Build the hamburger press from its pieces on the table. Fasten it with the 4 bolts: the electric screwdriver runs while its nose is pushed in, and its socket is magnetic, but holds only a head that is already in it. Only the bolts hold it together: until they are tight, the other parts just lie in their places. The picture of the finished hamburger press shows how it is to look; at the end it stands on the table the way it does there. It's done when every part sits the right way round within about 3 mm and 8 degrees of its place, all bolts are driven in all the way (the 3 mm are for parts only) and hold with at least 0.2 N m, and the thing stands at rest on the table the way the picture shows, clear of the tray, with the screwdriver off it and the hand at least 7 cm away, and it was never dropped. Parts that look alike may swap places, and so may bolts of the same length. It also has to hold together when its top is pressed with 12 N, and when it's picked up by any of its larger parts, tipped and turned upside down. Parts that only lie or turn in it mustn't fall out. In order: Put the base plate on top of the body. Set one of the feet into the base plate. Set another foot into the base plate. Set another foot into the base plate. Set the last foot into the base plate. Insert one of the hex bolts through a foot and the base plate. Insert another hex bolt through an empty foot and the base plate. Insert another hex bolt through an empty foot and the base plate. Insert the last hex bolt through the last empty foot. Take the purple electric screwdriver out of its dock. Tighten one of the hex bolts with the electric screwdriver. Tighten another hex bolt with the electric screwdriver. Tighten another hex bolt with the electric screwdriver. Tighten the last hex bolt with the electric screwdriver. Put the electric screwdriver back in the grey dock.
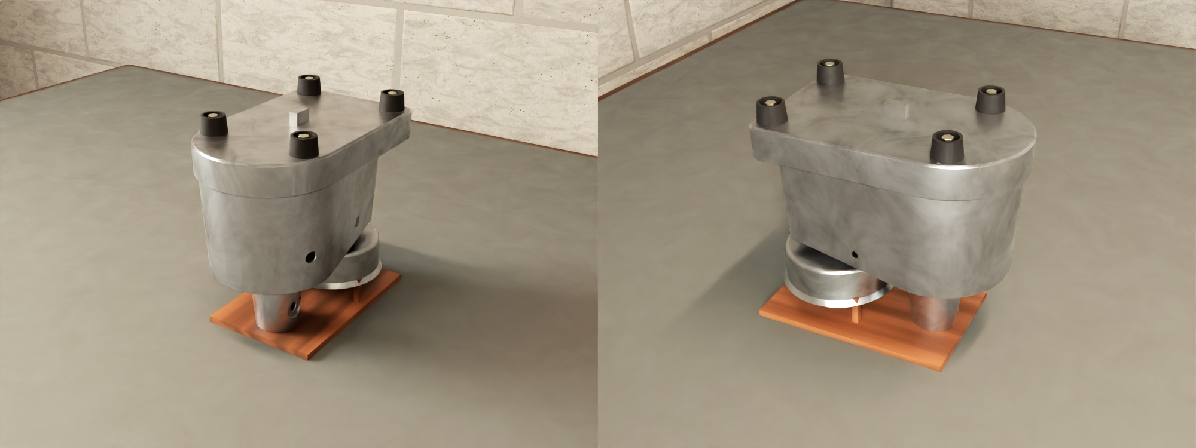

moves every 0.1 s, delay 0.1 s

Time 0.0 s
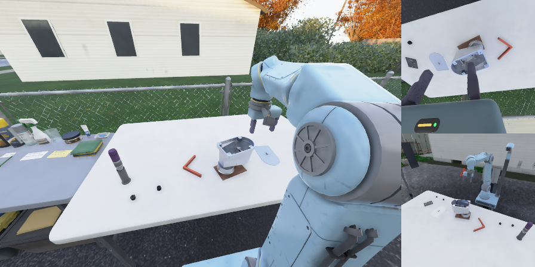C534 R549571360500600501402500482072e541525279

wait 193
B500496500
B500485500
B500469500
B500456500
B500449500
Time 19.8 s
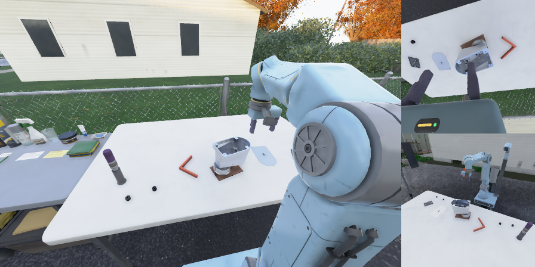C534 R549571360500600501402500482072e539525279

B500449500
B500456500
B500468500
B500483500
hold
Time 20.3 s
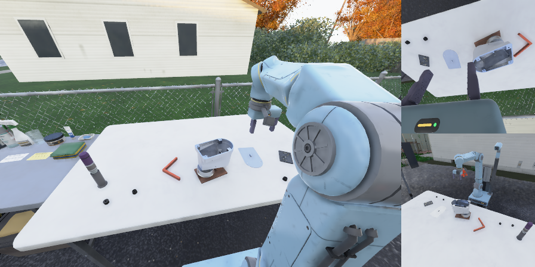C534 R549571360500600501402500482072e539525279

hold
hold
hold
hold
hold
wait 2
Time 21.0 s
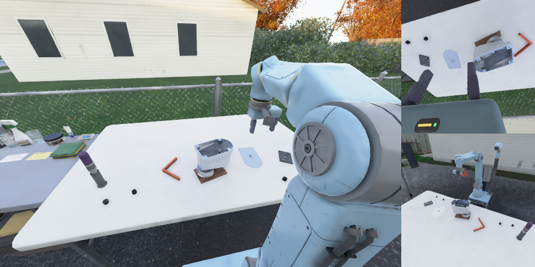C534 R549571360500600501402500482072e541525279

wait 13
R501501501500500500460
R503507506500500500460
R506514512500501500460
R511524520500501500465
R516531527500501500500
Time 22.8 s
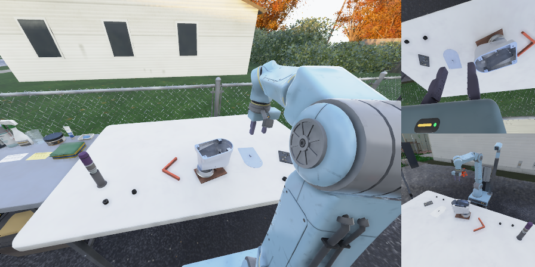C534 R551576364500600501401500483033e541525282

R519536532
R520538533500501500500
R519538532501502500500
R519539533
R519539533500501500500
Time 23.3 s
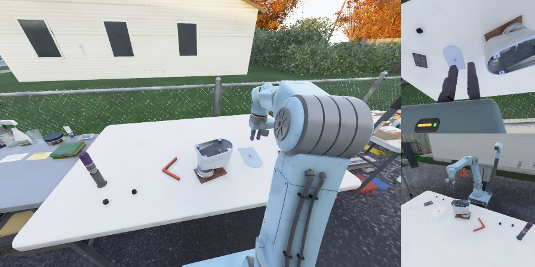C534 R561596381500600500401500485020e546530300

R519540533500502500500
R519539532
R518538532
R518539533501501500500
R518540533501502500500
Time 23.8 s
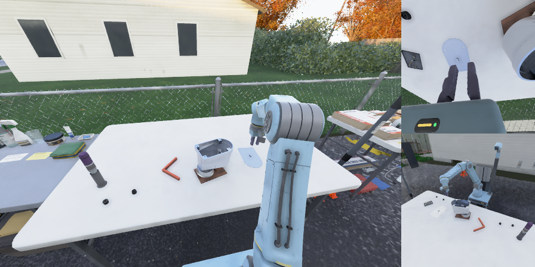C534 R571617399500600500401500487020e552540322

R519539533
R520537531500501499500
R519534529
R516531526501501500500
R513525520501502500500
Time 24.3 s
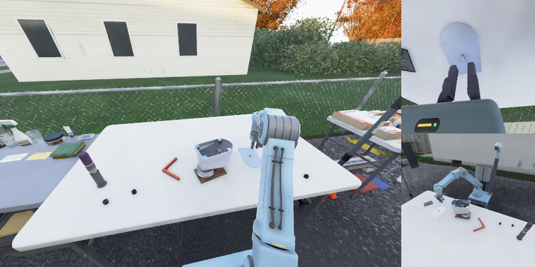C534 R580637416500600500401500489020e559557341

R510521516
R506514511
R504508507
hold
R500501501
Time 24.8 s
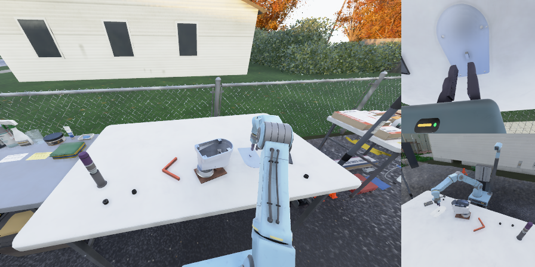C534 R585646422500600500400500490020e562568349

hold
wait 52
R500503501
R500509504
R499516507
R499522510
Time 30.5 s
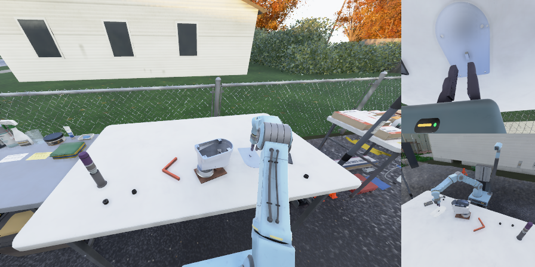C534 R585647423500600500400500490020e562569350

R499525510
R500525509
R501522506
R501518503
R501514501
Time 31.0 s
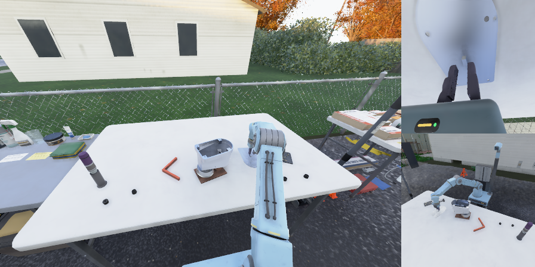C534 R584660428500600500400500490020e563579355

R501510501
R501506501
hold
hold
R500500500500500500480
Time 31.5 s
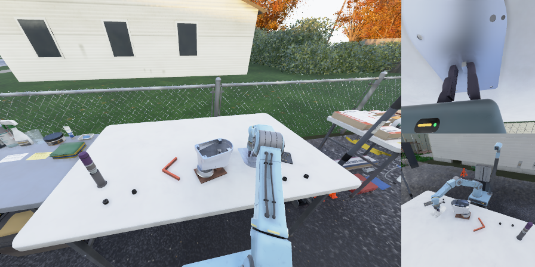C534 R585664428500600500400500490020e564581356

hold
hold
R500500500
hold
hold
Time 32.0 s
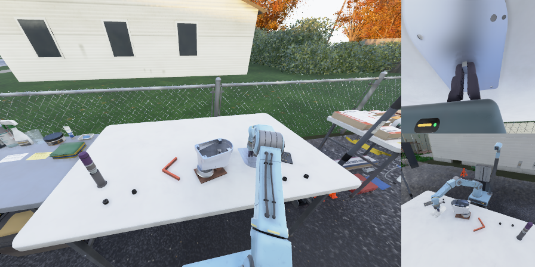C534 R585664428500600500400500490007e564582356

hold
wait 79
R500493500
R500484500
R498473499500498500500
R495465499500495500500
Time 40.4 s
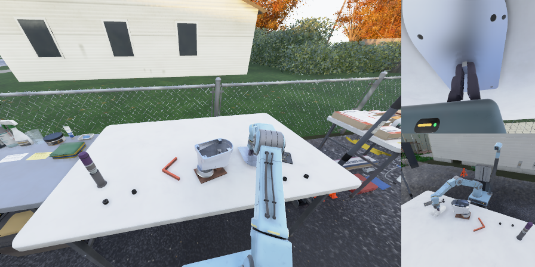C534 R585660428500600500400500490007e564580356

R490461499500490500500
R485464499500486500500
R482466499500484500500
R481463499500482500500
R481462498500482500500
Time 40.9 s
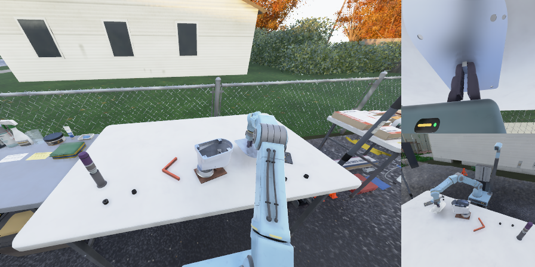C534 R578641428500600500406500467007e560571351

R481464498500482500500
R481463498500481500500
R482465499500482500500
R482467499500482500500
R481469498500482500500
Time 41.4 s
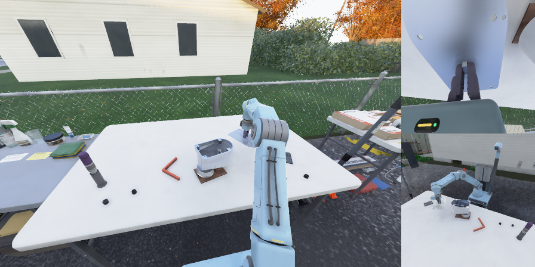C534 R567622427500600501423501436007e556563347

R481474497500482500500
R480478497500482500500
R481484498500482500500
R481489498500482500500
R481495499500482500500
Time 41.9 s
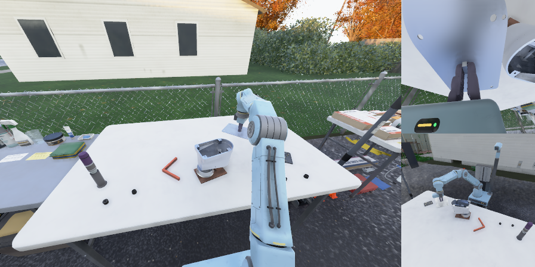C534 R557610425501600501449501414007e552559344

R481498499500482500500
R481500498500482500500
R481500497500482500500
R481500497500482500500
R480500498500482500500
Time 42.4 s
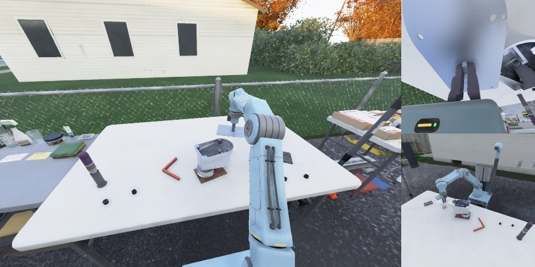C534 R547610424500600501482501402007e548558343

R481500499500482500500
R481499499500482501500
R482499498500483501500
R481499497500482500500
R482500498500483499500
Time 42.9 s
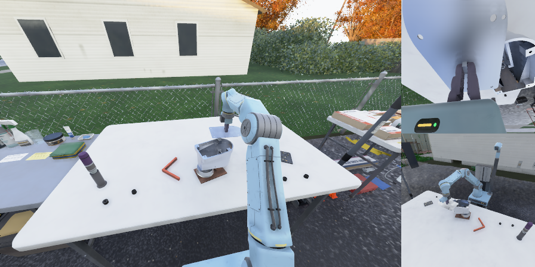C534 R536610423500600501516501401007e545557342

R484500498500485500500
R487500499500488500500
R491499499500491500500
R493499500500493500500
R495498500500495500500
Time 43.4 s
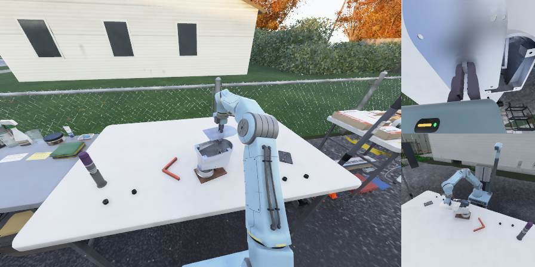C534 R529611423500600500539500408007e543557342

hold
R499499500
hold
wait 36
R499499497
R497500489
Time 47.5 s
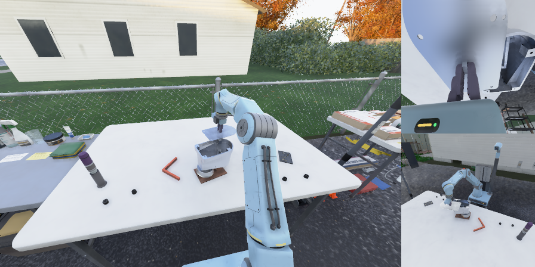C534 R528611423500600500542500409007e542557343

R494500481
R491500473
R489500468
R488499465
R488499465
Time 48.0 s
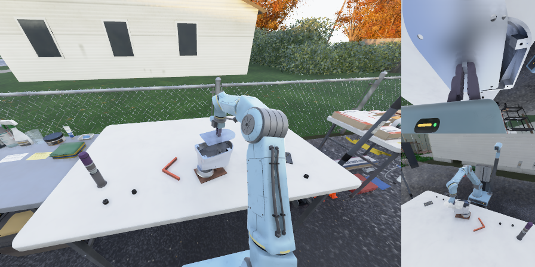C534 R524612412500600500542500409007e543548333

R489500468
R490502474
R493506482
R496508490
R499508496
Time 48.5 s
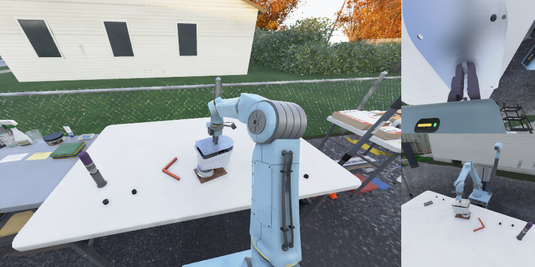C534 R519613396500600500542500409007e542539322

R500506499
hold
hold
hold
hold
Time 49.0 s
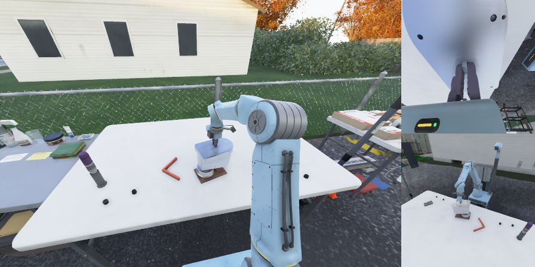C534 R518616395500600500542500409007e542539322

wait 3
R500499499
R499500499
R499500499
hold
R501499499
R502500499
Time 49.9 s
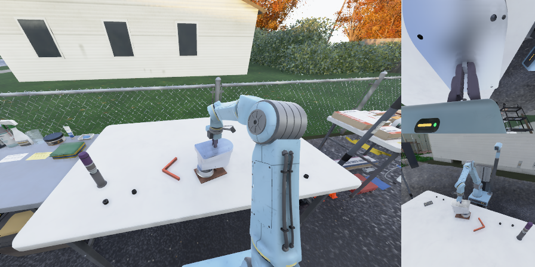C534 R518617395500600500542500409007e542539321

R502500500
R501499501
R501500502
hold
R500500501
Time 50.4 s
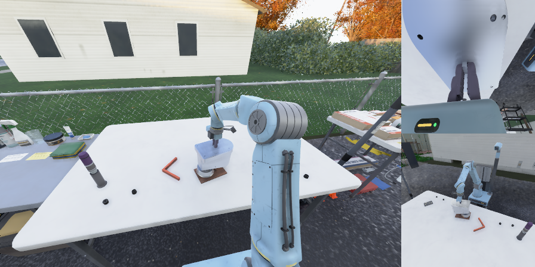C534 R519617395500600500542500409007e542540322

R499500501
hold
R499500501
R499500500
R499500499
hold
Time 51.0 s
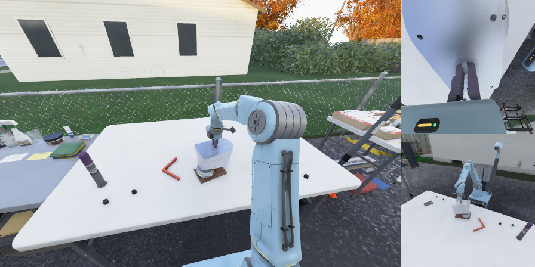C534 R518617395500600500542500409007e542540322

R500500498
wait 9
R500500500
R500500501
R500500502
R501500502
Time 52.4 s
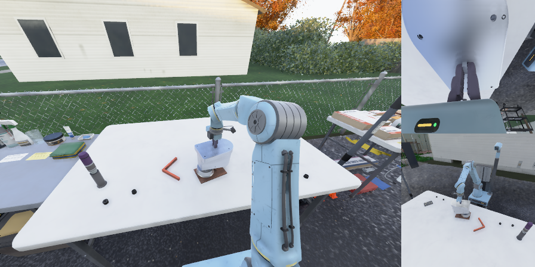C534 R518617395500600500542500409007e542540322

R501500502
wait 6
R501501502501500500515
R501501501501500500513
R501501498
R501501498500500500500
hold
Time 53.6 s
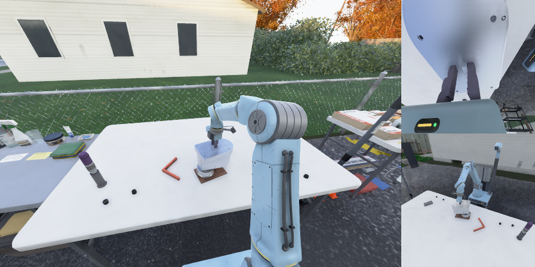C534 R519618395500600501542501409021e542539321

R500500500
hold
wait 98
R500499500
R500492500
R499485499
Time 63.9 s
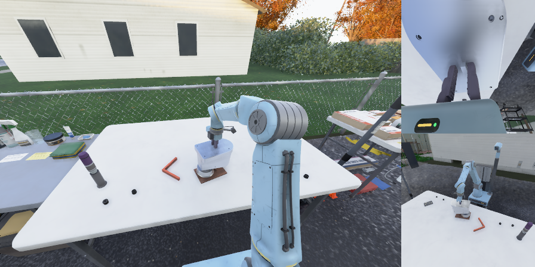C534 R519617395500600500542500409020e542539321

R494481498
R487482495501499498511
R476489491502498497500
R466495487502497496500
R458501485502497495500
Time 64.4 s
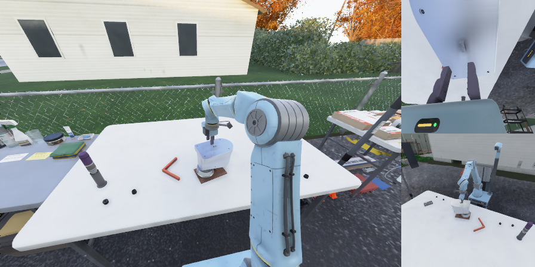C534 R511609392503600503544501410031e539537318

R454504483503497494500
R454507483503497494500
R454511484503497494500
R456516483503497494500
R457519482503497495500
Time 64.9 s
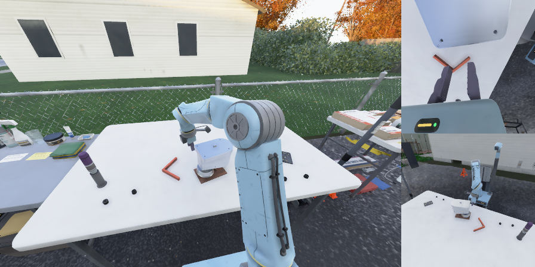C534 R486613383514599508549501413032e527537316

R458522483503497495500
R458523484503496495500
R457523483503496495500
R454522482503497495500
R456522485503498496500
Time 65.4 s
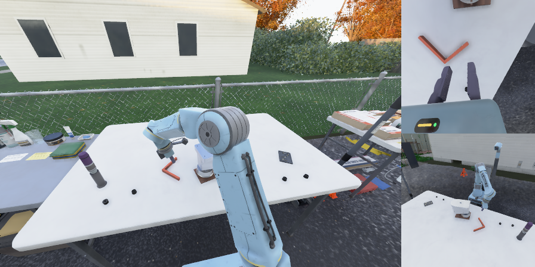C534 R463625373522596515555500416031e512542319

R457522485503497496500
R456522483503497495500
R457521483504497495500
R458521483504497495500
R459520484503497496500
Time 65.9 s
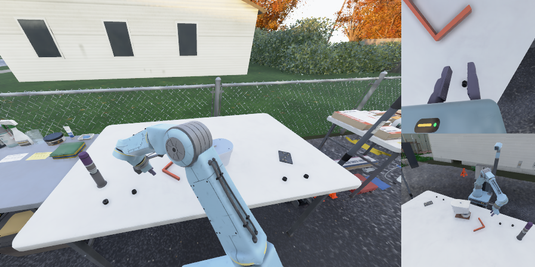C534 R439637364530593522559500419031e492553320

R458521484503497496500
R460522484504497496500
R463520484504497496500
R469516488503497496500
R474514490502498497500
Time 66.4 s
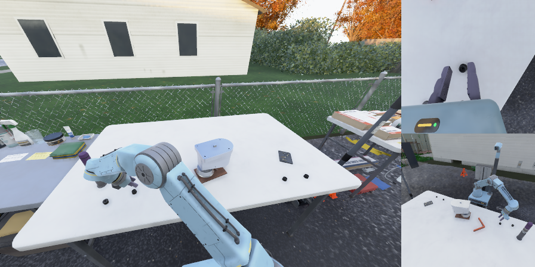C534 R418648355536589530563500422031e471568316

R478511491502498498500
R486507494
R491504496
hold
hold
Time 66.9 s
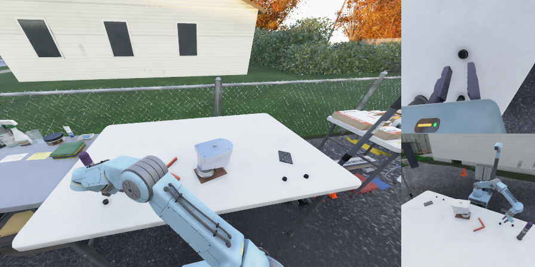C534 R409652352538587532565500424031e462577312

hold
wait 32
R502503502
R506508504
R510513507
R512516508
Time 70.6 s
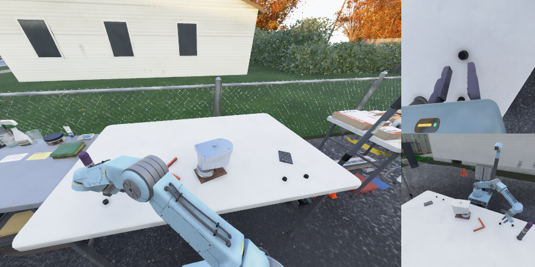C534 R410654353537587532565501424031e462577313

R510517507
R506517505
R501514502
R499510502e498508505
R499505501
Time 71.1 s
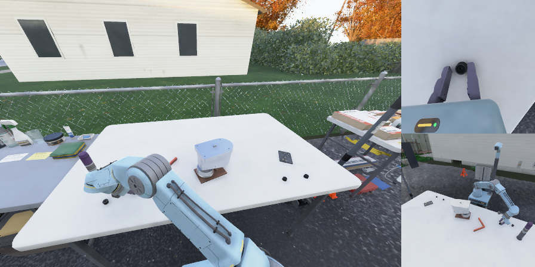C534 R414662356537587532565500424031e463579316

R500502501
hold
R500500500500500500487
hold
hold
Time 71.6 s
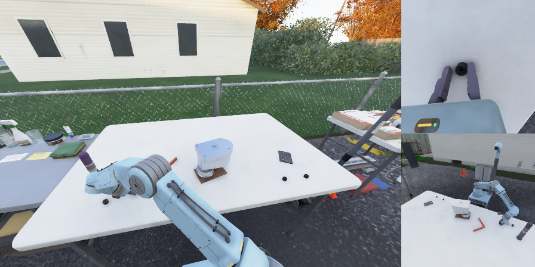C534 R414663356537587532565500424025e463580317

hold
hold
R500500500500500500495
hold
hold
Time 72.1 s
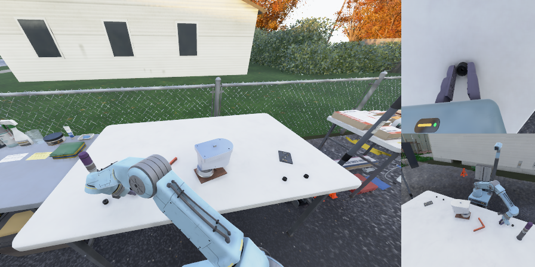C534 R414663356537587532565500424022e463580317

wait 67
R499494500
R499487500
R504480502
R512475506
R524475512
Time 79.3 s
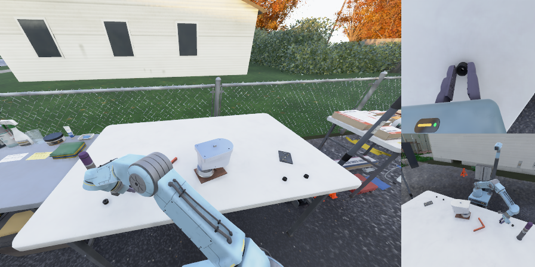C534 R415657357537587532565501424022e464577317

R534476516
R540476518
R541475519
R541476519
R541476518500500499500
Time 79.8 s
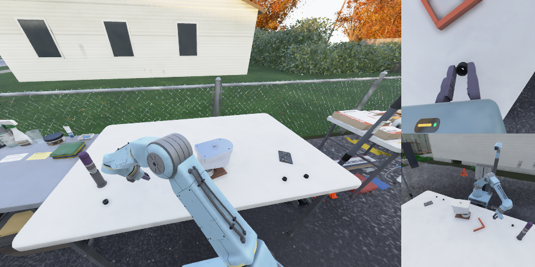C534 R434644366537587532565501424022e479562319

R541476518
R541475520e533478502
R541476519
R542476519
R540476518
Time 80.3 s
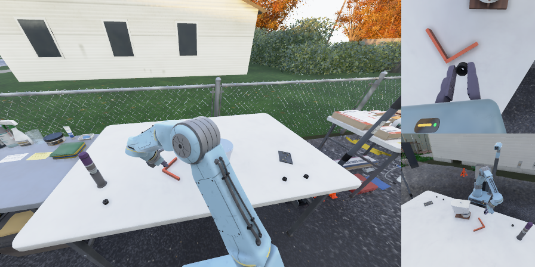C534 R457631376538587532565500424022e496550319

R541475519
R541475519
R540477520
R538478519
R533480516
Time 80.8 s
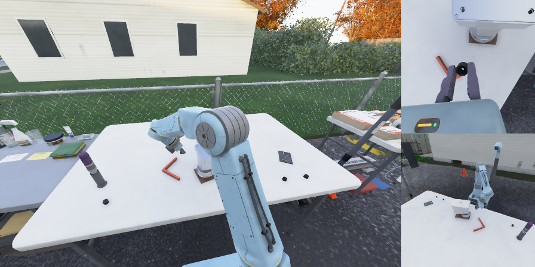C534 R479618387538587532565500424022e510542317

R527484512
R521488509
R515491506
R510494505
R506497503
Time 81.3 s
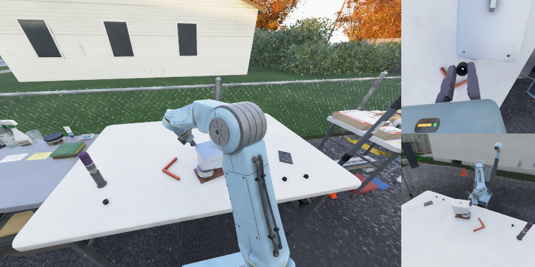C534 R491610392538587532565500424022e518538315

hold
hold
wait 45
R502502502
R506505505
R509508507
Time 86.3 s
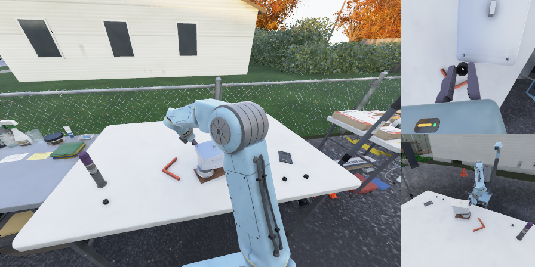C534 R492610393538587533565500424022e519538315

R511509507
R508509506
R505508503
R501506501
R500504500
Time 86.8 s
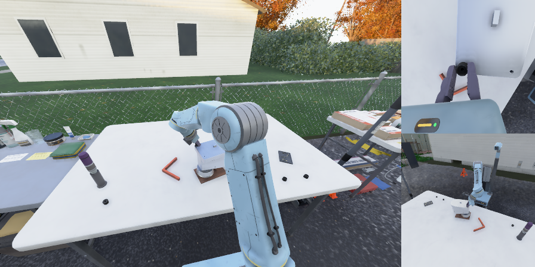C534 R497615396538587532565500424022e520539317

hold
hold
hold
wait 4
R501500500500500500515
R501500500500500500507
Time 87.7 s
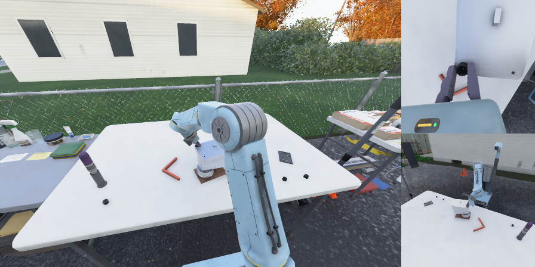C534 R497616396538587533565500424022e520539318

R501500499
hold
R500500499
hold
hold
hold
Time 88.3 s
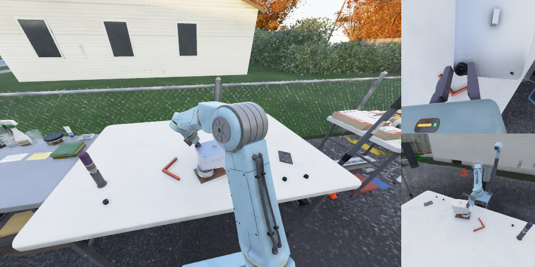C534 R497616396538587533565500424029e520539317

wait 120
R499495499
R497488496
R491484493
R485484492499499501505
R476492489498498503500
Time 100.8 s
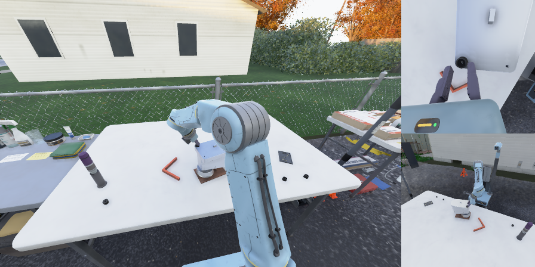C534 R494611394538587532565500424029e520538315

R467504485496497505500
R458514481495496505497
R454519479495496506500
R453520478494496506500
R452520478493496507500
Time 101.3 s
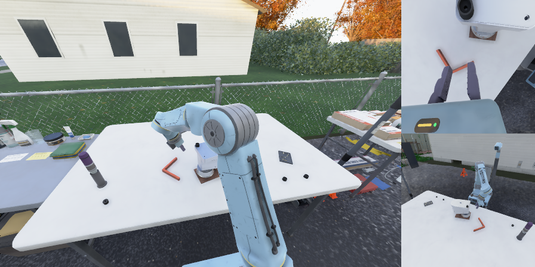C534 R474615384527592527570501428031e515539316

R453519478494496507500
R452519478494496506500
R452519478493496506500
R454520477493496506500
R455519478494495506500
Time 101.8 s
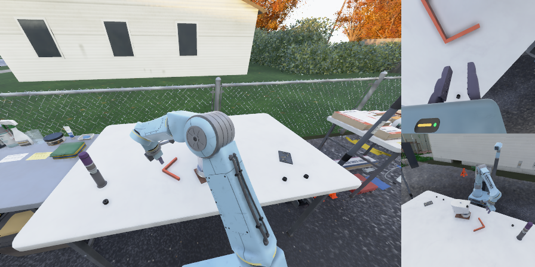C534 R448626372515597517575500434031e504546320

R453520479494495506500
R454520481493496506500
R454519480493496506500
R453519480493496506500
R454518479493496505500
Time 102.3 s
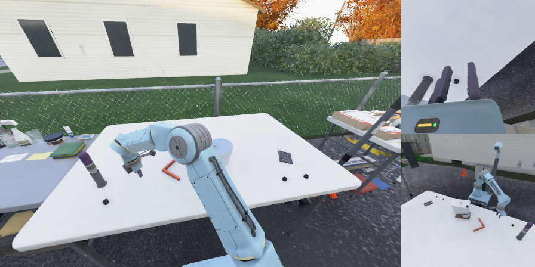C534 R422637360503600505580500441031e492557325

R455517479493495505500
R454517478493495505500
R456517480493496505500
R458517481494497505500
R464515484495497504500
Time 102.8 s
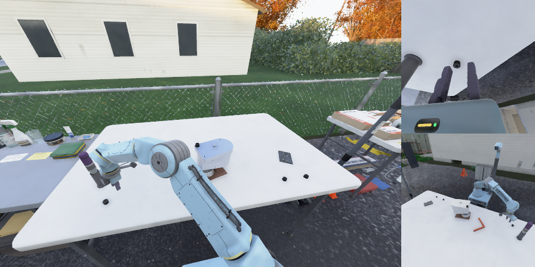C534 R398646349495600492585500447031e476572327

R472511487496498503500
R480507491497498502500
R487505494498499501500
R493502497
R497501500499500501500
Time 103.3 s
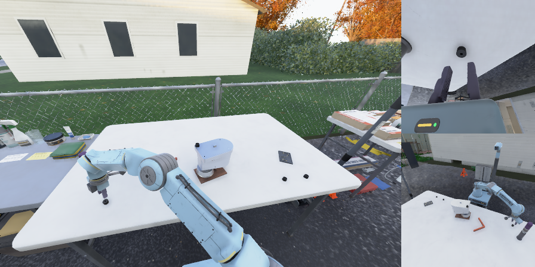C534 R386651343492599486587500450031e466585325

hold
hold
hold
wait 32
R500501499499500501500
R500503499497500502500
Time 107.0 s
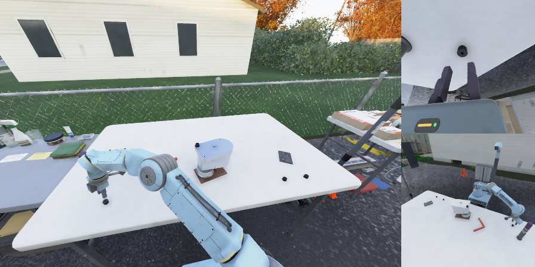C534 R385651343491598485587501450031e466585325

R500506499494500504500
R499510499491500505500
R499511498489500506500
R499511498489500506500
R500510498490500506500e509515517
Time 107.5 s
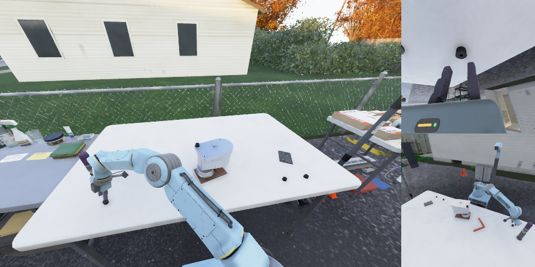C534 R385655342484595473587501450031e469589331

R499509498492500505500
R500510498494500503500
R499513498496500502500
R499514500
R499512501
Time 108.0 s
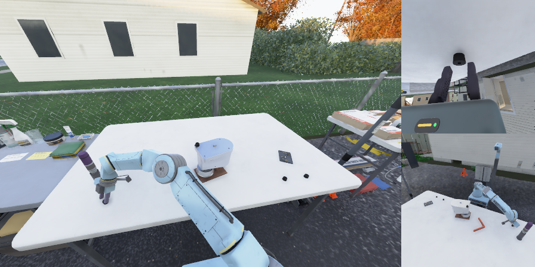C534 R385660341477589460587500450031e472595337

R499506500
hold
hold
R500500500500500500488
hold
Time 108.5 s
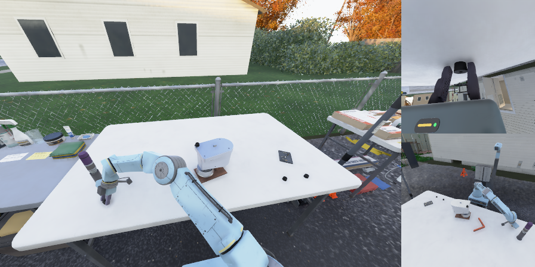C534 R384663342477589460587500450031e471597337

hold
R500500500500500500493
hold
hold
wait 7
R500498500503500499500
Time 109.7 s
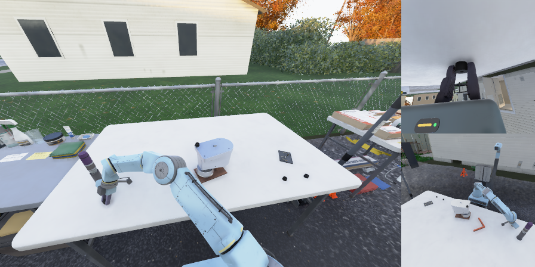C534 R384663342477589460587500450023e471597337

R499496500506500497500
R499495499510500494500
R500495500513500492500
R500496500515500491500
R500497501516500491500
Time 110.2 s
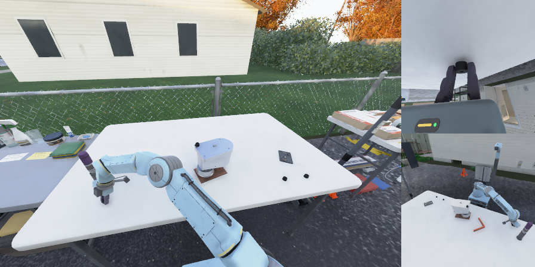C534 R384662342484595472587500450023e468592332

R500499501516499491500
R500499501516499490500
R499499500517500490500
R500499500517500491500
R501500501517500491500
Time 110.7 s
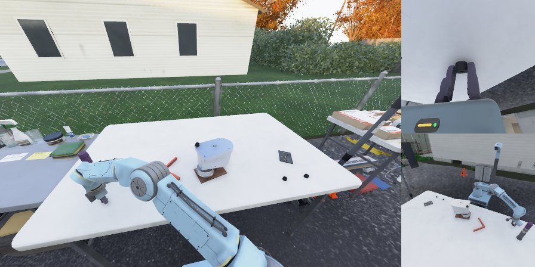C534 R384661342501600502587500450023e459589319

R501501501517500490500
R500502499516500490500
R501502500516500490500
R501501500516500490500
R500500500516500491500
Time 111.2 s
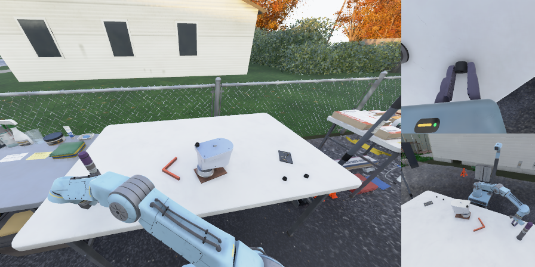C534 R384661342518593533587500450023e451592305

R500501500516500491500
R500501501517500490500
R500502500517499490500
R500503500515499491500
R500502500514500492500
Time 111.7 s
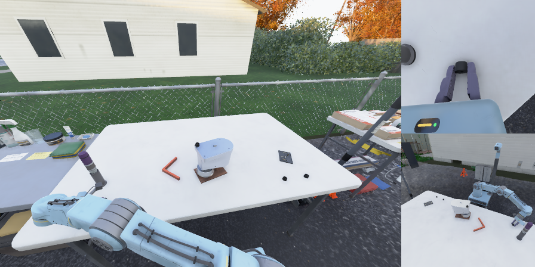C534 R385661342533574559587501451023e444601293

R500501501512500493500
R500501500509500494500
R500501500507500496500
R501502500505500497500
R501502500502500498514
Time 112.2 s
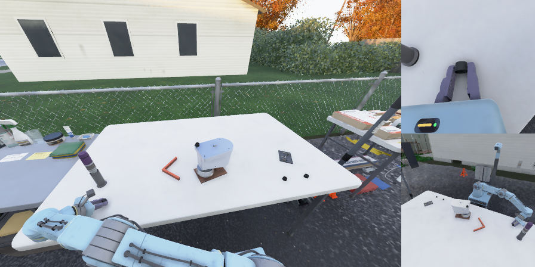C534 R384662342540557572587501451023e441612287

R500502500500500500506
R500501500500500500500
hold
hold
hold
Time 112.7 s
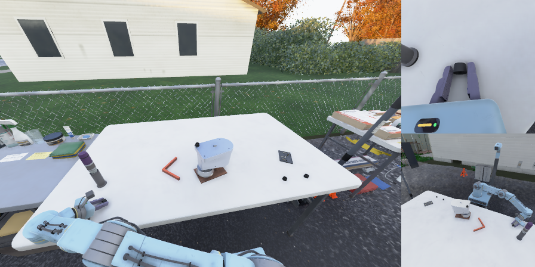C534 R385662342541554573587500451029e440614286

hold
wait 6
R500500500498500502500
R501500500495500503500
R502499500491500505500
R502500499487500507500
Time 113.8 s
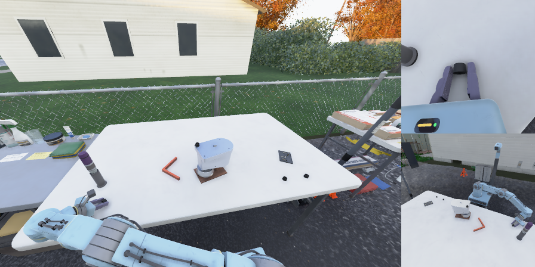C534 R385663342539559570587500451029e441611287

R502499500485500509500
R501500500485500509500
R500500500484500509500
R499499500484500509500
R500499500484501510500
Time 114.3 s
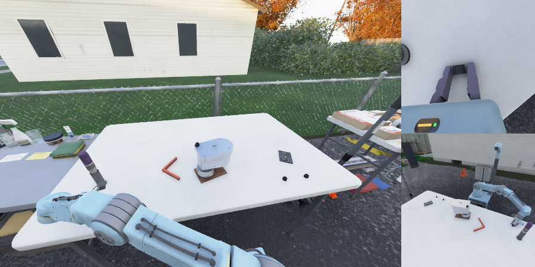C534 R385663342528582550587500451029e446598296

R500499500484501510500
R500500500484500509500e516487527
R501501500484500509500
R501500500484500509500
R500500500484500510500
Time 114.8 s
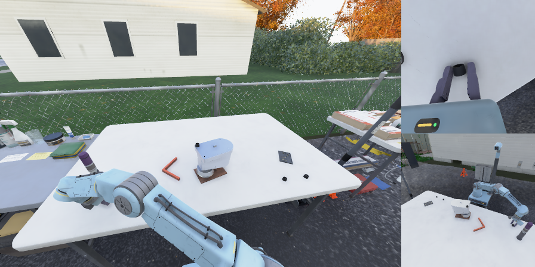C534 R386663342513597523587500450029e454590310

R499501501484500510500
R499502501483500509500
R500502500483500509500
R500502500484500509500
R500500500484500509500
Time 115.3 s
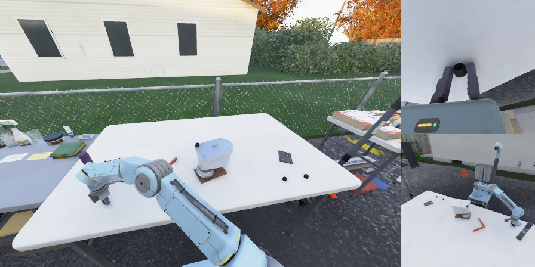C534 R385663342495600492587500451029e462590323

R500501500484500509500
R500500500486500509500
R500501500487501508500
R500500500489500506500
R500500501492500504500
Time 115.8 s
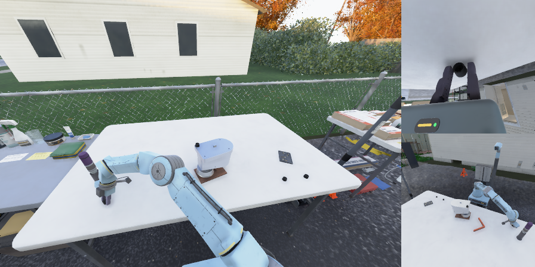C534 R385664342480592467587501450029e470594335

R500500500495500503500
R500500500496500502500
R500501500498500501500
hold
hold
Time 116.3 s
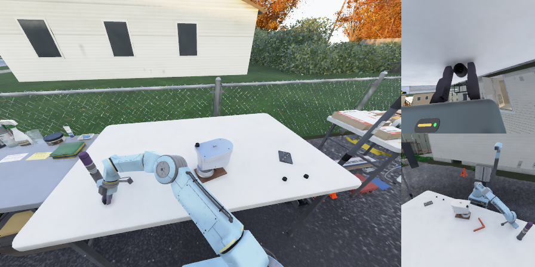C534 R385664342476588460587501451029e472597338

R500500500500500500490
hold
hold
hold
hold
R500500500500500500494
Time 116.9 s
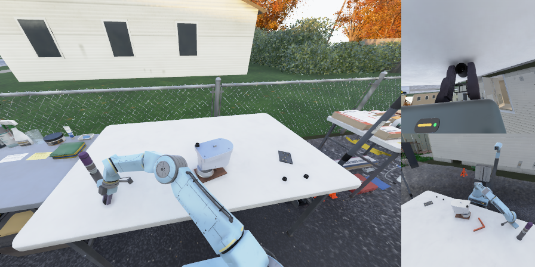C534 R385664342476588460587501451022e472597338

hold
hold
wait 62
R500497500
R500489500
R502482501501501500500
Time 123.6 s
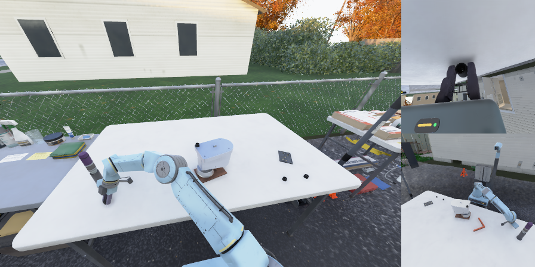C534 R385663342476588460587501451022e472597338

R508481503503502498500
R517482505506503496500
R526485508510505493500
R533486511513506492500
R537486511513506491500
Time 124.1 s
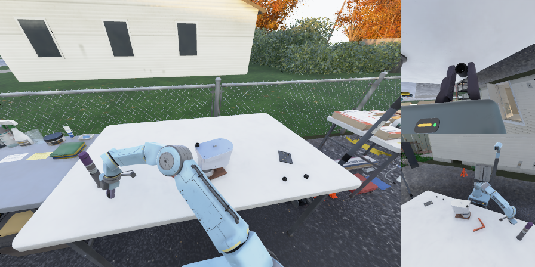C534 R394653345481594472584501445022e477584337

R539485512514507489500
R539484512514507489500
R538484512514507489500
R540484512514507488500
R540484510513507487500
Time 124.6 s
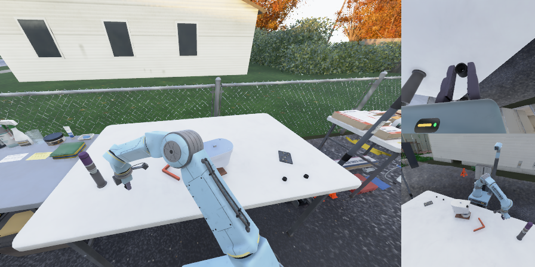C534 R415645352497600498576501435022e486564328

R539485509512507487500
R538486510512507487500
R539485510512507487500
R539484510512507486500
R539484511512507486500
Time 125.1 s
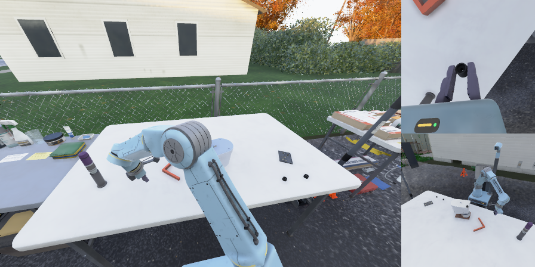C534 R437637357522596520566501425022e491551317

R537484511510507486500
R539483510510507485500
R539483509510507485500
R540482509510507485500e505494493
R540482509509507485500
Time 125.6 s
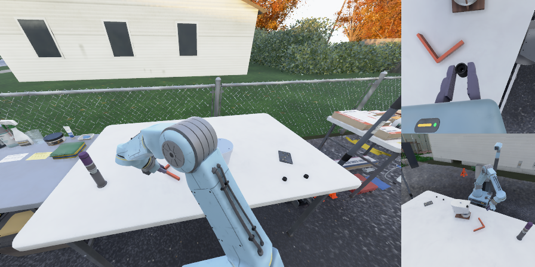C534 R458628363548581533555501417022e493546310

R540483508509507484500
R538484506508507484500
R539484507508507484500
R538484508507507484500
R533485508506507485500
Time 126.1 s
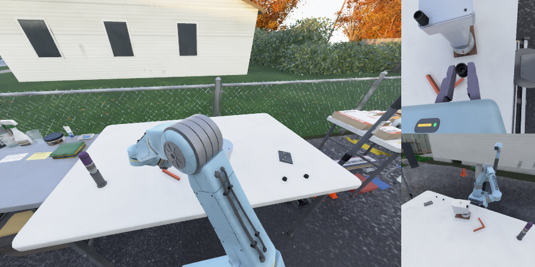C534 R480618367573558536544501410022e495543307

R529487507505506487500
R523490505504504490500
R518492504503503492500
R513494503502502494500
R507497502501501497500
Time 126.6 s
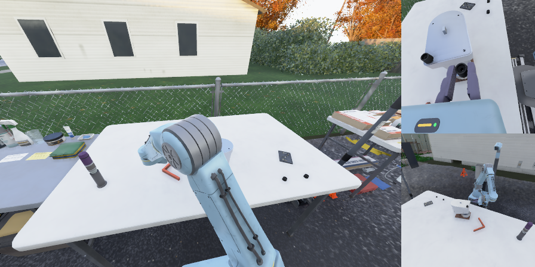C534 R494612370586540533536500407022e494543306

hold
hold
R500500500
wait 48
R502500500
R509501503501500499500
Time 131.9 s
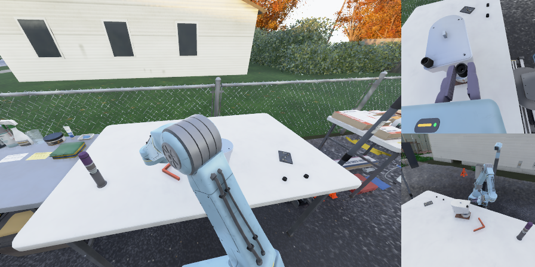C534 R495612371587538532535500406022e495543306

R517501506
R522502508500500498500
R523503508
R517505506501500499500
R510506503
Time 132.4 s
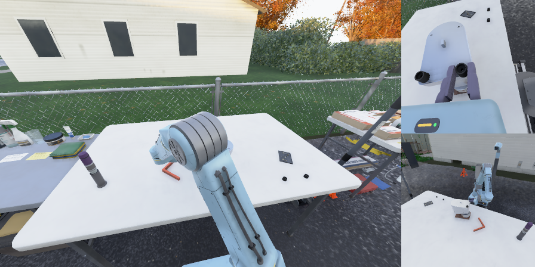C534 R505613374588536532535500406022e498542308

R504506501
R501505500
hold
hold
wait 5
R499501500499500500515
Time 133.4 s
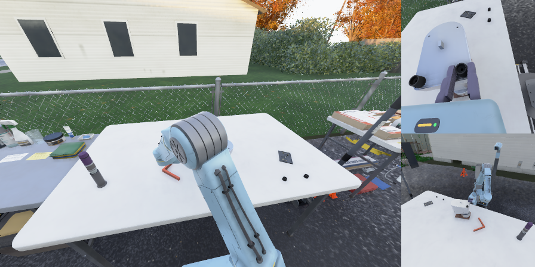C534 R506615375588535533535501406022e498543309

R500501499499500500506
hold
R500500499
hold
hold
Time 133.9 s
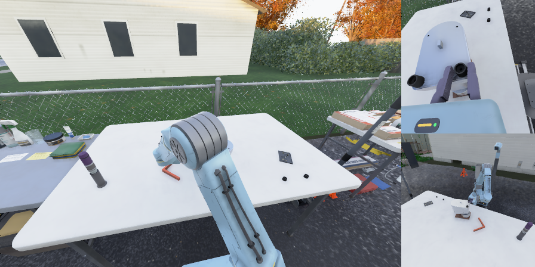C534 R506615374588535533535500406028e498543309

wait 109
R497497498
R492492496
R490485495
R493479495500501501500
R503477496499503503503
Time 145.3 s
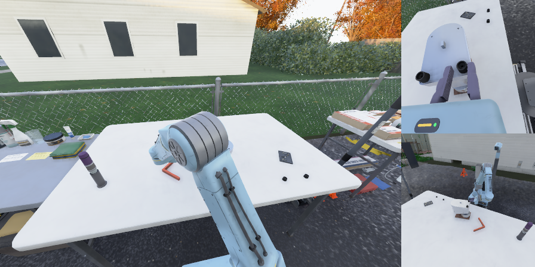C534 R503611373588535533535500406028e498542307

R517479498498505505500
R531487499498508507500
R542497499497511509500
R548504499497512511500
R553507499498512512500
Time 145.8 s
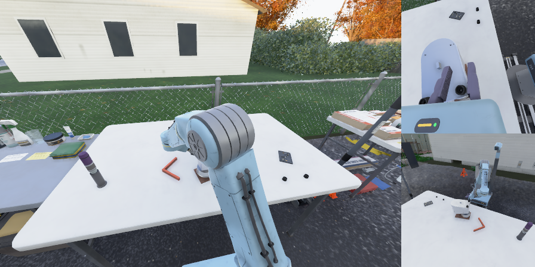C534 R518604372586548518521500402031e508536304

R553510498499512513500
R550513499499512513500
R549515500500512512500
R551516500500512512500
R552516499501512512500
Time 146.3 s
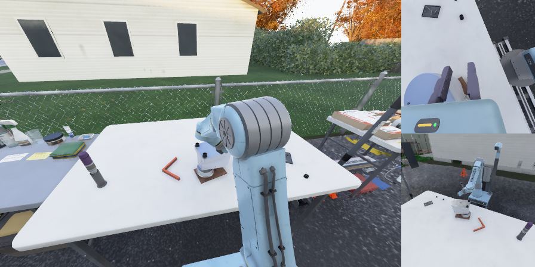C534 R546611372575567499498500400031e522533305

R550516499502512512500
R546522500502512511500
R541530501502510510500
R536537500502508508500
R530542497502507507500
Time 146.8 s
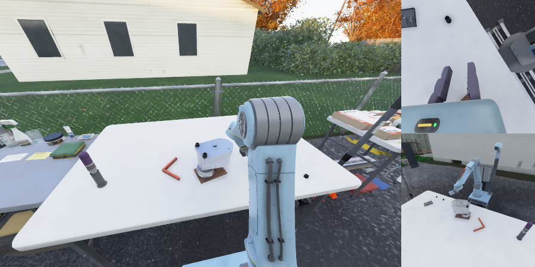C534 R572624372558581487477500403031e533534312

R523544497502505505500
R520542499501504504500
R515536500501503504500
R512530500502503503500
R507522500502502502500
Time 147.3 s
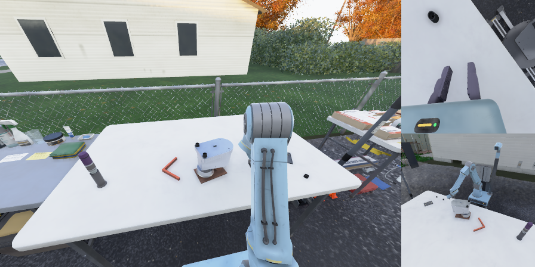C534 R583646371549586484468500405031e539542325

R505515500501501501500
R503508500500501501500
hold
hold
hold
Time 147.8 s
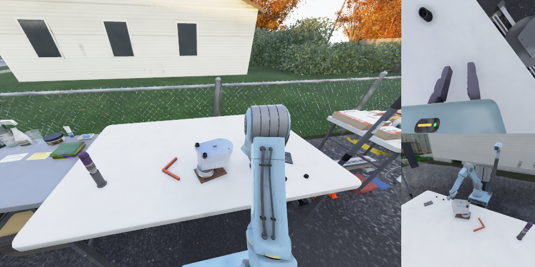C534 R585651371547587483466500406031e542545330

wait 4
B500499500
B500492500
B500480500
B500467500
B500456500
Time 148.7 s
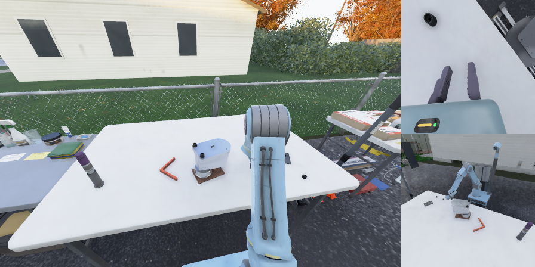C534 R585651371547587484466500406031e540545330

B500448501
B500443501
B500440500
B500439500
B500441500
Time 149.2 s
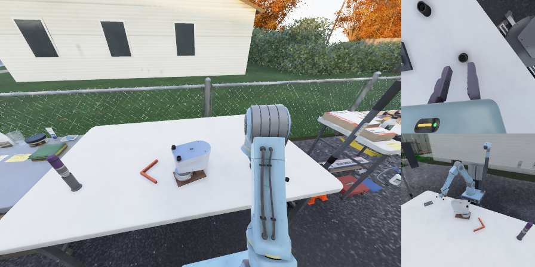C534 R585651371547587483466500406031e538545329

B500445500
B500452500
B500462501
B500473501
B500485500
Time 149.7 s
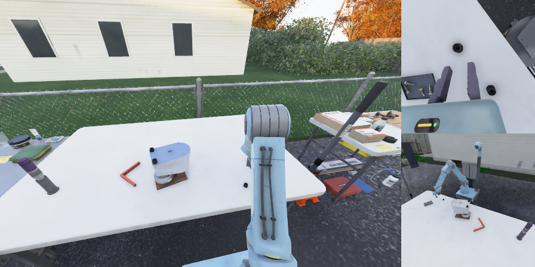C534 R585651371547587483466500406031e540545330

hold
hold
hold
hold
hold
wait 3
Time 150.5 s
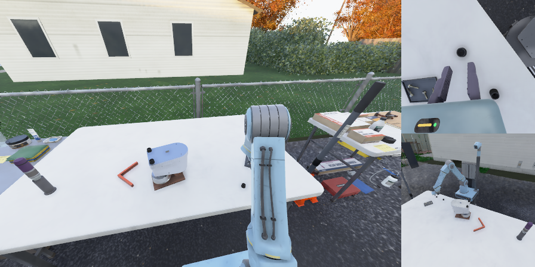C534 R585651371547587483466500406031e542545330

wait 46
R501501500
R505505498
R510510497
R515516495
R516520495
R511519498
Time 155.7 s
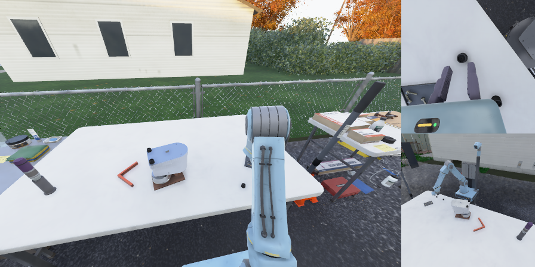C534 R589655370547587483466500406031e544547332

R505516500
R502512501
R501509501
hold
hold
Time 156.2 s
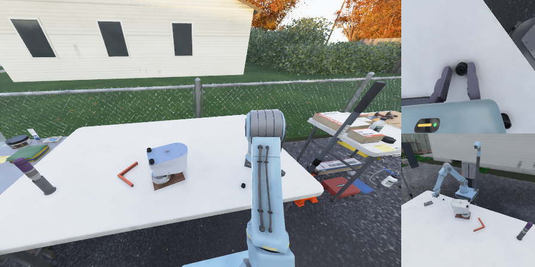C534 R592663369547587483466500406031e545552338

R500500500500500500487
hold
hold
hold
hold
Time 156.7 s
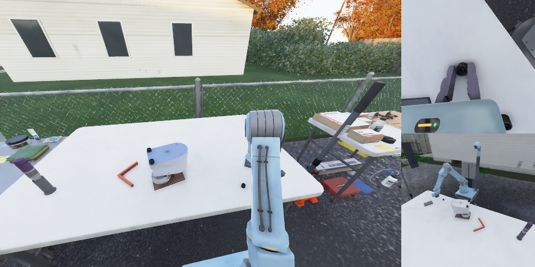C534 R592664369547587483466500406022e545552338

R500500500500500500495
hold
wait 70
R500498500
R500491501
R498484501
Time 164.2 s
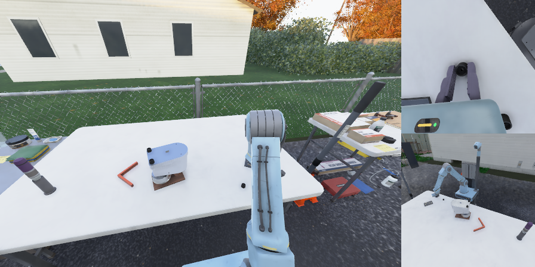C534 R592663369547587483466500406022e545552338

R491479501
R481477502
R467477504
R457477504
R454478503
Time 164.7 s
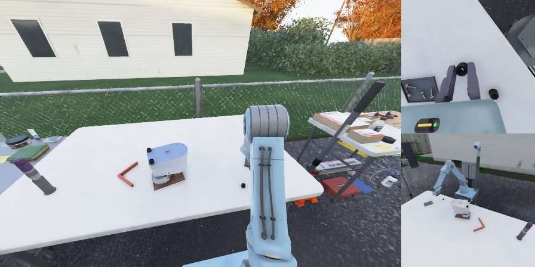C534 R581651371547587484467501406022e541545330

R453478503
R453478504
R454478504
R454477504
R453476504
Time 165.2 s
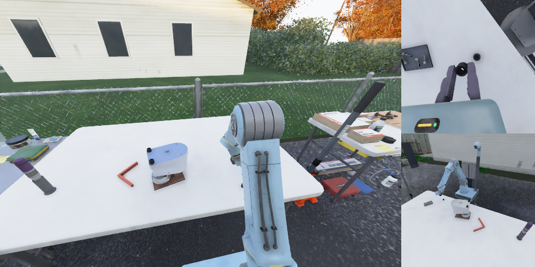C534 R556639373547587484466500406022e531540322

R454477504
R454478504
R453477503
R455478503
R453477504
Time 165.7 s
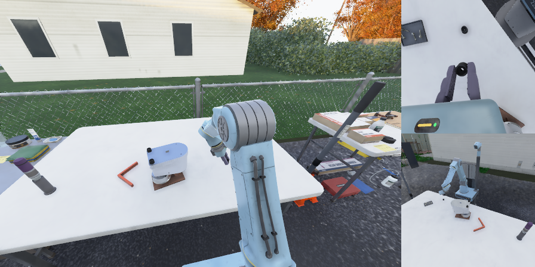C534 R530626374547587484466501406022e523538316

R452477505
R453478506
R455480505
R453481504
R452483503
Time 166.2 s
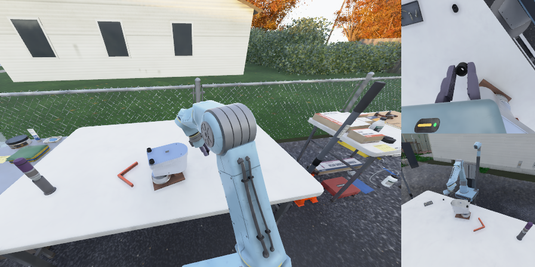C534 R504614377547587484466500406022e514540316

R451487504
R452493504
R456498504
R461501504
R469502504
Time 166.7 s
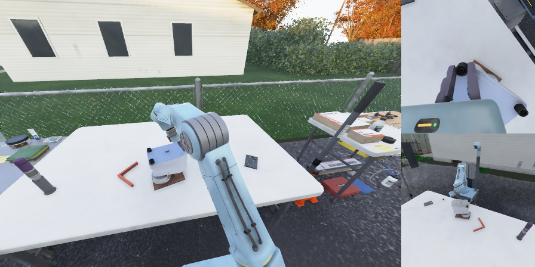C534 R479609378547587483466500406022e501548320

R476504503
R484503501
R489502501
R495501501
hold
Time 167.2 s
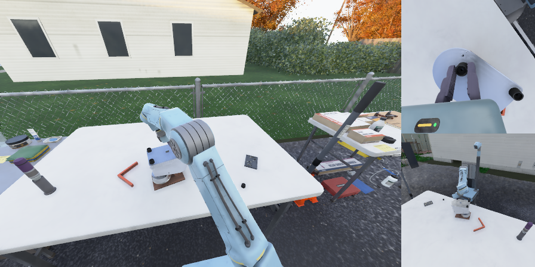C534 R468610380547587483466500406022e493554324

hold
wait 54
R503502499
R508505497
R512507496
R513509495
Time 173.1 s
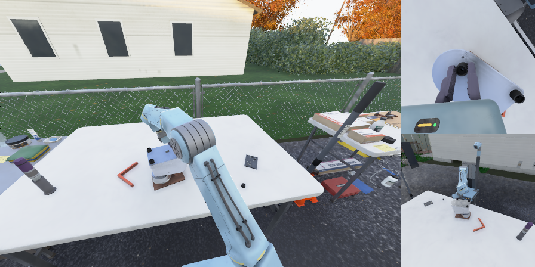C534 R470611379547587483466500406022e494554323

R509510496
R504508498
R501506500
R501505500
hold
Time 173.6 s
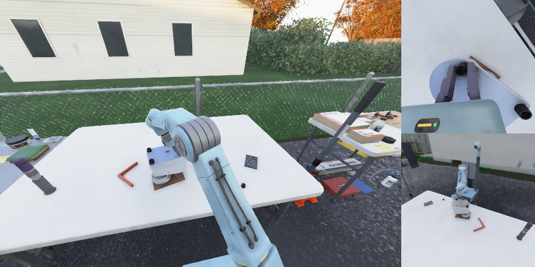C534 R474616378547587483466500406022e497551323

hold
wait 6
R500501500500500500515
R499501499500500500506
hold
hold
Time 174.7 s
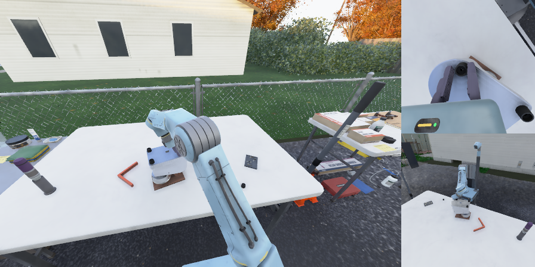C534 R474616377547587484466500406035e497551322

hold
hold
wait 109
R498496500
R495488501
R495480502500501500500
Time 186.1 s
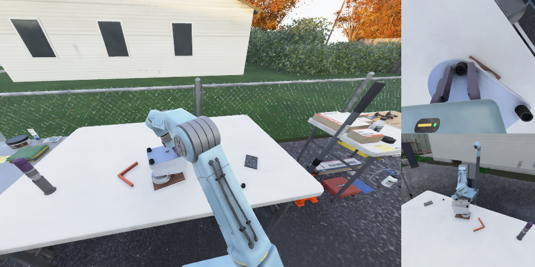C534 R474616377547587483466500406028e497552322

R500477502500502501500
R510479501501504503503
R525486497502507504500
R536499494502509505500
R542513494503510505500
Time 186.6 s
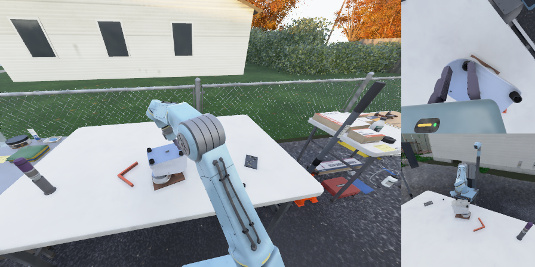C534 R477606377543589482460500408031e501548320

R544524495503510505500
R544529495503510506500
R543529495504511506500
R544529495504511506500
R543527494504510505500
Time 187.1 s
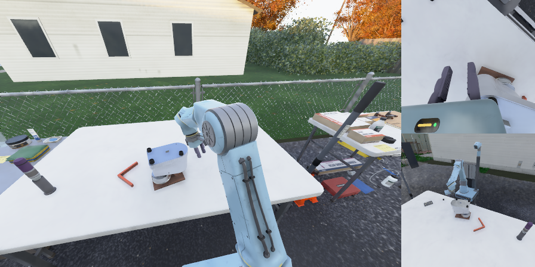C534 R501618375529594480443500418031e516539316

R544528494505511505500
R544528494505511505500
R544529495505511505500
R543529495505510504500
R546529494505510504500
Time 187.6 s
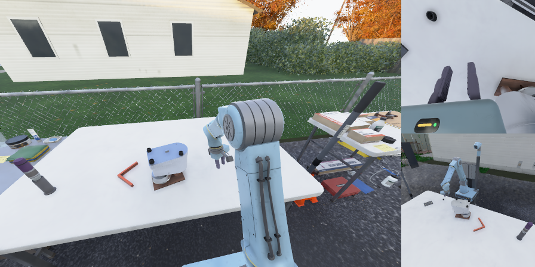C534 R525634372516597483428500431031e526537315

R544527494505510504500
R540525494505510504500
R533522495505508503500
R526517496504506502500
R520512497502505501500
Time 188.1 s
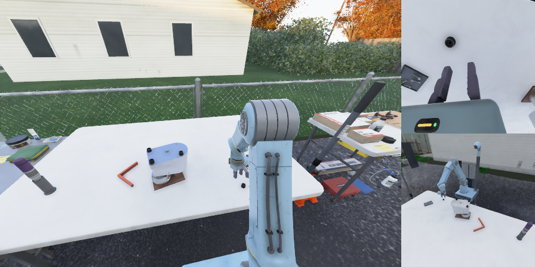C534 R547648369506599490417500445031e536538319

R514508498502503500500
R507504499501502500500
hold
hold
R500500500
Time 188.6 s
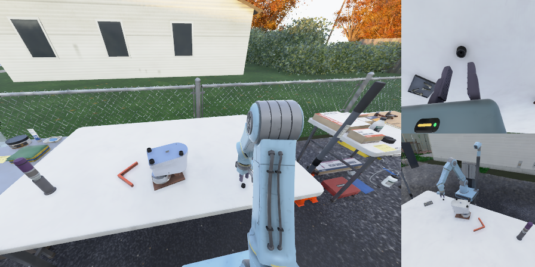C534 R554652368505600493413500450031e540539320

hold
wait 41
R500502499
R501507497
R502513496e498504507
R503518495
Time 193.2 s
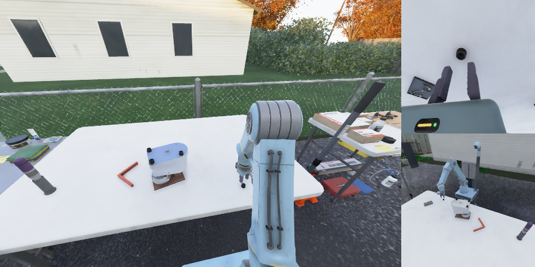C534 R554654367505600493413500450031e540539321

R502519496
R502518498
R501514500
R501510500
R501505500
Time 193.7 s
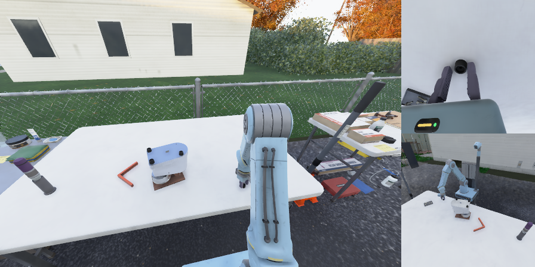C534 R555663366505600493413500450031e540543327

R500502500
hold
R500500500500500500487
hold
hold
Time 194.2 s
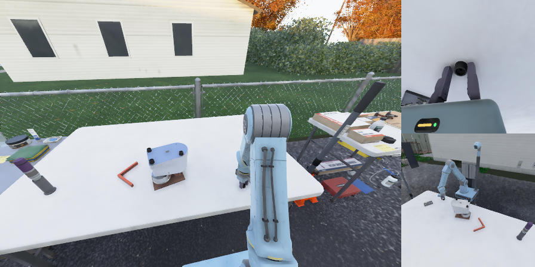C534 R555664366505600493413500450025e541544328

hold
hold
R500500500500500500494
hold
hold
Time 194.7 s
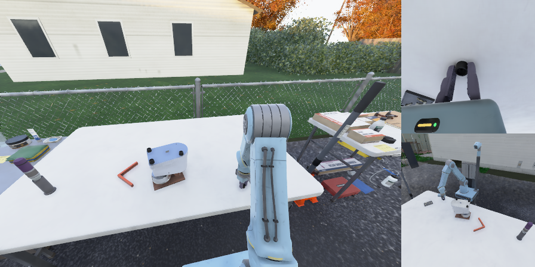C534 R555664366505600493413500450022e541544328

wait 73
R500499500
R500493500
R500485501
R494478503500502500500
R486474507500505500500
R476474512500508500500
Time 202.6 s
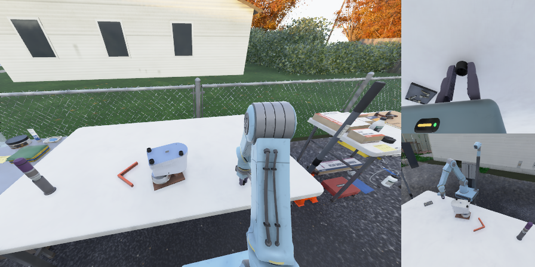C534 R553657367504600493412500452022e540541324

R467474516500511500500
R460472518500513500500
R459472518500513500500
R459472520500513501500
R459472520500514501500
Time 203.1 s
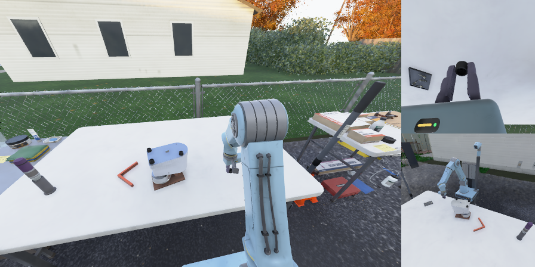C534 R534642376503600492404501472022e530538318

R460472519500513500500
R459471519500513500500
R460472518500513500500
R459472518500513501500
R458472518500514501500
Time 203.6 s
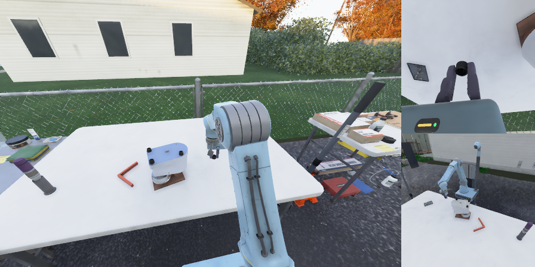C534 R512626386501600492400501498022e521539317

R458473518500514500500
R459473518500513500500
R458473519500513500500
R457478521500514501500
R456483521500514501500
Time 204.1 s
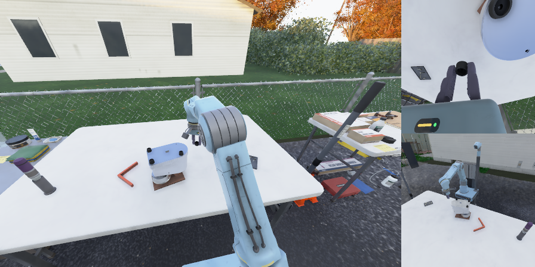C534 R489610396499600492403500524022e511544322

R458492520500514500500
R462500517500512500500
R468506515500510501500
R475508512500508501500
R482506508500506500500
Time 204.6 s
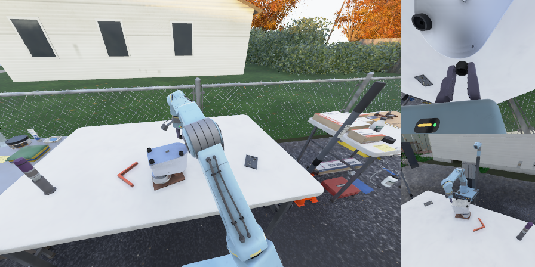C534 R468608405496600493411500545022e500557332

R489504505500504500500
R495502503
hold
hold
R500500500
hold
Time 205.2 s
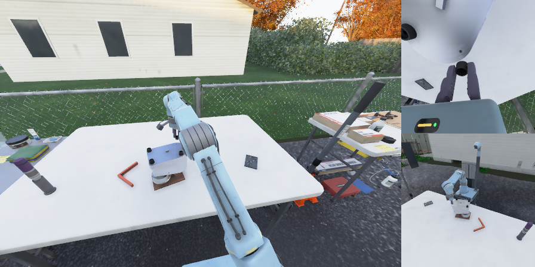C534 R464610407496600493413500550022e497563335

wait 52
R500500499
R497504495
R494509491
R494512491
R496512493
R498509496
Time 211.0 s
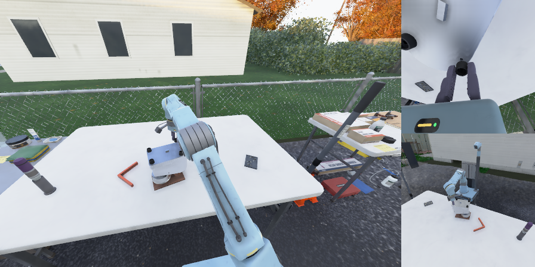C534 R462614404496600493413500550022e496561333

R499506499
R500504500
R500502500
hold
hold
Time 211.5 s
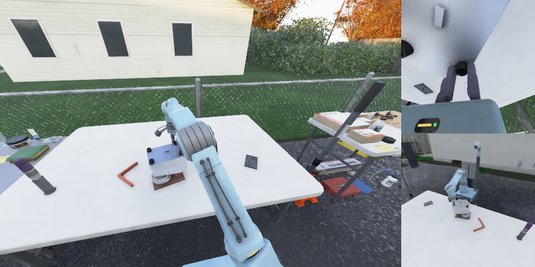C534 R461617403496600493413500550022e495560332

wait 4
R500500500501500500514
R499500501501500500506
R499499501500500500500
hold
hold
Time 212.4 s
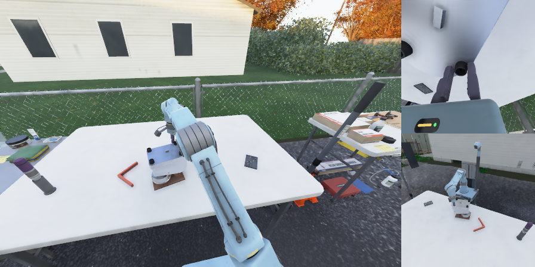C534 R461617403496600493413500550028e495561332

hold
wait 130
R500498500
R500491501
R502483501500501500500
R508477500500503500500
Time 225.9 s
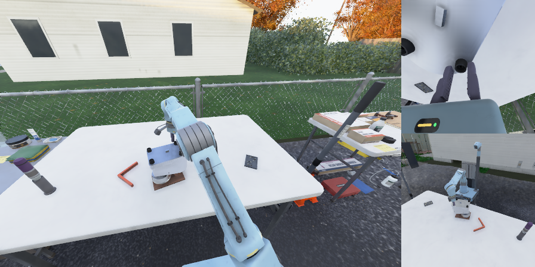C534 R461614403496600493413500550028e495561332

R516476500500505500487
R527484501500509500500
R536495502501514500500
R542506502501516499500e512485490
R545515502500517499500
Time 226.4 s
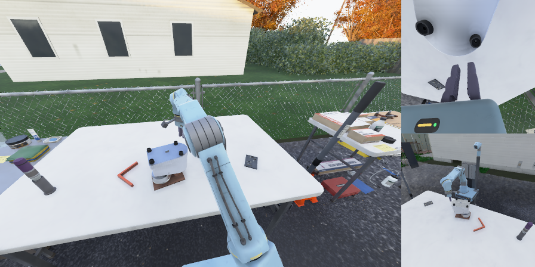C534 R474606404495600495423499564015e501555330

R545520502500517499500
R546521502501518499500
R546522502501518499500
R548523502500518499500
R549522502500517499500
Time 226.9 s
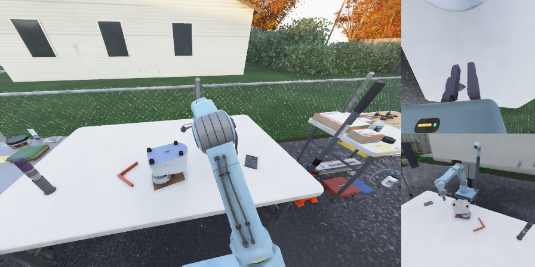C534 R499617405495600498448499586015e508549327

R547521501501517499500
R546522501501518498500
R545521502500517498500
R545521503500517499500
R546521502500518499500
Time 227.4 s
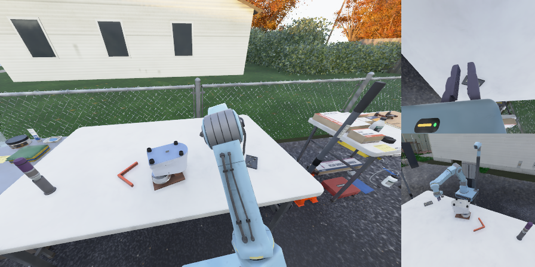C534 R525629406497600500479500598015e514550330

R546521501500518499500
R546521501500517499500
R547521501500517499500
R547521501500517499500
R546523501500517499500
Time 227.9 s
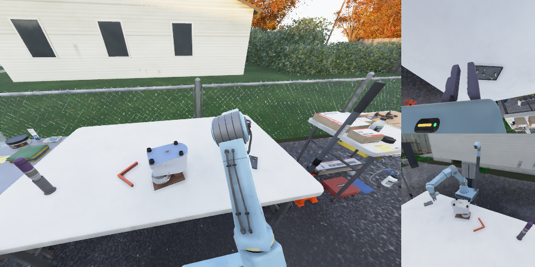C534 R551641407498600500512500599015e521555339

R545523501500517499500e513518519
R540520501500515499500
R532516501500512499500
R528514501500510499500
R522511501500508499500
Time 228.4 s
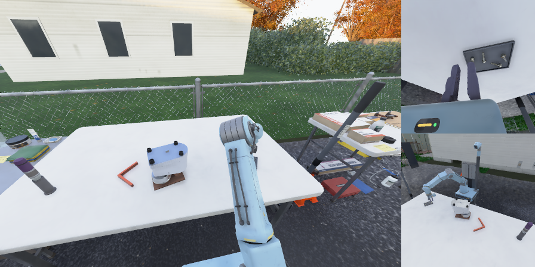C534 R572652408500600500539500592015e529564348

R515506500500506500500
R509504500500503500500
hold
hold
hold
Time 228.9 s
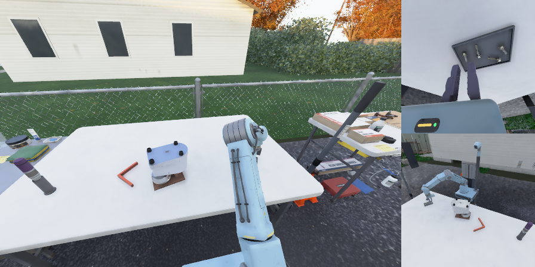C534 R578655408500600500546500589015e533567351

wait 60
R500501500
R499502500500501500500
R498504501
R498505501
R498506501
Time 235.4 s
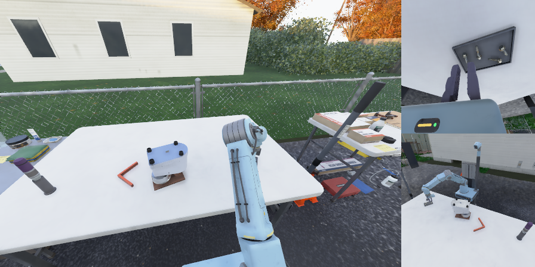C534 R577656408500600500546499589015e533568351

R499505502
R499505502
R499504501500501500500
R498504501
R498505502
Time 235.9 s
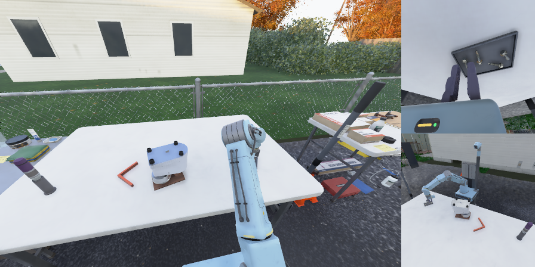C534 R577659409500600500547500588015e532569352

R498505502
R498505501
R499505501
R499506501
R500506500
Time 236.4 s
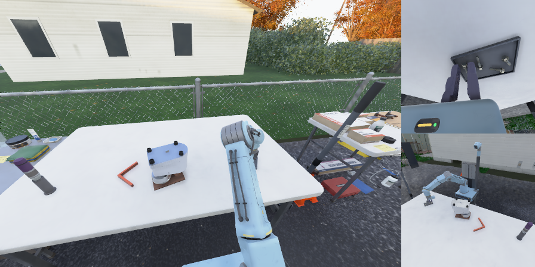C534 R576661410501600500547500588015e532571353

R500505500
R500505500
R500504500
R500500500
hold
hold
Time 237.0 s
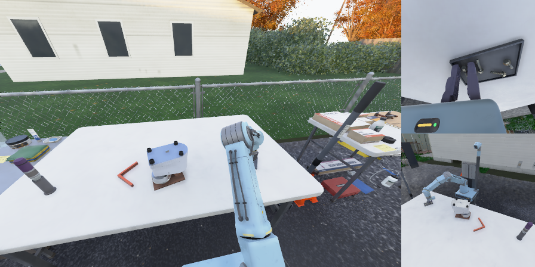C534 R576663410500600500547500588015e532572354

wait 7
R499500499
R499499499500500500485
hold
hold
hold
hold
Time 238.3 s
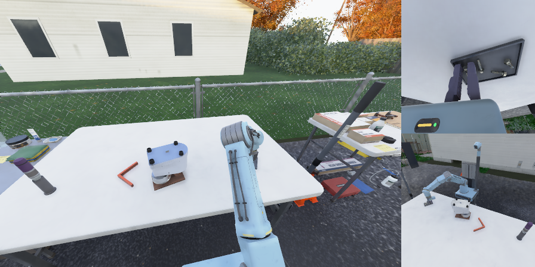C534 R576663410500600500547500588011e532572354

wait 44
R500497499
R500490499
R498482499501500501500
R491475498502500503500
R481473494503499506500
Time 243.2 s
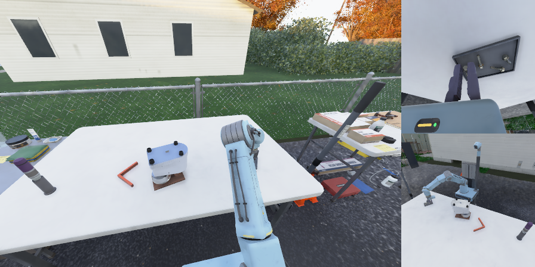C534 R575659409500600501547499588011e532569352

R469474489505499510500
R461476487507499514500
R457475486508498516500
R454474486508498516500
R454474487507498516500
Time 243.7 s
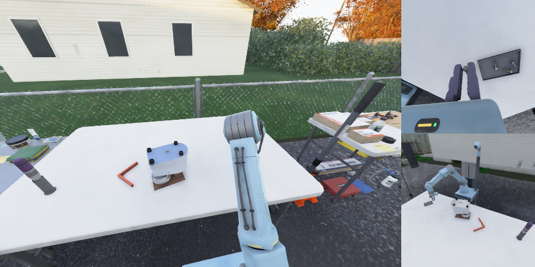C534 R558645404479597512545499589011e531553339

R454473488507498516500
R455474487508498516500
R454474486508498517500
R454474485507498517500
R455473485507498517500
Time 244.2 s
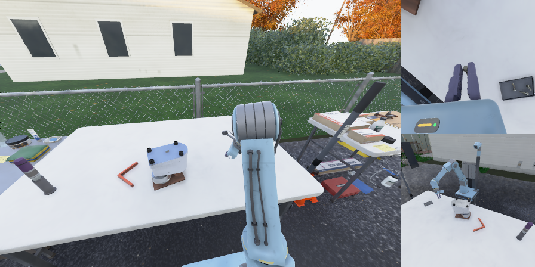C534 R533631396452584523542499591011e532541323

R455473484507498516500
R455472485507498516500
R455472486507498517500
R455472486508498517500
R456472486507498516500
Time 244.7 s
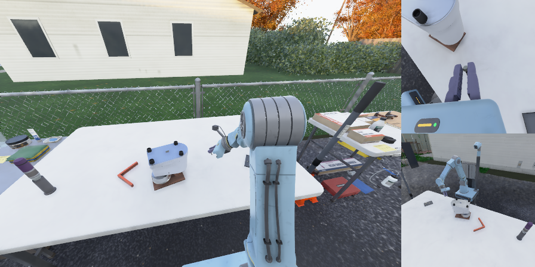C534 R508616388428562531539500592011e533533310

R456473486507498516500
R455476486507498517500
R458481486506498516500
R463489487505498514500
R469496489505498512500
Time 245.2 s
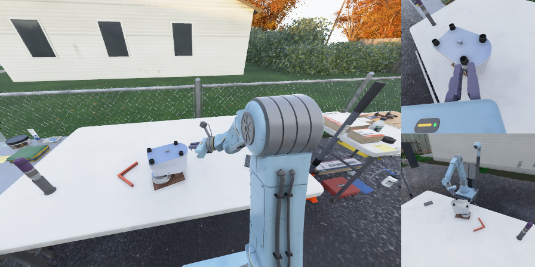C534 R484602380412533534536500593011e531530302

R476504492504499510500
R482509493503499507500
R489509496502499505500
R494506498
R498503499500500501500
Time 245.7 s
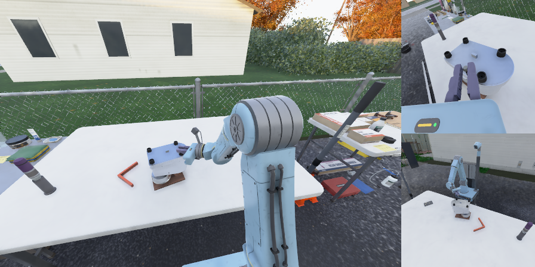C534 R472604375407516534534499594011e527533307

R499501499
hold
hold
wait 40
R501500501
R501500503
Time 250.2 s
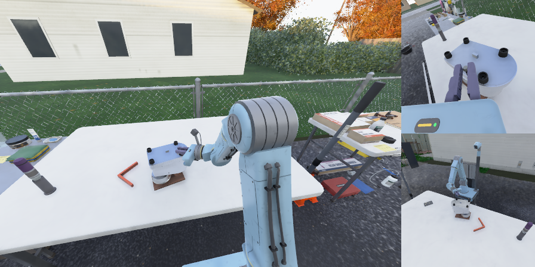C534 R471605375407515534534500594011e526533308

R501501505
R501501505
R502501505
R502502505
R502502505
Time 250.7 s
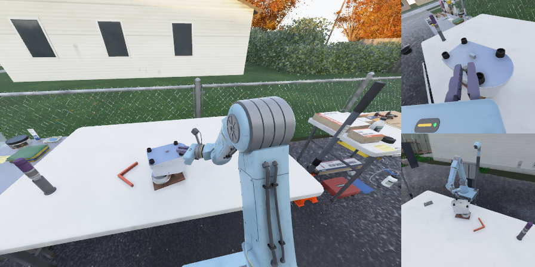C534 R472605377407515534534500594011e526534310

R502501505
R502501505e496502503
R502501505
R501501504
R502501505
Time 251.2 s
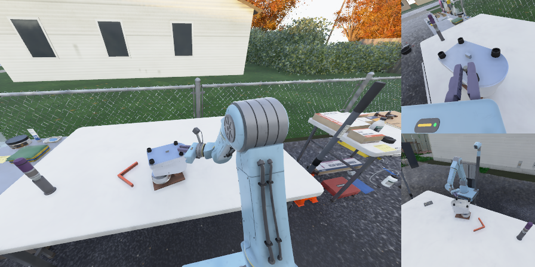C534 R473606380407515534534500594011e525535312

R501502505
R501503504
R501503503
R501504502
R501505500
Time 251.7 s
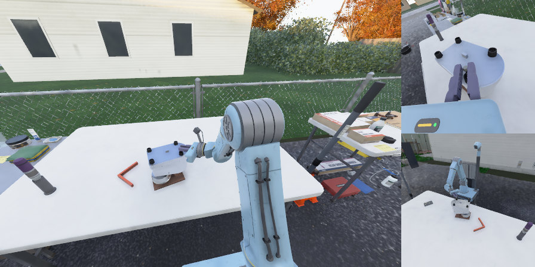C534 R474607382407515534534500594011e525536314

R500505500
R500500500
hold
hold
hold
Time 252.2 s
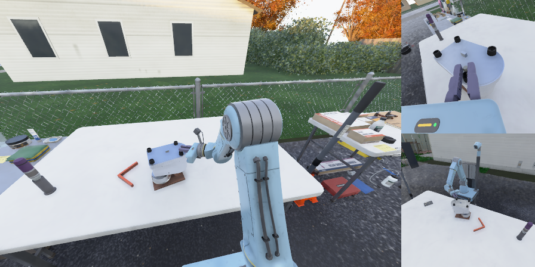C534 R474608383407515534534500594011e525537315

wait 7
R501501499
hold
R501501500
R501501502
R500501502
R499500501
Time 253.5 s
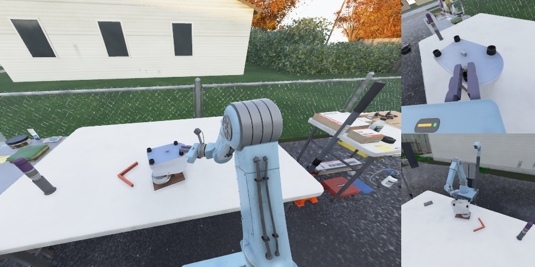C534 R474608383407515534534500594011e525537315

R498500500
R498501500
R498501499
R499501499
R500501498
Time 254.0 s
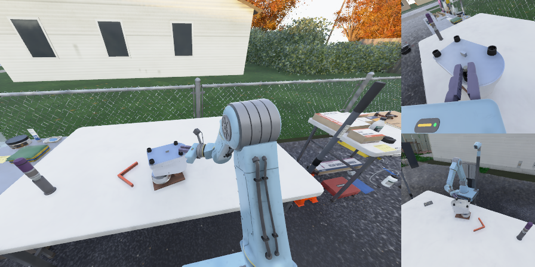C534 R473609383407515534534500594011e525537315

R501502498
hold
R502501500
R502501500
R502501501
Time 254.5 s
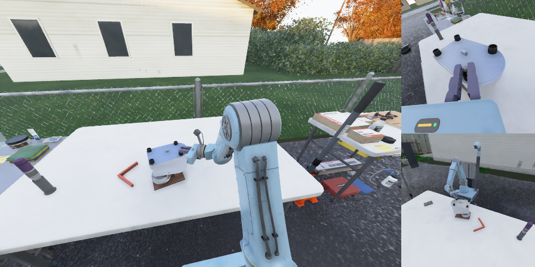C534 R474609382407515534534500594011e525537315

R500502502
hold
R499501500
hold
hold
R499500500
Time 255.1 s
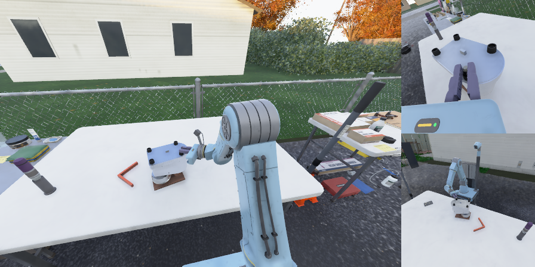C534 R474610383407515534534500594011e525537316

hold
Re508499501
hold
hold
hold
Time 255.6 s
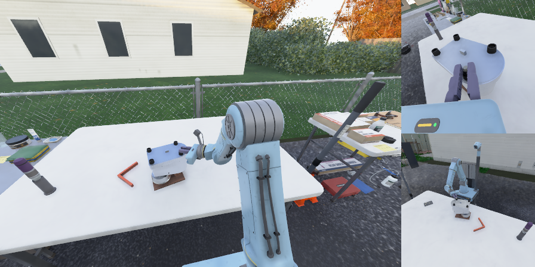C534 R474610383407515534534500594011e527537316

R500502500
R500503500
R500504500
R500500500
hold
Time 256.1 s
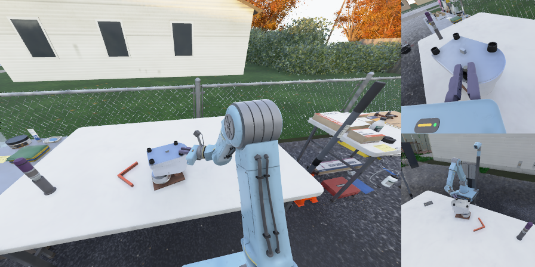C534 R474611382407515534534500594011e527538317

hold
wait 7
R500500499
R499501498
hold
R500501499
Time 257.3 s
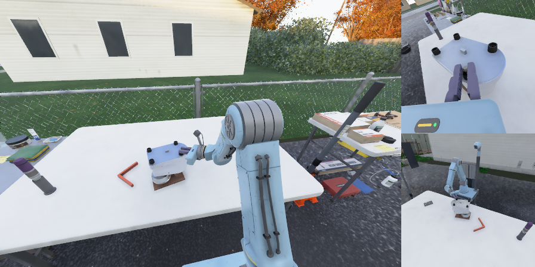C534 R474611382407515534534500594011e527537317

R501501500
R501501500
R501501501
R501501501
R500501502
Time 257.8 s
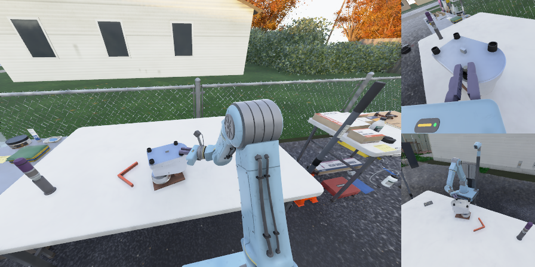C534 R474611382407515534534500594011e527538317

R499501502
R499501501
R499501500
R498501500
hold
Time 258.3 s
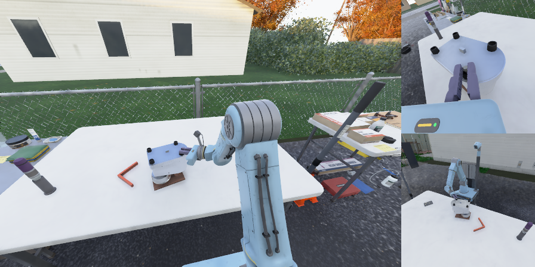C534 R474612383407515534534500594011e526538318

R499500499
R499501498
R500501498
hold
R501501500
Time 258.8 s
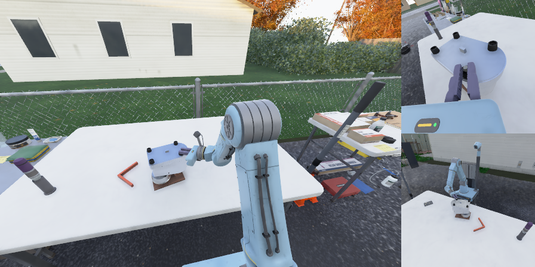C534 R474612382407515534534499594011e526538318

hold
R500501501
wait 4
Re505500501
hold
hold
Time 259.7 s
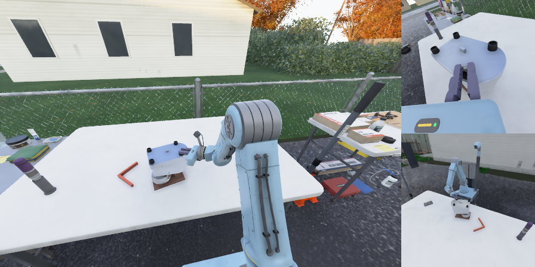C534 R474612382407515534534500594011e527538318

R500501500500500500514
R501501501500500500504
R501501502
hold
hold
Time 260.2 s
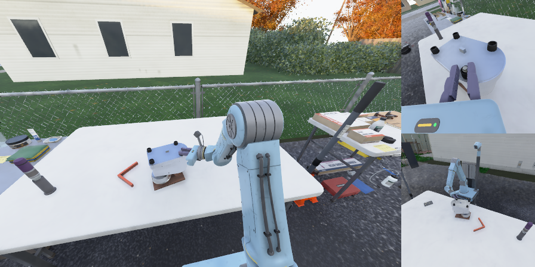C534 R474612383407515534534500594016e528538318

hold
hold
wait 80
R502499500
R505493499
R511487499500500498500
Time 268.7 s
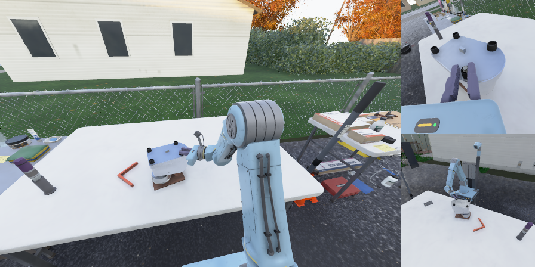C534 R475611382407515534534500594015e528538318

R518488502499499495500
R525493506497498493500
R533501511496496489500
R539508514495495486500
R543516517495495484500
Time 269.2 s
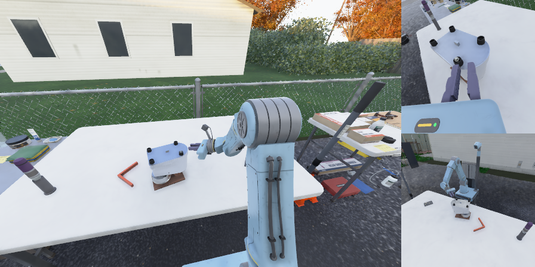C534 R488608386409529529530499595015e533535314

R545520518495494483500
R546523519496494483500
R546524519496495483500
R546523518496495483500
R546523518497494483500
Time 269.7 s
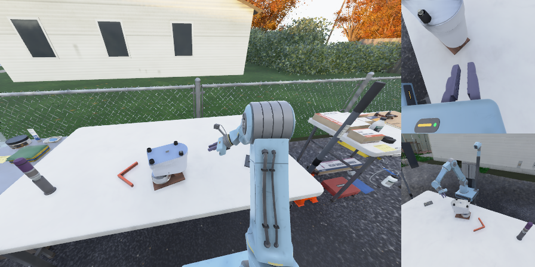C534 R513619396420558516520500598015e538540323

R544524518497494483500
R542524517497495482500
R544523517498495482500
R546522518499495482500
R546522520499495483500
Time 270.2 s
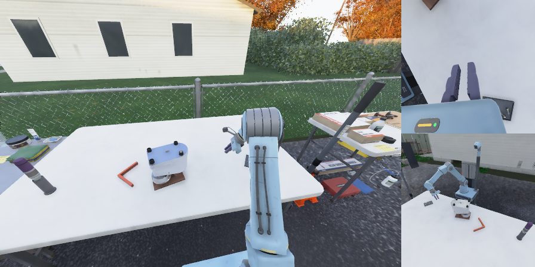C534 R537632405442582505509500600015e541550335

R546521520499494483500
R547522520499495483500
R546522519500495483500
R546521519501494483500
R545519518501495483500
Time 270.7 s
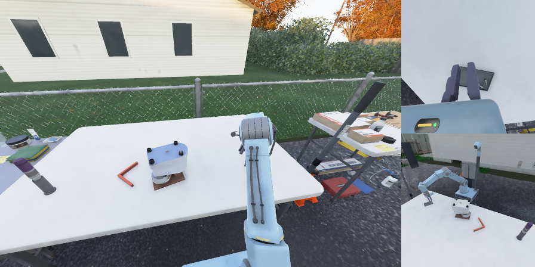C534 R563644416471596499498500600015e545563347

R542518516501496484500
R535516514501496487500
R529514513501496489500
R522510510501497492500
R515507506501498494500
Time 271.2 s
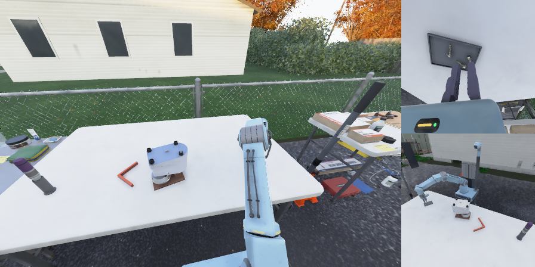C534 R583652424496600499490500600015e549575356

R509504504501499496500
hold
hold
hold
hold
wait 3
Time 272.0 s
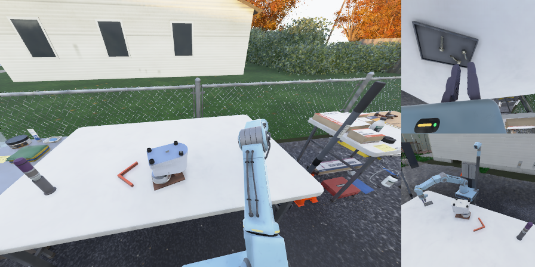C534 R586654426501600500489500599015e550578357

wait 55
R499502500
R498504500
R498505500
R498505500
R497505500
R497505500
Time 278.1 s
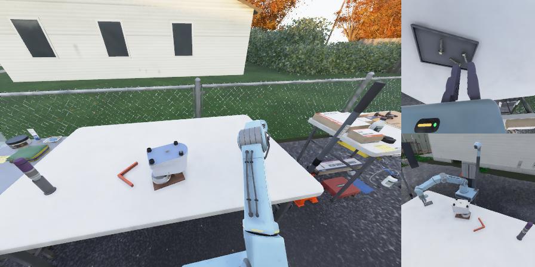C534 R586656426501600500489500599015e549579358

R497505500
R497505500
R497505500
R498505500
R498505500
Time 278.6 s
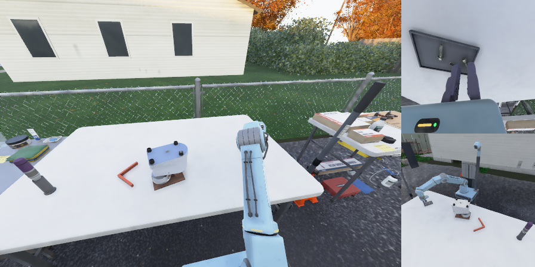C534 R584658426501600500489500599015e548579358

R498505499
R498505499
R499505500
R499506500
R500506500
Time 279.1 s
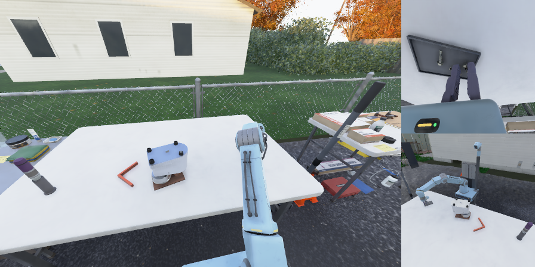C534 R583661426501600500489500599015e548580359

R500506500
R500505500
R500504500
R500503501
R500502501
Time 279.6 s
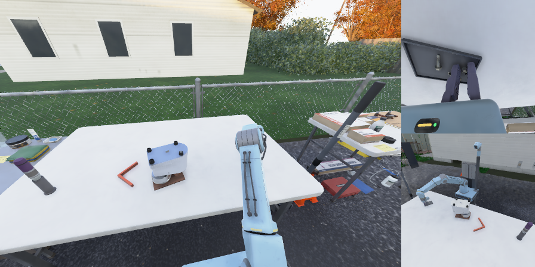C534 R583664425501600500489500599015e548581359

R500500500
hold
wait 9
R500500499500500500485
R500500498
hold
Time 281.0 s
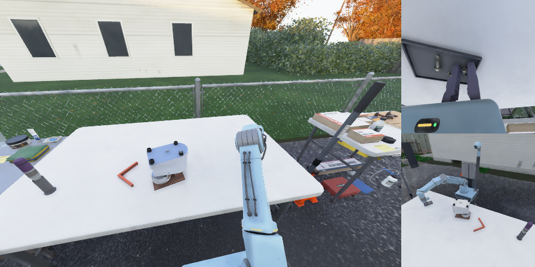C534 R583664425501600500489500599011e548581359

hold
hold
hold
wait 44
R500495500
R500489500
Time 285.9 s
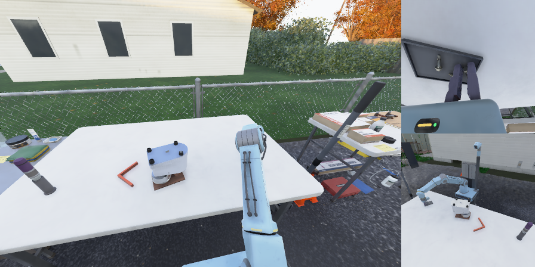C534 R583664425501600500489500599011e548581359

R500484500
R500483500
R500486500
R501490500
R501495500
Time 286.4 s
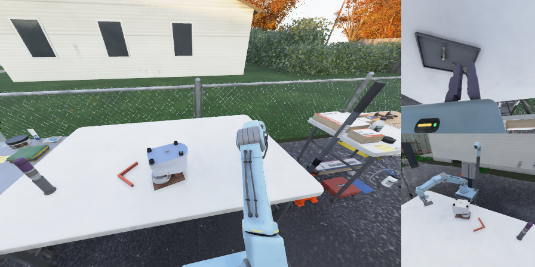C534 R583656425501600500489500599011e547578357

hold
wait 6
R500498500
R500494500
R500488500e500487500
R500483500e500479501
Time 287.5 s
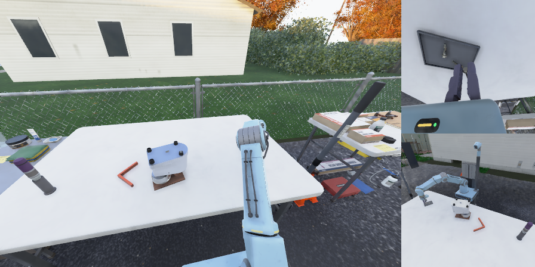C534 R583655425501600500489500599011e547577357

R500478500e500475501
R500475500e500472501
R500470500e500468501
R500468500e499465502
R500466501e499462503
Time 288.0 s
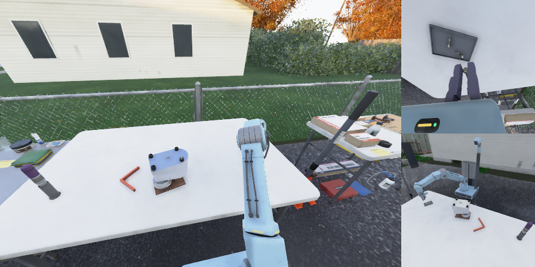C534 R583653425501600500489500599011e548576356

R500464500e499458504
R500464500e498455506
R500466501e497454508
R501470501e497455510
R501472501e497455511
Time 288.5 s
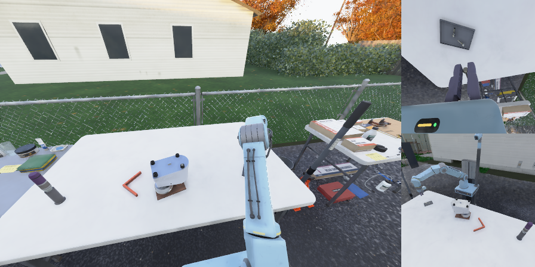C534 R583647425501600501489499599011e548572354

R500476501e497456512
R500481502e497460513
R501486501e497465513
R501492501e496472512
R500497501e497479511
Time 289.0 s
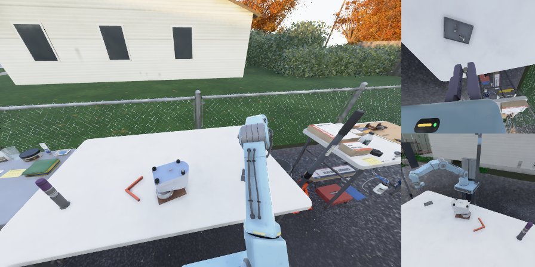C534 R583647425501600501489499599011e548573354

Re497486509
hold
hold
hold
hold
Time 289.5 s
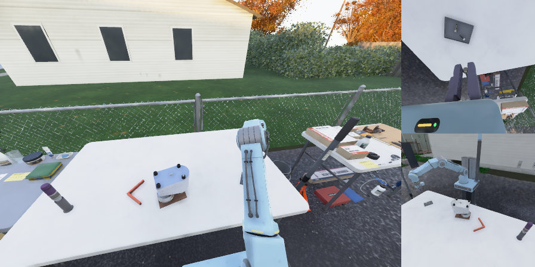C534 R583655425501600500489500599011e548577357

hold
hold
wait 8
R497500499500500501500
R489500498500499504500
R478499495499499507500
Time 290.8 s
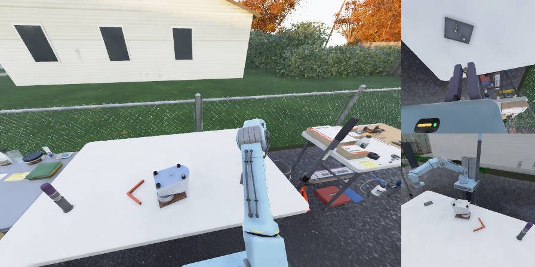C534 R583654425500600500489500599011e547576356

R468498492499498511500
R459498489498497514500
R452497488498497517500
R449497488497497518500
R449496487497497518500
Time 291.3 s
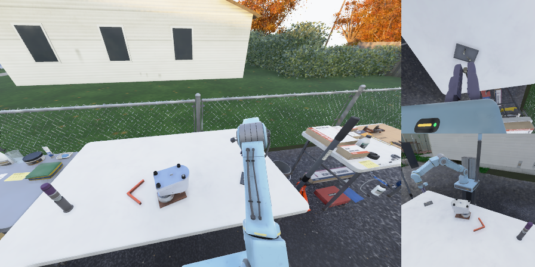C534 R564653420479598498485499599011e546570353

R449497487497497518500
R450497488497497518500
R449498488496497518500
R449498488496497518500
R448497487496497518500
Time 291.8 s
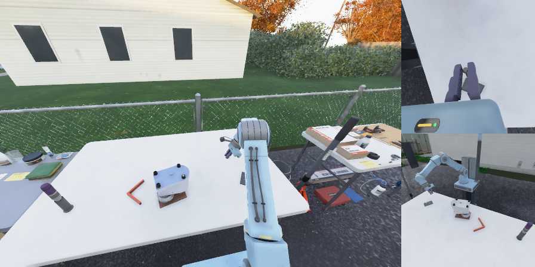C534 R536652413448585490480499598011e544567351

R449497487496497517500
R450497487496497517500
R451497488496497518500
R450497488495497518500
R450496487495497517500
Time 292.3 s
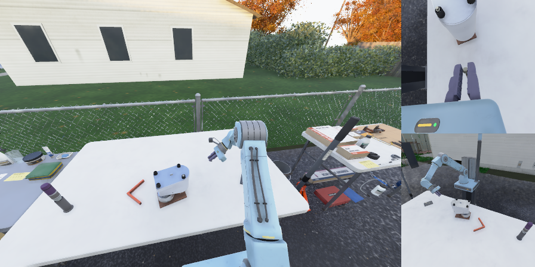C534 R508650406425563481474499597011e542568352

R450496486495497517500
R450497486495497517500
R451499488495497516500
R457501490495497514500
R464502492496498513500
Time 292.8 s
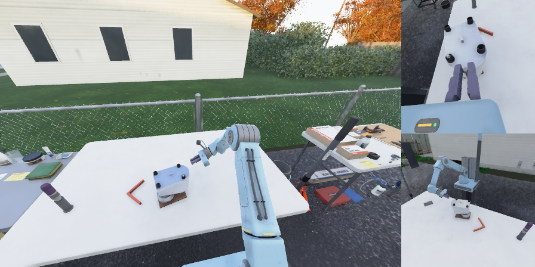C534 R481649399411534471469500595011e538575356

R472503493497499510500
R479503494498499508500
R485502496498499505500
R492501499499499503500
R496500499
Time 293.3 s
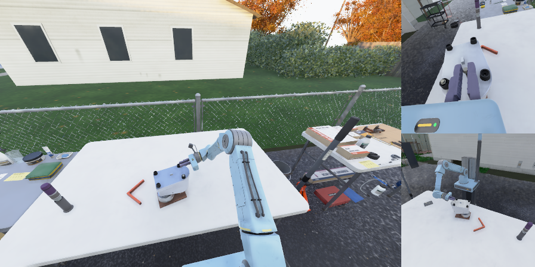C534 R466650395407516467466500594011e535583360

hold
hold
hold
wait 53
R500500502
R498500504
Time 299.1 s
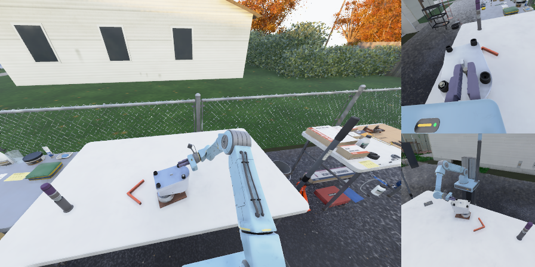C534 R465650395407515466466499594011e534583360

R497501505
R498501505
R498500506
R498500505
R497500505
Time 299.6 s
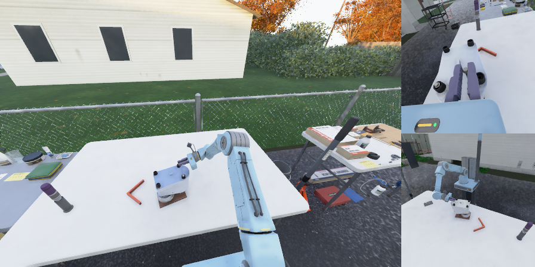C534 R464650398407515466465499594011e533585361

R497500505
R498501505
R498501505
R498500505
R498500505
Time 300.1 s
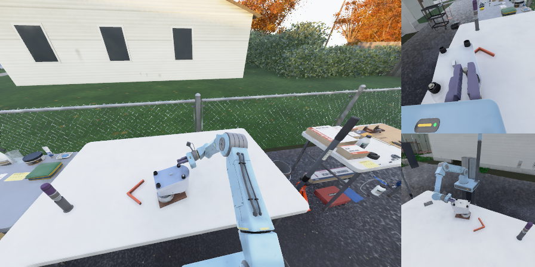C534 R463651400407515466465499594011e532587362

R498501505
R498502504
R499503503
R500504502
R500505501
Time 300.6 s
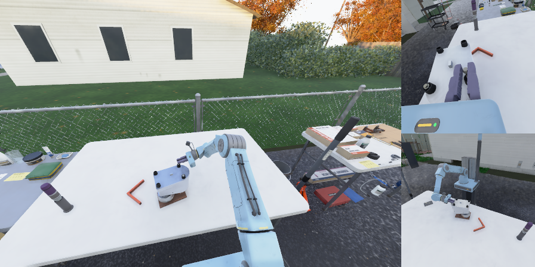C534 R462652403407515466465499594011e531590363

R500506500
R500505499
R500504500
hold
hold
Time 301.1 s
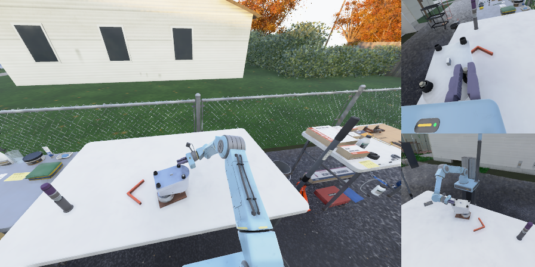C534 R462654403407515466466499594011e531592364

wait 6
R501501500
R502501499
R502502499
R500503500
R499505500
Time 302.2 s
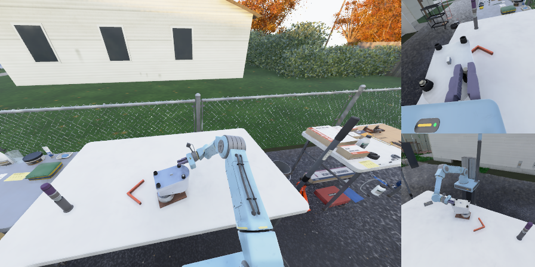C534 R463655402407515466466499594011e532592364

R499505500
R500503500
hold
hold
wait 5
R500500500500500500514
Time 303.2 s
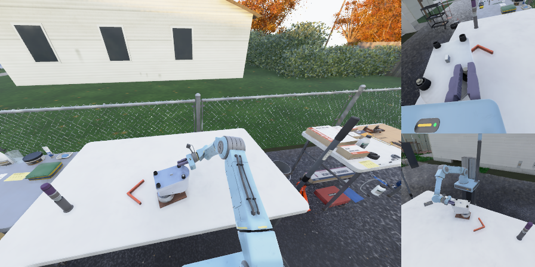C534 R462656402407515466466499594011e531593364

R500500501500500500504
R499500501
hold
hold
hold
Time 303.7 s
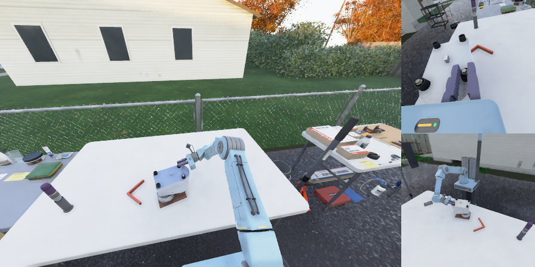C534 R462656403407515466466499594015e531594364

hold
hold
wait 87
R502498501
R506492502
R510487503500499500500
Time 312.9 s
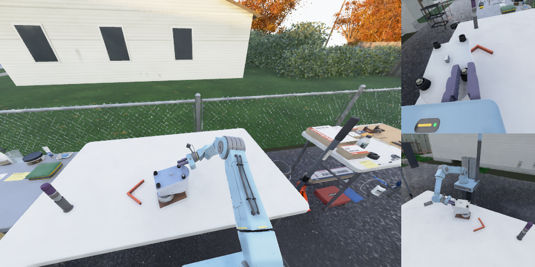C534 R463656403407515466466499594015e531593364

R513488503500497498500
R515493502501494496500
R519498500503490495500
R523502499504487493500
R525505499504485492500
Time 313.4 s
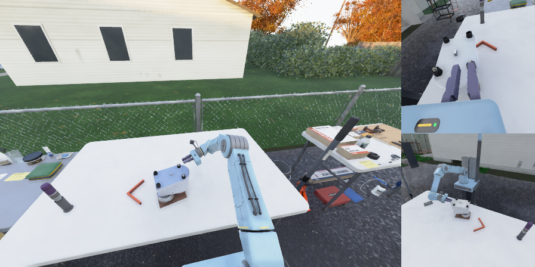C534 R471652404413522456455499589015e534591364

R526506499505484492500
R526509499505483493500
R526510499506483493500
R526511499506484493500
R527511499507484493500
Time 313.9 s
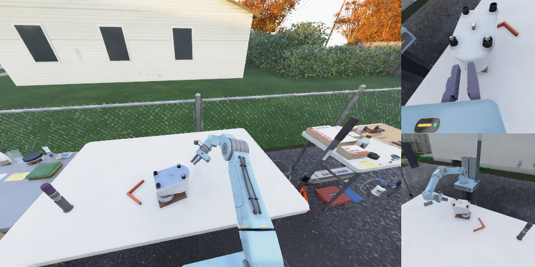C534 R486656403434539436430499572015e537598366

R528513500507484494500
R528514501507483494500
R528514500508483495500
R528513499509483496500
R528512500508483496500
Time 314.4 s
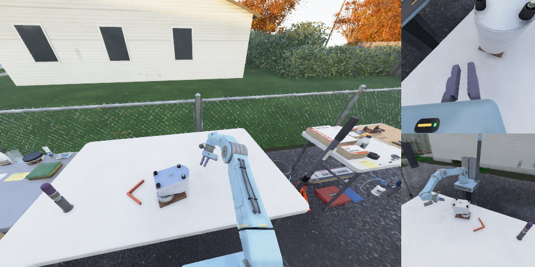C534 R501663404460555427412499547015e537604367

R528512501508483496500
R527513501509484497500
R528513500510484497500
R527513501509484498500
R526512503509483498500
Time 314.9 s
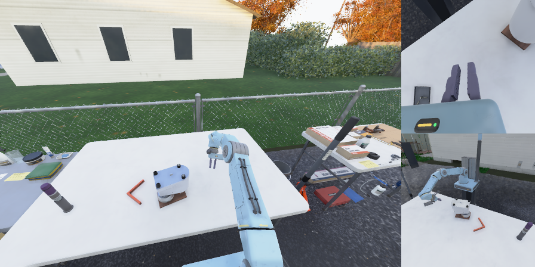C534 R517670404487569429402500518015e538603367

R527513504510483499500
R526512503510484500500
R528512503510484500500
R527512503510484500500
R526512503510484501500
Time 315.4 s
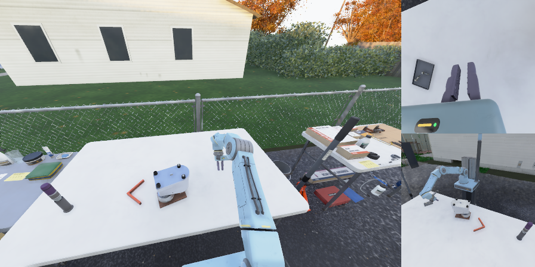C534 R532677406508581442401500487015e541597366

R525512503509484502500
R526512504509484503500
R525511505509484503500
R526512504509484504500
R526512503509484504500
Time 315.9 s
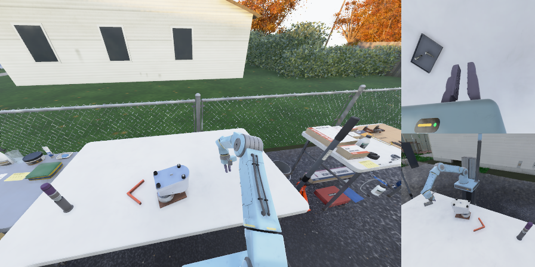C534 R546683408518590460410500457015e549591363

R526512503509484504500
R525512503508484505500
R525512503508484506500
R526512503508484507500
R524511502507484507500
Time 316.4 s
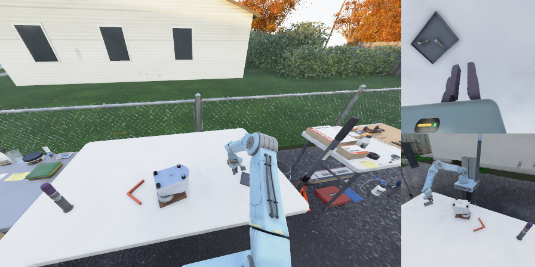C534 R560690410518596481427500432015e560587360

R523511502506484507500
R523511503506484507500e533506491
R522510503506485507500
R522510503505486507500
R518509502503488507500
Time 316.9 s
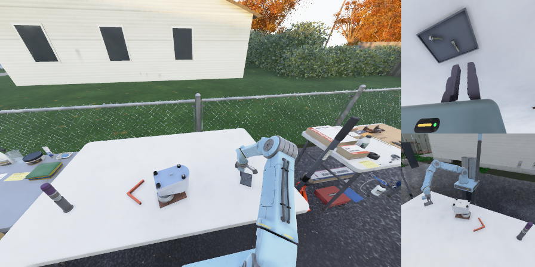C534 R572696411509600496451501413015e577589355

R515508502503490506500
R513505501502492504500
R507503500501495503500
R504502500501497502500
hold
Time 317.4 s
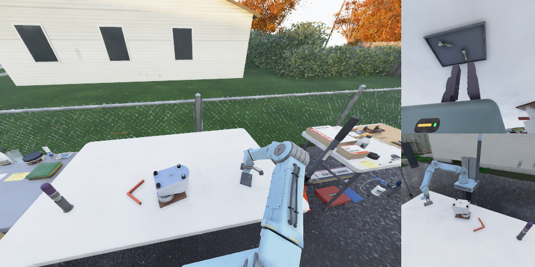C534 R579699412501600500465500406015e588594352

hold
hold
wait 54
R500501500
R501503500
R502504499
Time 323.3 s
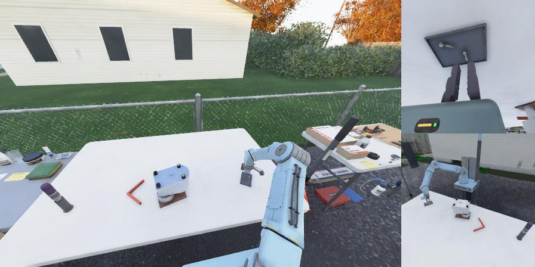C534 R579699412500600500465500406015e588594352

R502505499
R502505499
R502506499500501500500
R503506498
R503505498
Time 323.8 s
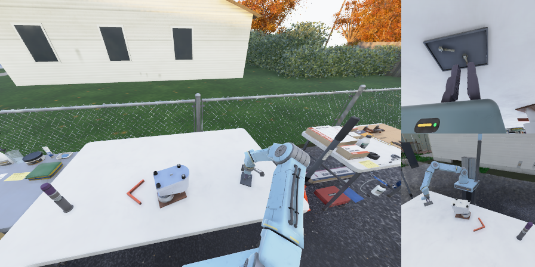C534 R580702412500600500465500406015e589596352

R502505498
R502505499
R502505499
R503505499
R502506499
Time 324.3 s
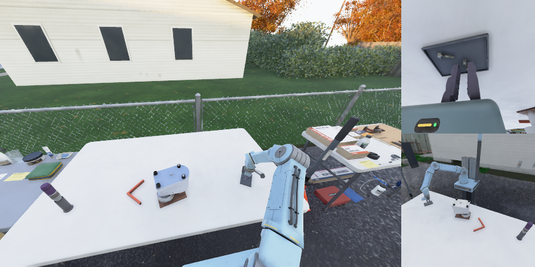C534 R582705411500600500464500407015e590598352

R501506500
R500506500
R500506499
R500506499
R500505500
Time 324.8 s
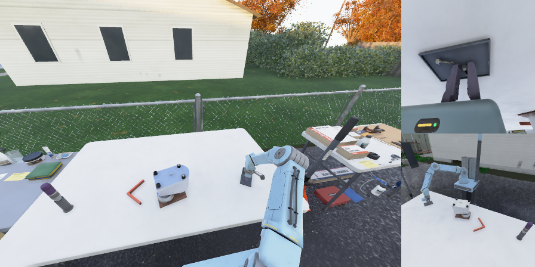C534 R582708410500600500464500407015e590600353

R500503501
R500503500
hold
R500500500
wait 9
R500500501
R500500502500501500485
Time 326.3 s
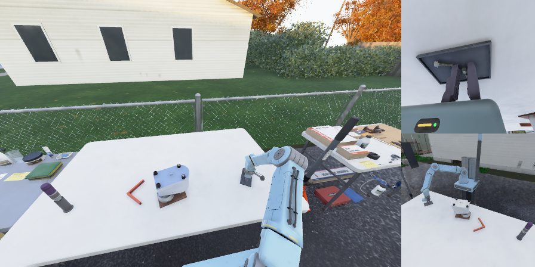C534 R582709410500600500464500407015e590601353

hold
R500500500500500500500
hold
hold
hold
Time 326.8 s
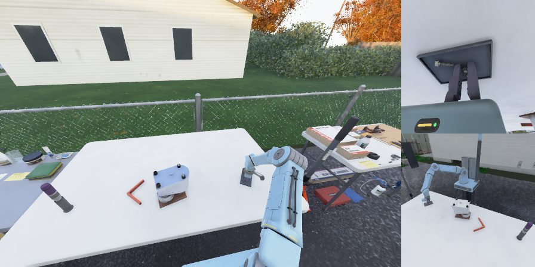C534 R582709411500600500464500407011e590601353

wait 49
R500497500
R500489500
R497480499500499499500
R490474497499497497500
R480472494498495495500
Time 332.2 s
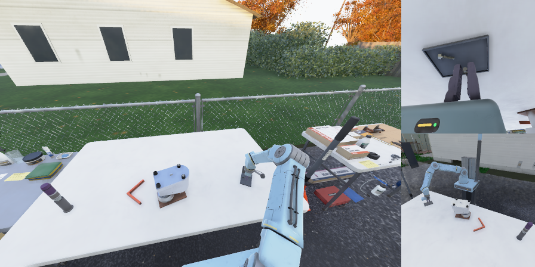C534 R581703411501600500465501406011e589597352

R469473490497491492500
R461474487496489489500
R457475486496488488500
R458475486497487487500e454471501
R457474486498487487500
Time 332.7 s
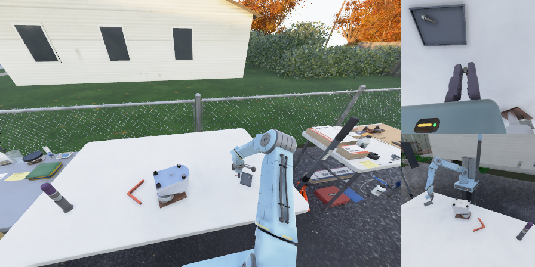C534 R562689404519598497483500401011e571580353

R457474486499488487500
R457474487499488487500
R457474487499487487500
R458476487500487488500
R457476488501488487500
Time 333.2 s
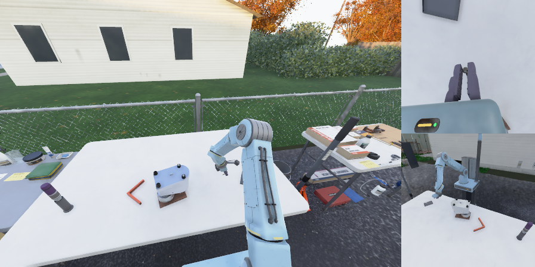C534 R539675397542591503507500400011e545567350

R455476488502488487500e457488488
R457477489502488488500
R458475488503487488500
R456474488503487487500
R456475489504488488500
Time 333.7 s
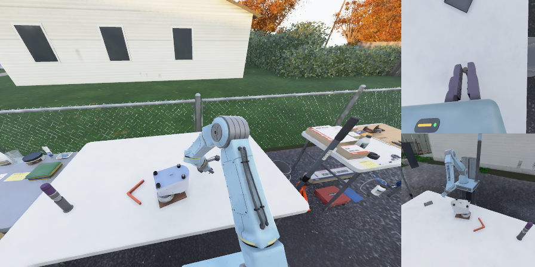C534 R515661390560578520531501405011e522559343

R455475490505488488500
R454475489505487488500
R453477489505487488500
R454480489507488489500e466502481
R453484488508487489500
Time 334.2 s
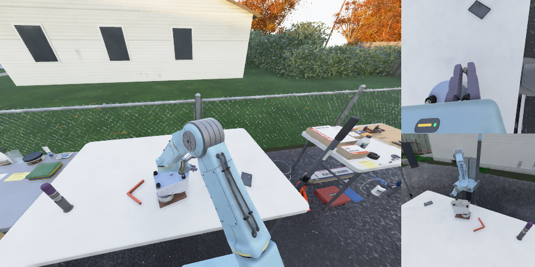C534 R490648384568560542552500415011e501556331

R454489488507487489500
R452493488508487489500
R451497488509487490500
R452500488509487491500
R453502489509487491500e466520482
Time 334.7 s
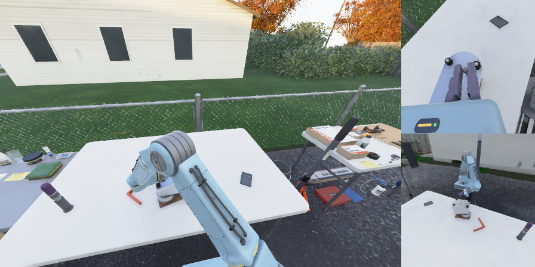C534 R464643377564539566571500430011e481561320

R454503490510487492500
R457505490510488493500
R464507491508490494500
R472511493506492495500
R481513496504495497500
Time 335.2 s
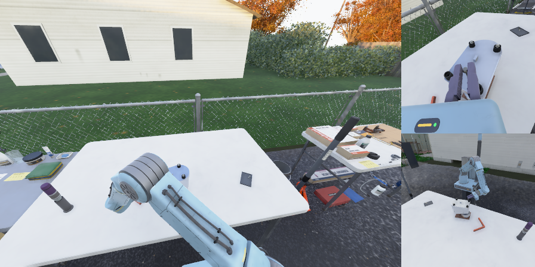C534 R441646372552519583584500447011e464572309

R487511497503497498500
R493507498502498499500
R497503499
R500501500
hold
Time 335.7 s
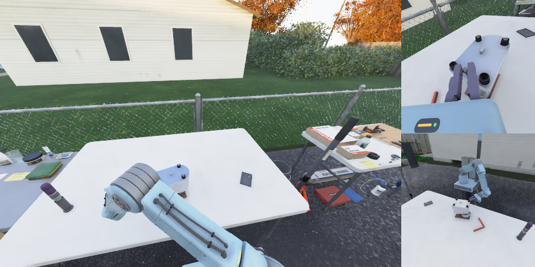C534 R436650370549514586587500450011e458579306

hold
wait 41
R502500499
R504500497
R504500497
R504501497
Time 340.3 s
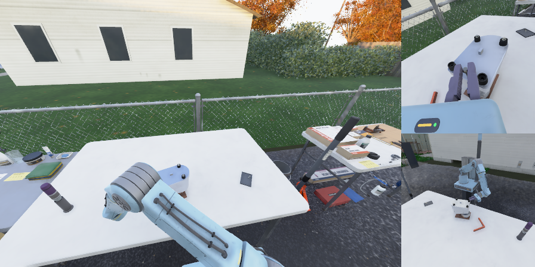C534 R438650370549514586587500450011e458578306

R504501497
R505500497
R505500497
R504500498
R504501498
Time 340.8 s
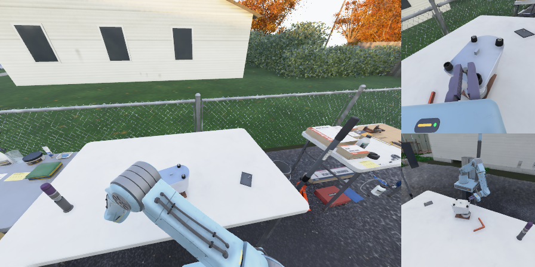C534 R440650368549514586587500450011e459577306

R505501498e503498504
R505500497
R505500497
R504502497
R503503498
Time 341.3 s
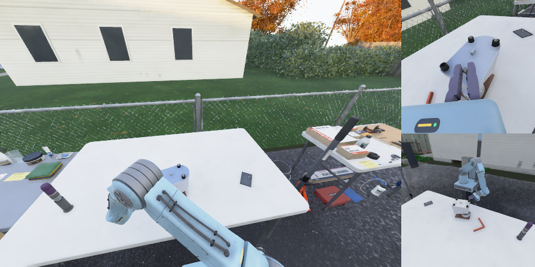C534 R443651367549514586587500450011e460576307

R502504499
R501505499
R500505500
R500505500
R500505500
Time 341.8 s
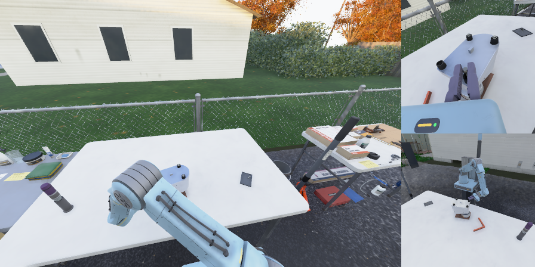C534 R443653366549514586587500450011e460577307

R500505500
R500498500
hold
R500498500
hold
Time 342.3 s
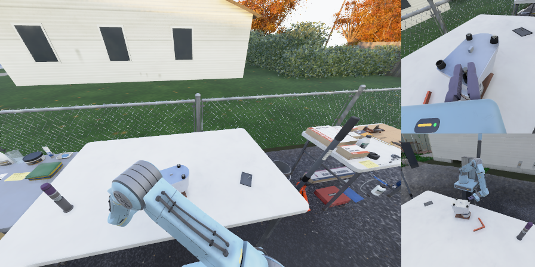C534 R443653366549514586587500450011e459577307

hold
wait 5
R501501500
hold
R500501501
R499501501
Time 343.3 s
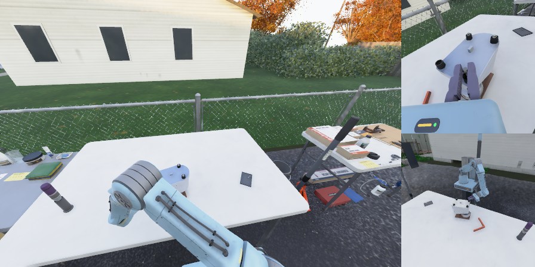C534 R443654366549514586587500450011e459577307

R499501501
R499501500
R499501499
R499501498
hold
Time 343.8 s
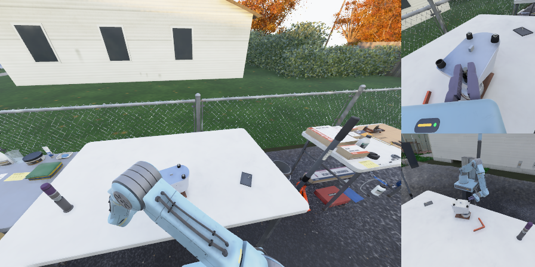C534 R443654366549514586587500450011e459578307

R500501499
R501502499
R502502499
hold
R501500501
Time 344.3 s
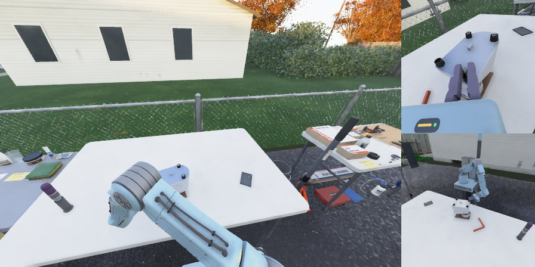C534 R443655366549514586587500450011e459578307

R501501502
hold
R500501502
R499501501
R499501500
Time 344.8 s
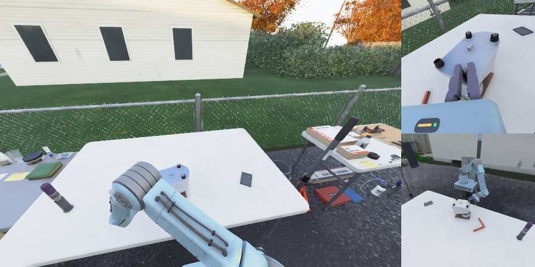C534 R443655367549514586587500450011e459579308

R499501499
hold
R500500499
hold
hold
Re481502456
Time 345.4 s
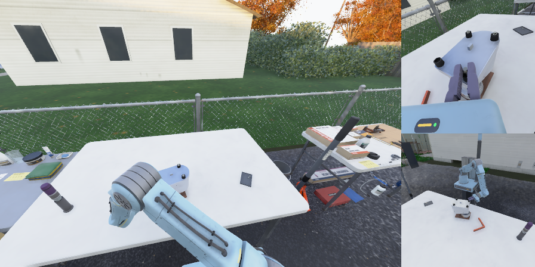C534 R443656366549514586587500450011e458579307

hold
R499499499
hold
R500501501
R500502500
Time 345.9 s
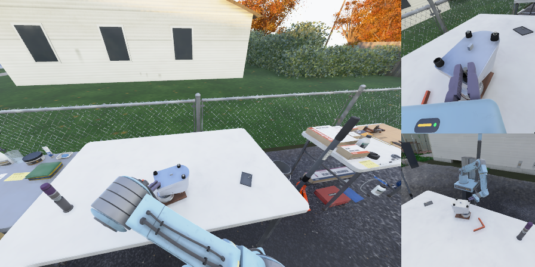C534 R443655366549514586587500450011e454580296

R500503501
R500502500
hold
R500501500
hold
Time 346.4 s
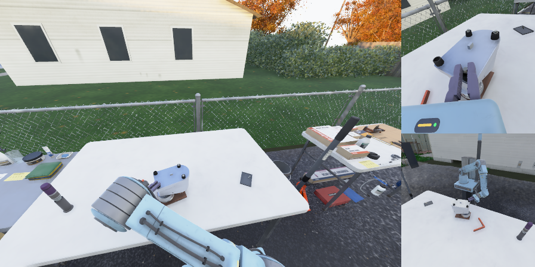C534 R443656366549514586587500450011e453580297

hold
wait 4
R500500499500500500514
R501500499500500500504
hold
hold
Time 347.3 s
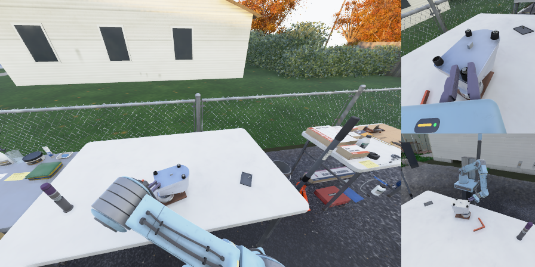C534 R443657366549514586587500450015e453580297

hold
hold
hold
hold
hold
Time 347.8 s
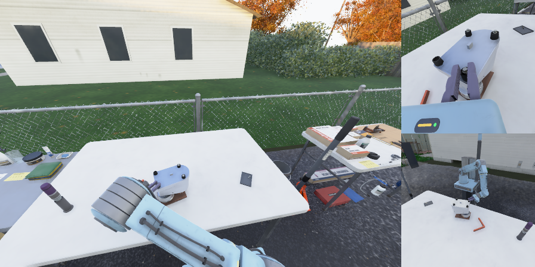C534 R443657366549514586587500450015e453580297

hold
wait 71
R500499500
R498494497
R497487493
R503485494498500501500
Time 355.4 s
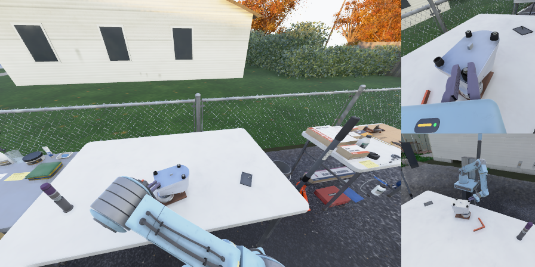C534 R443655365549514586587500450015e454579296

R512485499496501502500
R526486507494502504500
R536487513492502505500
R545490516490503506500
R548493516489503507500
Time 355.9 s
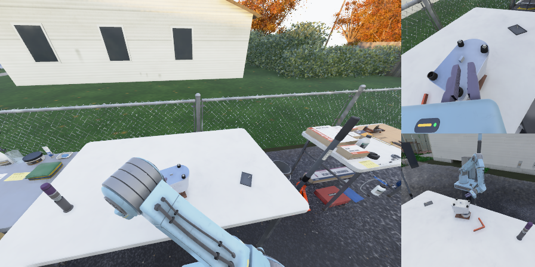C534 R455647368550526583586500448015e463567299

R550496518488503508500
R550500519488503508500
R550505518489503508500
R550509515489503508500
R549512516489503508500
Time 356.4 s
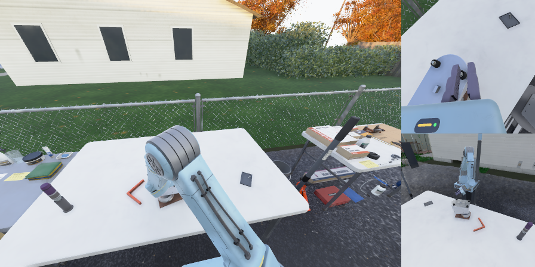C534 R483647378549550571583500444015e484552310

R546514518489503508500
R546517518489503508500
R547520517490503508500
R547521517490502508500e533502526
R546521517490502508500
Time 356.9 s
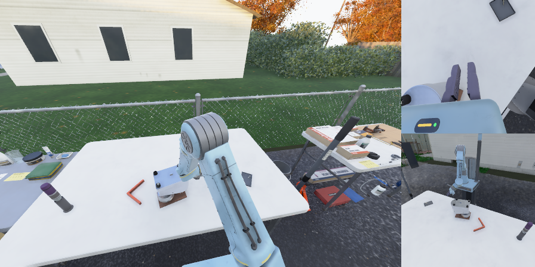C534 R508657387544570557579500439015e501549322

R546521516490503508500
R544522515490503508500
R544523514491502508500
R545524515491502508500
R544524515491503509500
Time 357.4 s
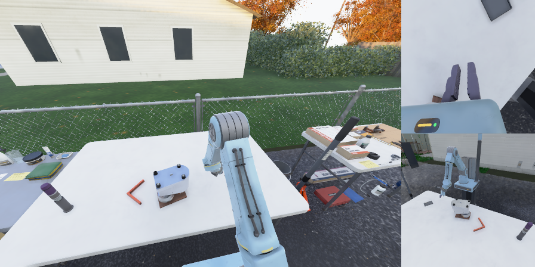C534 R533669396535585541576500435015e519553336

R545525516491503509500
R544523514491502508500
R543523514490502509500
R542523515491502509500
R544524516491503509500
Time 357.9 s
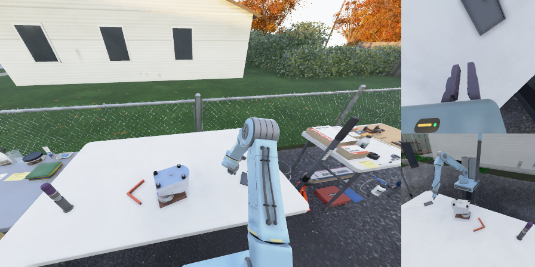C534 R557682404522595523573500432015e549564348

R544524516491503509500
R545523515492502509500
R540519514493501508500
R536517514493502507500
R529514512495502506500
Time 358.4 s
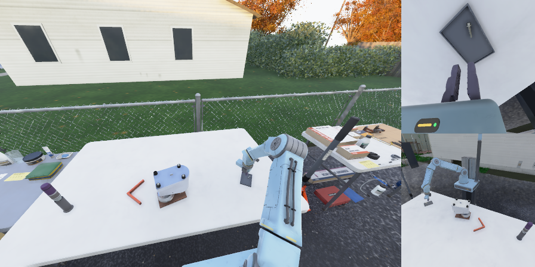C534 R580694413507599507569500428015e581584351

R523512508496501505500
R516508505497500503500
R510505503498500502500
R505503502
hold
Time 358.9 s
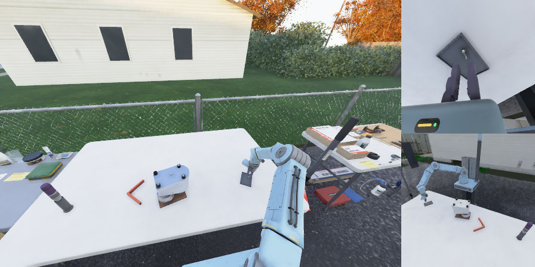C534 R590699416500600500568500427015e590597352

hold
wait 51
R500501500
R501503501
R503504502
R503504502
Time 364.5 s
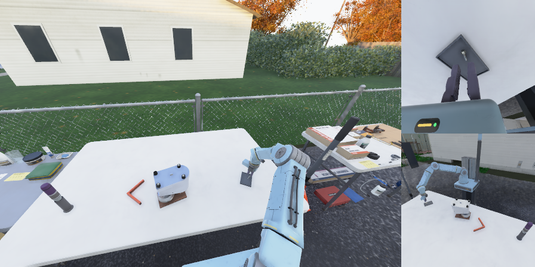C534 R591700417500600500568500427015e590599352

R502504502
R502505502
R502505502
R502505501
R502505502
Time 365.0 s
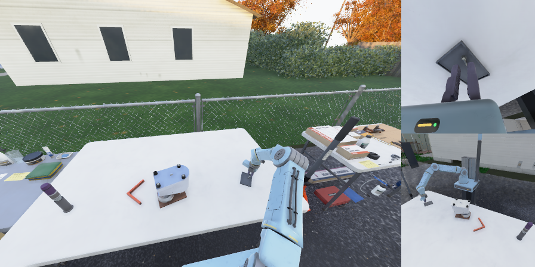C534 R592702418500600500568500427015e590602353

R503504502
R503504502
R502505502
R501505501
R500505501
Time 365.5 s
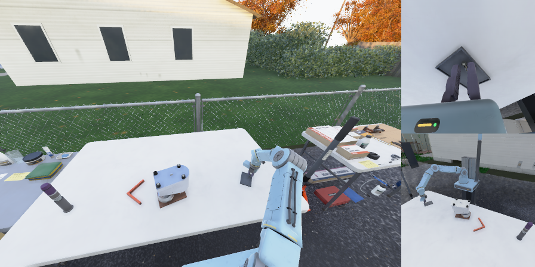C534 R593705419500600500568500427015e591605354

R500505501
R500506501
R501505500
R501504499
R500503499
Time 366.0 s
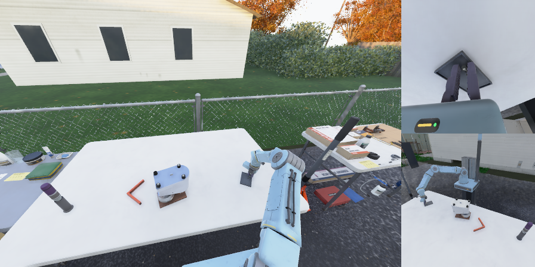C534 R594708419500600500568500427015e591607354

hold
hold
hold
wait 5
R500501501
R500502501
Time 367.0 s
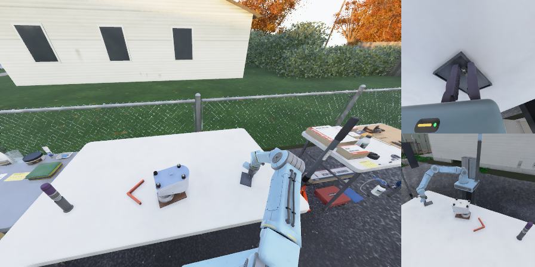C534 R594708419500600500568500427015e591607354

R500500500
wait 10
R499500501
R499500501500499500485
hold
R500500500500500500500
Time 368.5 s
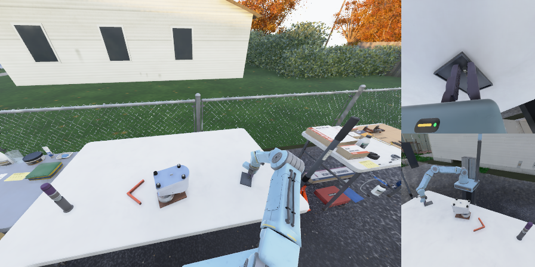C534 R593708419500600500569500427013e590608354

hold
hold
hold
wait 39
R500498500
R500491500
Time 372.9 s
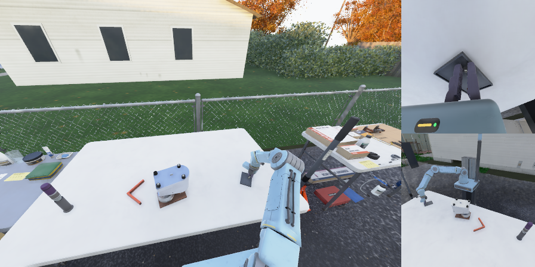C534 R593708419500600500569500427011e590608354

R498483500
R492477499501500498500
R485474498502500497500
R472475496505500495500
R461477495507501493500
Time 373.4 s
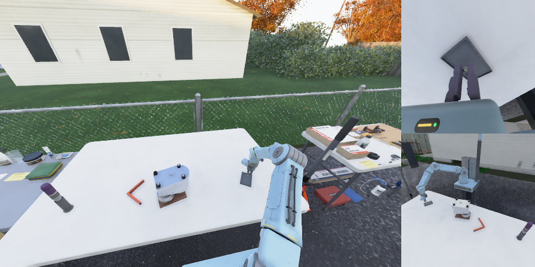C534 R588698419504600503569500427011e588598353

R455479494507501492500
R453478493507500491500
R454478493508500491500
R450478493508500491500
R451479492508501491500
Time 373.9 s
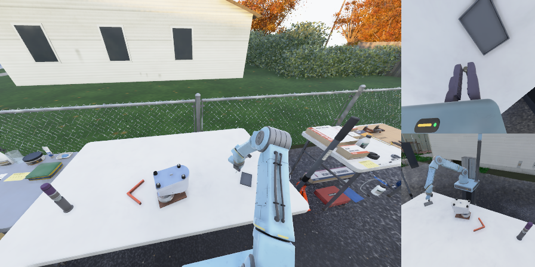C534 R563686415519597518568500427011e566577353

R454479492508501491500
R454478492507501491500
R453477493507501491500e445483486
R454478493508501491500
R454479492508500491500
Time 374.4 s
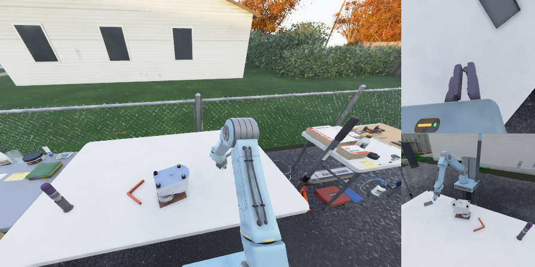C534 R538673411534589531567500426011e532563348

R452479492508500491500
R451478492508501491500
R452478492507501491500
R454477492507500491500
R454477493508500491500
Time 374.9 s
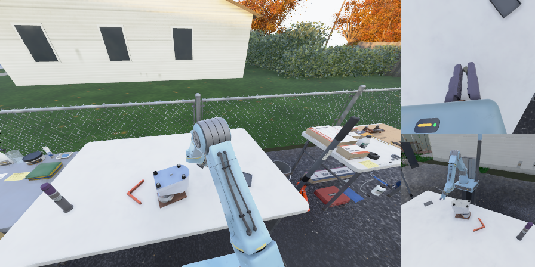C534 R511661406548576543567500425011e507559337

R454477492508500491500
R452478492507501491500
R452477492508501491500
R453480492508500491500
R451482492508500490500e467515485
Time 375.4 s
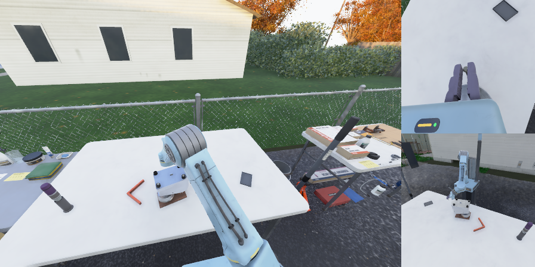C534 R486649401560560553566501425011e489560327

R449486492508501490500
R449491493508501490500
R449496493508500490500
R449500493508500490500
R449503493509500490500
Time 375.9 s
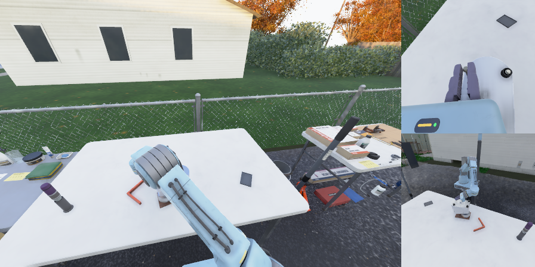C534 R458643397569540560565500424011e469572319

R450504493508500490500
R454504493507500490500
R460506493507500492500
R469510495505500494500
R477512497504500495500
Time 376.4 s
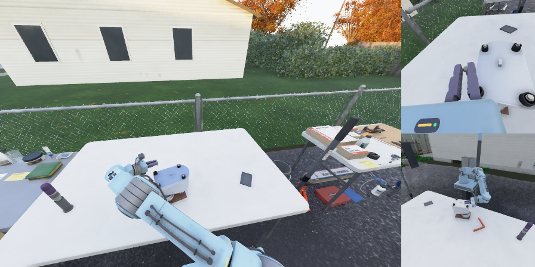C534 R434645393575520564565501424011e452598312

R485511498
R491508499501500498500
R497504500
hold
hold
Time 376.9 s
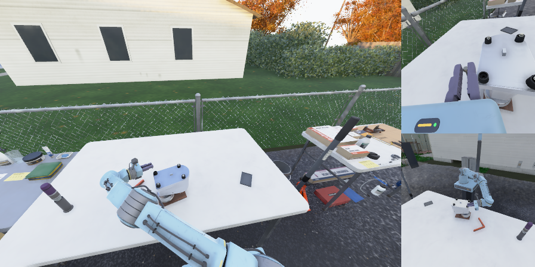C534 R428650392575515564565500424011e449612311

hold
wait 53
R501500498
R502500497
R503500496
R504501496
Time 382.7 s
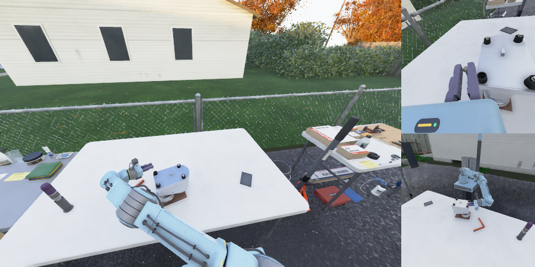C534 R429649391575515564565500424011e448611311

R503501495
R503500495
R503501495
R504501496
R504501496
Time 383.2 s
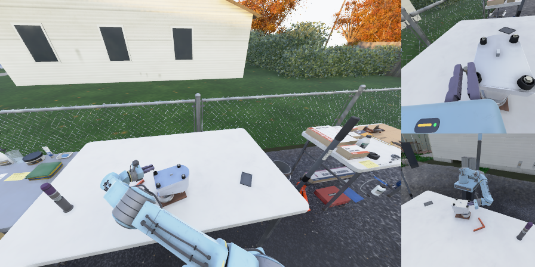C534 R430650388575515564565500424011e448607309

R504500496
R503500496
R503501496
R503502496
R503503497
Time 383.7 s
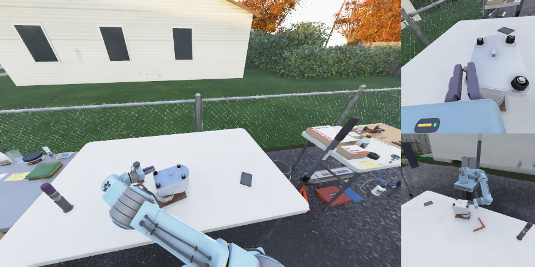C534 R432650386575515564565500424011e448604307

R502504499
R501505500
R500505500
R500504500
R500505500
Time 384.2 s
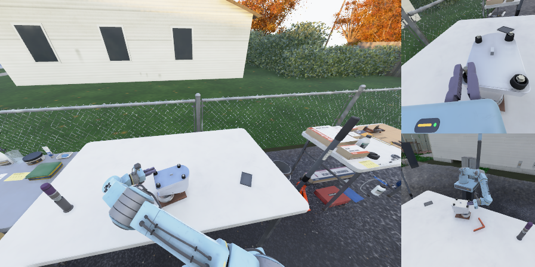C534 R433653386575515564565500424011e448604307

R500506500
R500506500
R500505499
R500504500
R500503500
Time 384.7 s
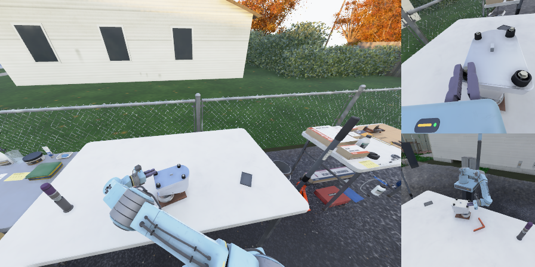C534 R433656385575515564565500424011e448606307

hold
hold
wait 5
R500500500501500500515
R500500500501500500504
R501501499
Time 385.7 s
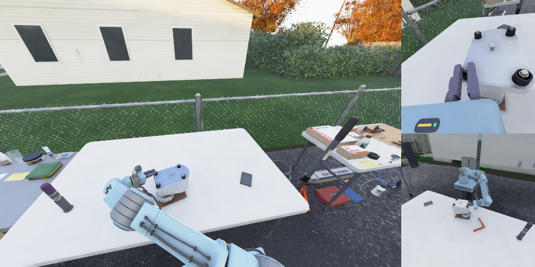C534 R433656386575515564565500424015e448607307

hold
hold
hold
hold
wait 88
R499498499
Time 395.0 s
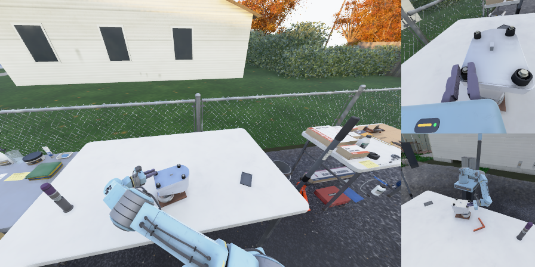C534 R433656385575514564565500424015e448607307

R496492497
R493487495499500501500
R494488494498501502500
R496491495496502504535
R497495496493503508500
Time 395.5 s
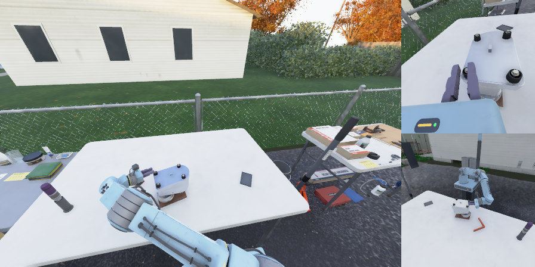C534 R431652383576517563564500423015e448604306

R498497498491504511500e509484512
R498499498491505513500
R499499498490506514500
R498498497490506515500
R498498497490505515500
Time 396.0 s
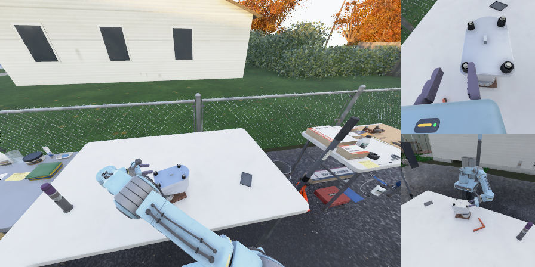C534 R430651382574544551557500418050e452596311

R498499496490505515500
R498498496491506515500
R497498497491506516500
R497499497491505516500
R497498497492505516500
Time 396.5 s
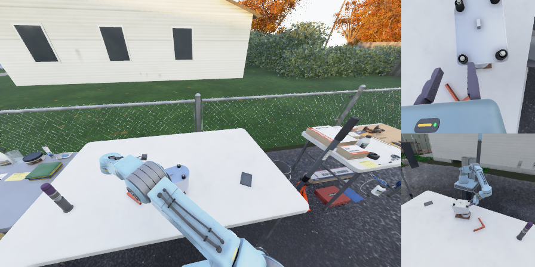C534 R429650380561572534548500412050e459587317

R497497497492505516500
R497497498492505516500
R497497498493505516500
R496498497494505515500
R496497497495505513500
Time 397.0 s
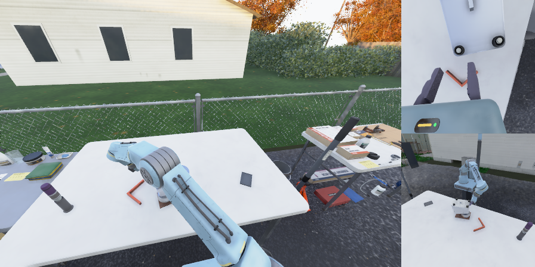C534 R427648378539590518540501408050e469578324

R497498498495504510500
R498498498496503508500
R499499499498502506500
R500499500499501504500
hold
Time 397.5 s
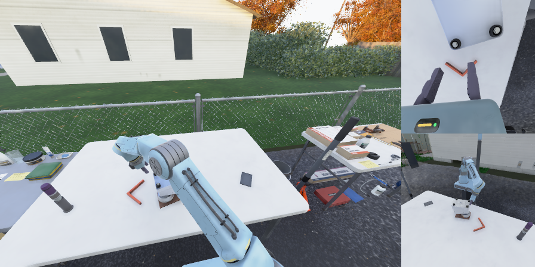C534 R426647377525596510535500406050e475573327

hold
hold
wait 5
B500505500
B500512500
R498500500 B500520500
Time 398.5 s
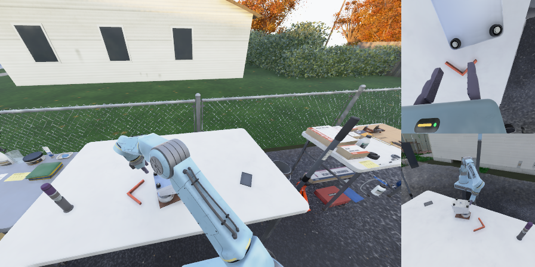C534 R425647377524597509535500406050e476573327

B500528500
B500536500
B500542500
B500548500
B500553500
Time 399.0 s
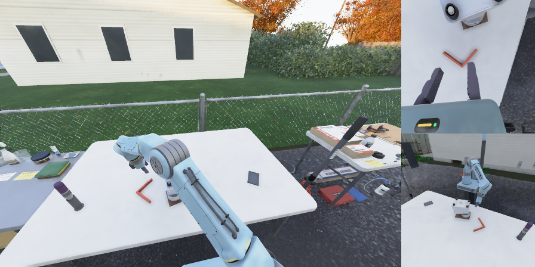C534 R425647377524597509535500406050e476573327

B500559500
B500563500
B500564500
B500566500
B500567500
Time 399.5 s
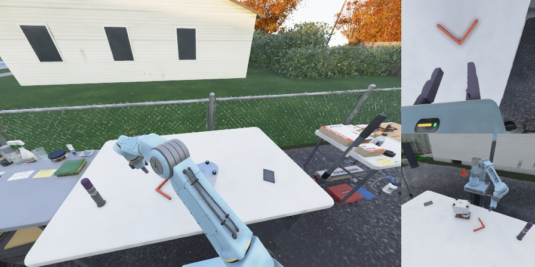C534 R425647377524597509535500406050e476573327

B501567500
B501568500
B500567500
B500563500
B500559500
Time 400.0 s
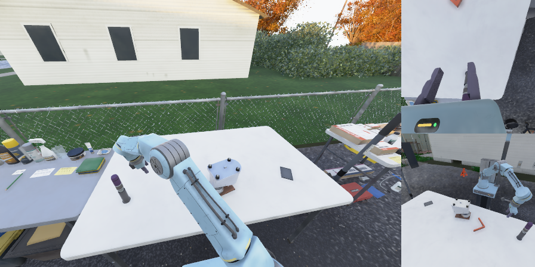C534 R426647377524597509535500406050e476573327

B500554500
B500549500
B500544500
B500538500
B500530500
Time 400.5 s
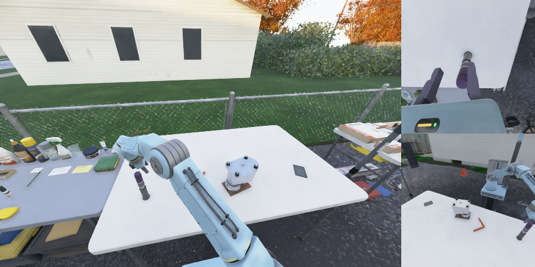C534 R426647377524597509535500406050e476573327

B500523500
B500515500
B500507500
hold
hold
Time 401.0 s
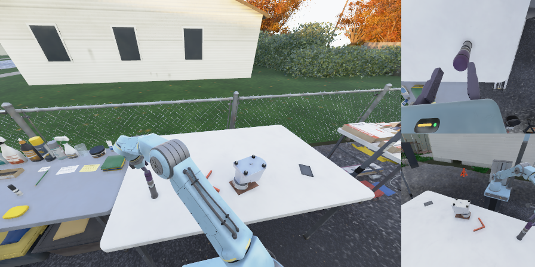C534 R426647377525597509535500406050e476573327

hold
hold
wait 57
R500501500
R501508498
R502517497
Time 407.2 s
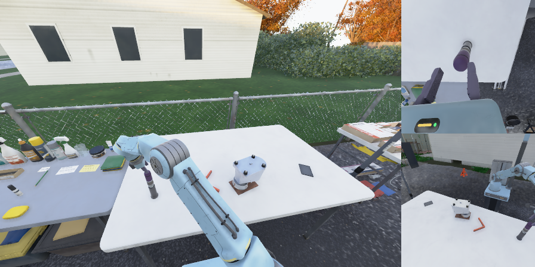C534 R426647377524597509535500406050e476573327

R501525497
R500529498
R500529499500500501500
R500526501
R500518503
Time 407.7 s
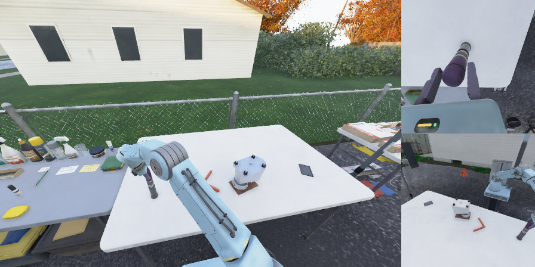C534 R426661376524597509535500406050e475577329

R499511504
R499504503
hold
hold
R500500500500500500460
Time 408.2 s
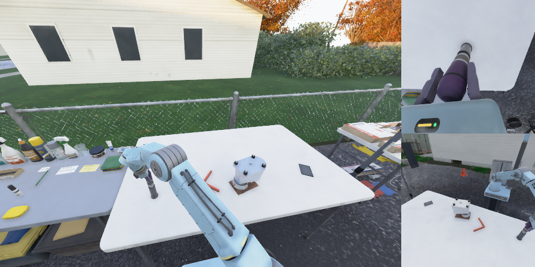C534 R426666377524597509535500406050e474581331

R500500500500500500460
R500500500500500500460
R500500500500500500463
hold
hold
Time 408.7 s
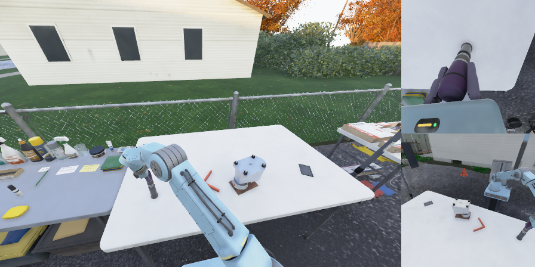C534 R426666378523597509535501406037e474581331

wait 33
R501495500
R501486500
R501472501
R500459501
R500452500
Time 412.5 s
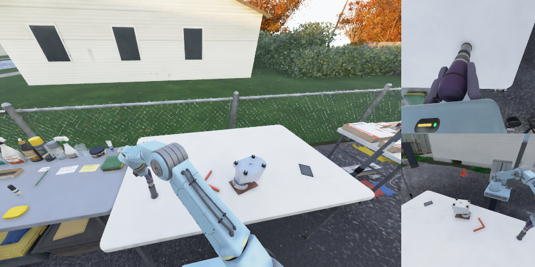C534 R426660378524597509535500406037e475578330

R499450500
R502453501
R509462501
R522472504
R535481508
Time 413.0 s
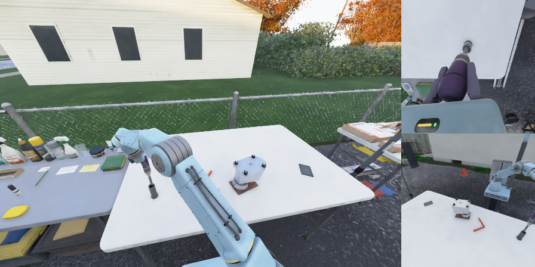C534 R428636378524597509535500406037e479568325

R545487511
R550489510
R551490509
R552489509
R552488509
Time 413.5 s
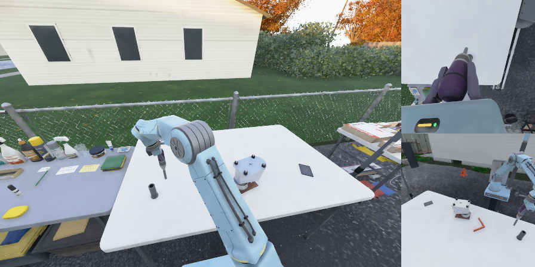C534 R451629383524597509535501406037e495554325

R553488509
R552489509
R554489510
R551488510
R550488510
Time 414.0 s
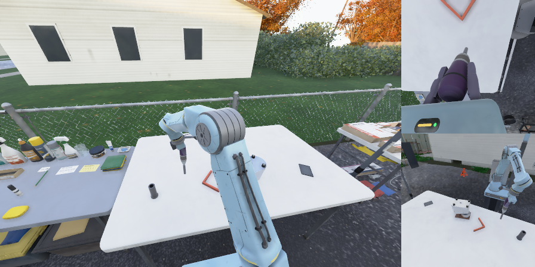C534 R481624388524597509535500406037e512544322

R550488510
R550488509
R549489510
R549489511
R550490511
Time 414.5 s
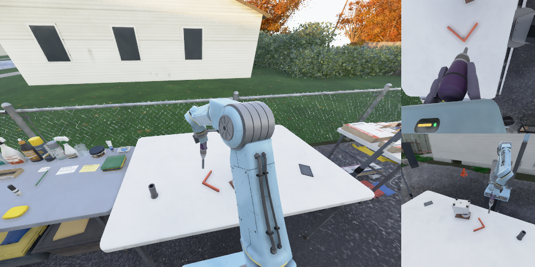C534 R508618394524597509535500406037e525539319

R552490510
R551489510
R550489510
R546490509
R544490508
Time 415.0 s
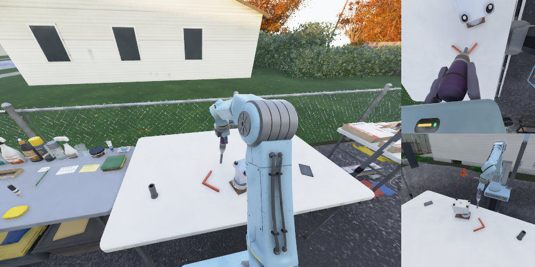C534 R536613400524597509535500406037e536538319

R537492508
R528494506
R520495505
R513496503
R507497501
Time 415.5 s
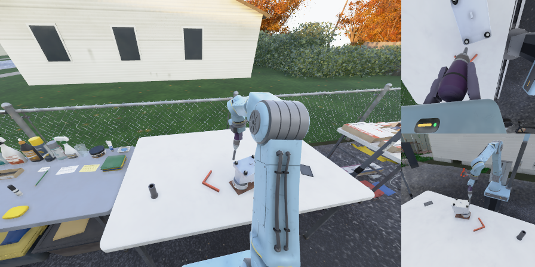C534 R554609404524597509535500406037e542539320

hold
hold
hold
hold
hold
hold
hold
R500499500
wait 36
R502500500
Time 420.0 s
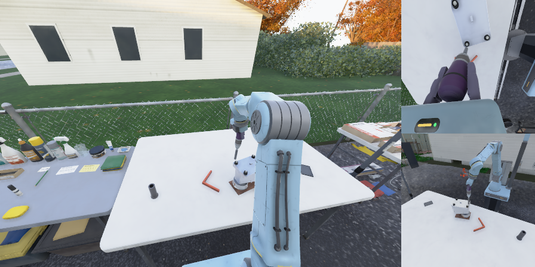C534 R556609404524597509535500406037e543539321

R506504500
R508507500
R508507501
R505506501
R502505500
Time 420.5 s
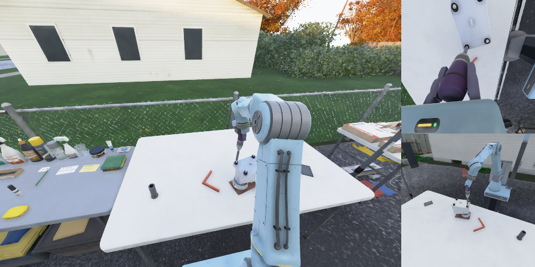C534 R560612405524597509535500406037e544540322

R500503500
hold
hold
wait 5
R500499499
R500501499
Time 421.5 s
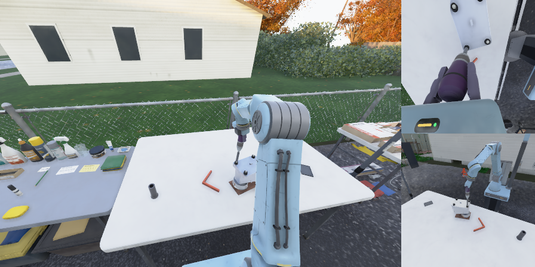C534 R560614405524597509535500406037e544540322

R500503500
R500503500
R500502500
R500503500
R500504500
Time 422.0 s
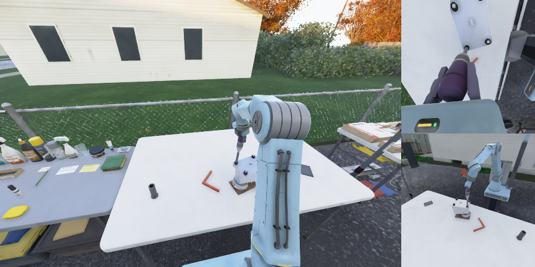C534 R560615405524597510535501406037e545540322

hold
R500503500
R501504500
hold
hold
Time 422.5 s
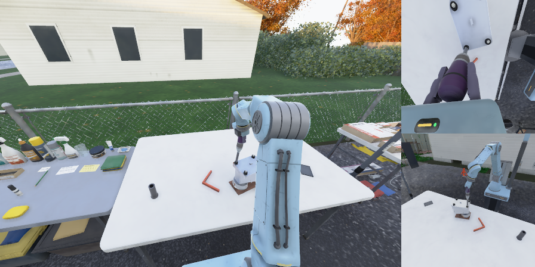C534 R560615405523597510535501406037e545540323

R500504500
hold
R500502500
R501503500
R501504500
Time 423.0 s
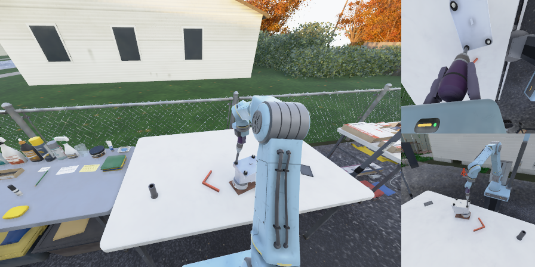C534 R560616405524597510535501406037e545540323

hold
R500503500
R500504500
hold
hold
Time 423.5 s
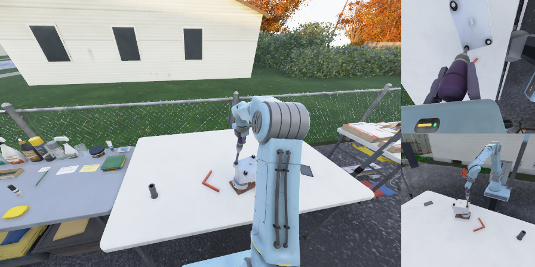C534 R560617405524597510535501406037e545540323

R500504500
hold
hold
hold
R501504500
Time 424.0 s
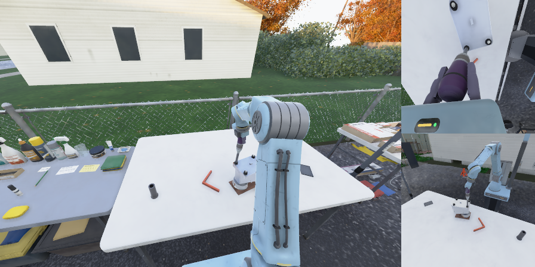C534 R560617405524597510535501406037e545540323

hold
R500504500
R500504500
hold
R501504500
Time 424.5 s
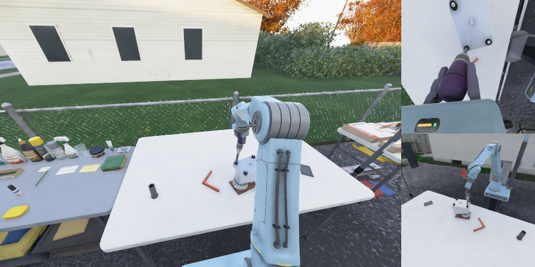C534 R560617405524597510535501406037e545540323

hold
R500504500
R500504500
hold
R501504500
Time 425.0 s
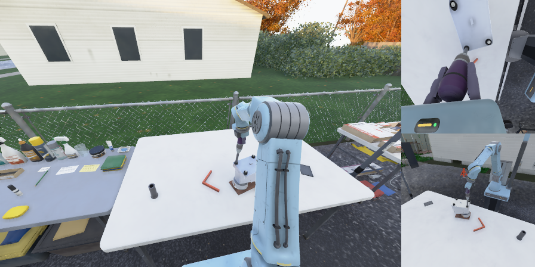C534 R560617405524597510535501406037e545540323

hold
R500504500
R500504500
hold
R501504500
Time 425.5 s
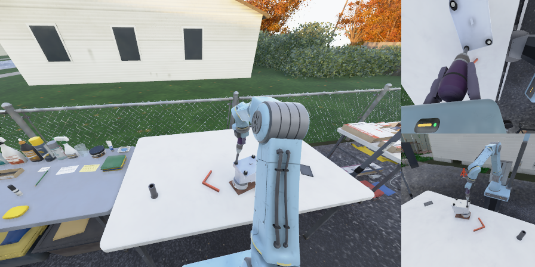C534 R560618405524597510535501406037e545540323

hold
R500504500
R500504500
hold
R501504500
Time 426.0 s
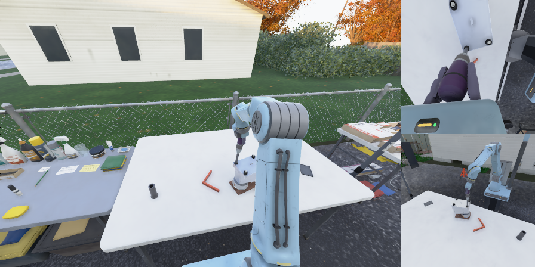C534 R560618405524597510535501406037e545541323

hold
R500504500
hold
hold
Re505502502
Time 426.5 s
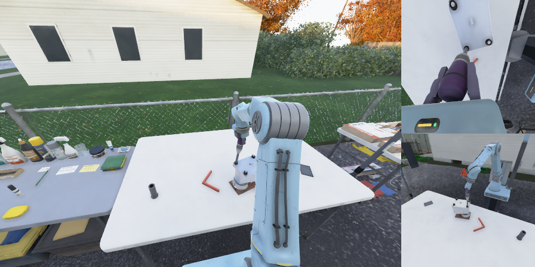C534 R560618405524597510535501406037e545541323

hold
hold
hold
hold
hold
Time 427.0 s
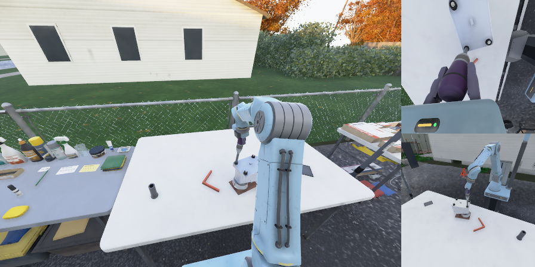C534 R560618405524597510535501406037e546541323

hold
hold
hold
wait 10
R500503500
R500497500
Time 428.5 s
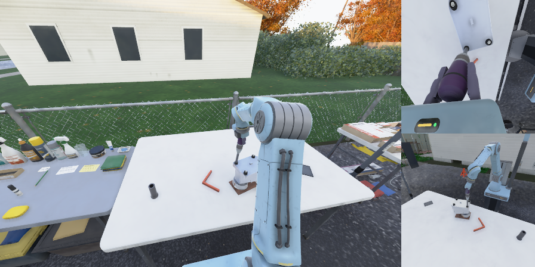C534 R560618405524597510535501406037e546541323

R500491500
R503485502
R508478503
R517482508
R526491514
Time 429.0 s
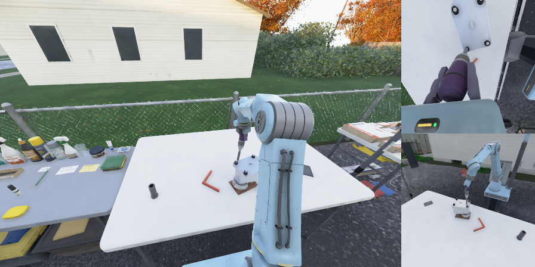C534 R562611406524597509535500406037e547540323

R534497518
R537497519
R535497517
R531498515
R525499512
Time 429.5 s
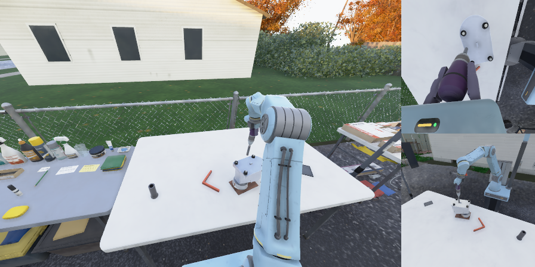C534 R580609415524597509535500406037e554547330

R520498510
R515498507
R510499503
R505499501
R501498500
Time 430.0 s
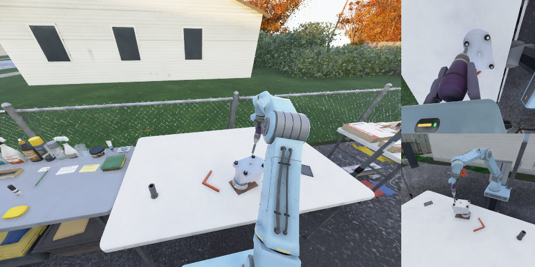C534 R589609419524597509535500406037e559552335

hold
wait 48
R500499500
R503503500
R507506501
R507508501
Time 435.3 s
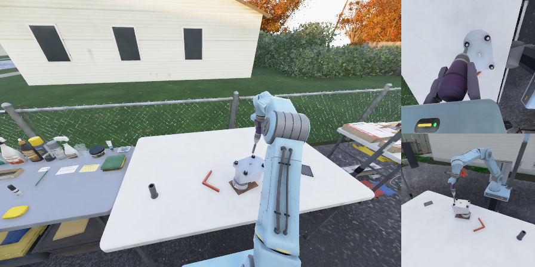C534 R590610419524597509535500406037e559552335

R505507500
R502505499
R501503499
R500501500
hold
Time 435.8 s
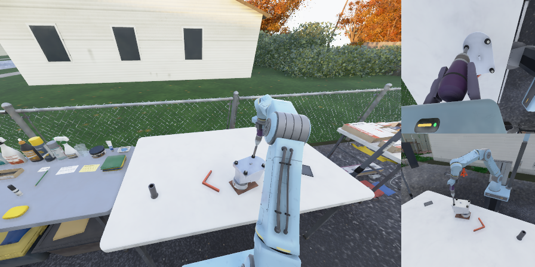C534 R592614419524597509535500406037e561553336

hold
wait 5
R500501500
R500502500
R500503500
R500503500
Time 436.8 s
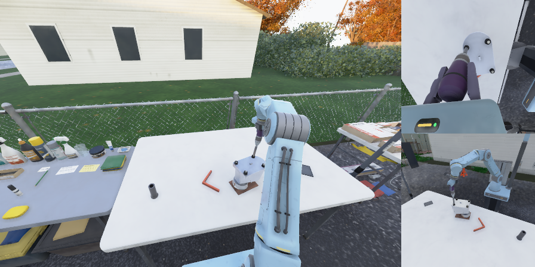C534 R592615419524597509535500406037e561554336

R500504500
hold
R500504500
hold
R500502499
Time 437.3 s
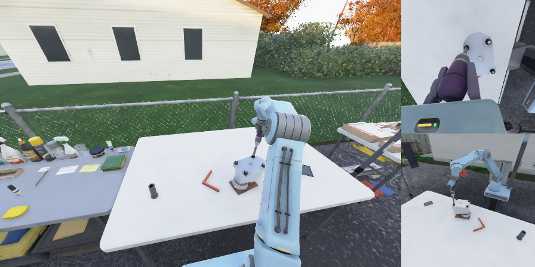C534 R592616420524597510535501406037e561554336

R500504500
hold
hold
R500504499
hold
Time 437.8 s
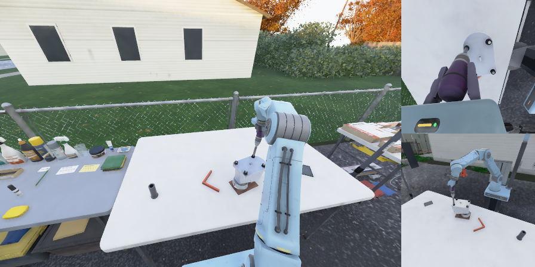C534 R592616420524596510535501406037e561553336

R500504500
R500504500
hold
R500505500
hold
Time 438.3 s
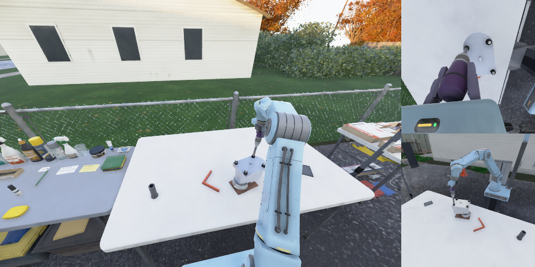C534 R592616420524596510535501406037e561553336

hold
hold
R500504499
hold
R500504499
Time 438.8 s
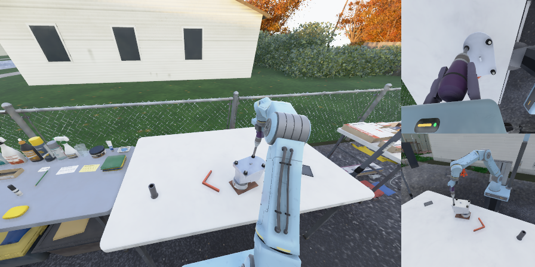C534 R592617420524596510535501406037e561554336

R500505500
hold
hold
hold
hold
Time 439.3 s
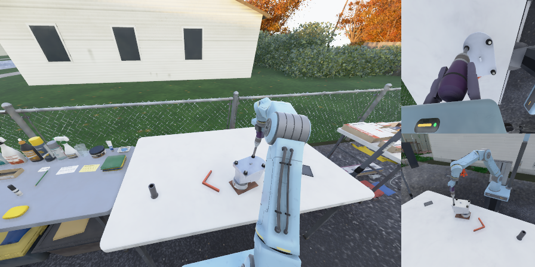C534 R592617420524596510535501406037e561554336

R500505500
hold
hold
hold
hold
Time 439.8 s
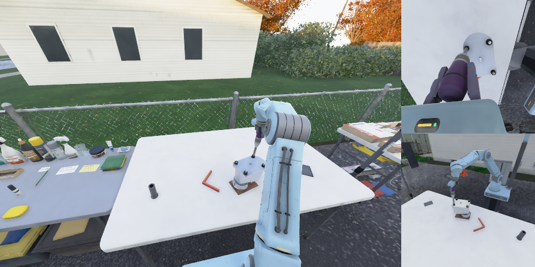C534 R592617420524596510535501406037e561554337

R500504499
hold
R500504500
R500505500
hold
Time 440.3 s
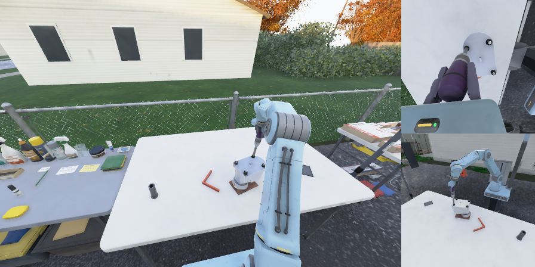C534 R592618420524596510535501406037e561554337

hold
hold
hold
R500505499
hold
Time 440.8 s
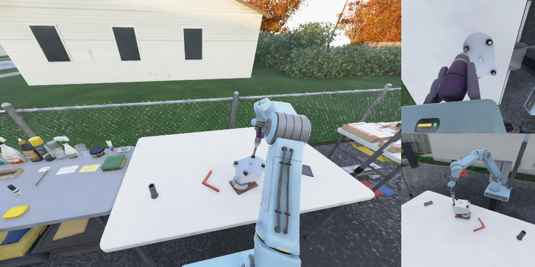C534 R592618420524596510535501406037e561554337

hold
R500504500
hold
hold
R500504499
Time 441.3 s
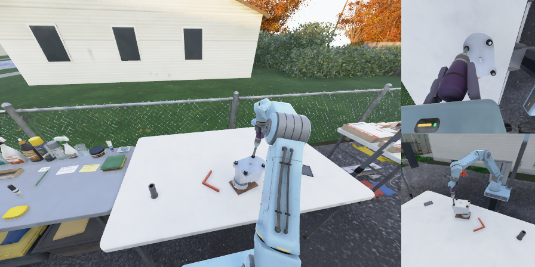C534 R592618420524596511536501407037e561554337

hold
hold
hold
hold
hold
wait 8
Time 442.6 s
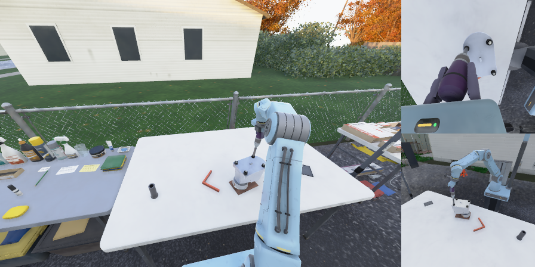C534 R592618420524596511535501406037e561554337

hold
hold
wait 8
R500500500
R500493500
R501486497
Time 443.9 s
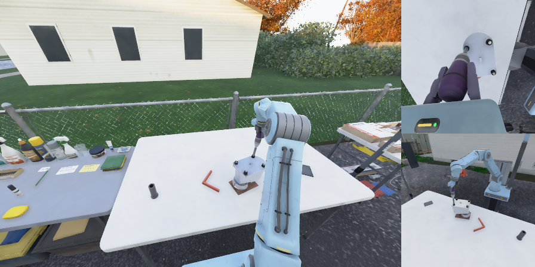C534 R592617420524596510535501406037e561554336

R502477493
R504477483
R507488477
R510495471
R511497469
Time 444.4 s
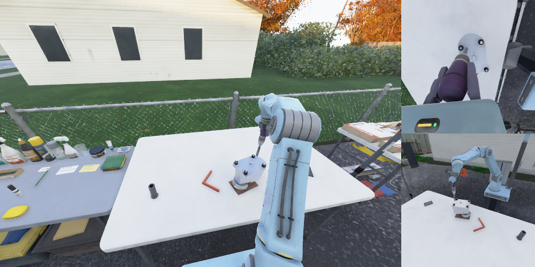C534 R595610412524597509535500406037e561549331

R509498471
R507498477
R505498483
R503498490
R501498495
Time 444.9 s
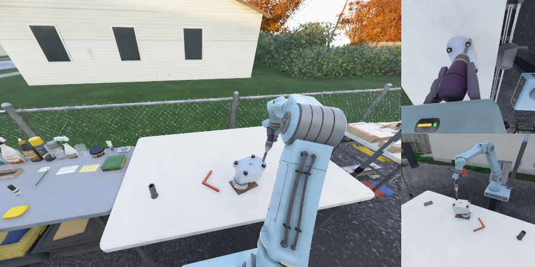C534 R599609399524597509535500406037e561541320

hold
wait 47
R500499500
R503502500
R506505501
R507508501
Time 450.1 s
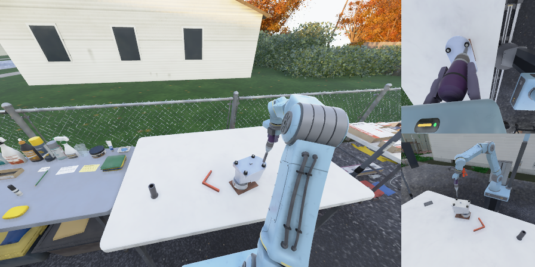C534 R600610398524597509535500406037e562541319

R504507501
R502505500
R501503500
R501502500
R500500500
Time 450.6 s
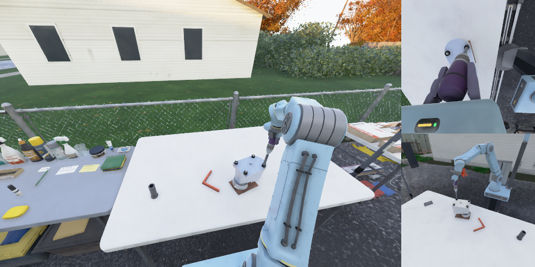C534 R602614399524597509534500406037e563542320

hold
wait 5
R500500500
R500502500
R500503500
R500504499
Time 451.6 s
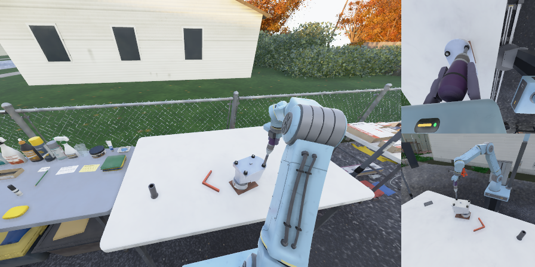C534 R602614399524597509535500406037e563542321

R500504500
R500503500
R500504501
hold
R500502499
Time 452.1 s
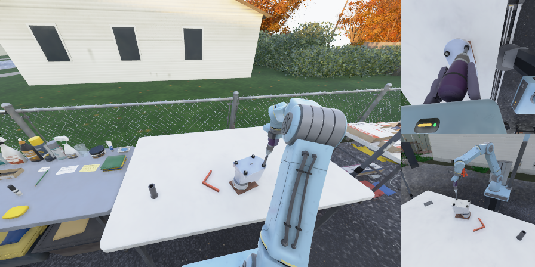C534 R602616399524597510535501406037e563542321

R500503499
R500504500
hold
hold
R500504500
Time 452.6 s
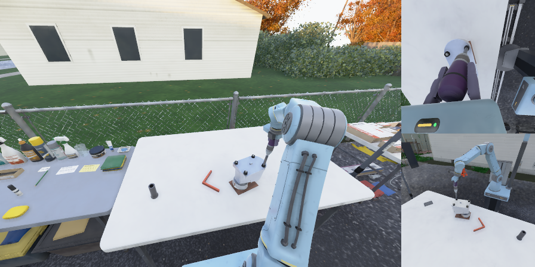C534 R602616399524596510535501406037e563542321

hold
R500504500
R500504500
hold
R500504500
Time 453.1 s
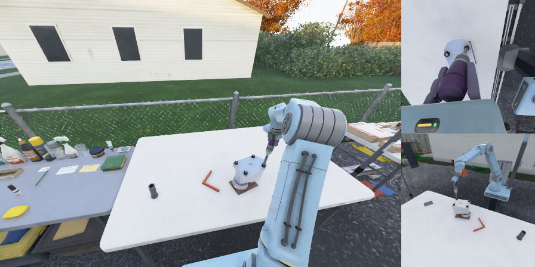C534 R602616399524596510535501406037e563542321

hold
R500504500
R500504500
R500505500
hold
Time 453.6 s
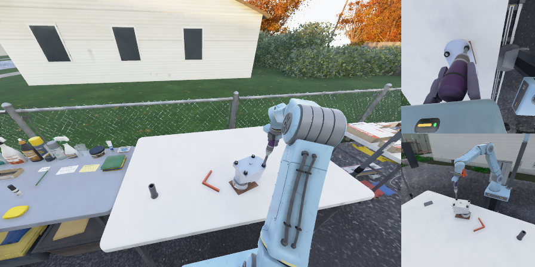C534 R602617399524596510535501406037e563542321

hold
hold
R500504500
hold
R500504500
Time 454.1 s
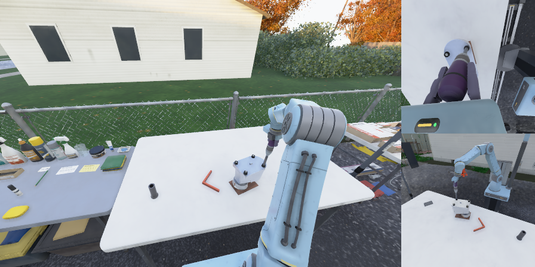C534 R602617399524596510535501406037e564542321

hold
R500505500
hold
hold
hold
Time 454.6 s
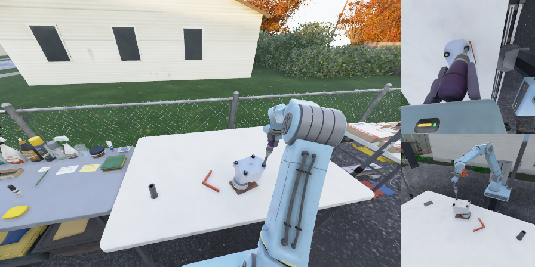C534 R602617399524596510535501406037e564542321

hold
R500504500
hold
R500504500
R500505500
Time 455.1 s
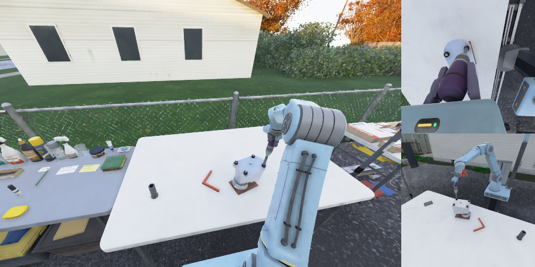C534 R602618399524596510535501406037e564542321

hold
hold
hold
hold
R500504500
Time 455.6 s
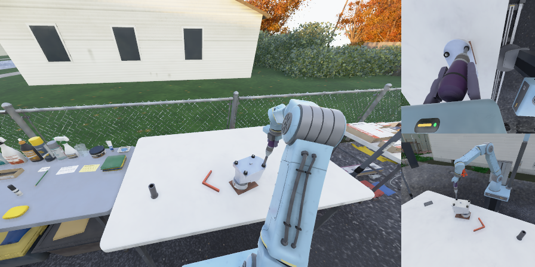C534 R602618399524596510535501406037e564543321

hold
R500505500
hold
hold
hold
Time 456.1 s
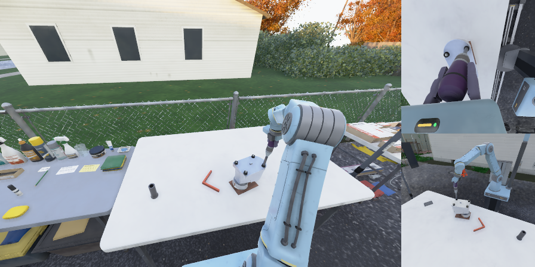C534 R602618399524596510535501406037e564543321

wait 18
R500500500
R500493499
R498486498
R493479496
R483478492
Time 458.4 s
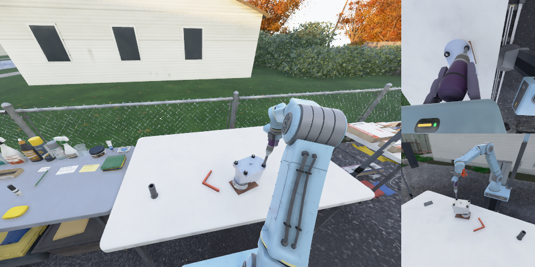C534 R601616399524597510535501406037e563542320

R471487489
R462495485
R457498482
R456499481
R458498482500500501500
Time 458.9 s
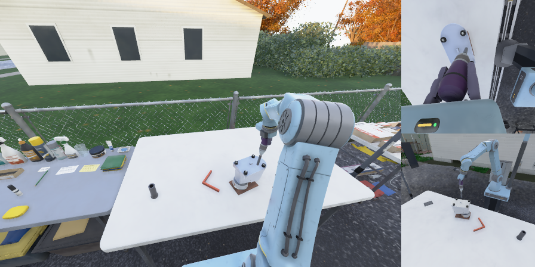C534 R586610392524597509535500406037e555535312

R465498485
R473499488
R480499491
R486498494
R492498497
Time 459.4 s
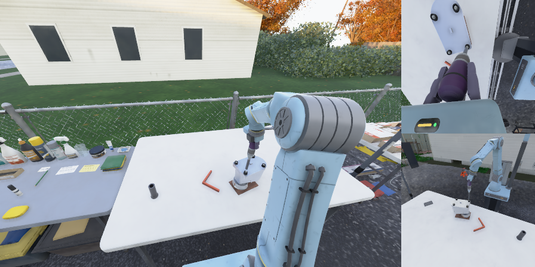C534 R568610384524597509535500406037e548531304

R497499499
hold
hold
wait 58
R503501501
R507504502
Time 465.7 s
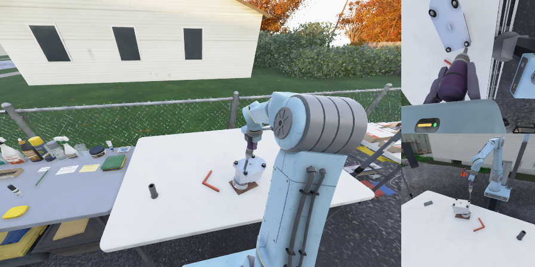C534 R566610383524597509535500406037e547531303

R508506503
R507506503
R505505502
R502504501
R500502500
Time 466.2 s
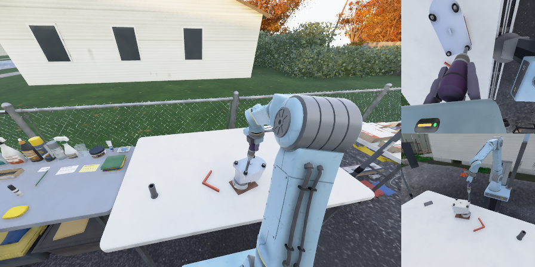C534 R570613385524597509535500406037e548532306

hold
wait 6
R500500500
R500502500
R500503500
R499503499
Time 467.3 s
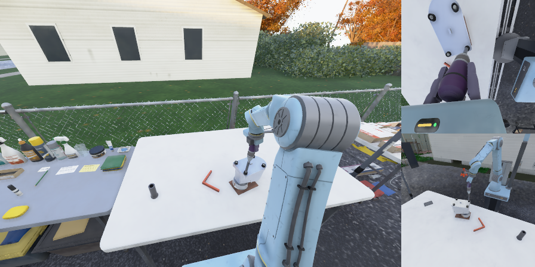C534 R570614385524597509535500406037e549532306

hold
R500503500
hold
R500503501
R499503501
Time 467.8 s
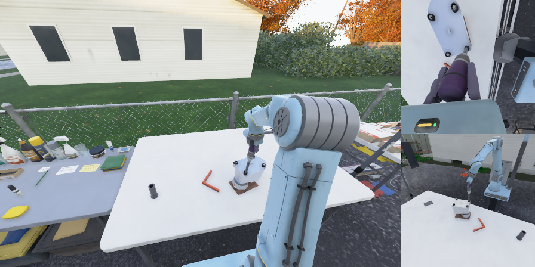C534 R570615385524597509535500406037e549532307

R500504501
hold
hold
R500502501
hold
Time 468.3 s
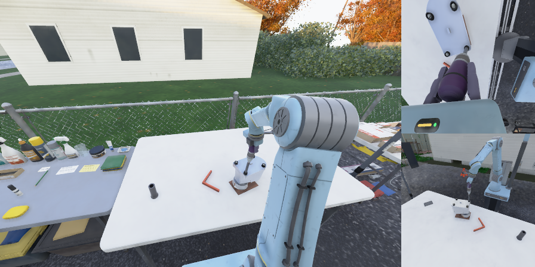C534 R570616385523597508535500406037e549532307

R500503501
hold
hold
R501503501
hold
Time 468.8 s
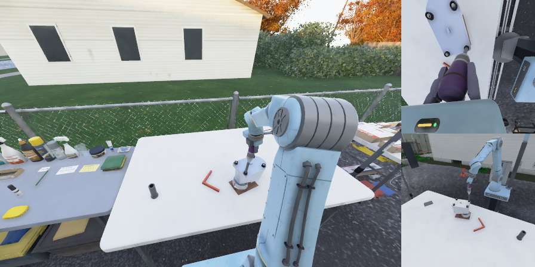C534 R570616385523597508535500406037e549532307

hold
hold
R500503502
hold
hold
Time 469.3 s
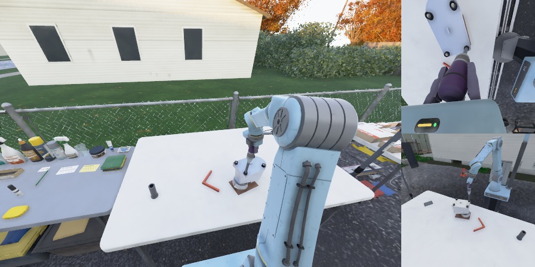C534 R570617385523597508535500406037e549533307

R501503501
hold
hold
hold
R500503501
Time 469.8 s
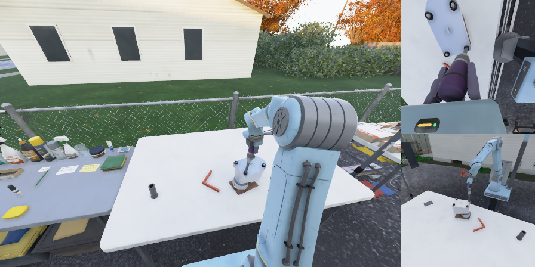C534 R570617385523597508535500406037e549533308

hold
hold
R501503502
hold
hold
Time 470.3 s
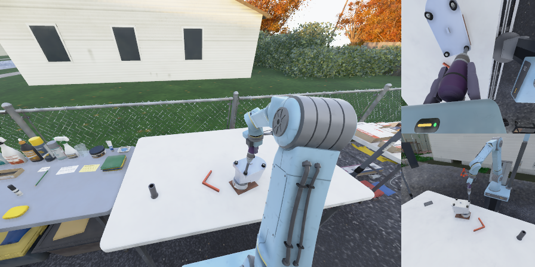C534 R570617385523597508535500406037e549533308

R501503501
hold
hold
R500503501
hold
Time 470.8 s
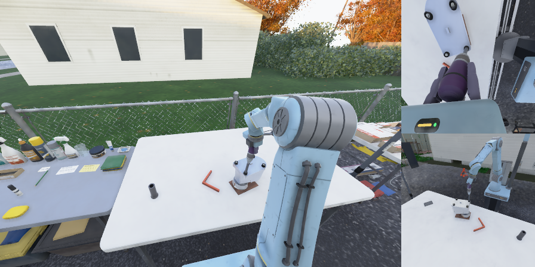C534 R570617385523597508535500406037e549533308

hold
R501503502
hold
R501503501
R501503501
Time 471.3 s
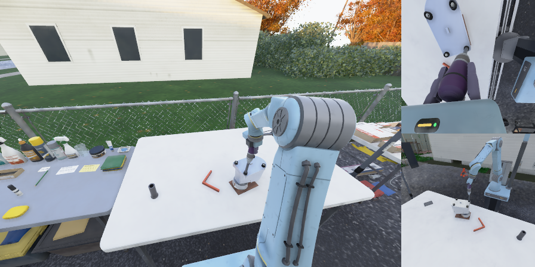C534 R570618385523597508535500406037e549533308

hold
hold
R501503501
hold
hold
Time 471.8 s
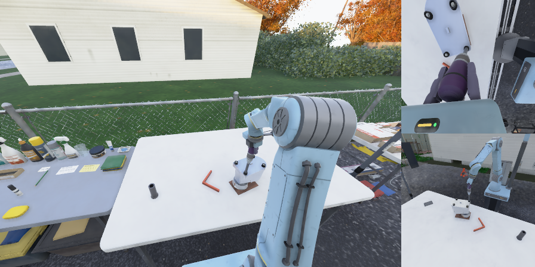C534 R570618385523597509535500406037e549533308

hold
hold
hold
hold
hold
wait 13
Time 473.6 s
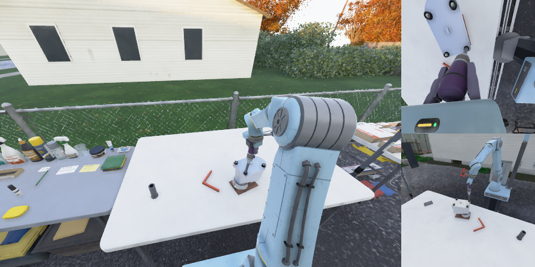C534 R570618385523597508535500406037e549533308

hold
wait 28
R500499501
R500491501
R499482501
R496474501
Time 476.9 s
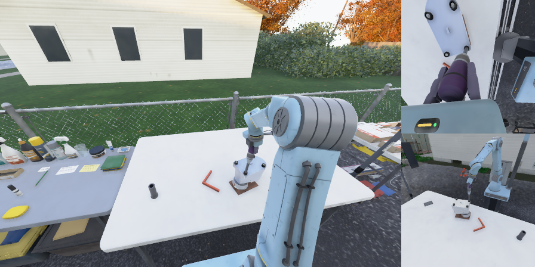C534 R569617384523597508535500406037e549532307

R486476499
R473487498
R460497498
R451504498
R447508498
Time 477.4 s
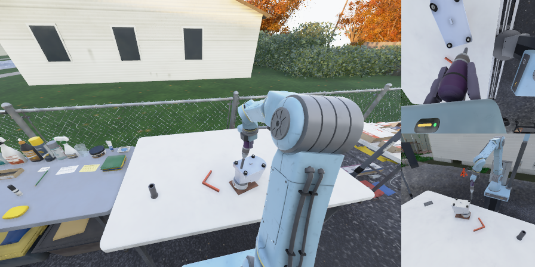C534 R559608384524597509535501406037e545531303

R446509497
R446509497
R448509497
R446511497
R448510497
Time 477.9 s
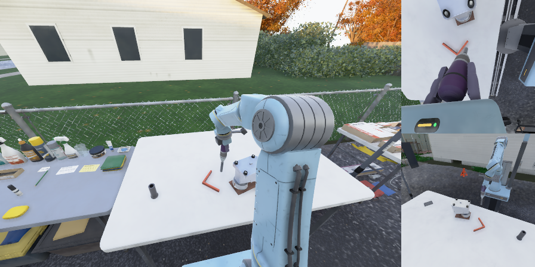C534 R529614383524597509535500406037e537532306

R447510497
R447509498
R446509498
R446509498
R447509498
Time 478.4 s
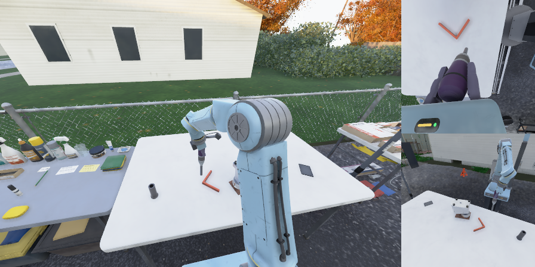C534 R500620381523597509535500406037e526536313

R448509498
R448509498
R448508498
R447508498
R446510498
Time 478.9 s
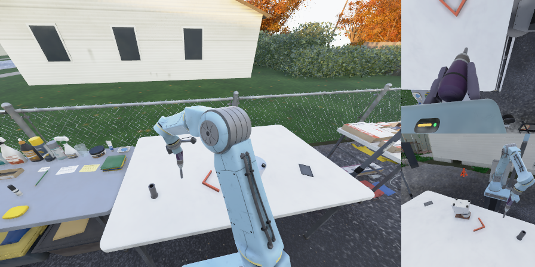C534 R471625380523597509535500406037e511544321

R447510498
R447510498
R448510498
R451509498
R457510498
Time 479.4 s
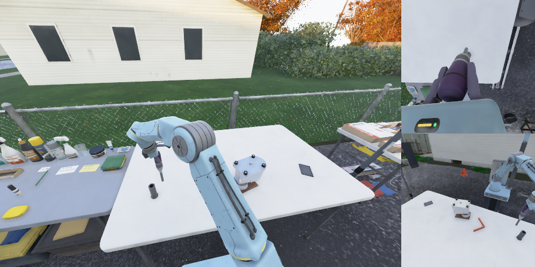C534 R442631379523597509535500406037e492558327

R466513499
R477519499
R489526499
R497529499
R500529500
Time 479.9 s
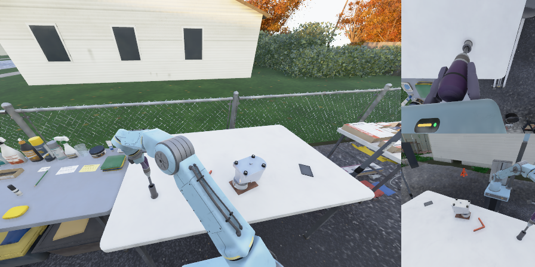C534 R426641378523597509535500406037e479571329

R500529500
R500528500
R500526501
R500525501
R500520500
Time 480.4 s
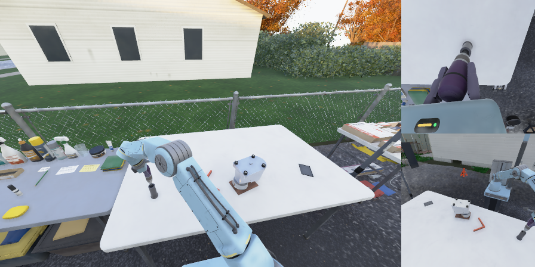C534 R426657378523597509535500406037e477577332

R501514500
R501507500
hold
R500500500
hold
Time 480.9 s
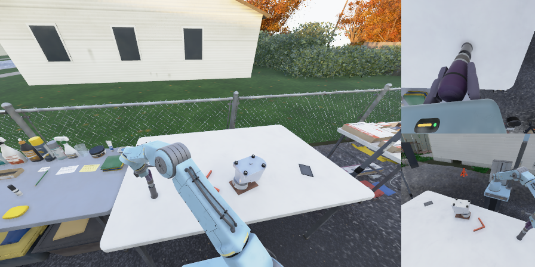C534 R426665378523597509535500406037e476581333

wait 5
R500501500
R500503500
R500504500
R500499500
R500497501
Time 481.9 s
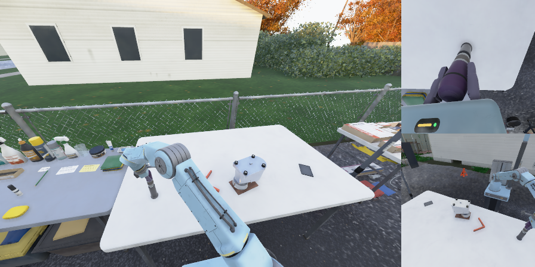C534 R426666378523597508535500406037e476581334

hold
hold
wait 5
R500499500501500500514
R501500499501500500511
R501501497
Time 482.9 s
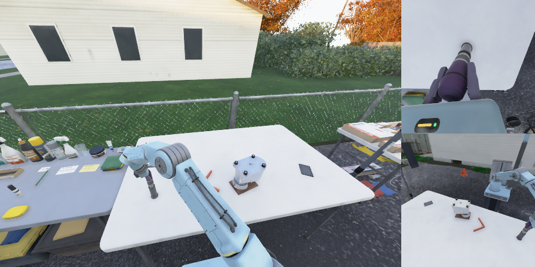C534 R426665378523597509535500406044e476581334

R501501497
hold
hold
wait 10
R500497500
R500490500
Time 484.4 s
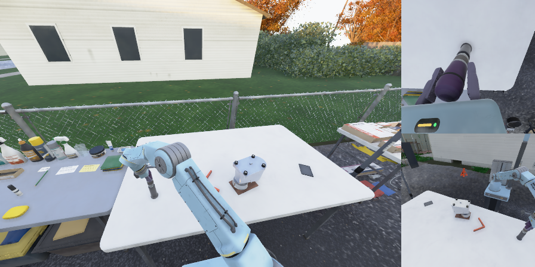C534 R426665377523597509535501406048e476580333

R500481500
R499471500
R499467500
R500470500
R501477500
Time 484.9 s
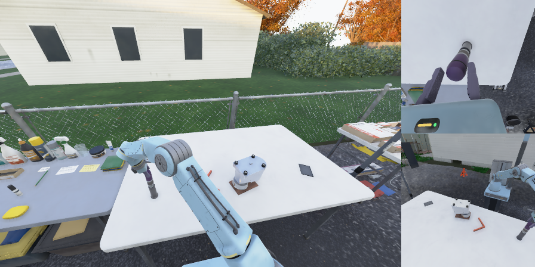C534 R426653377523597510535501406048e478575331

R500483501
R500489500
R500495500
hold
hold
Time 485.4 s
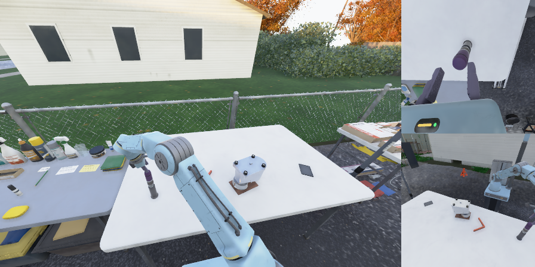C534 R426645377523597509535501406048e479572329

hold
hold
hold
hold
hold
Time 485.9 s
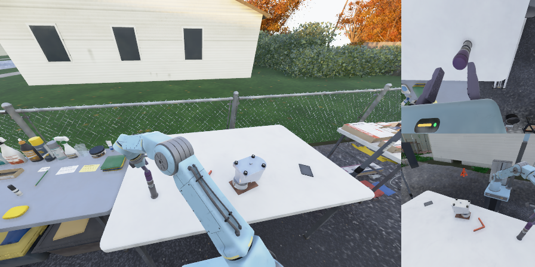C534 R426645377523597509535501406048e479572329

hold
hold
hold
hold
hold
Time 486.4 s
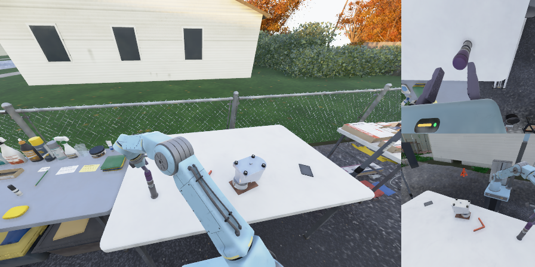C534 R426645377523597509535501406048e479572329

done
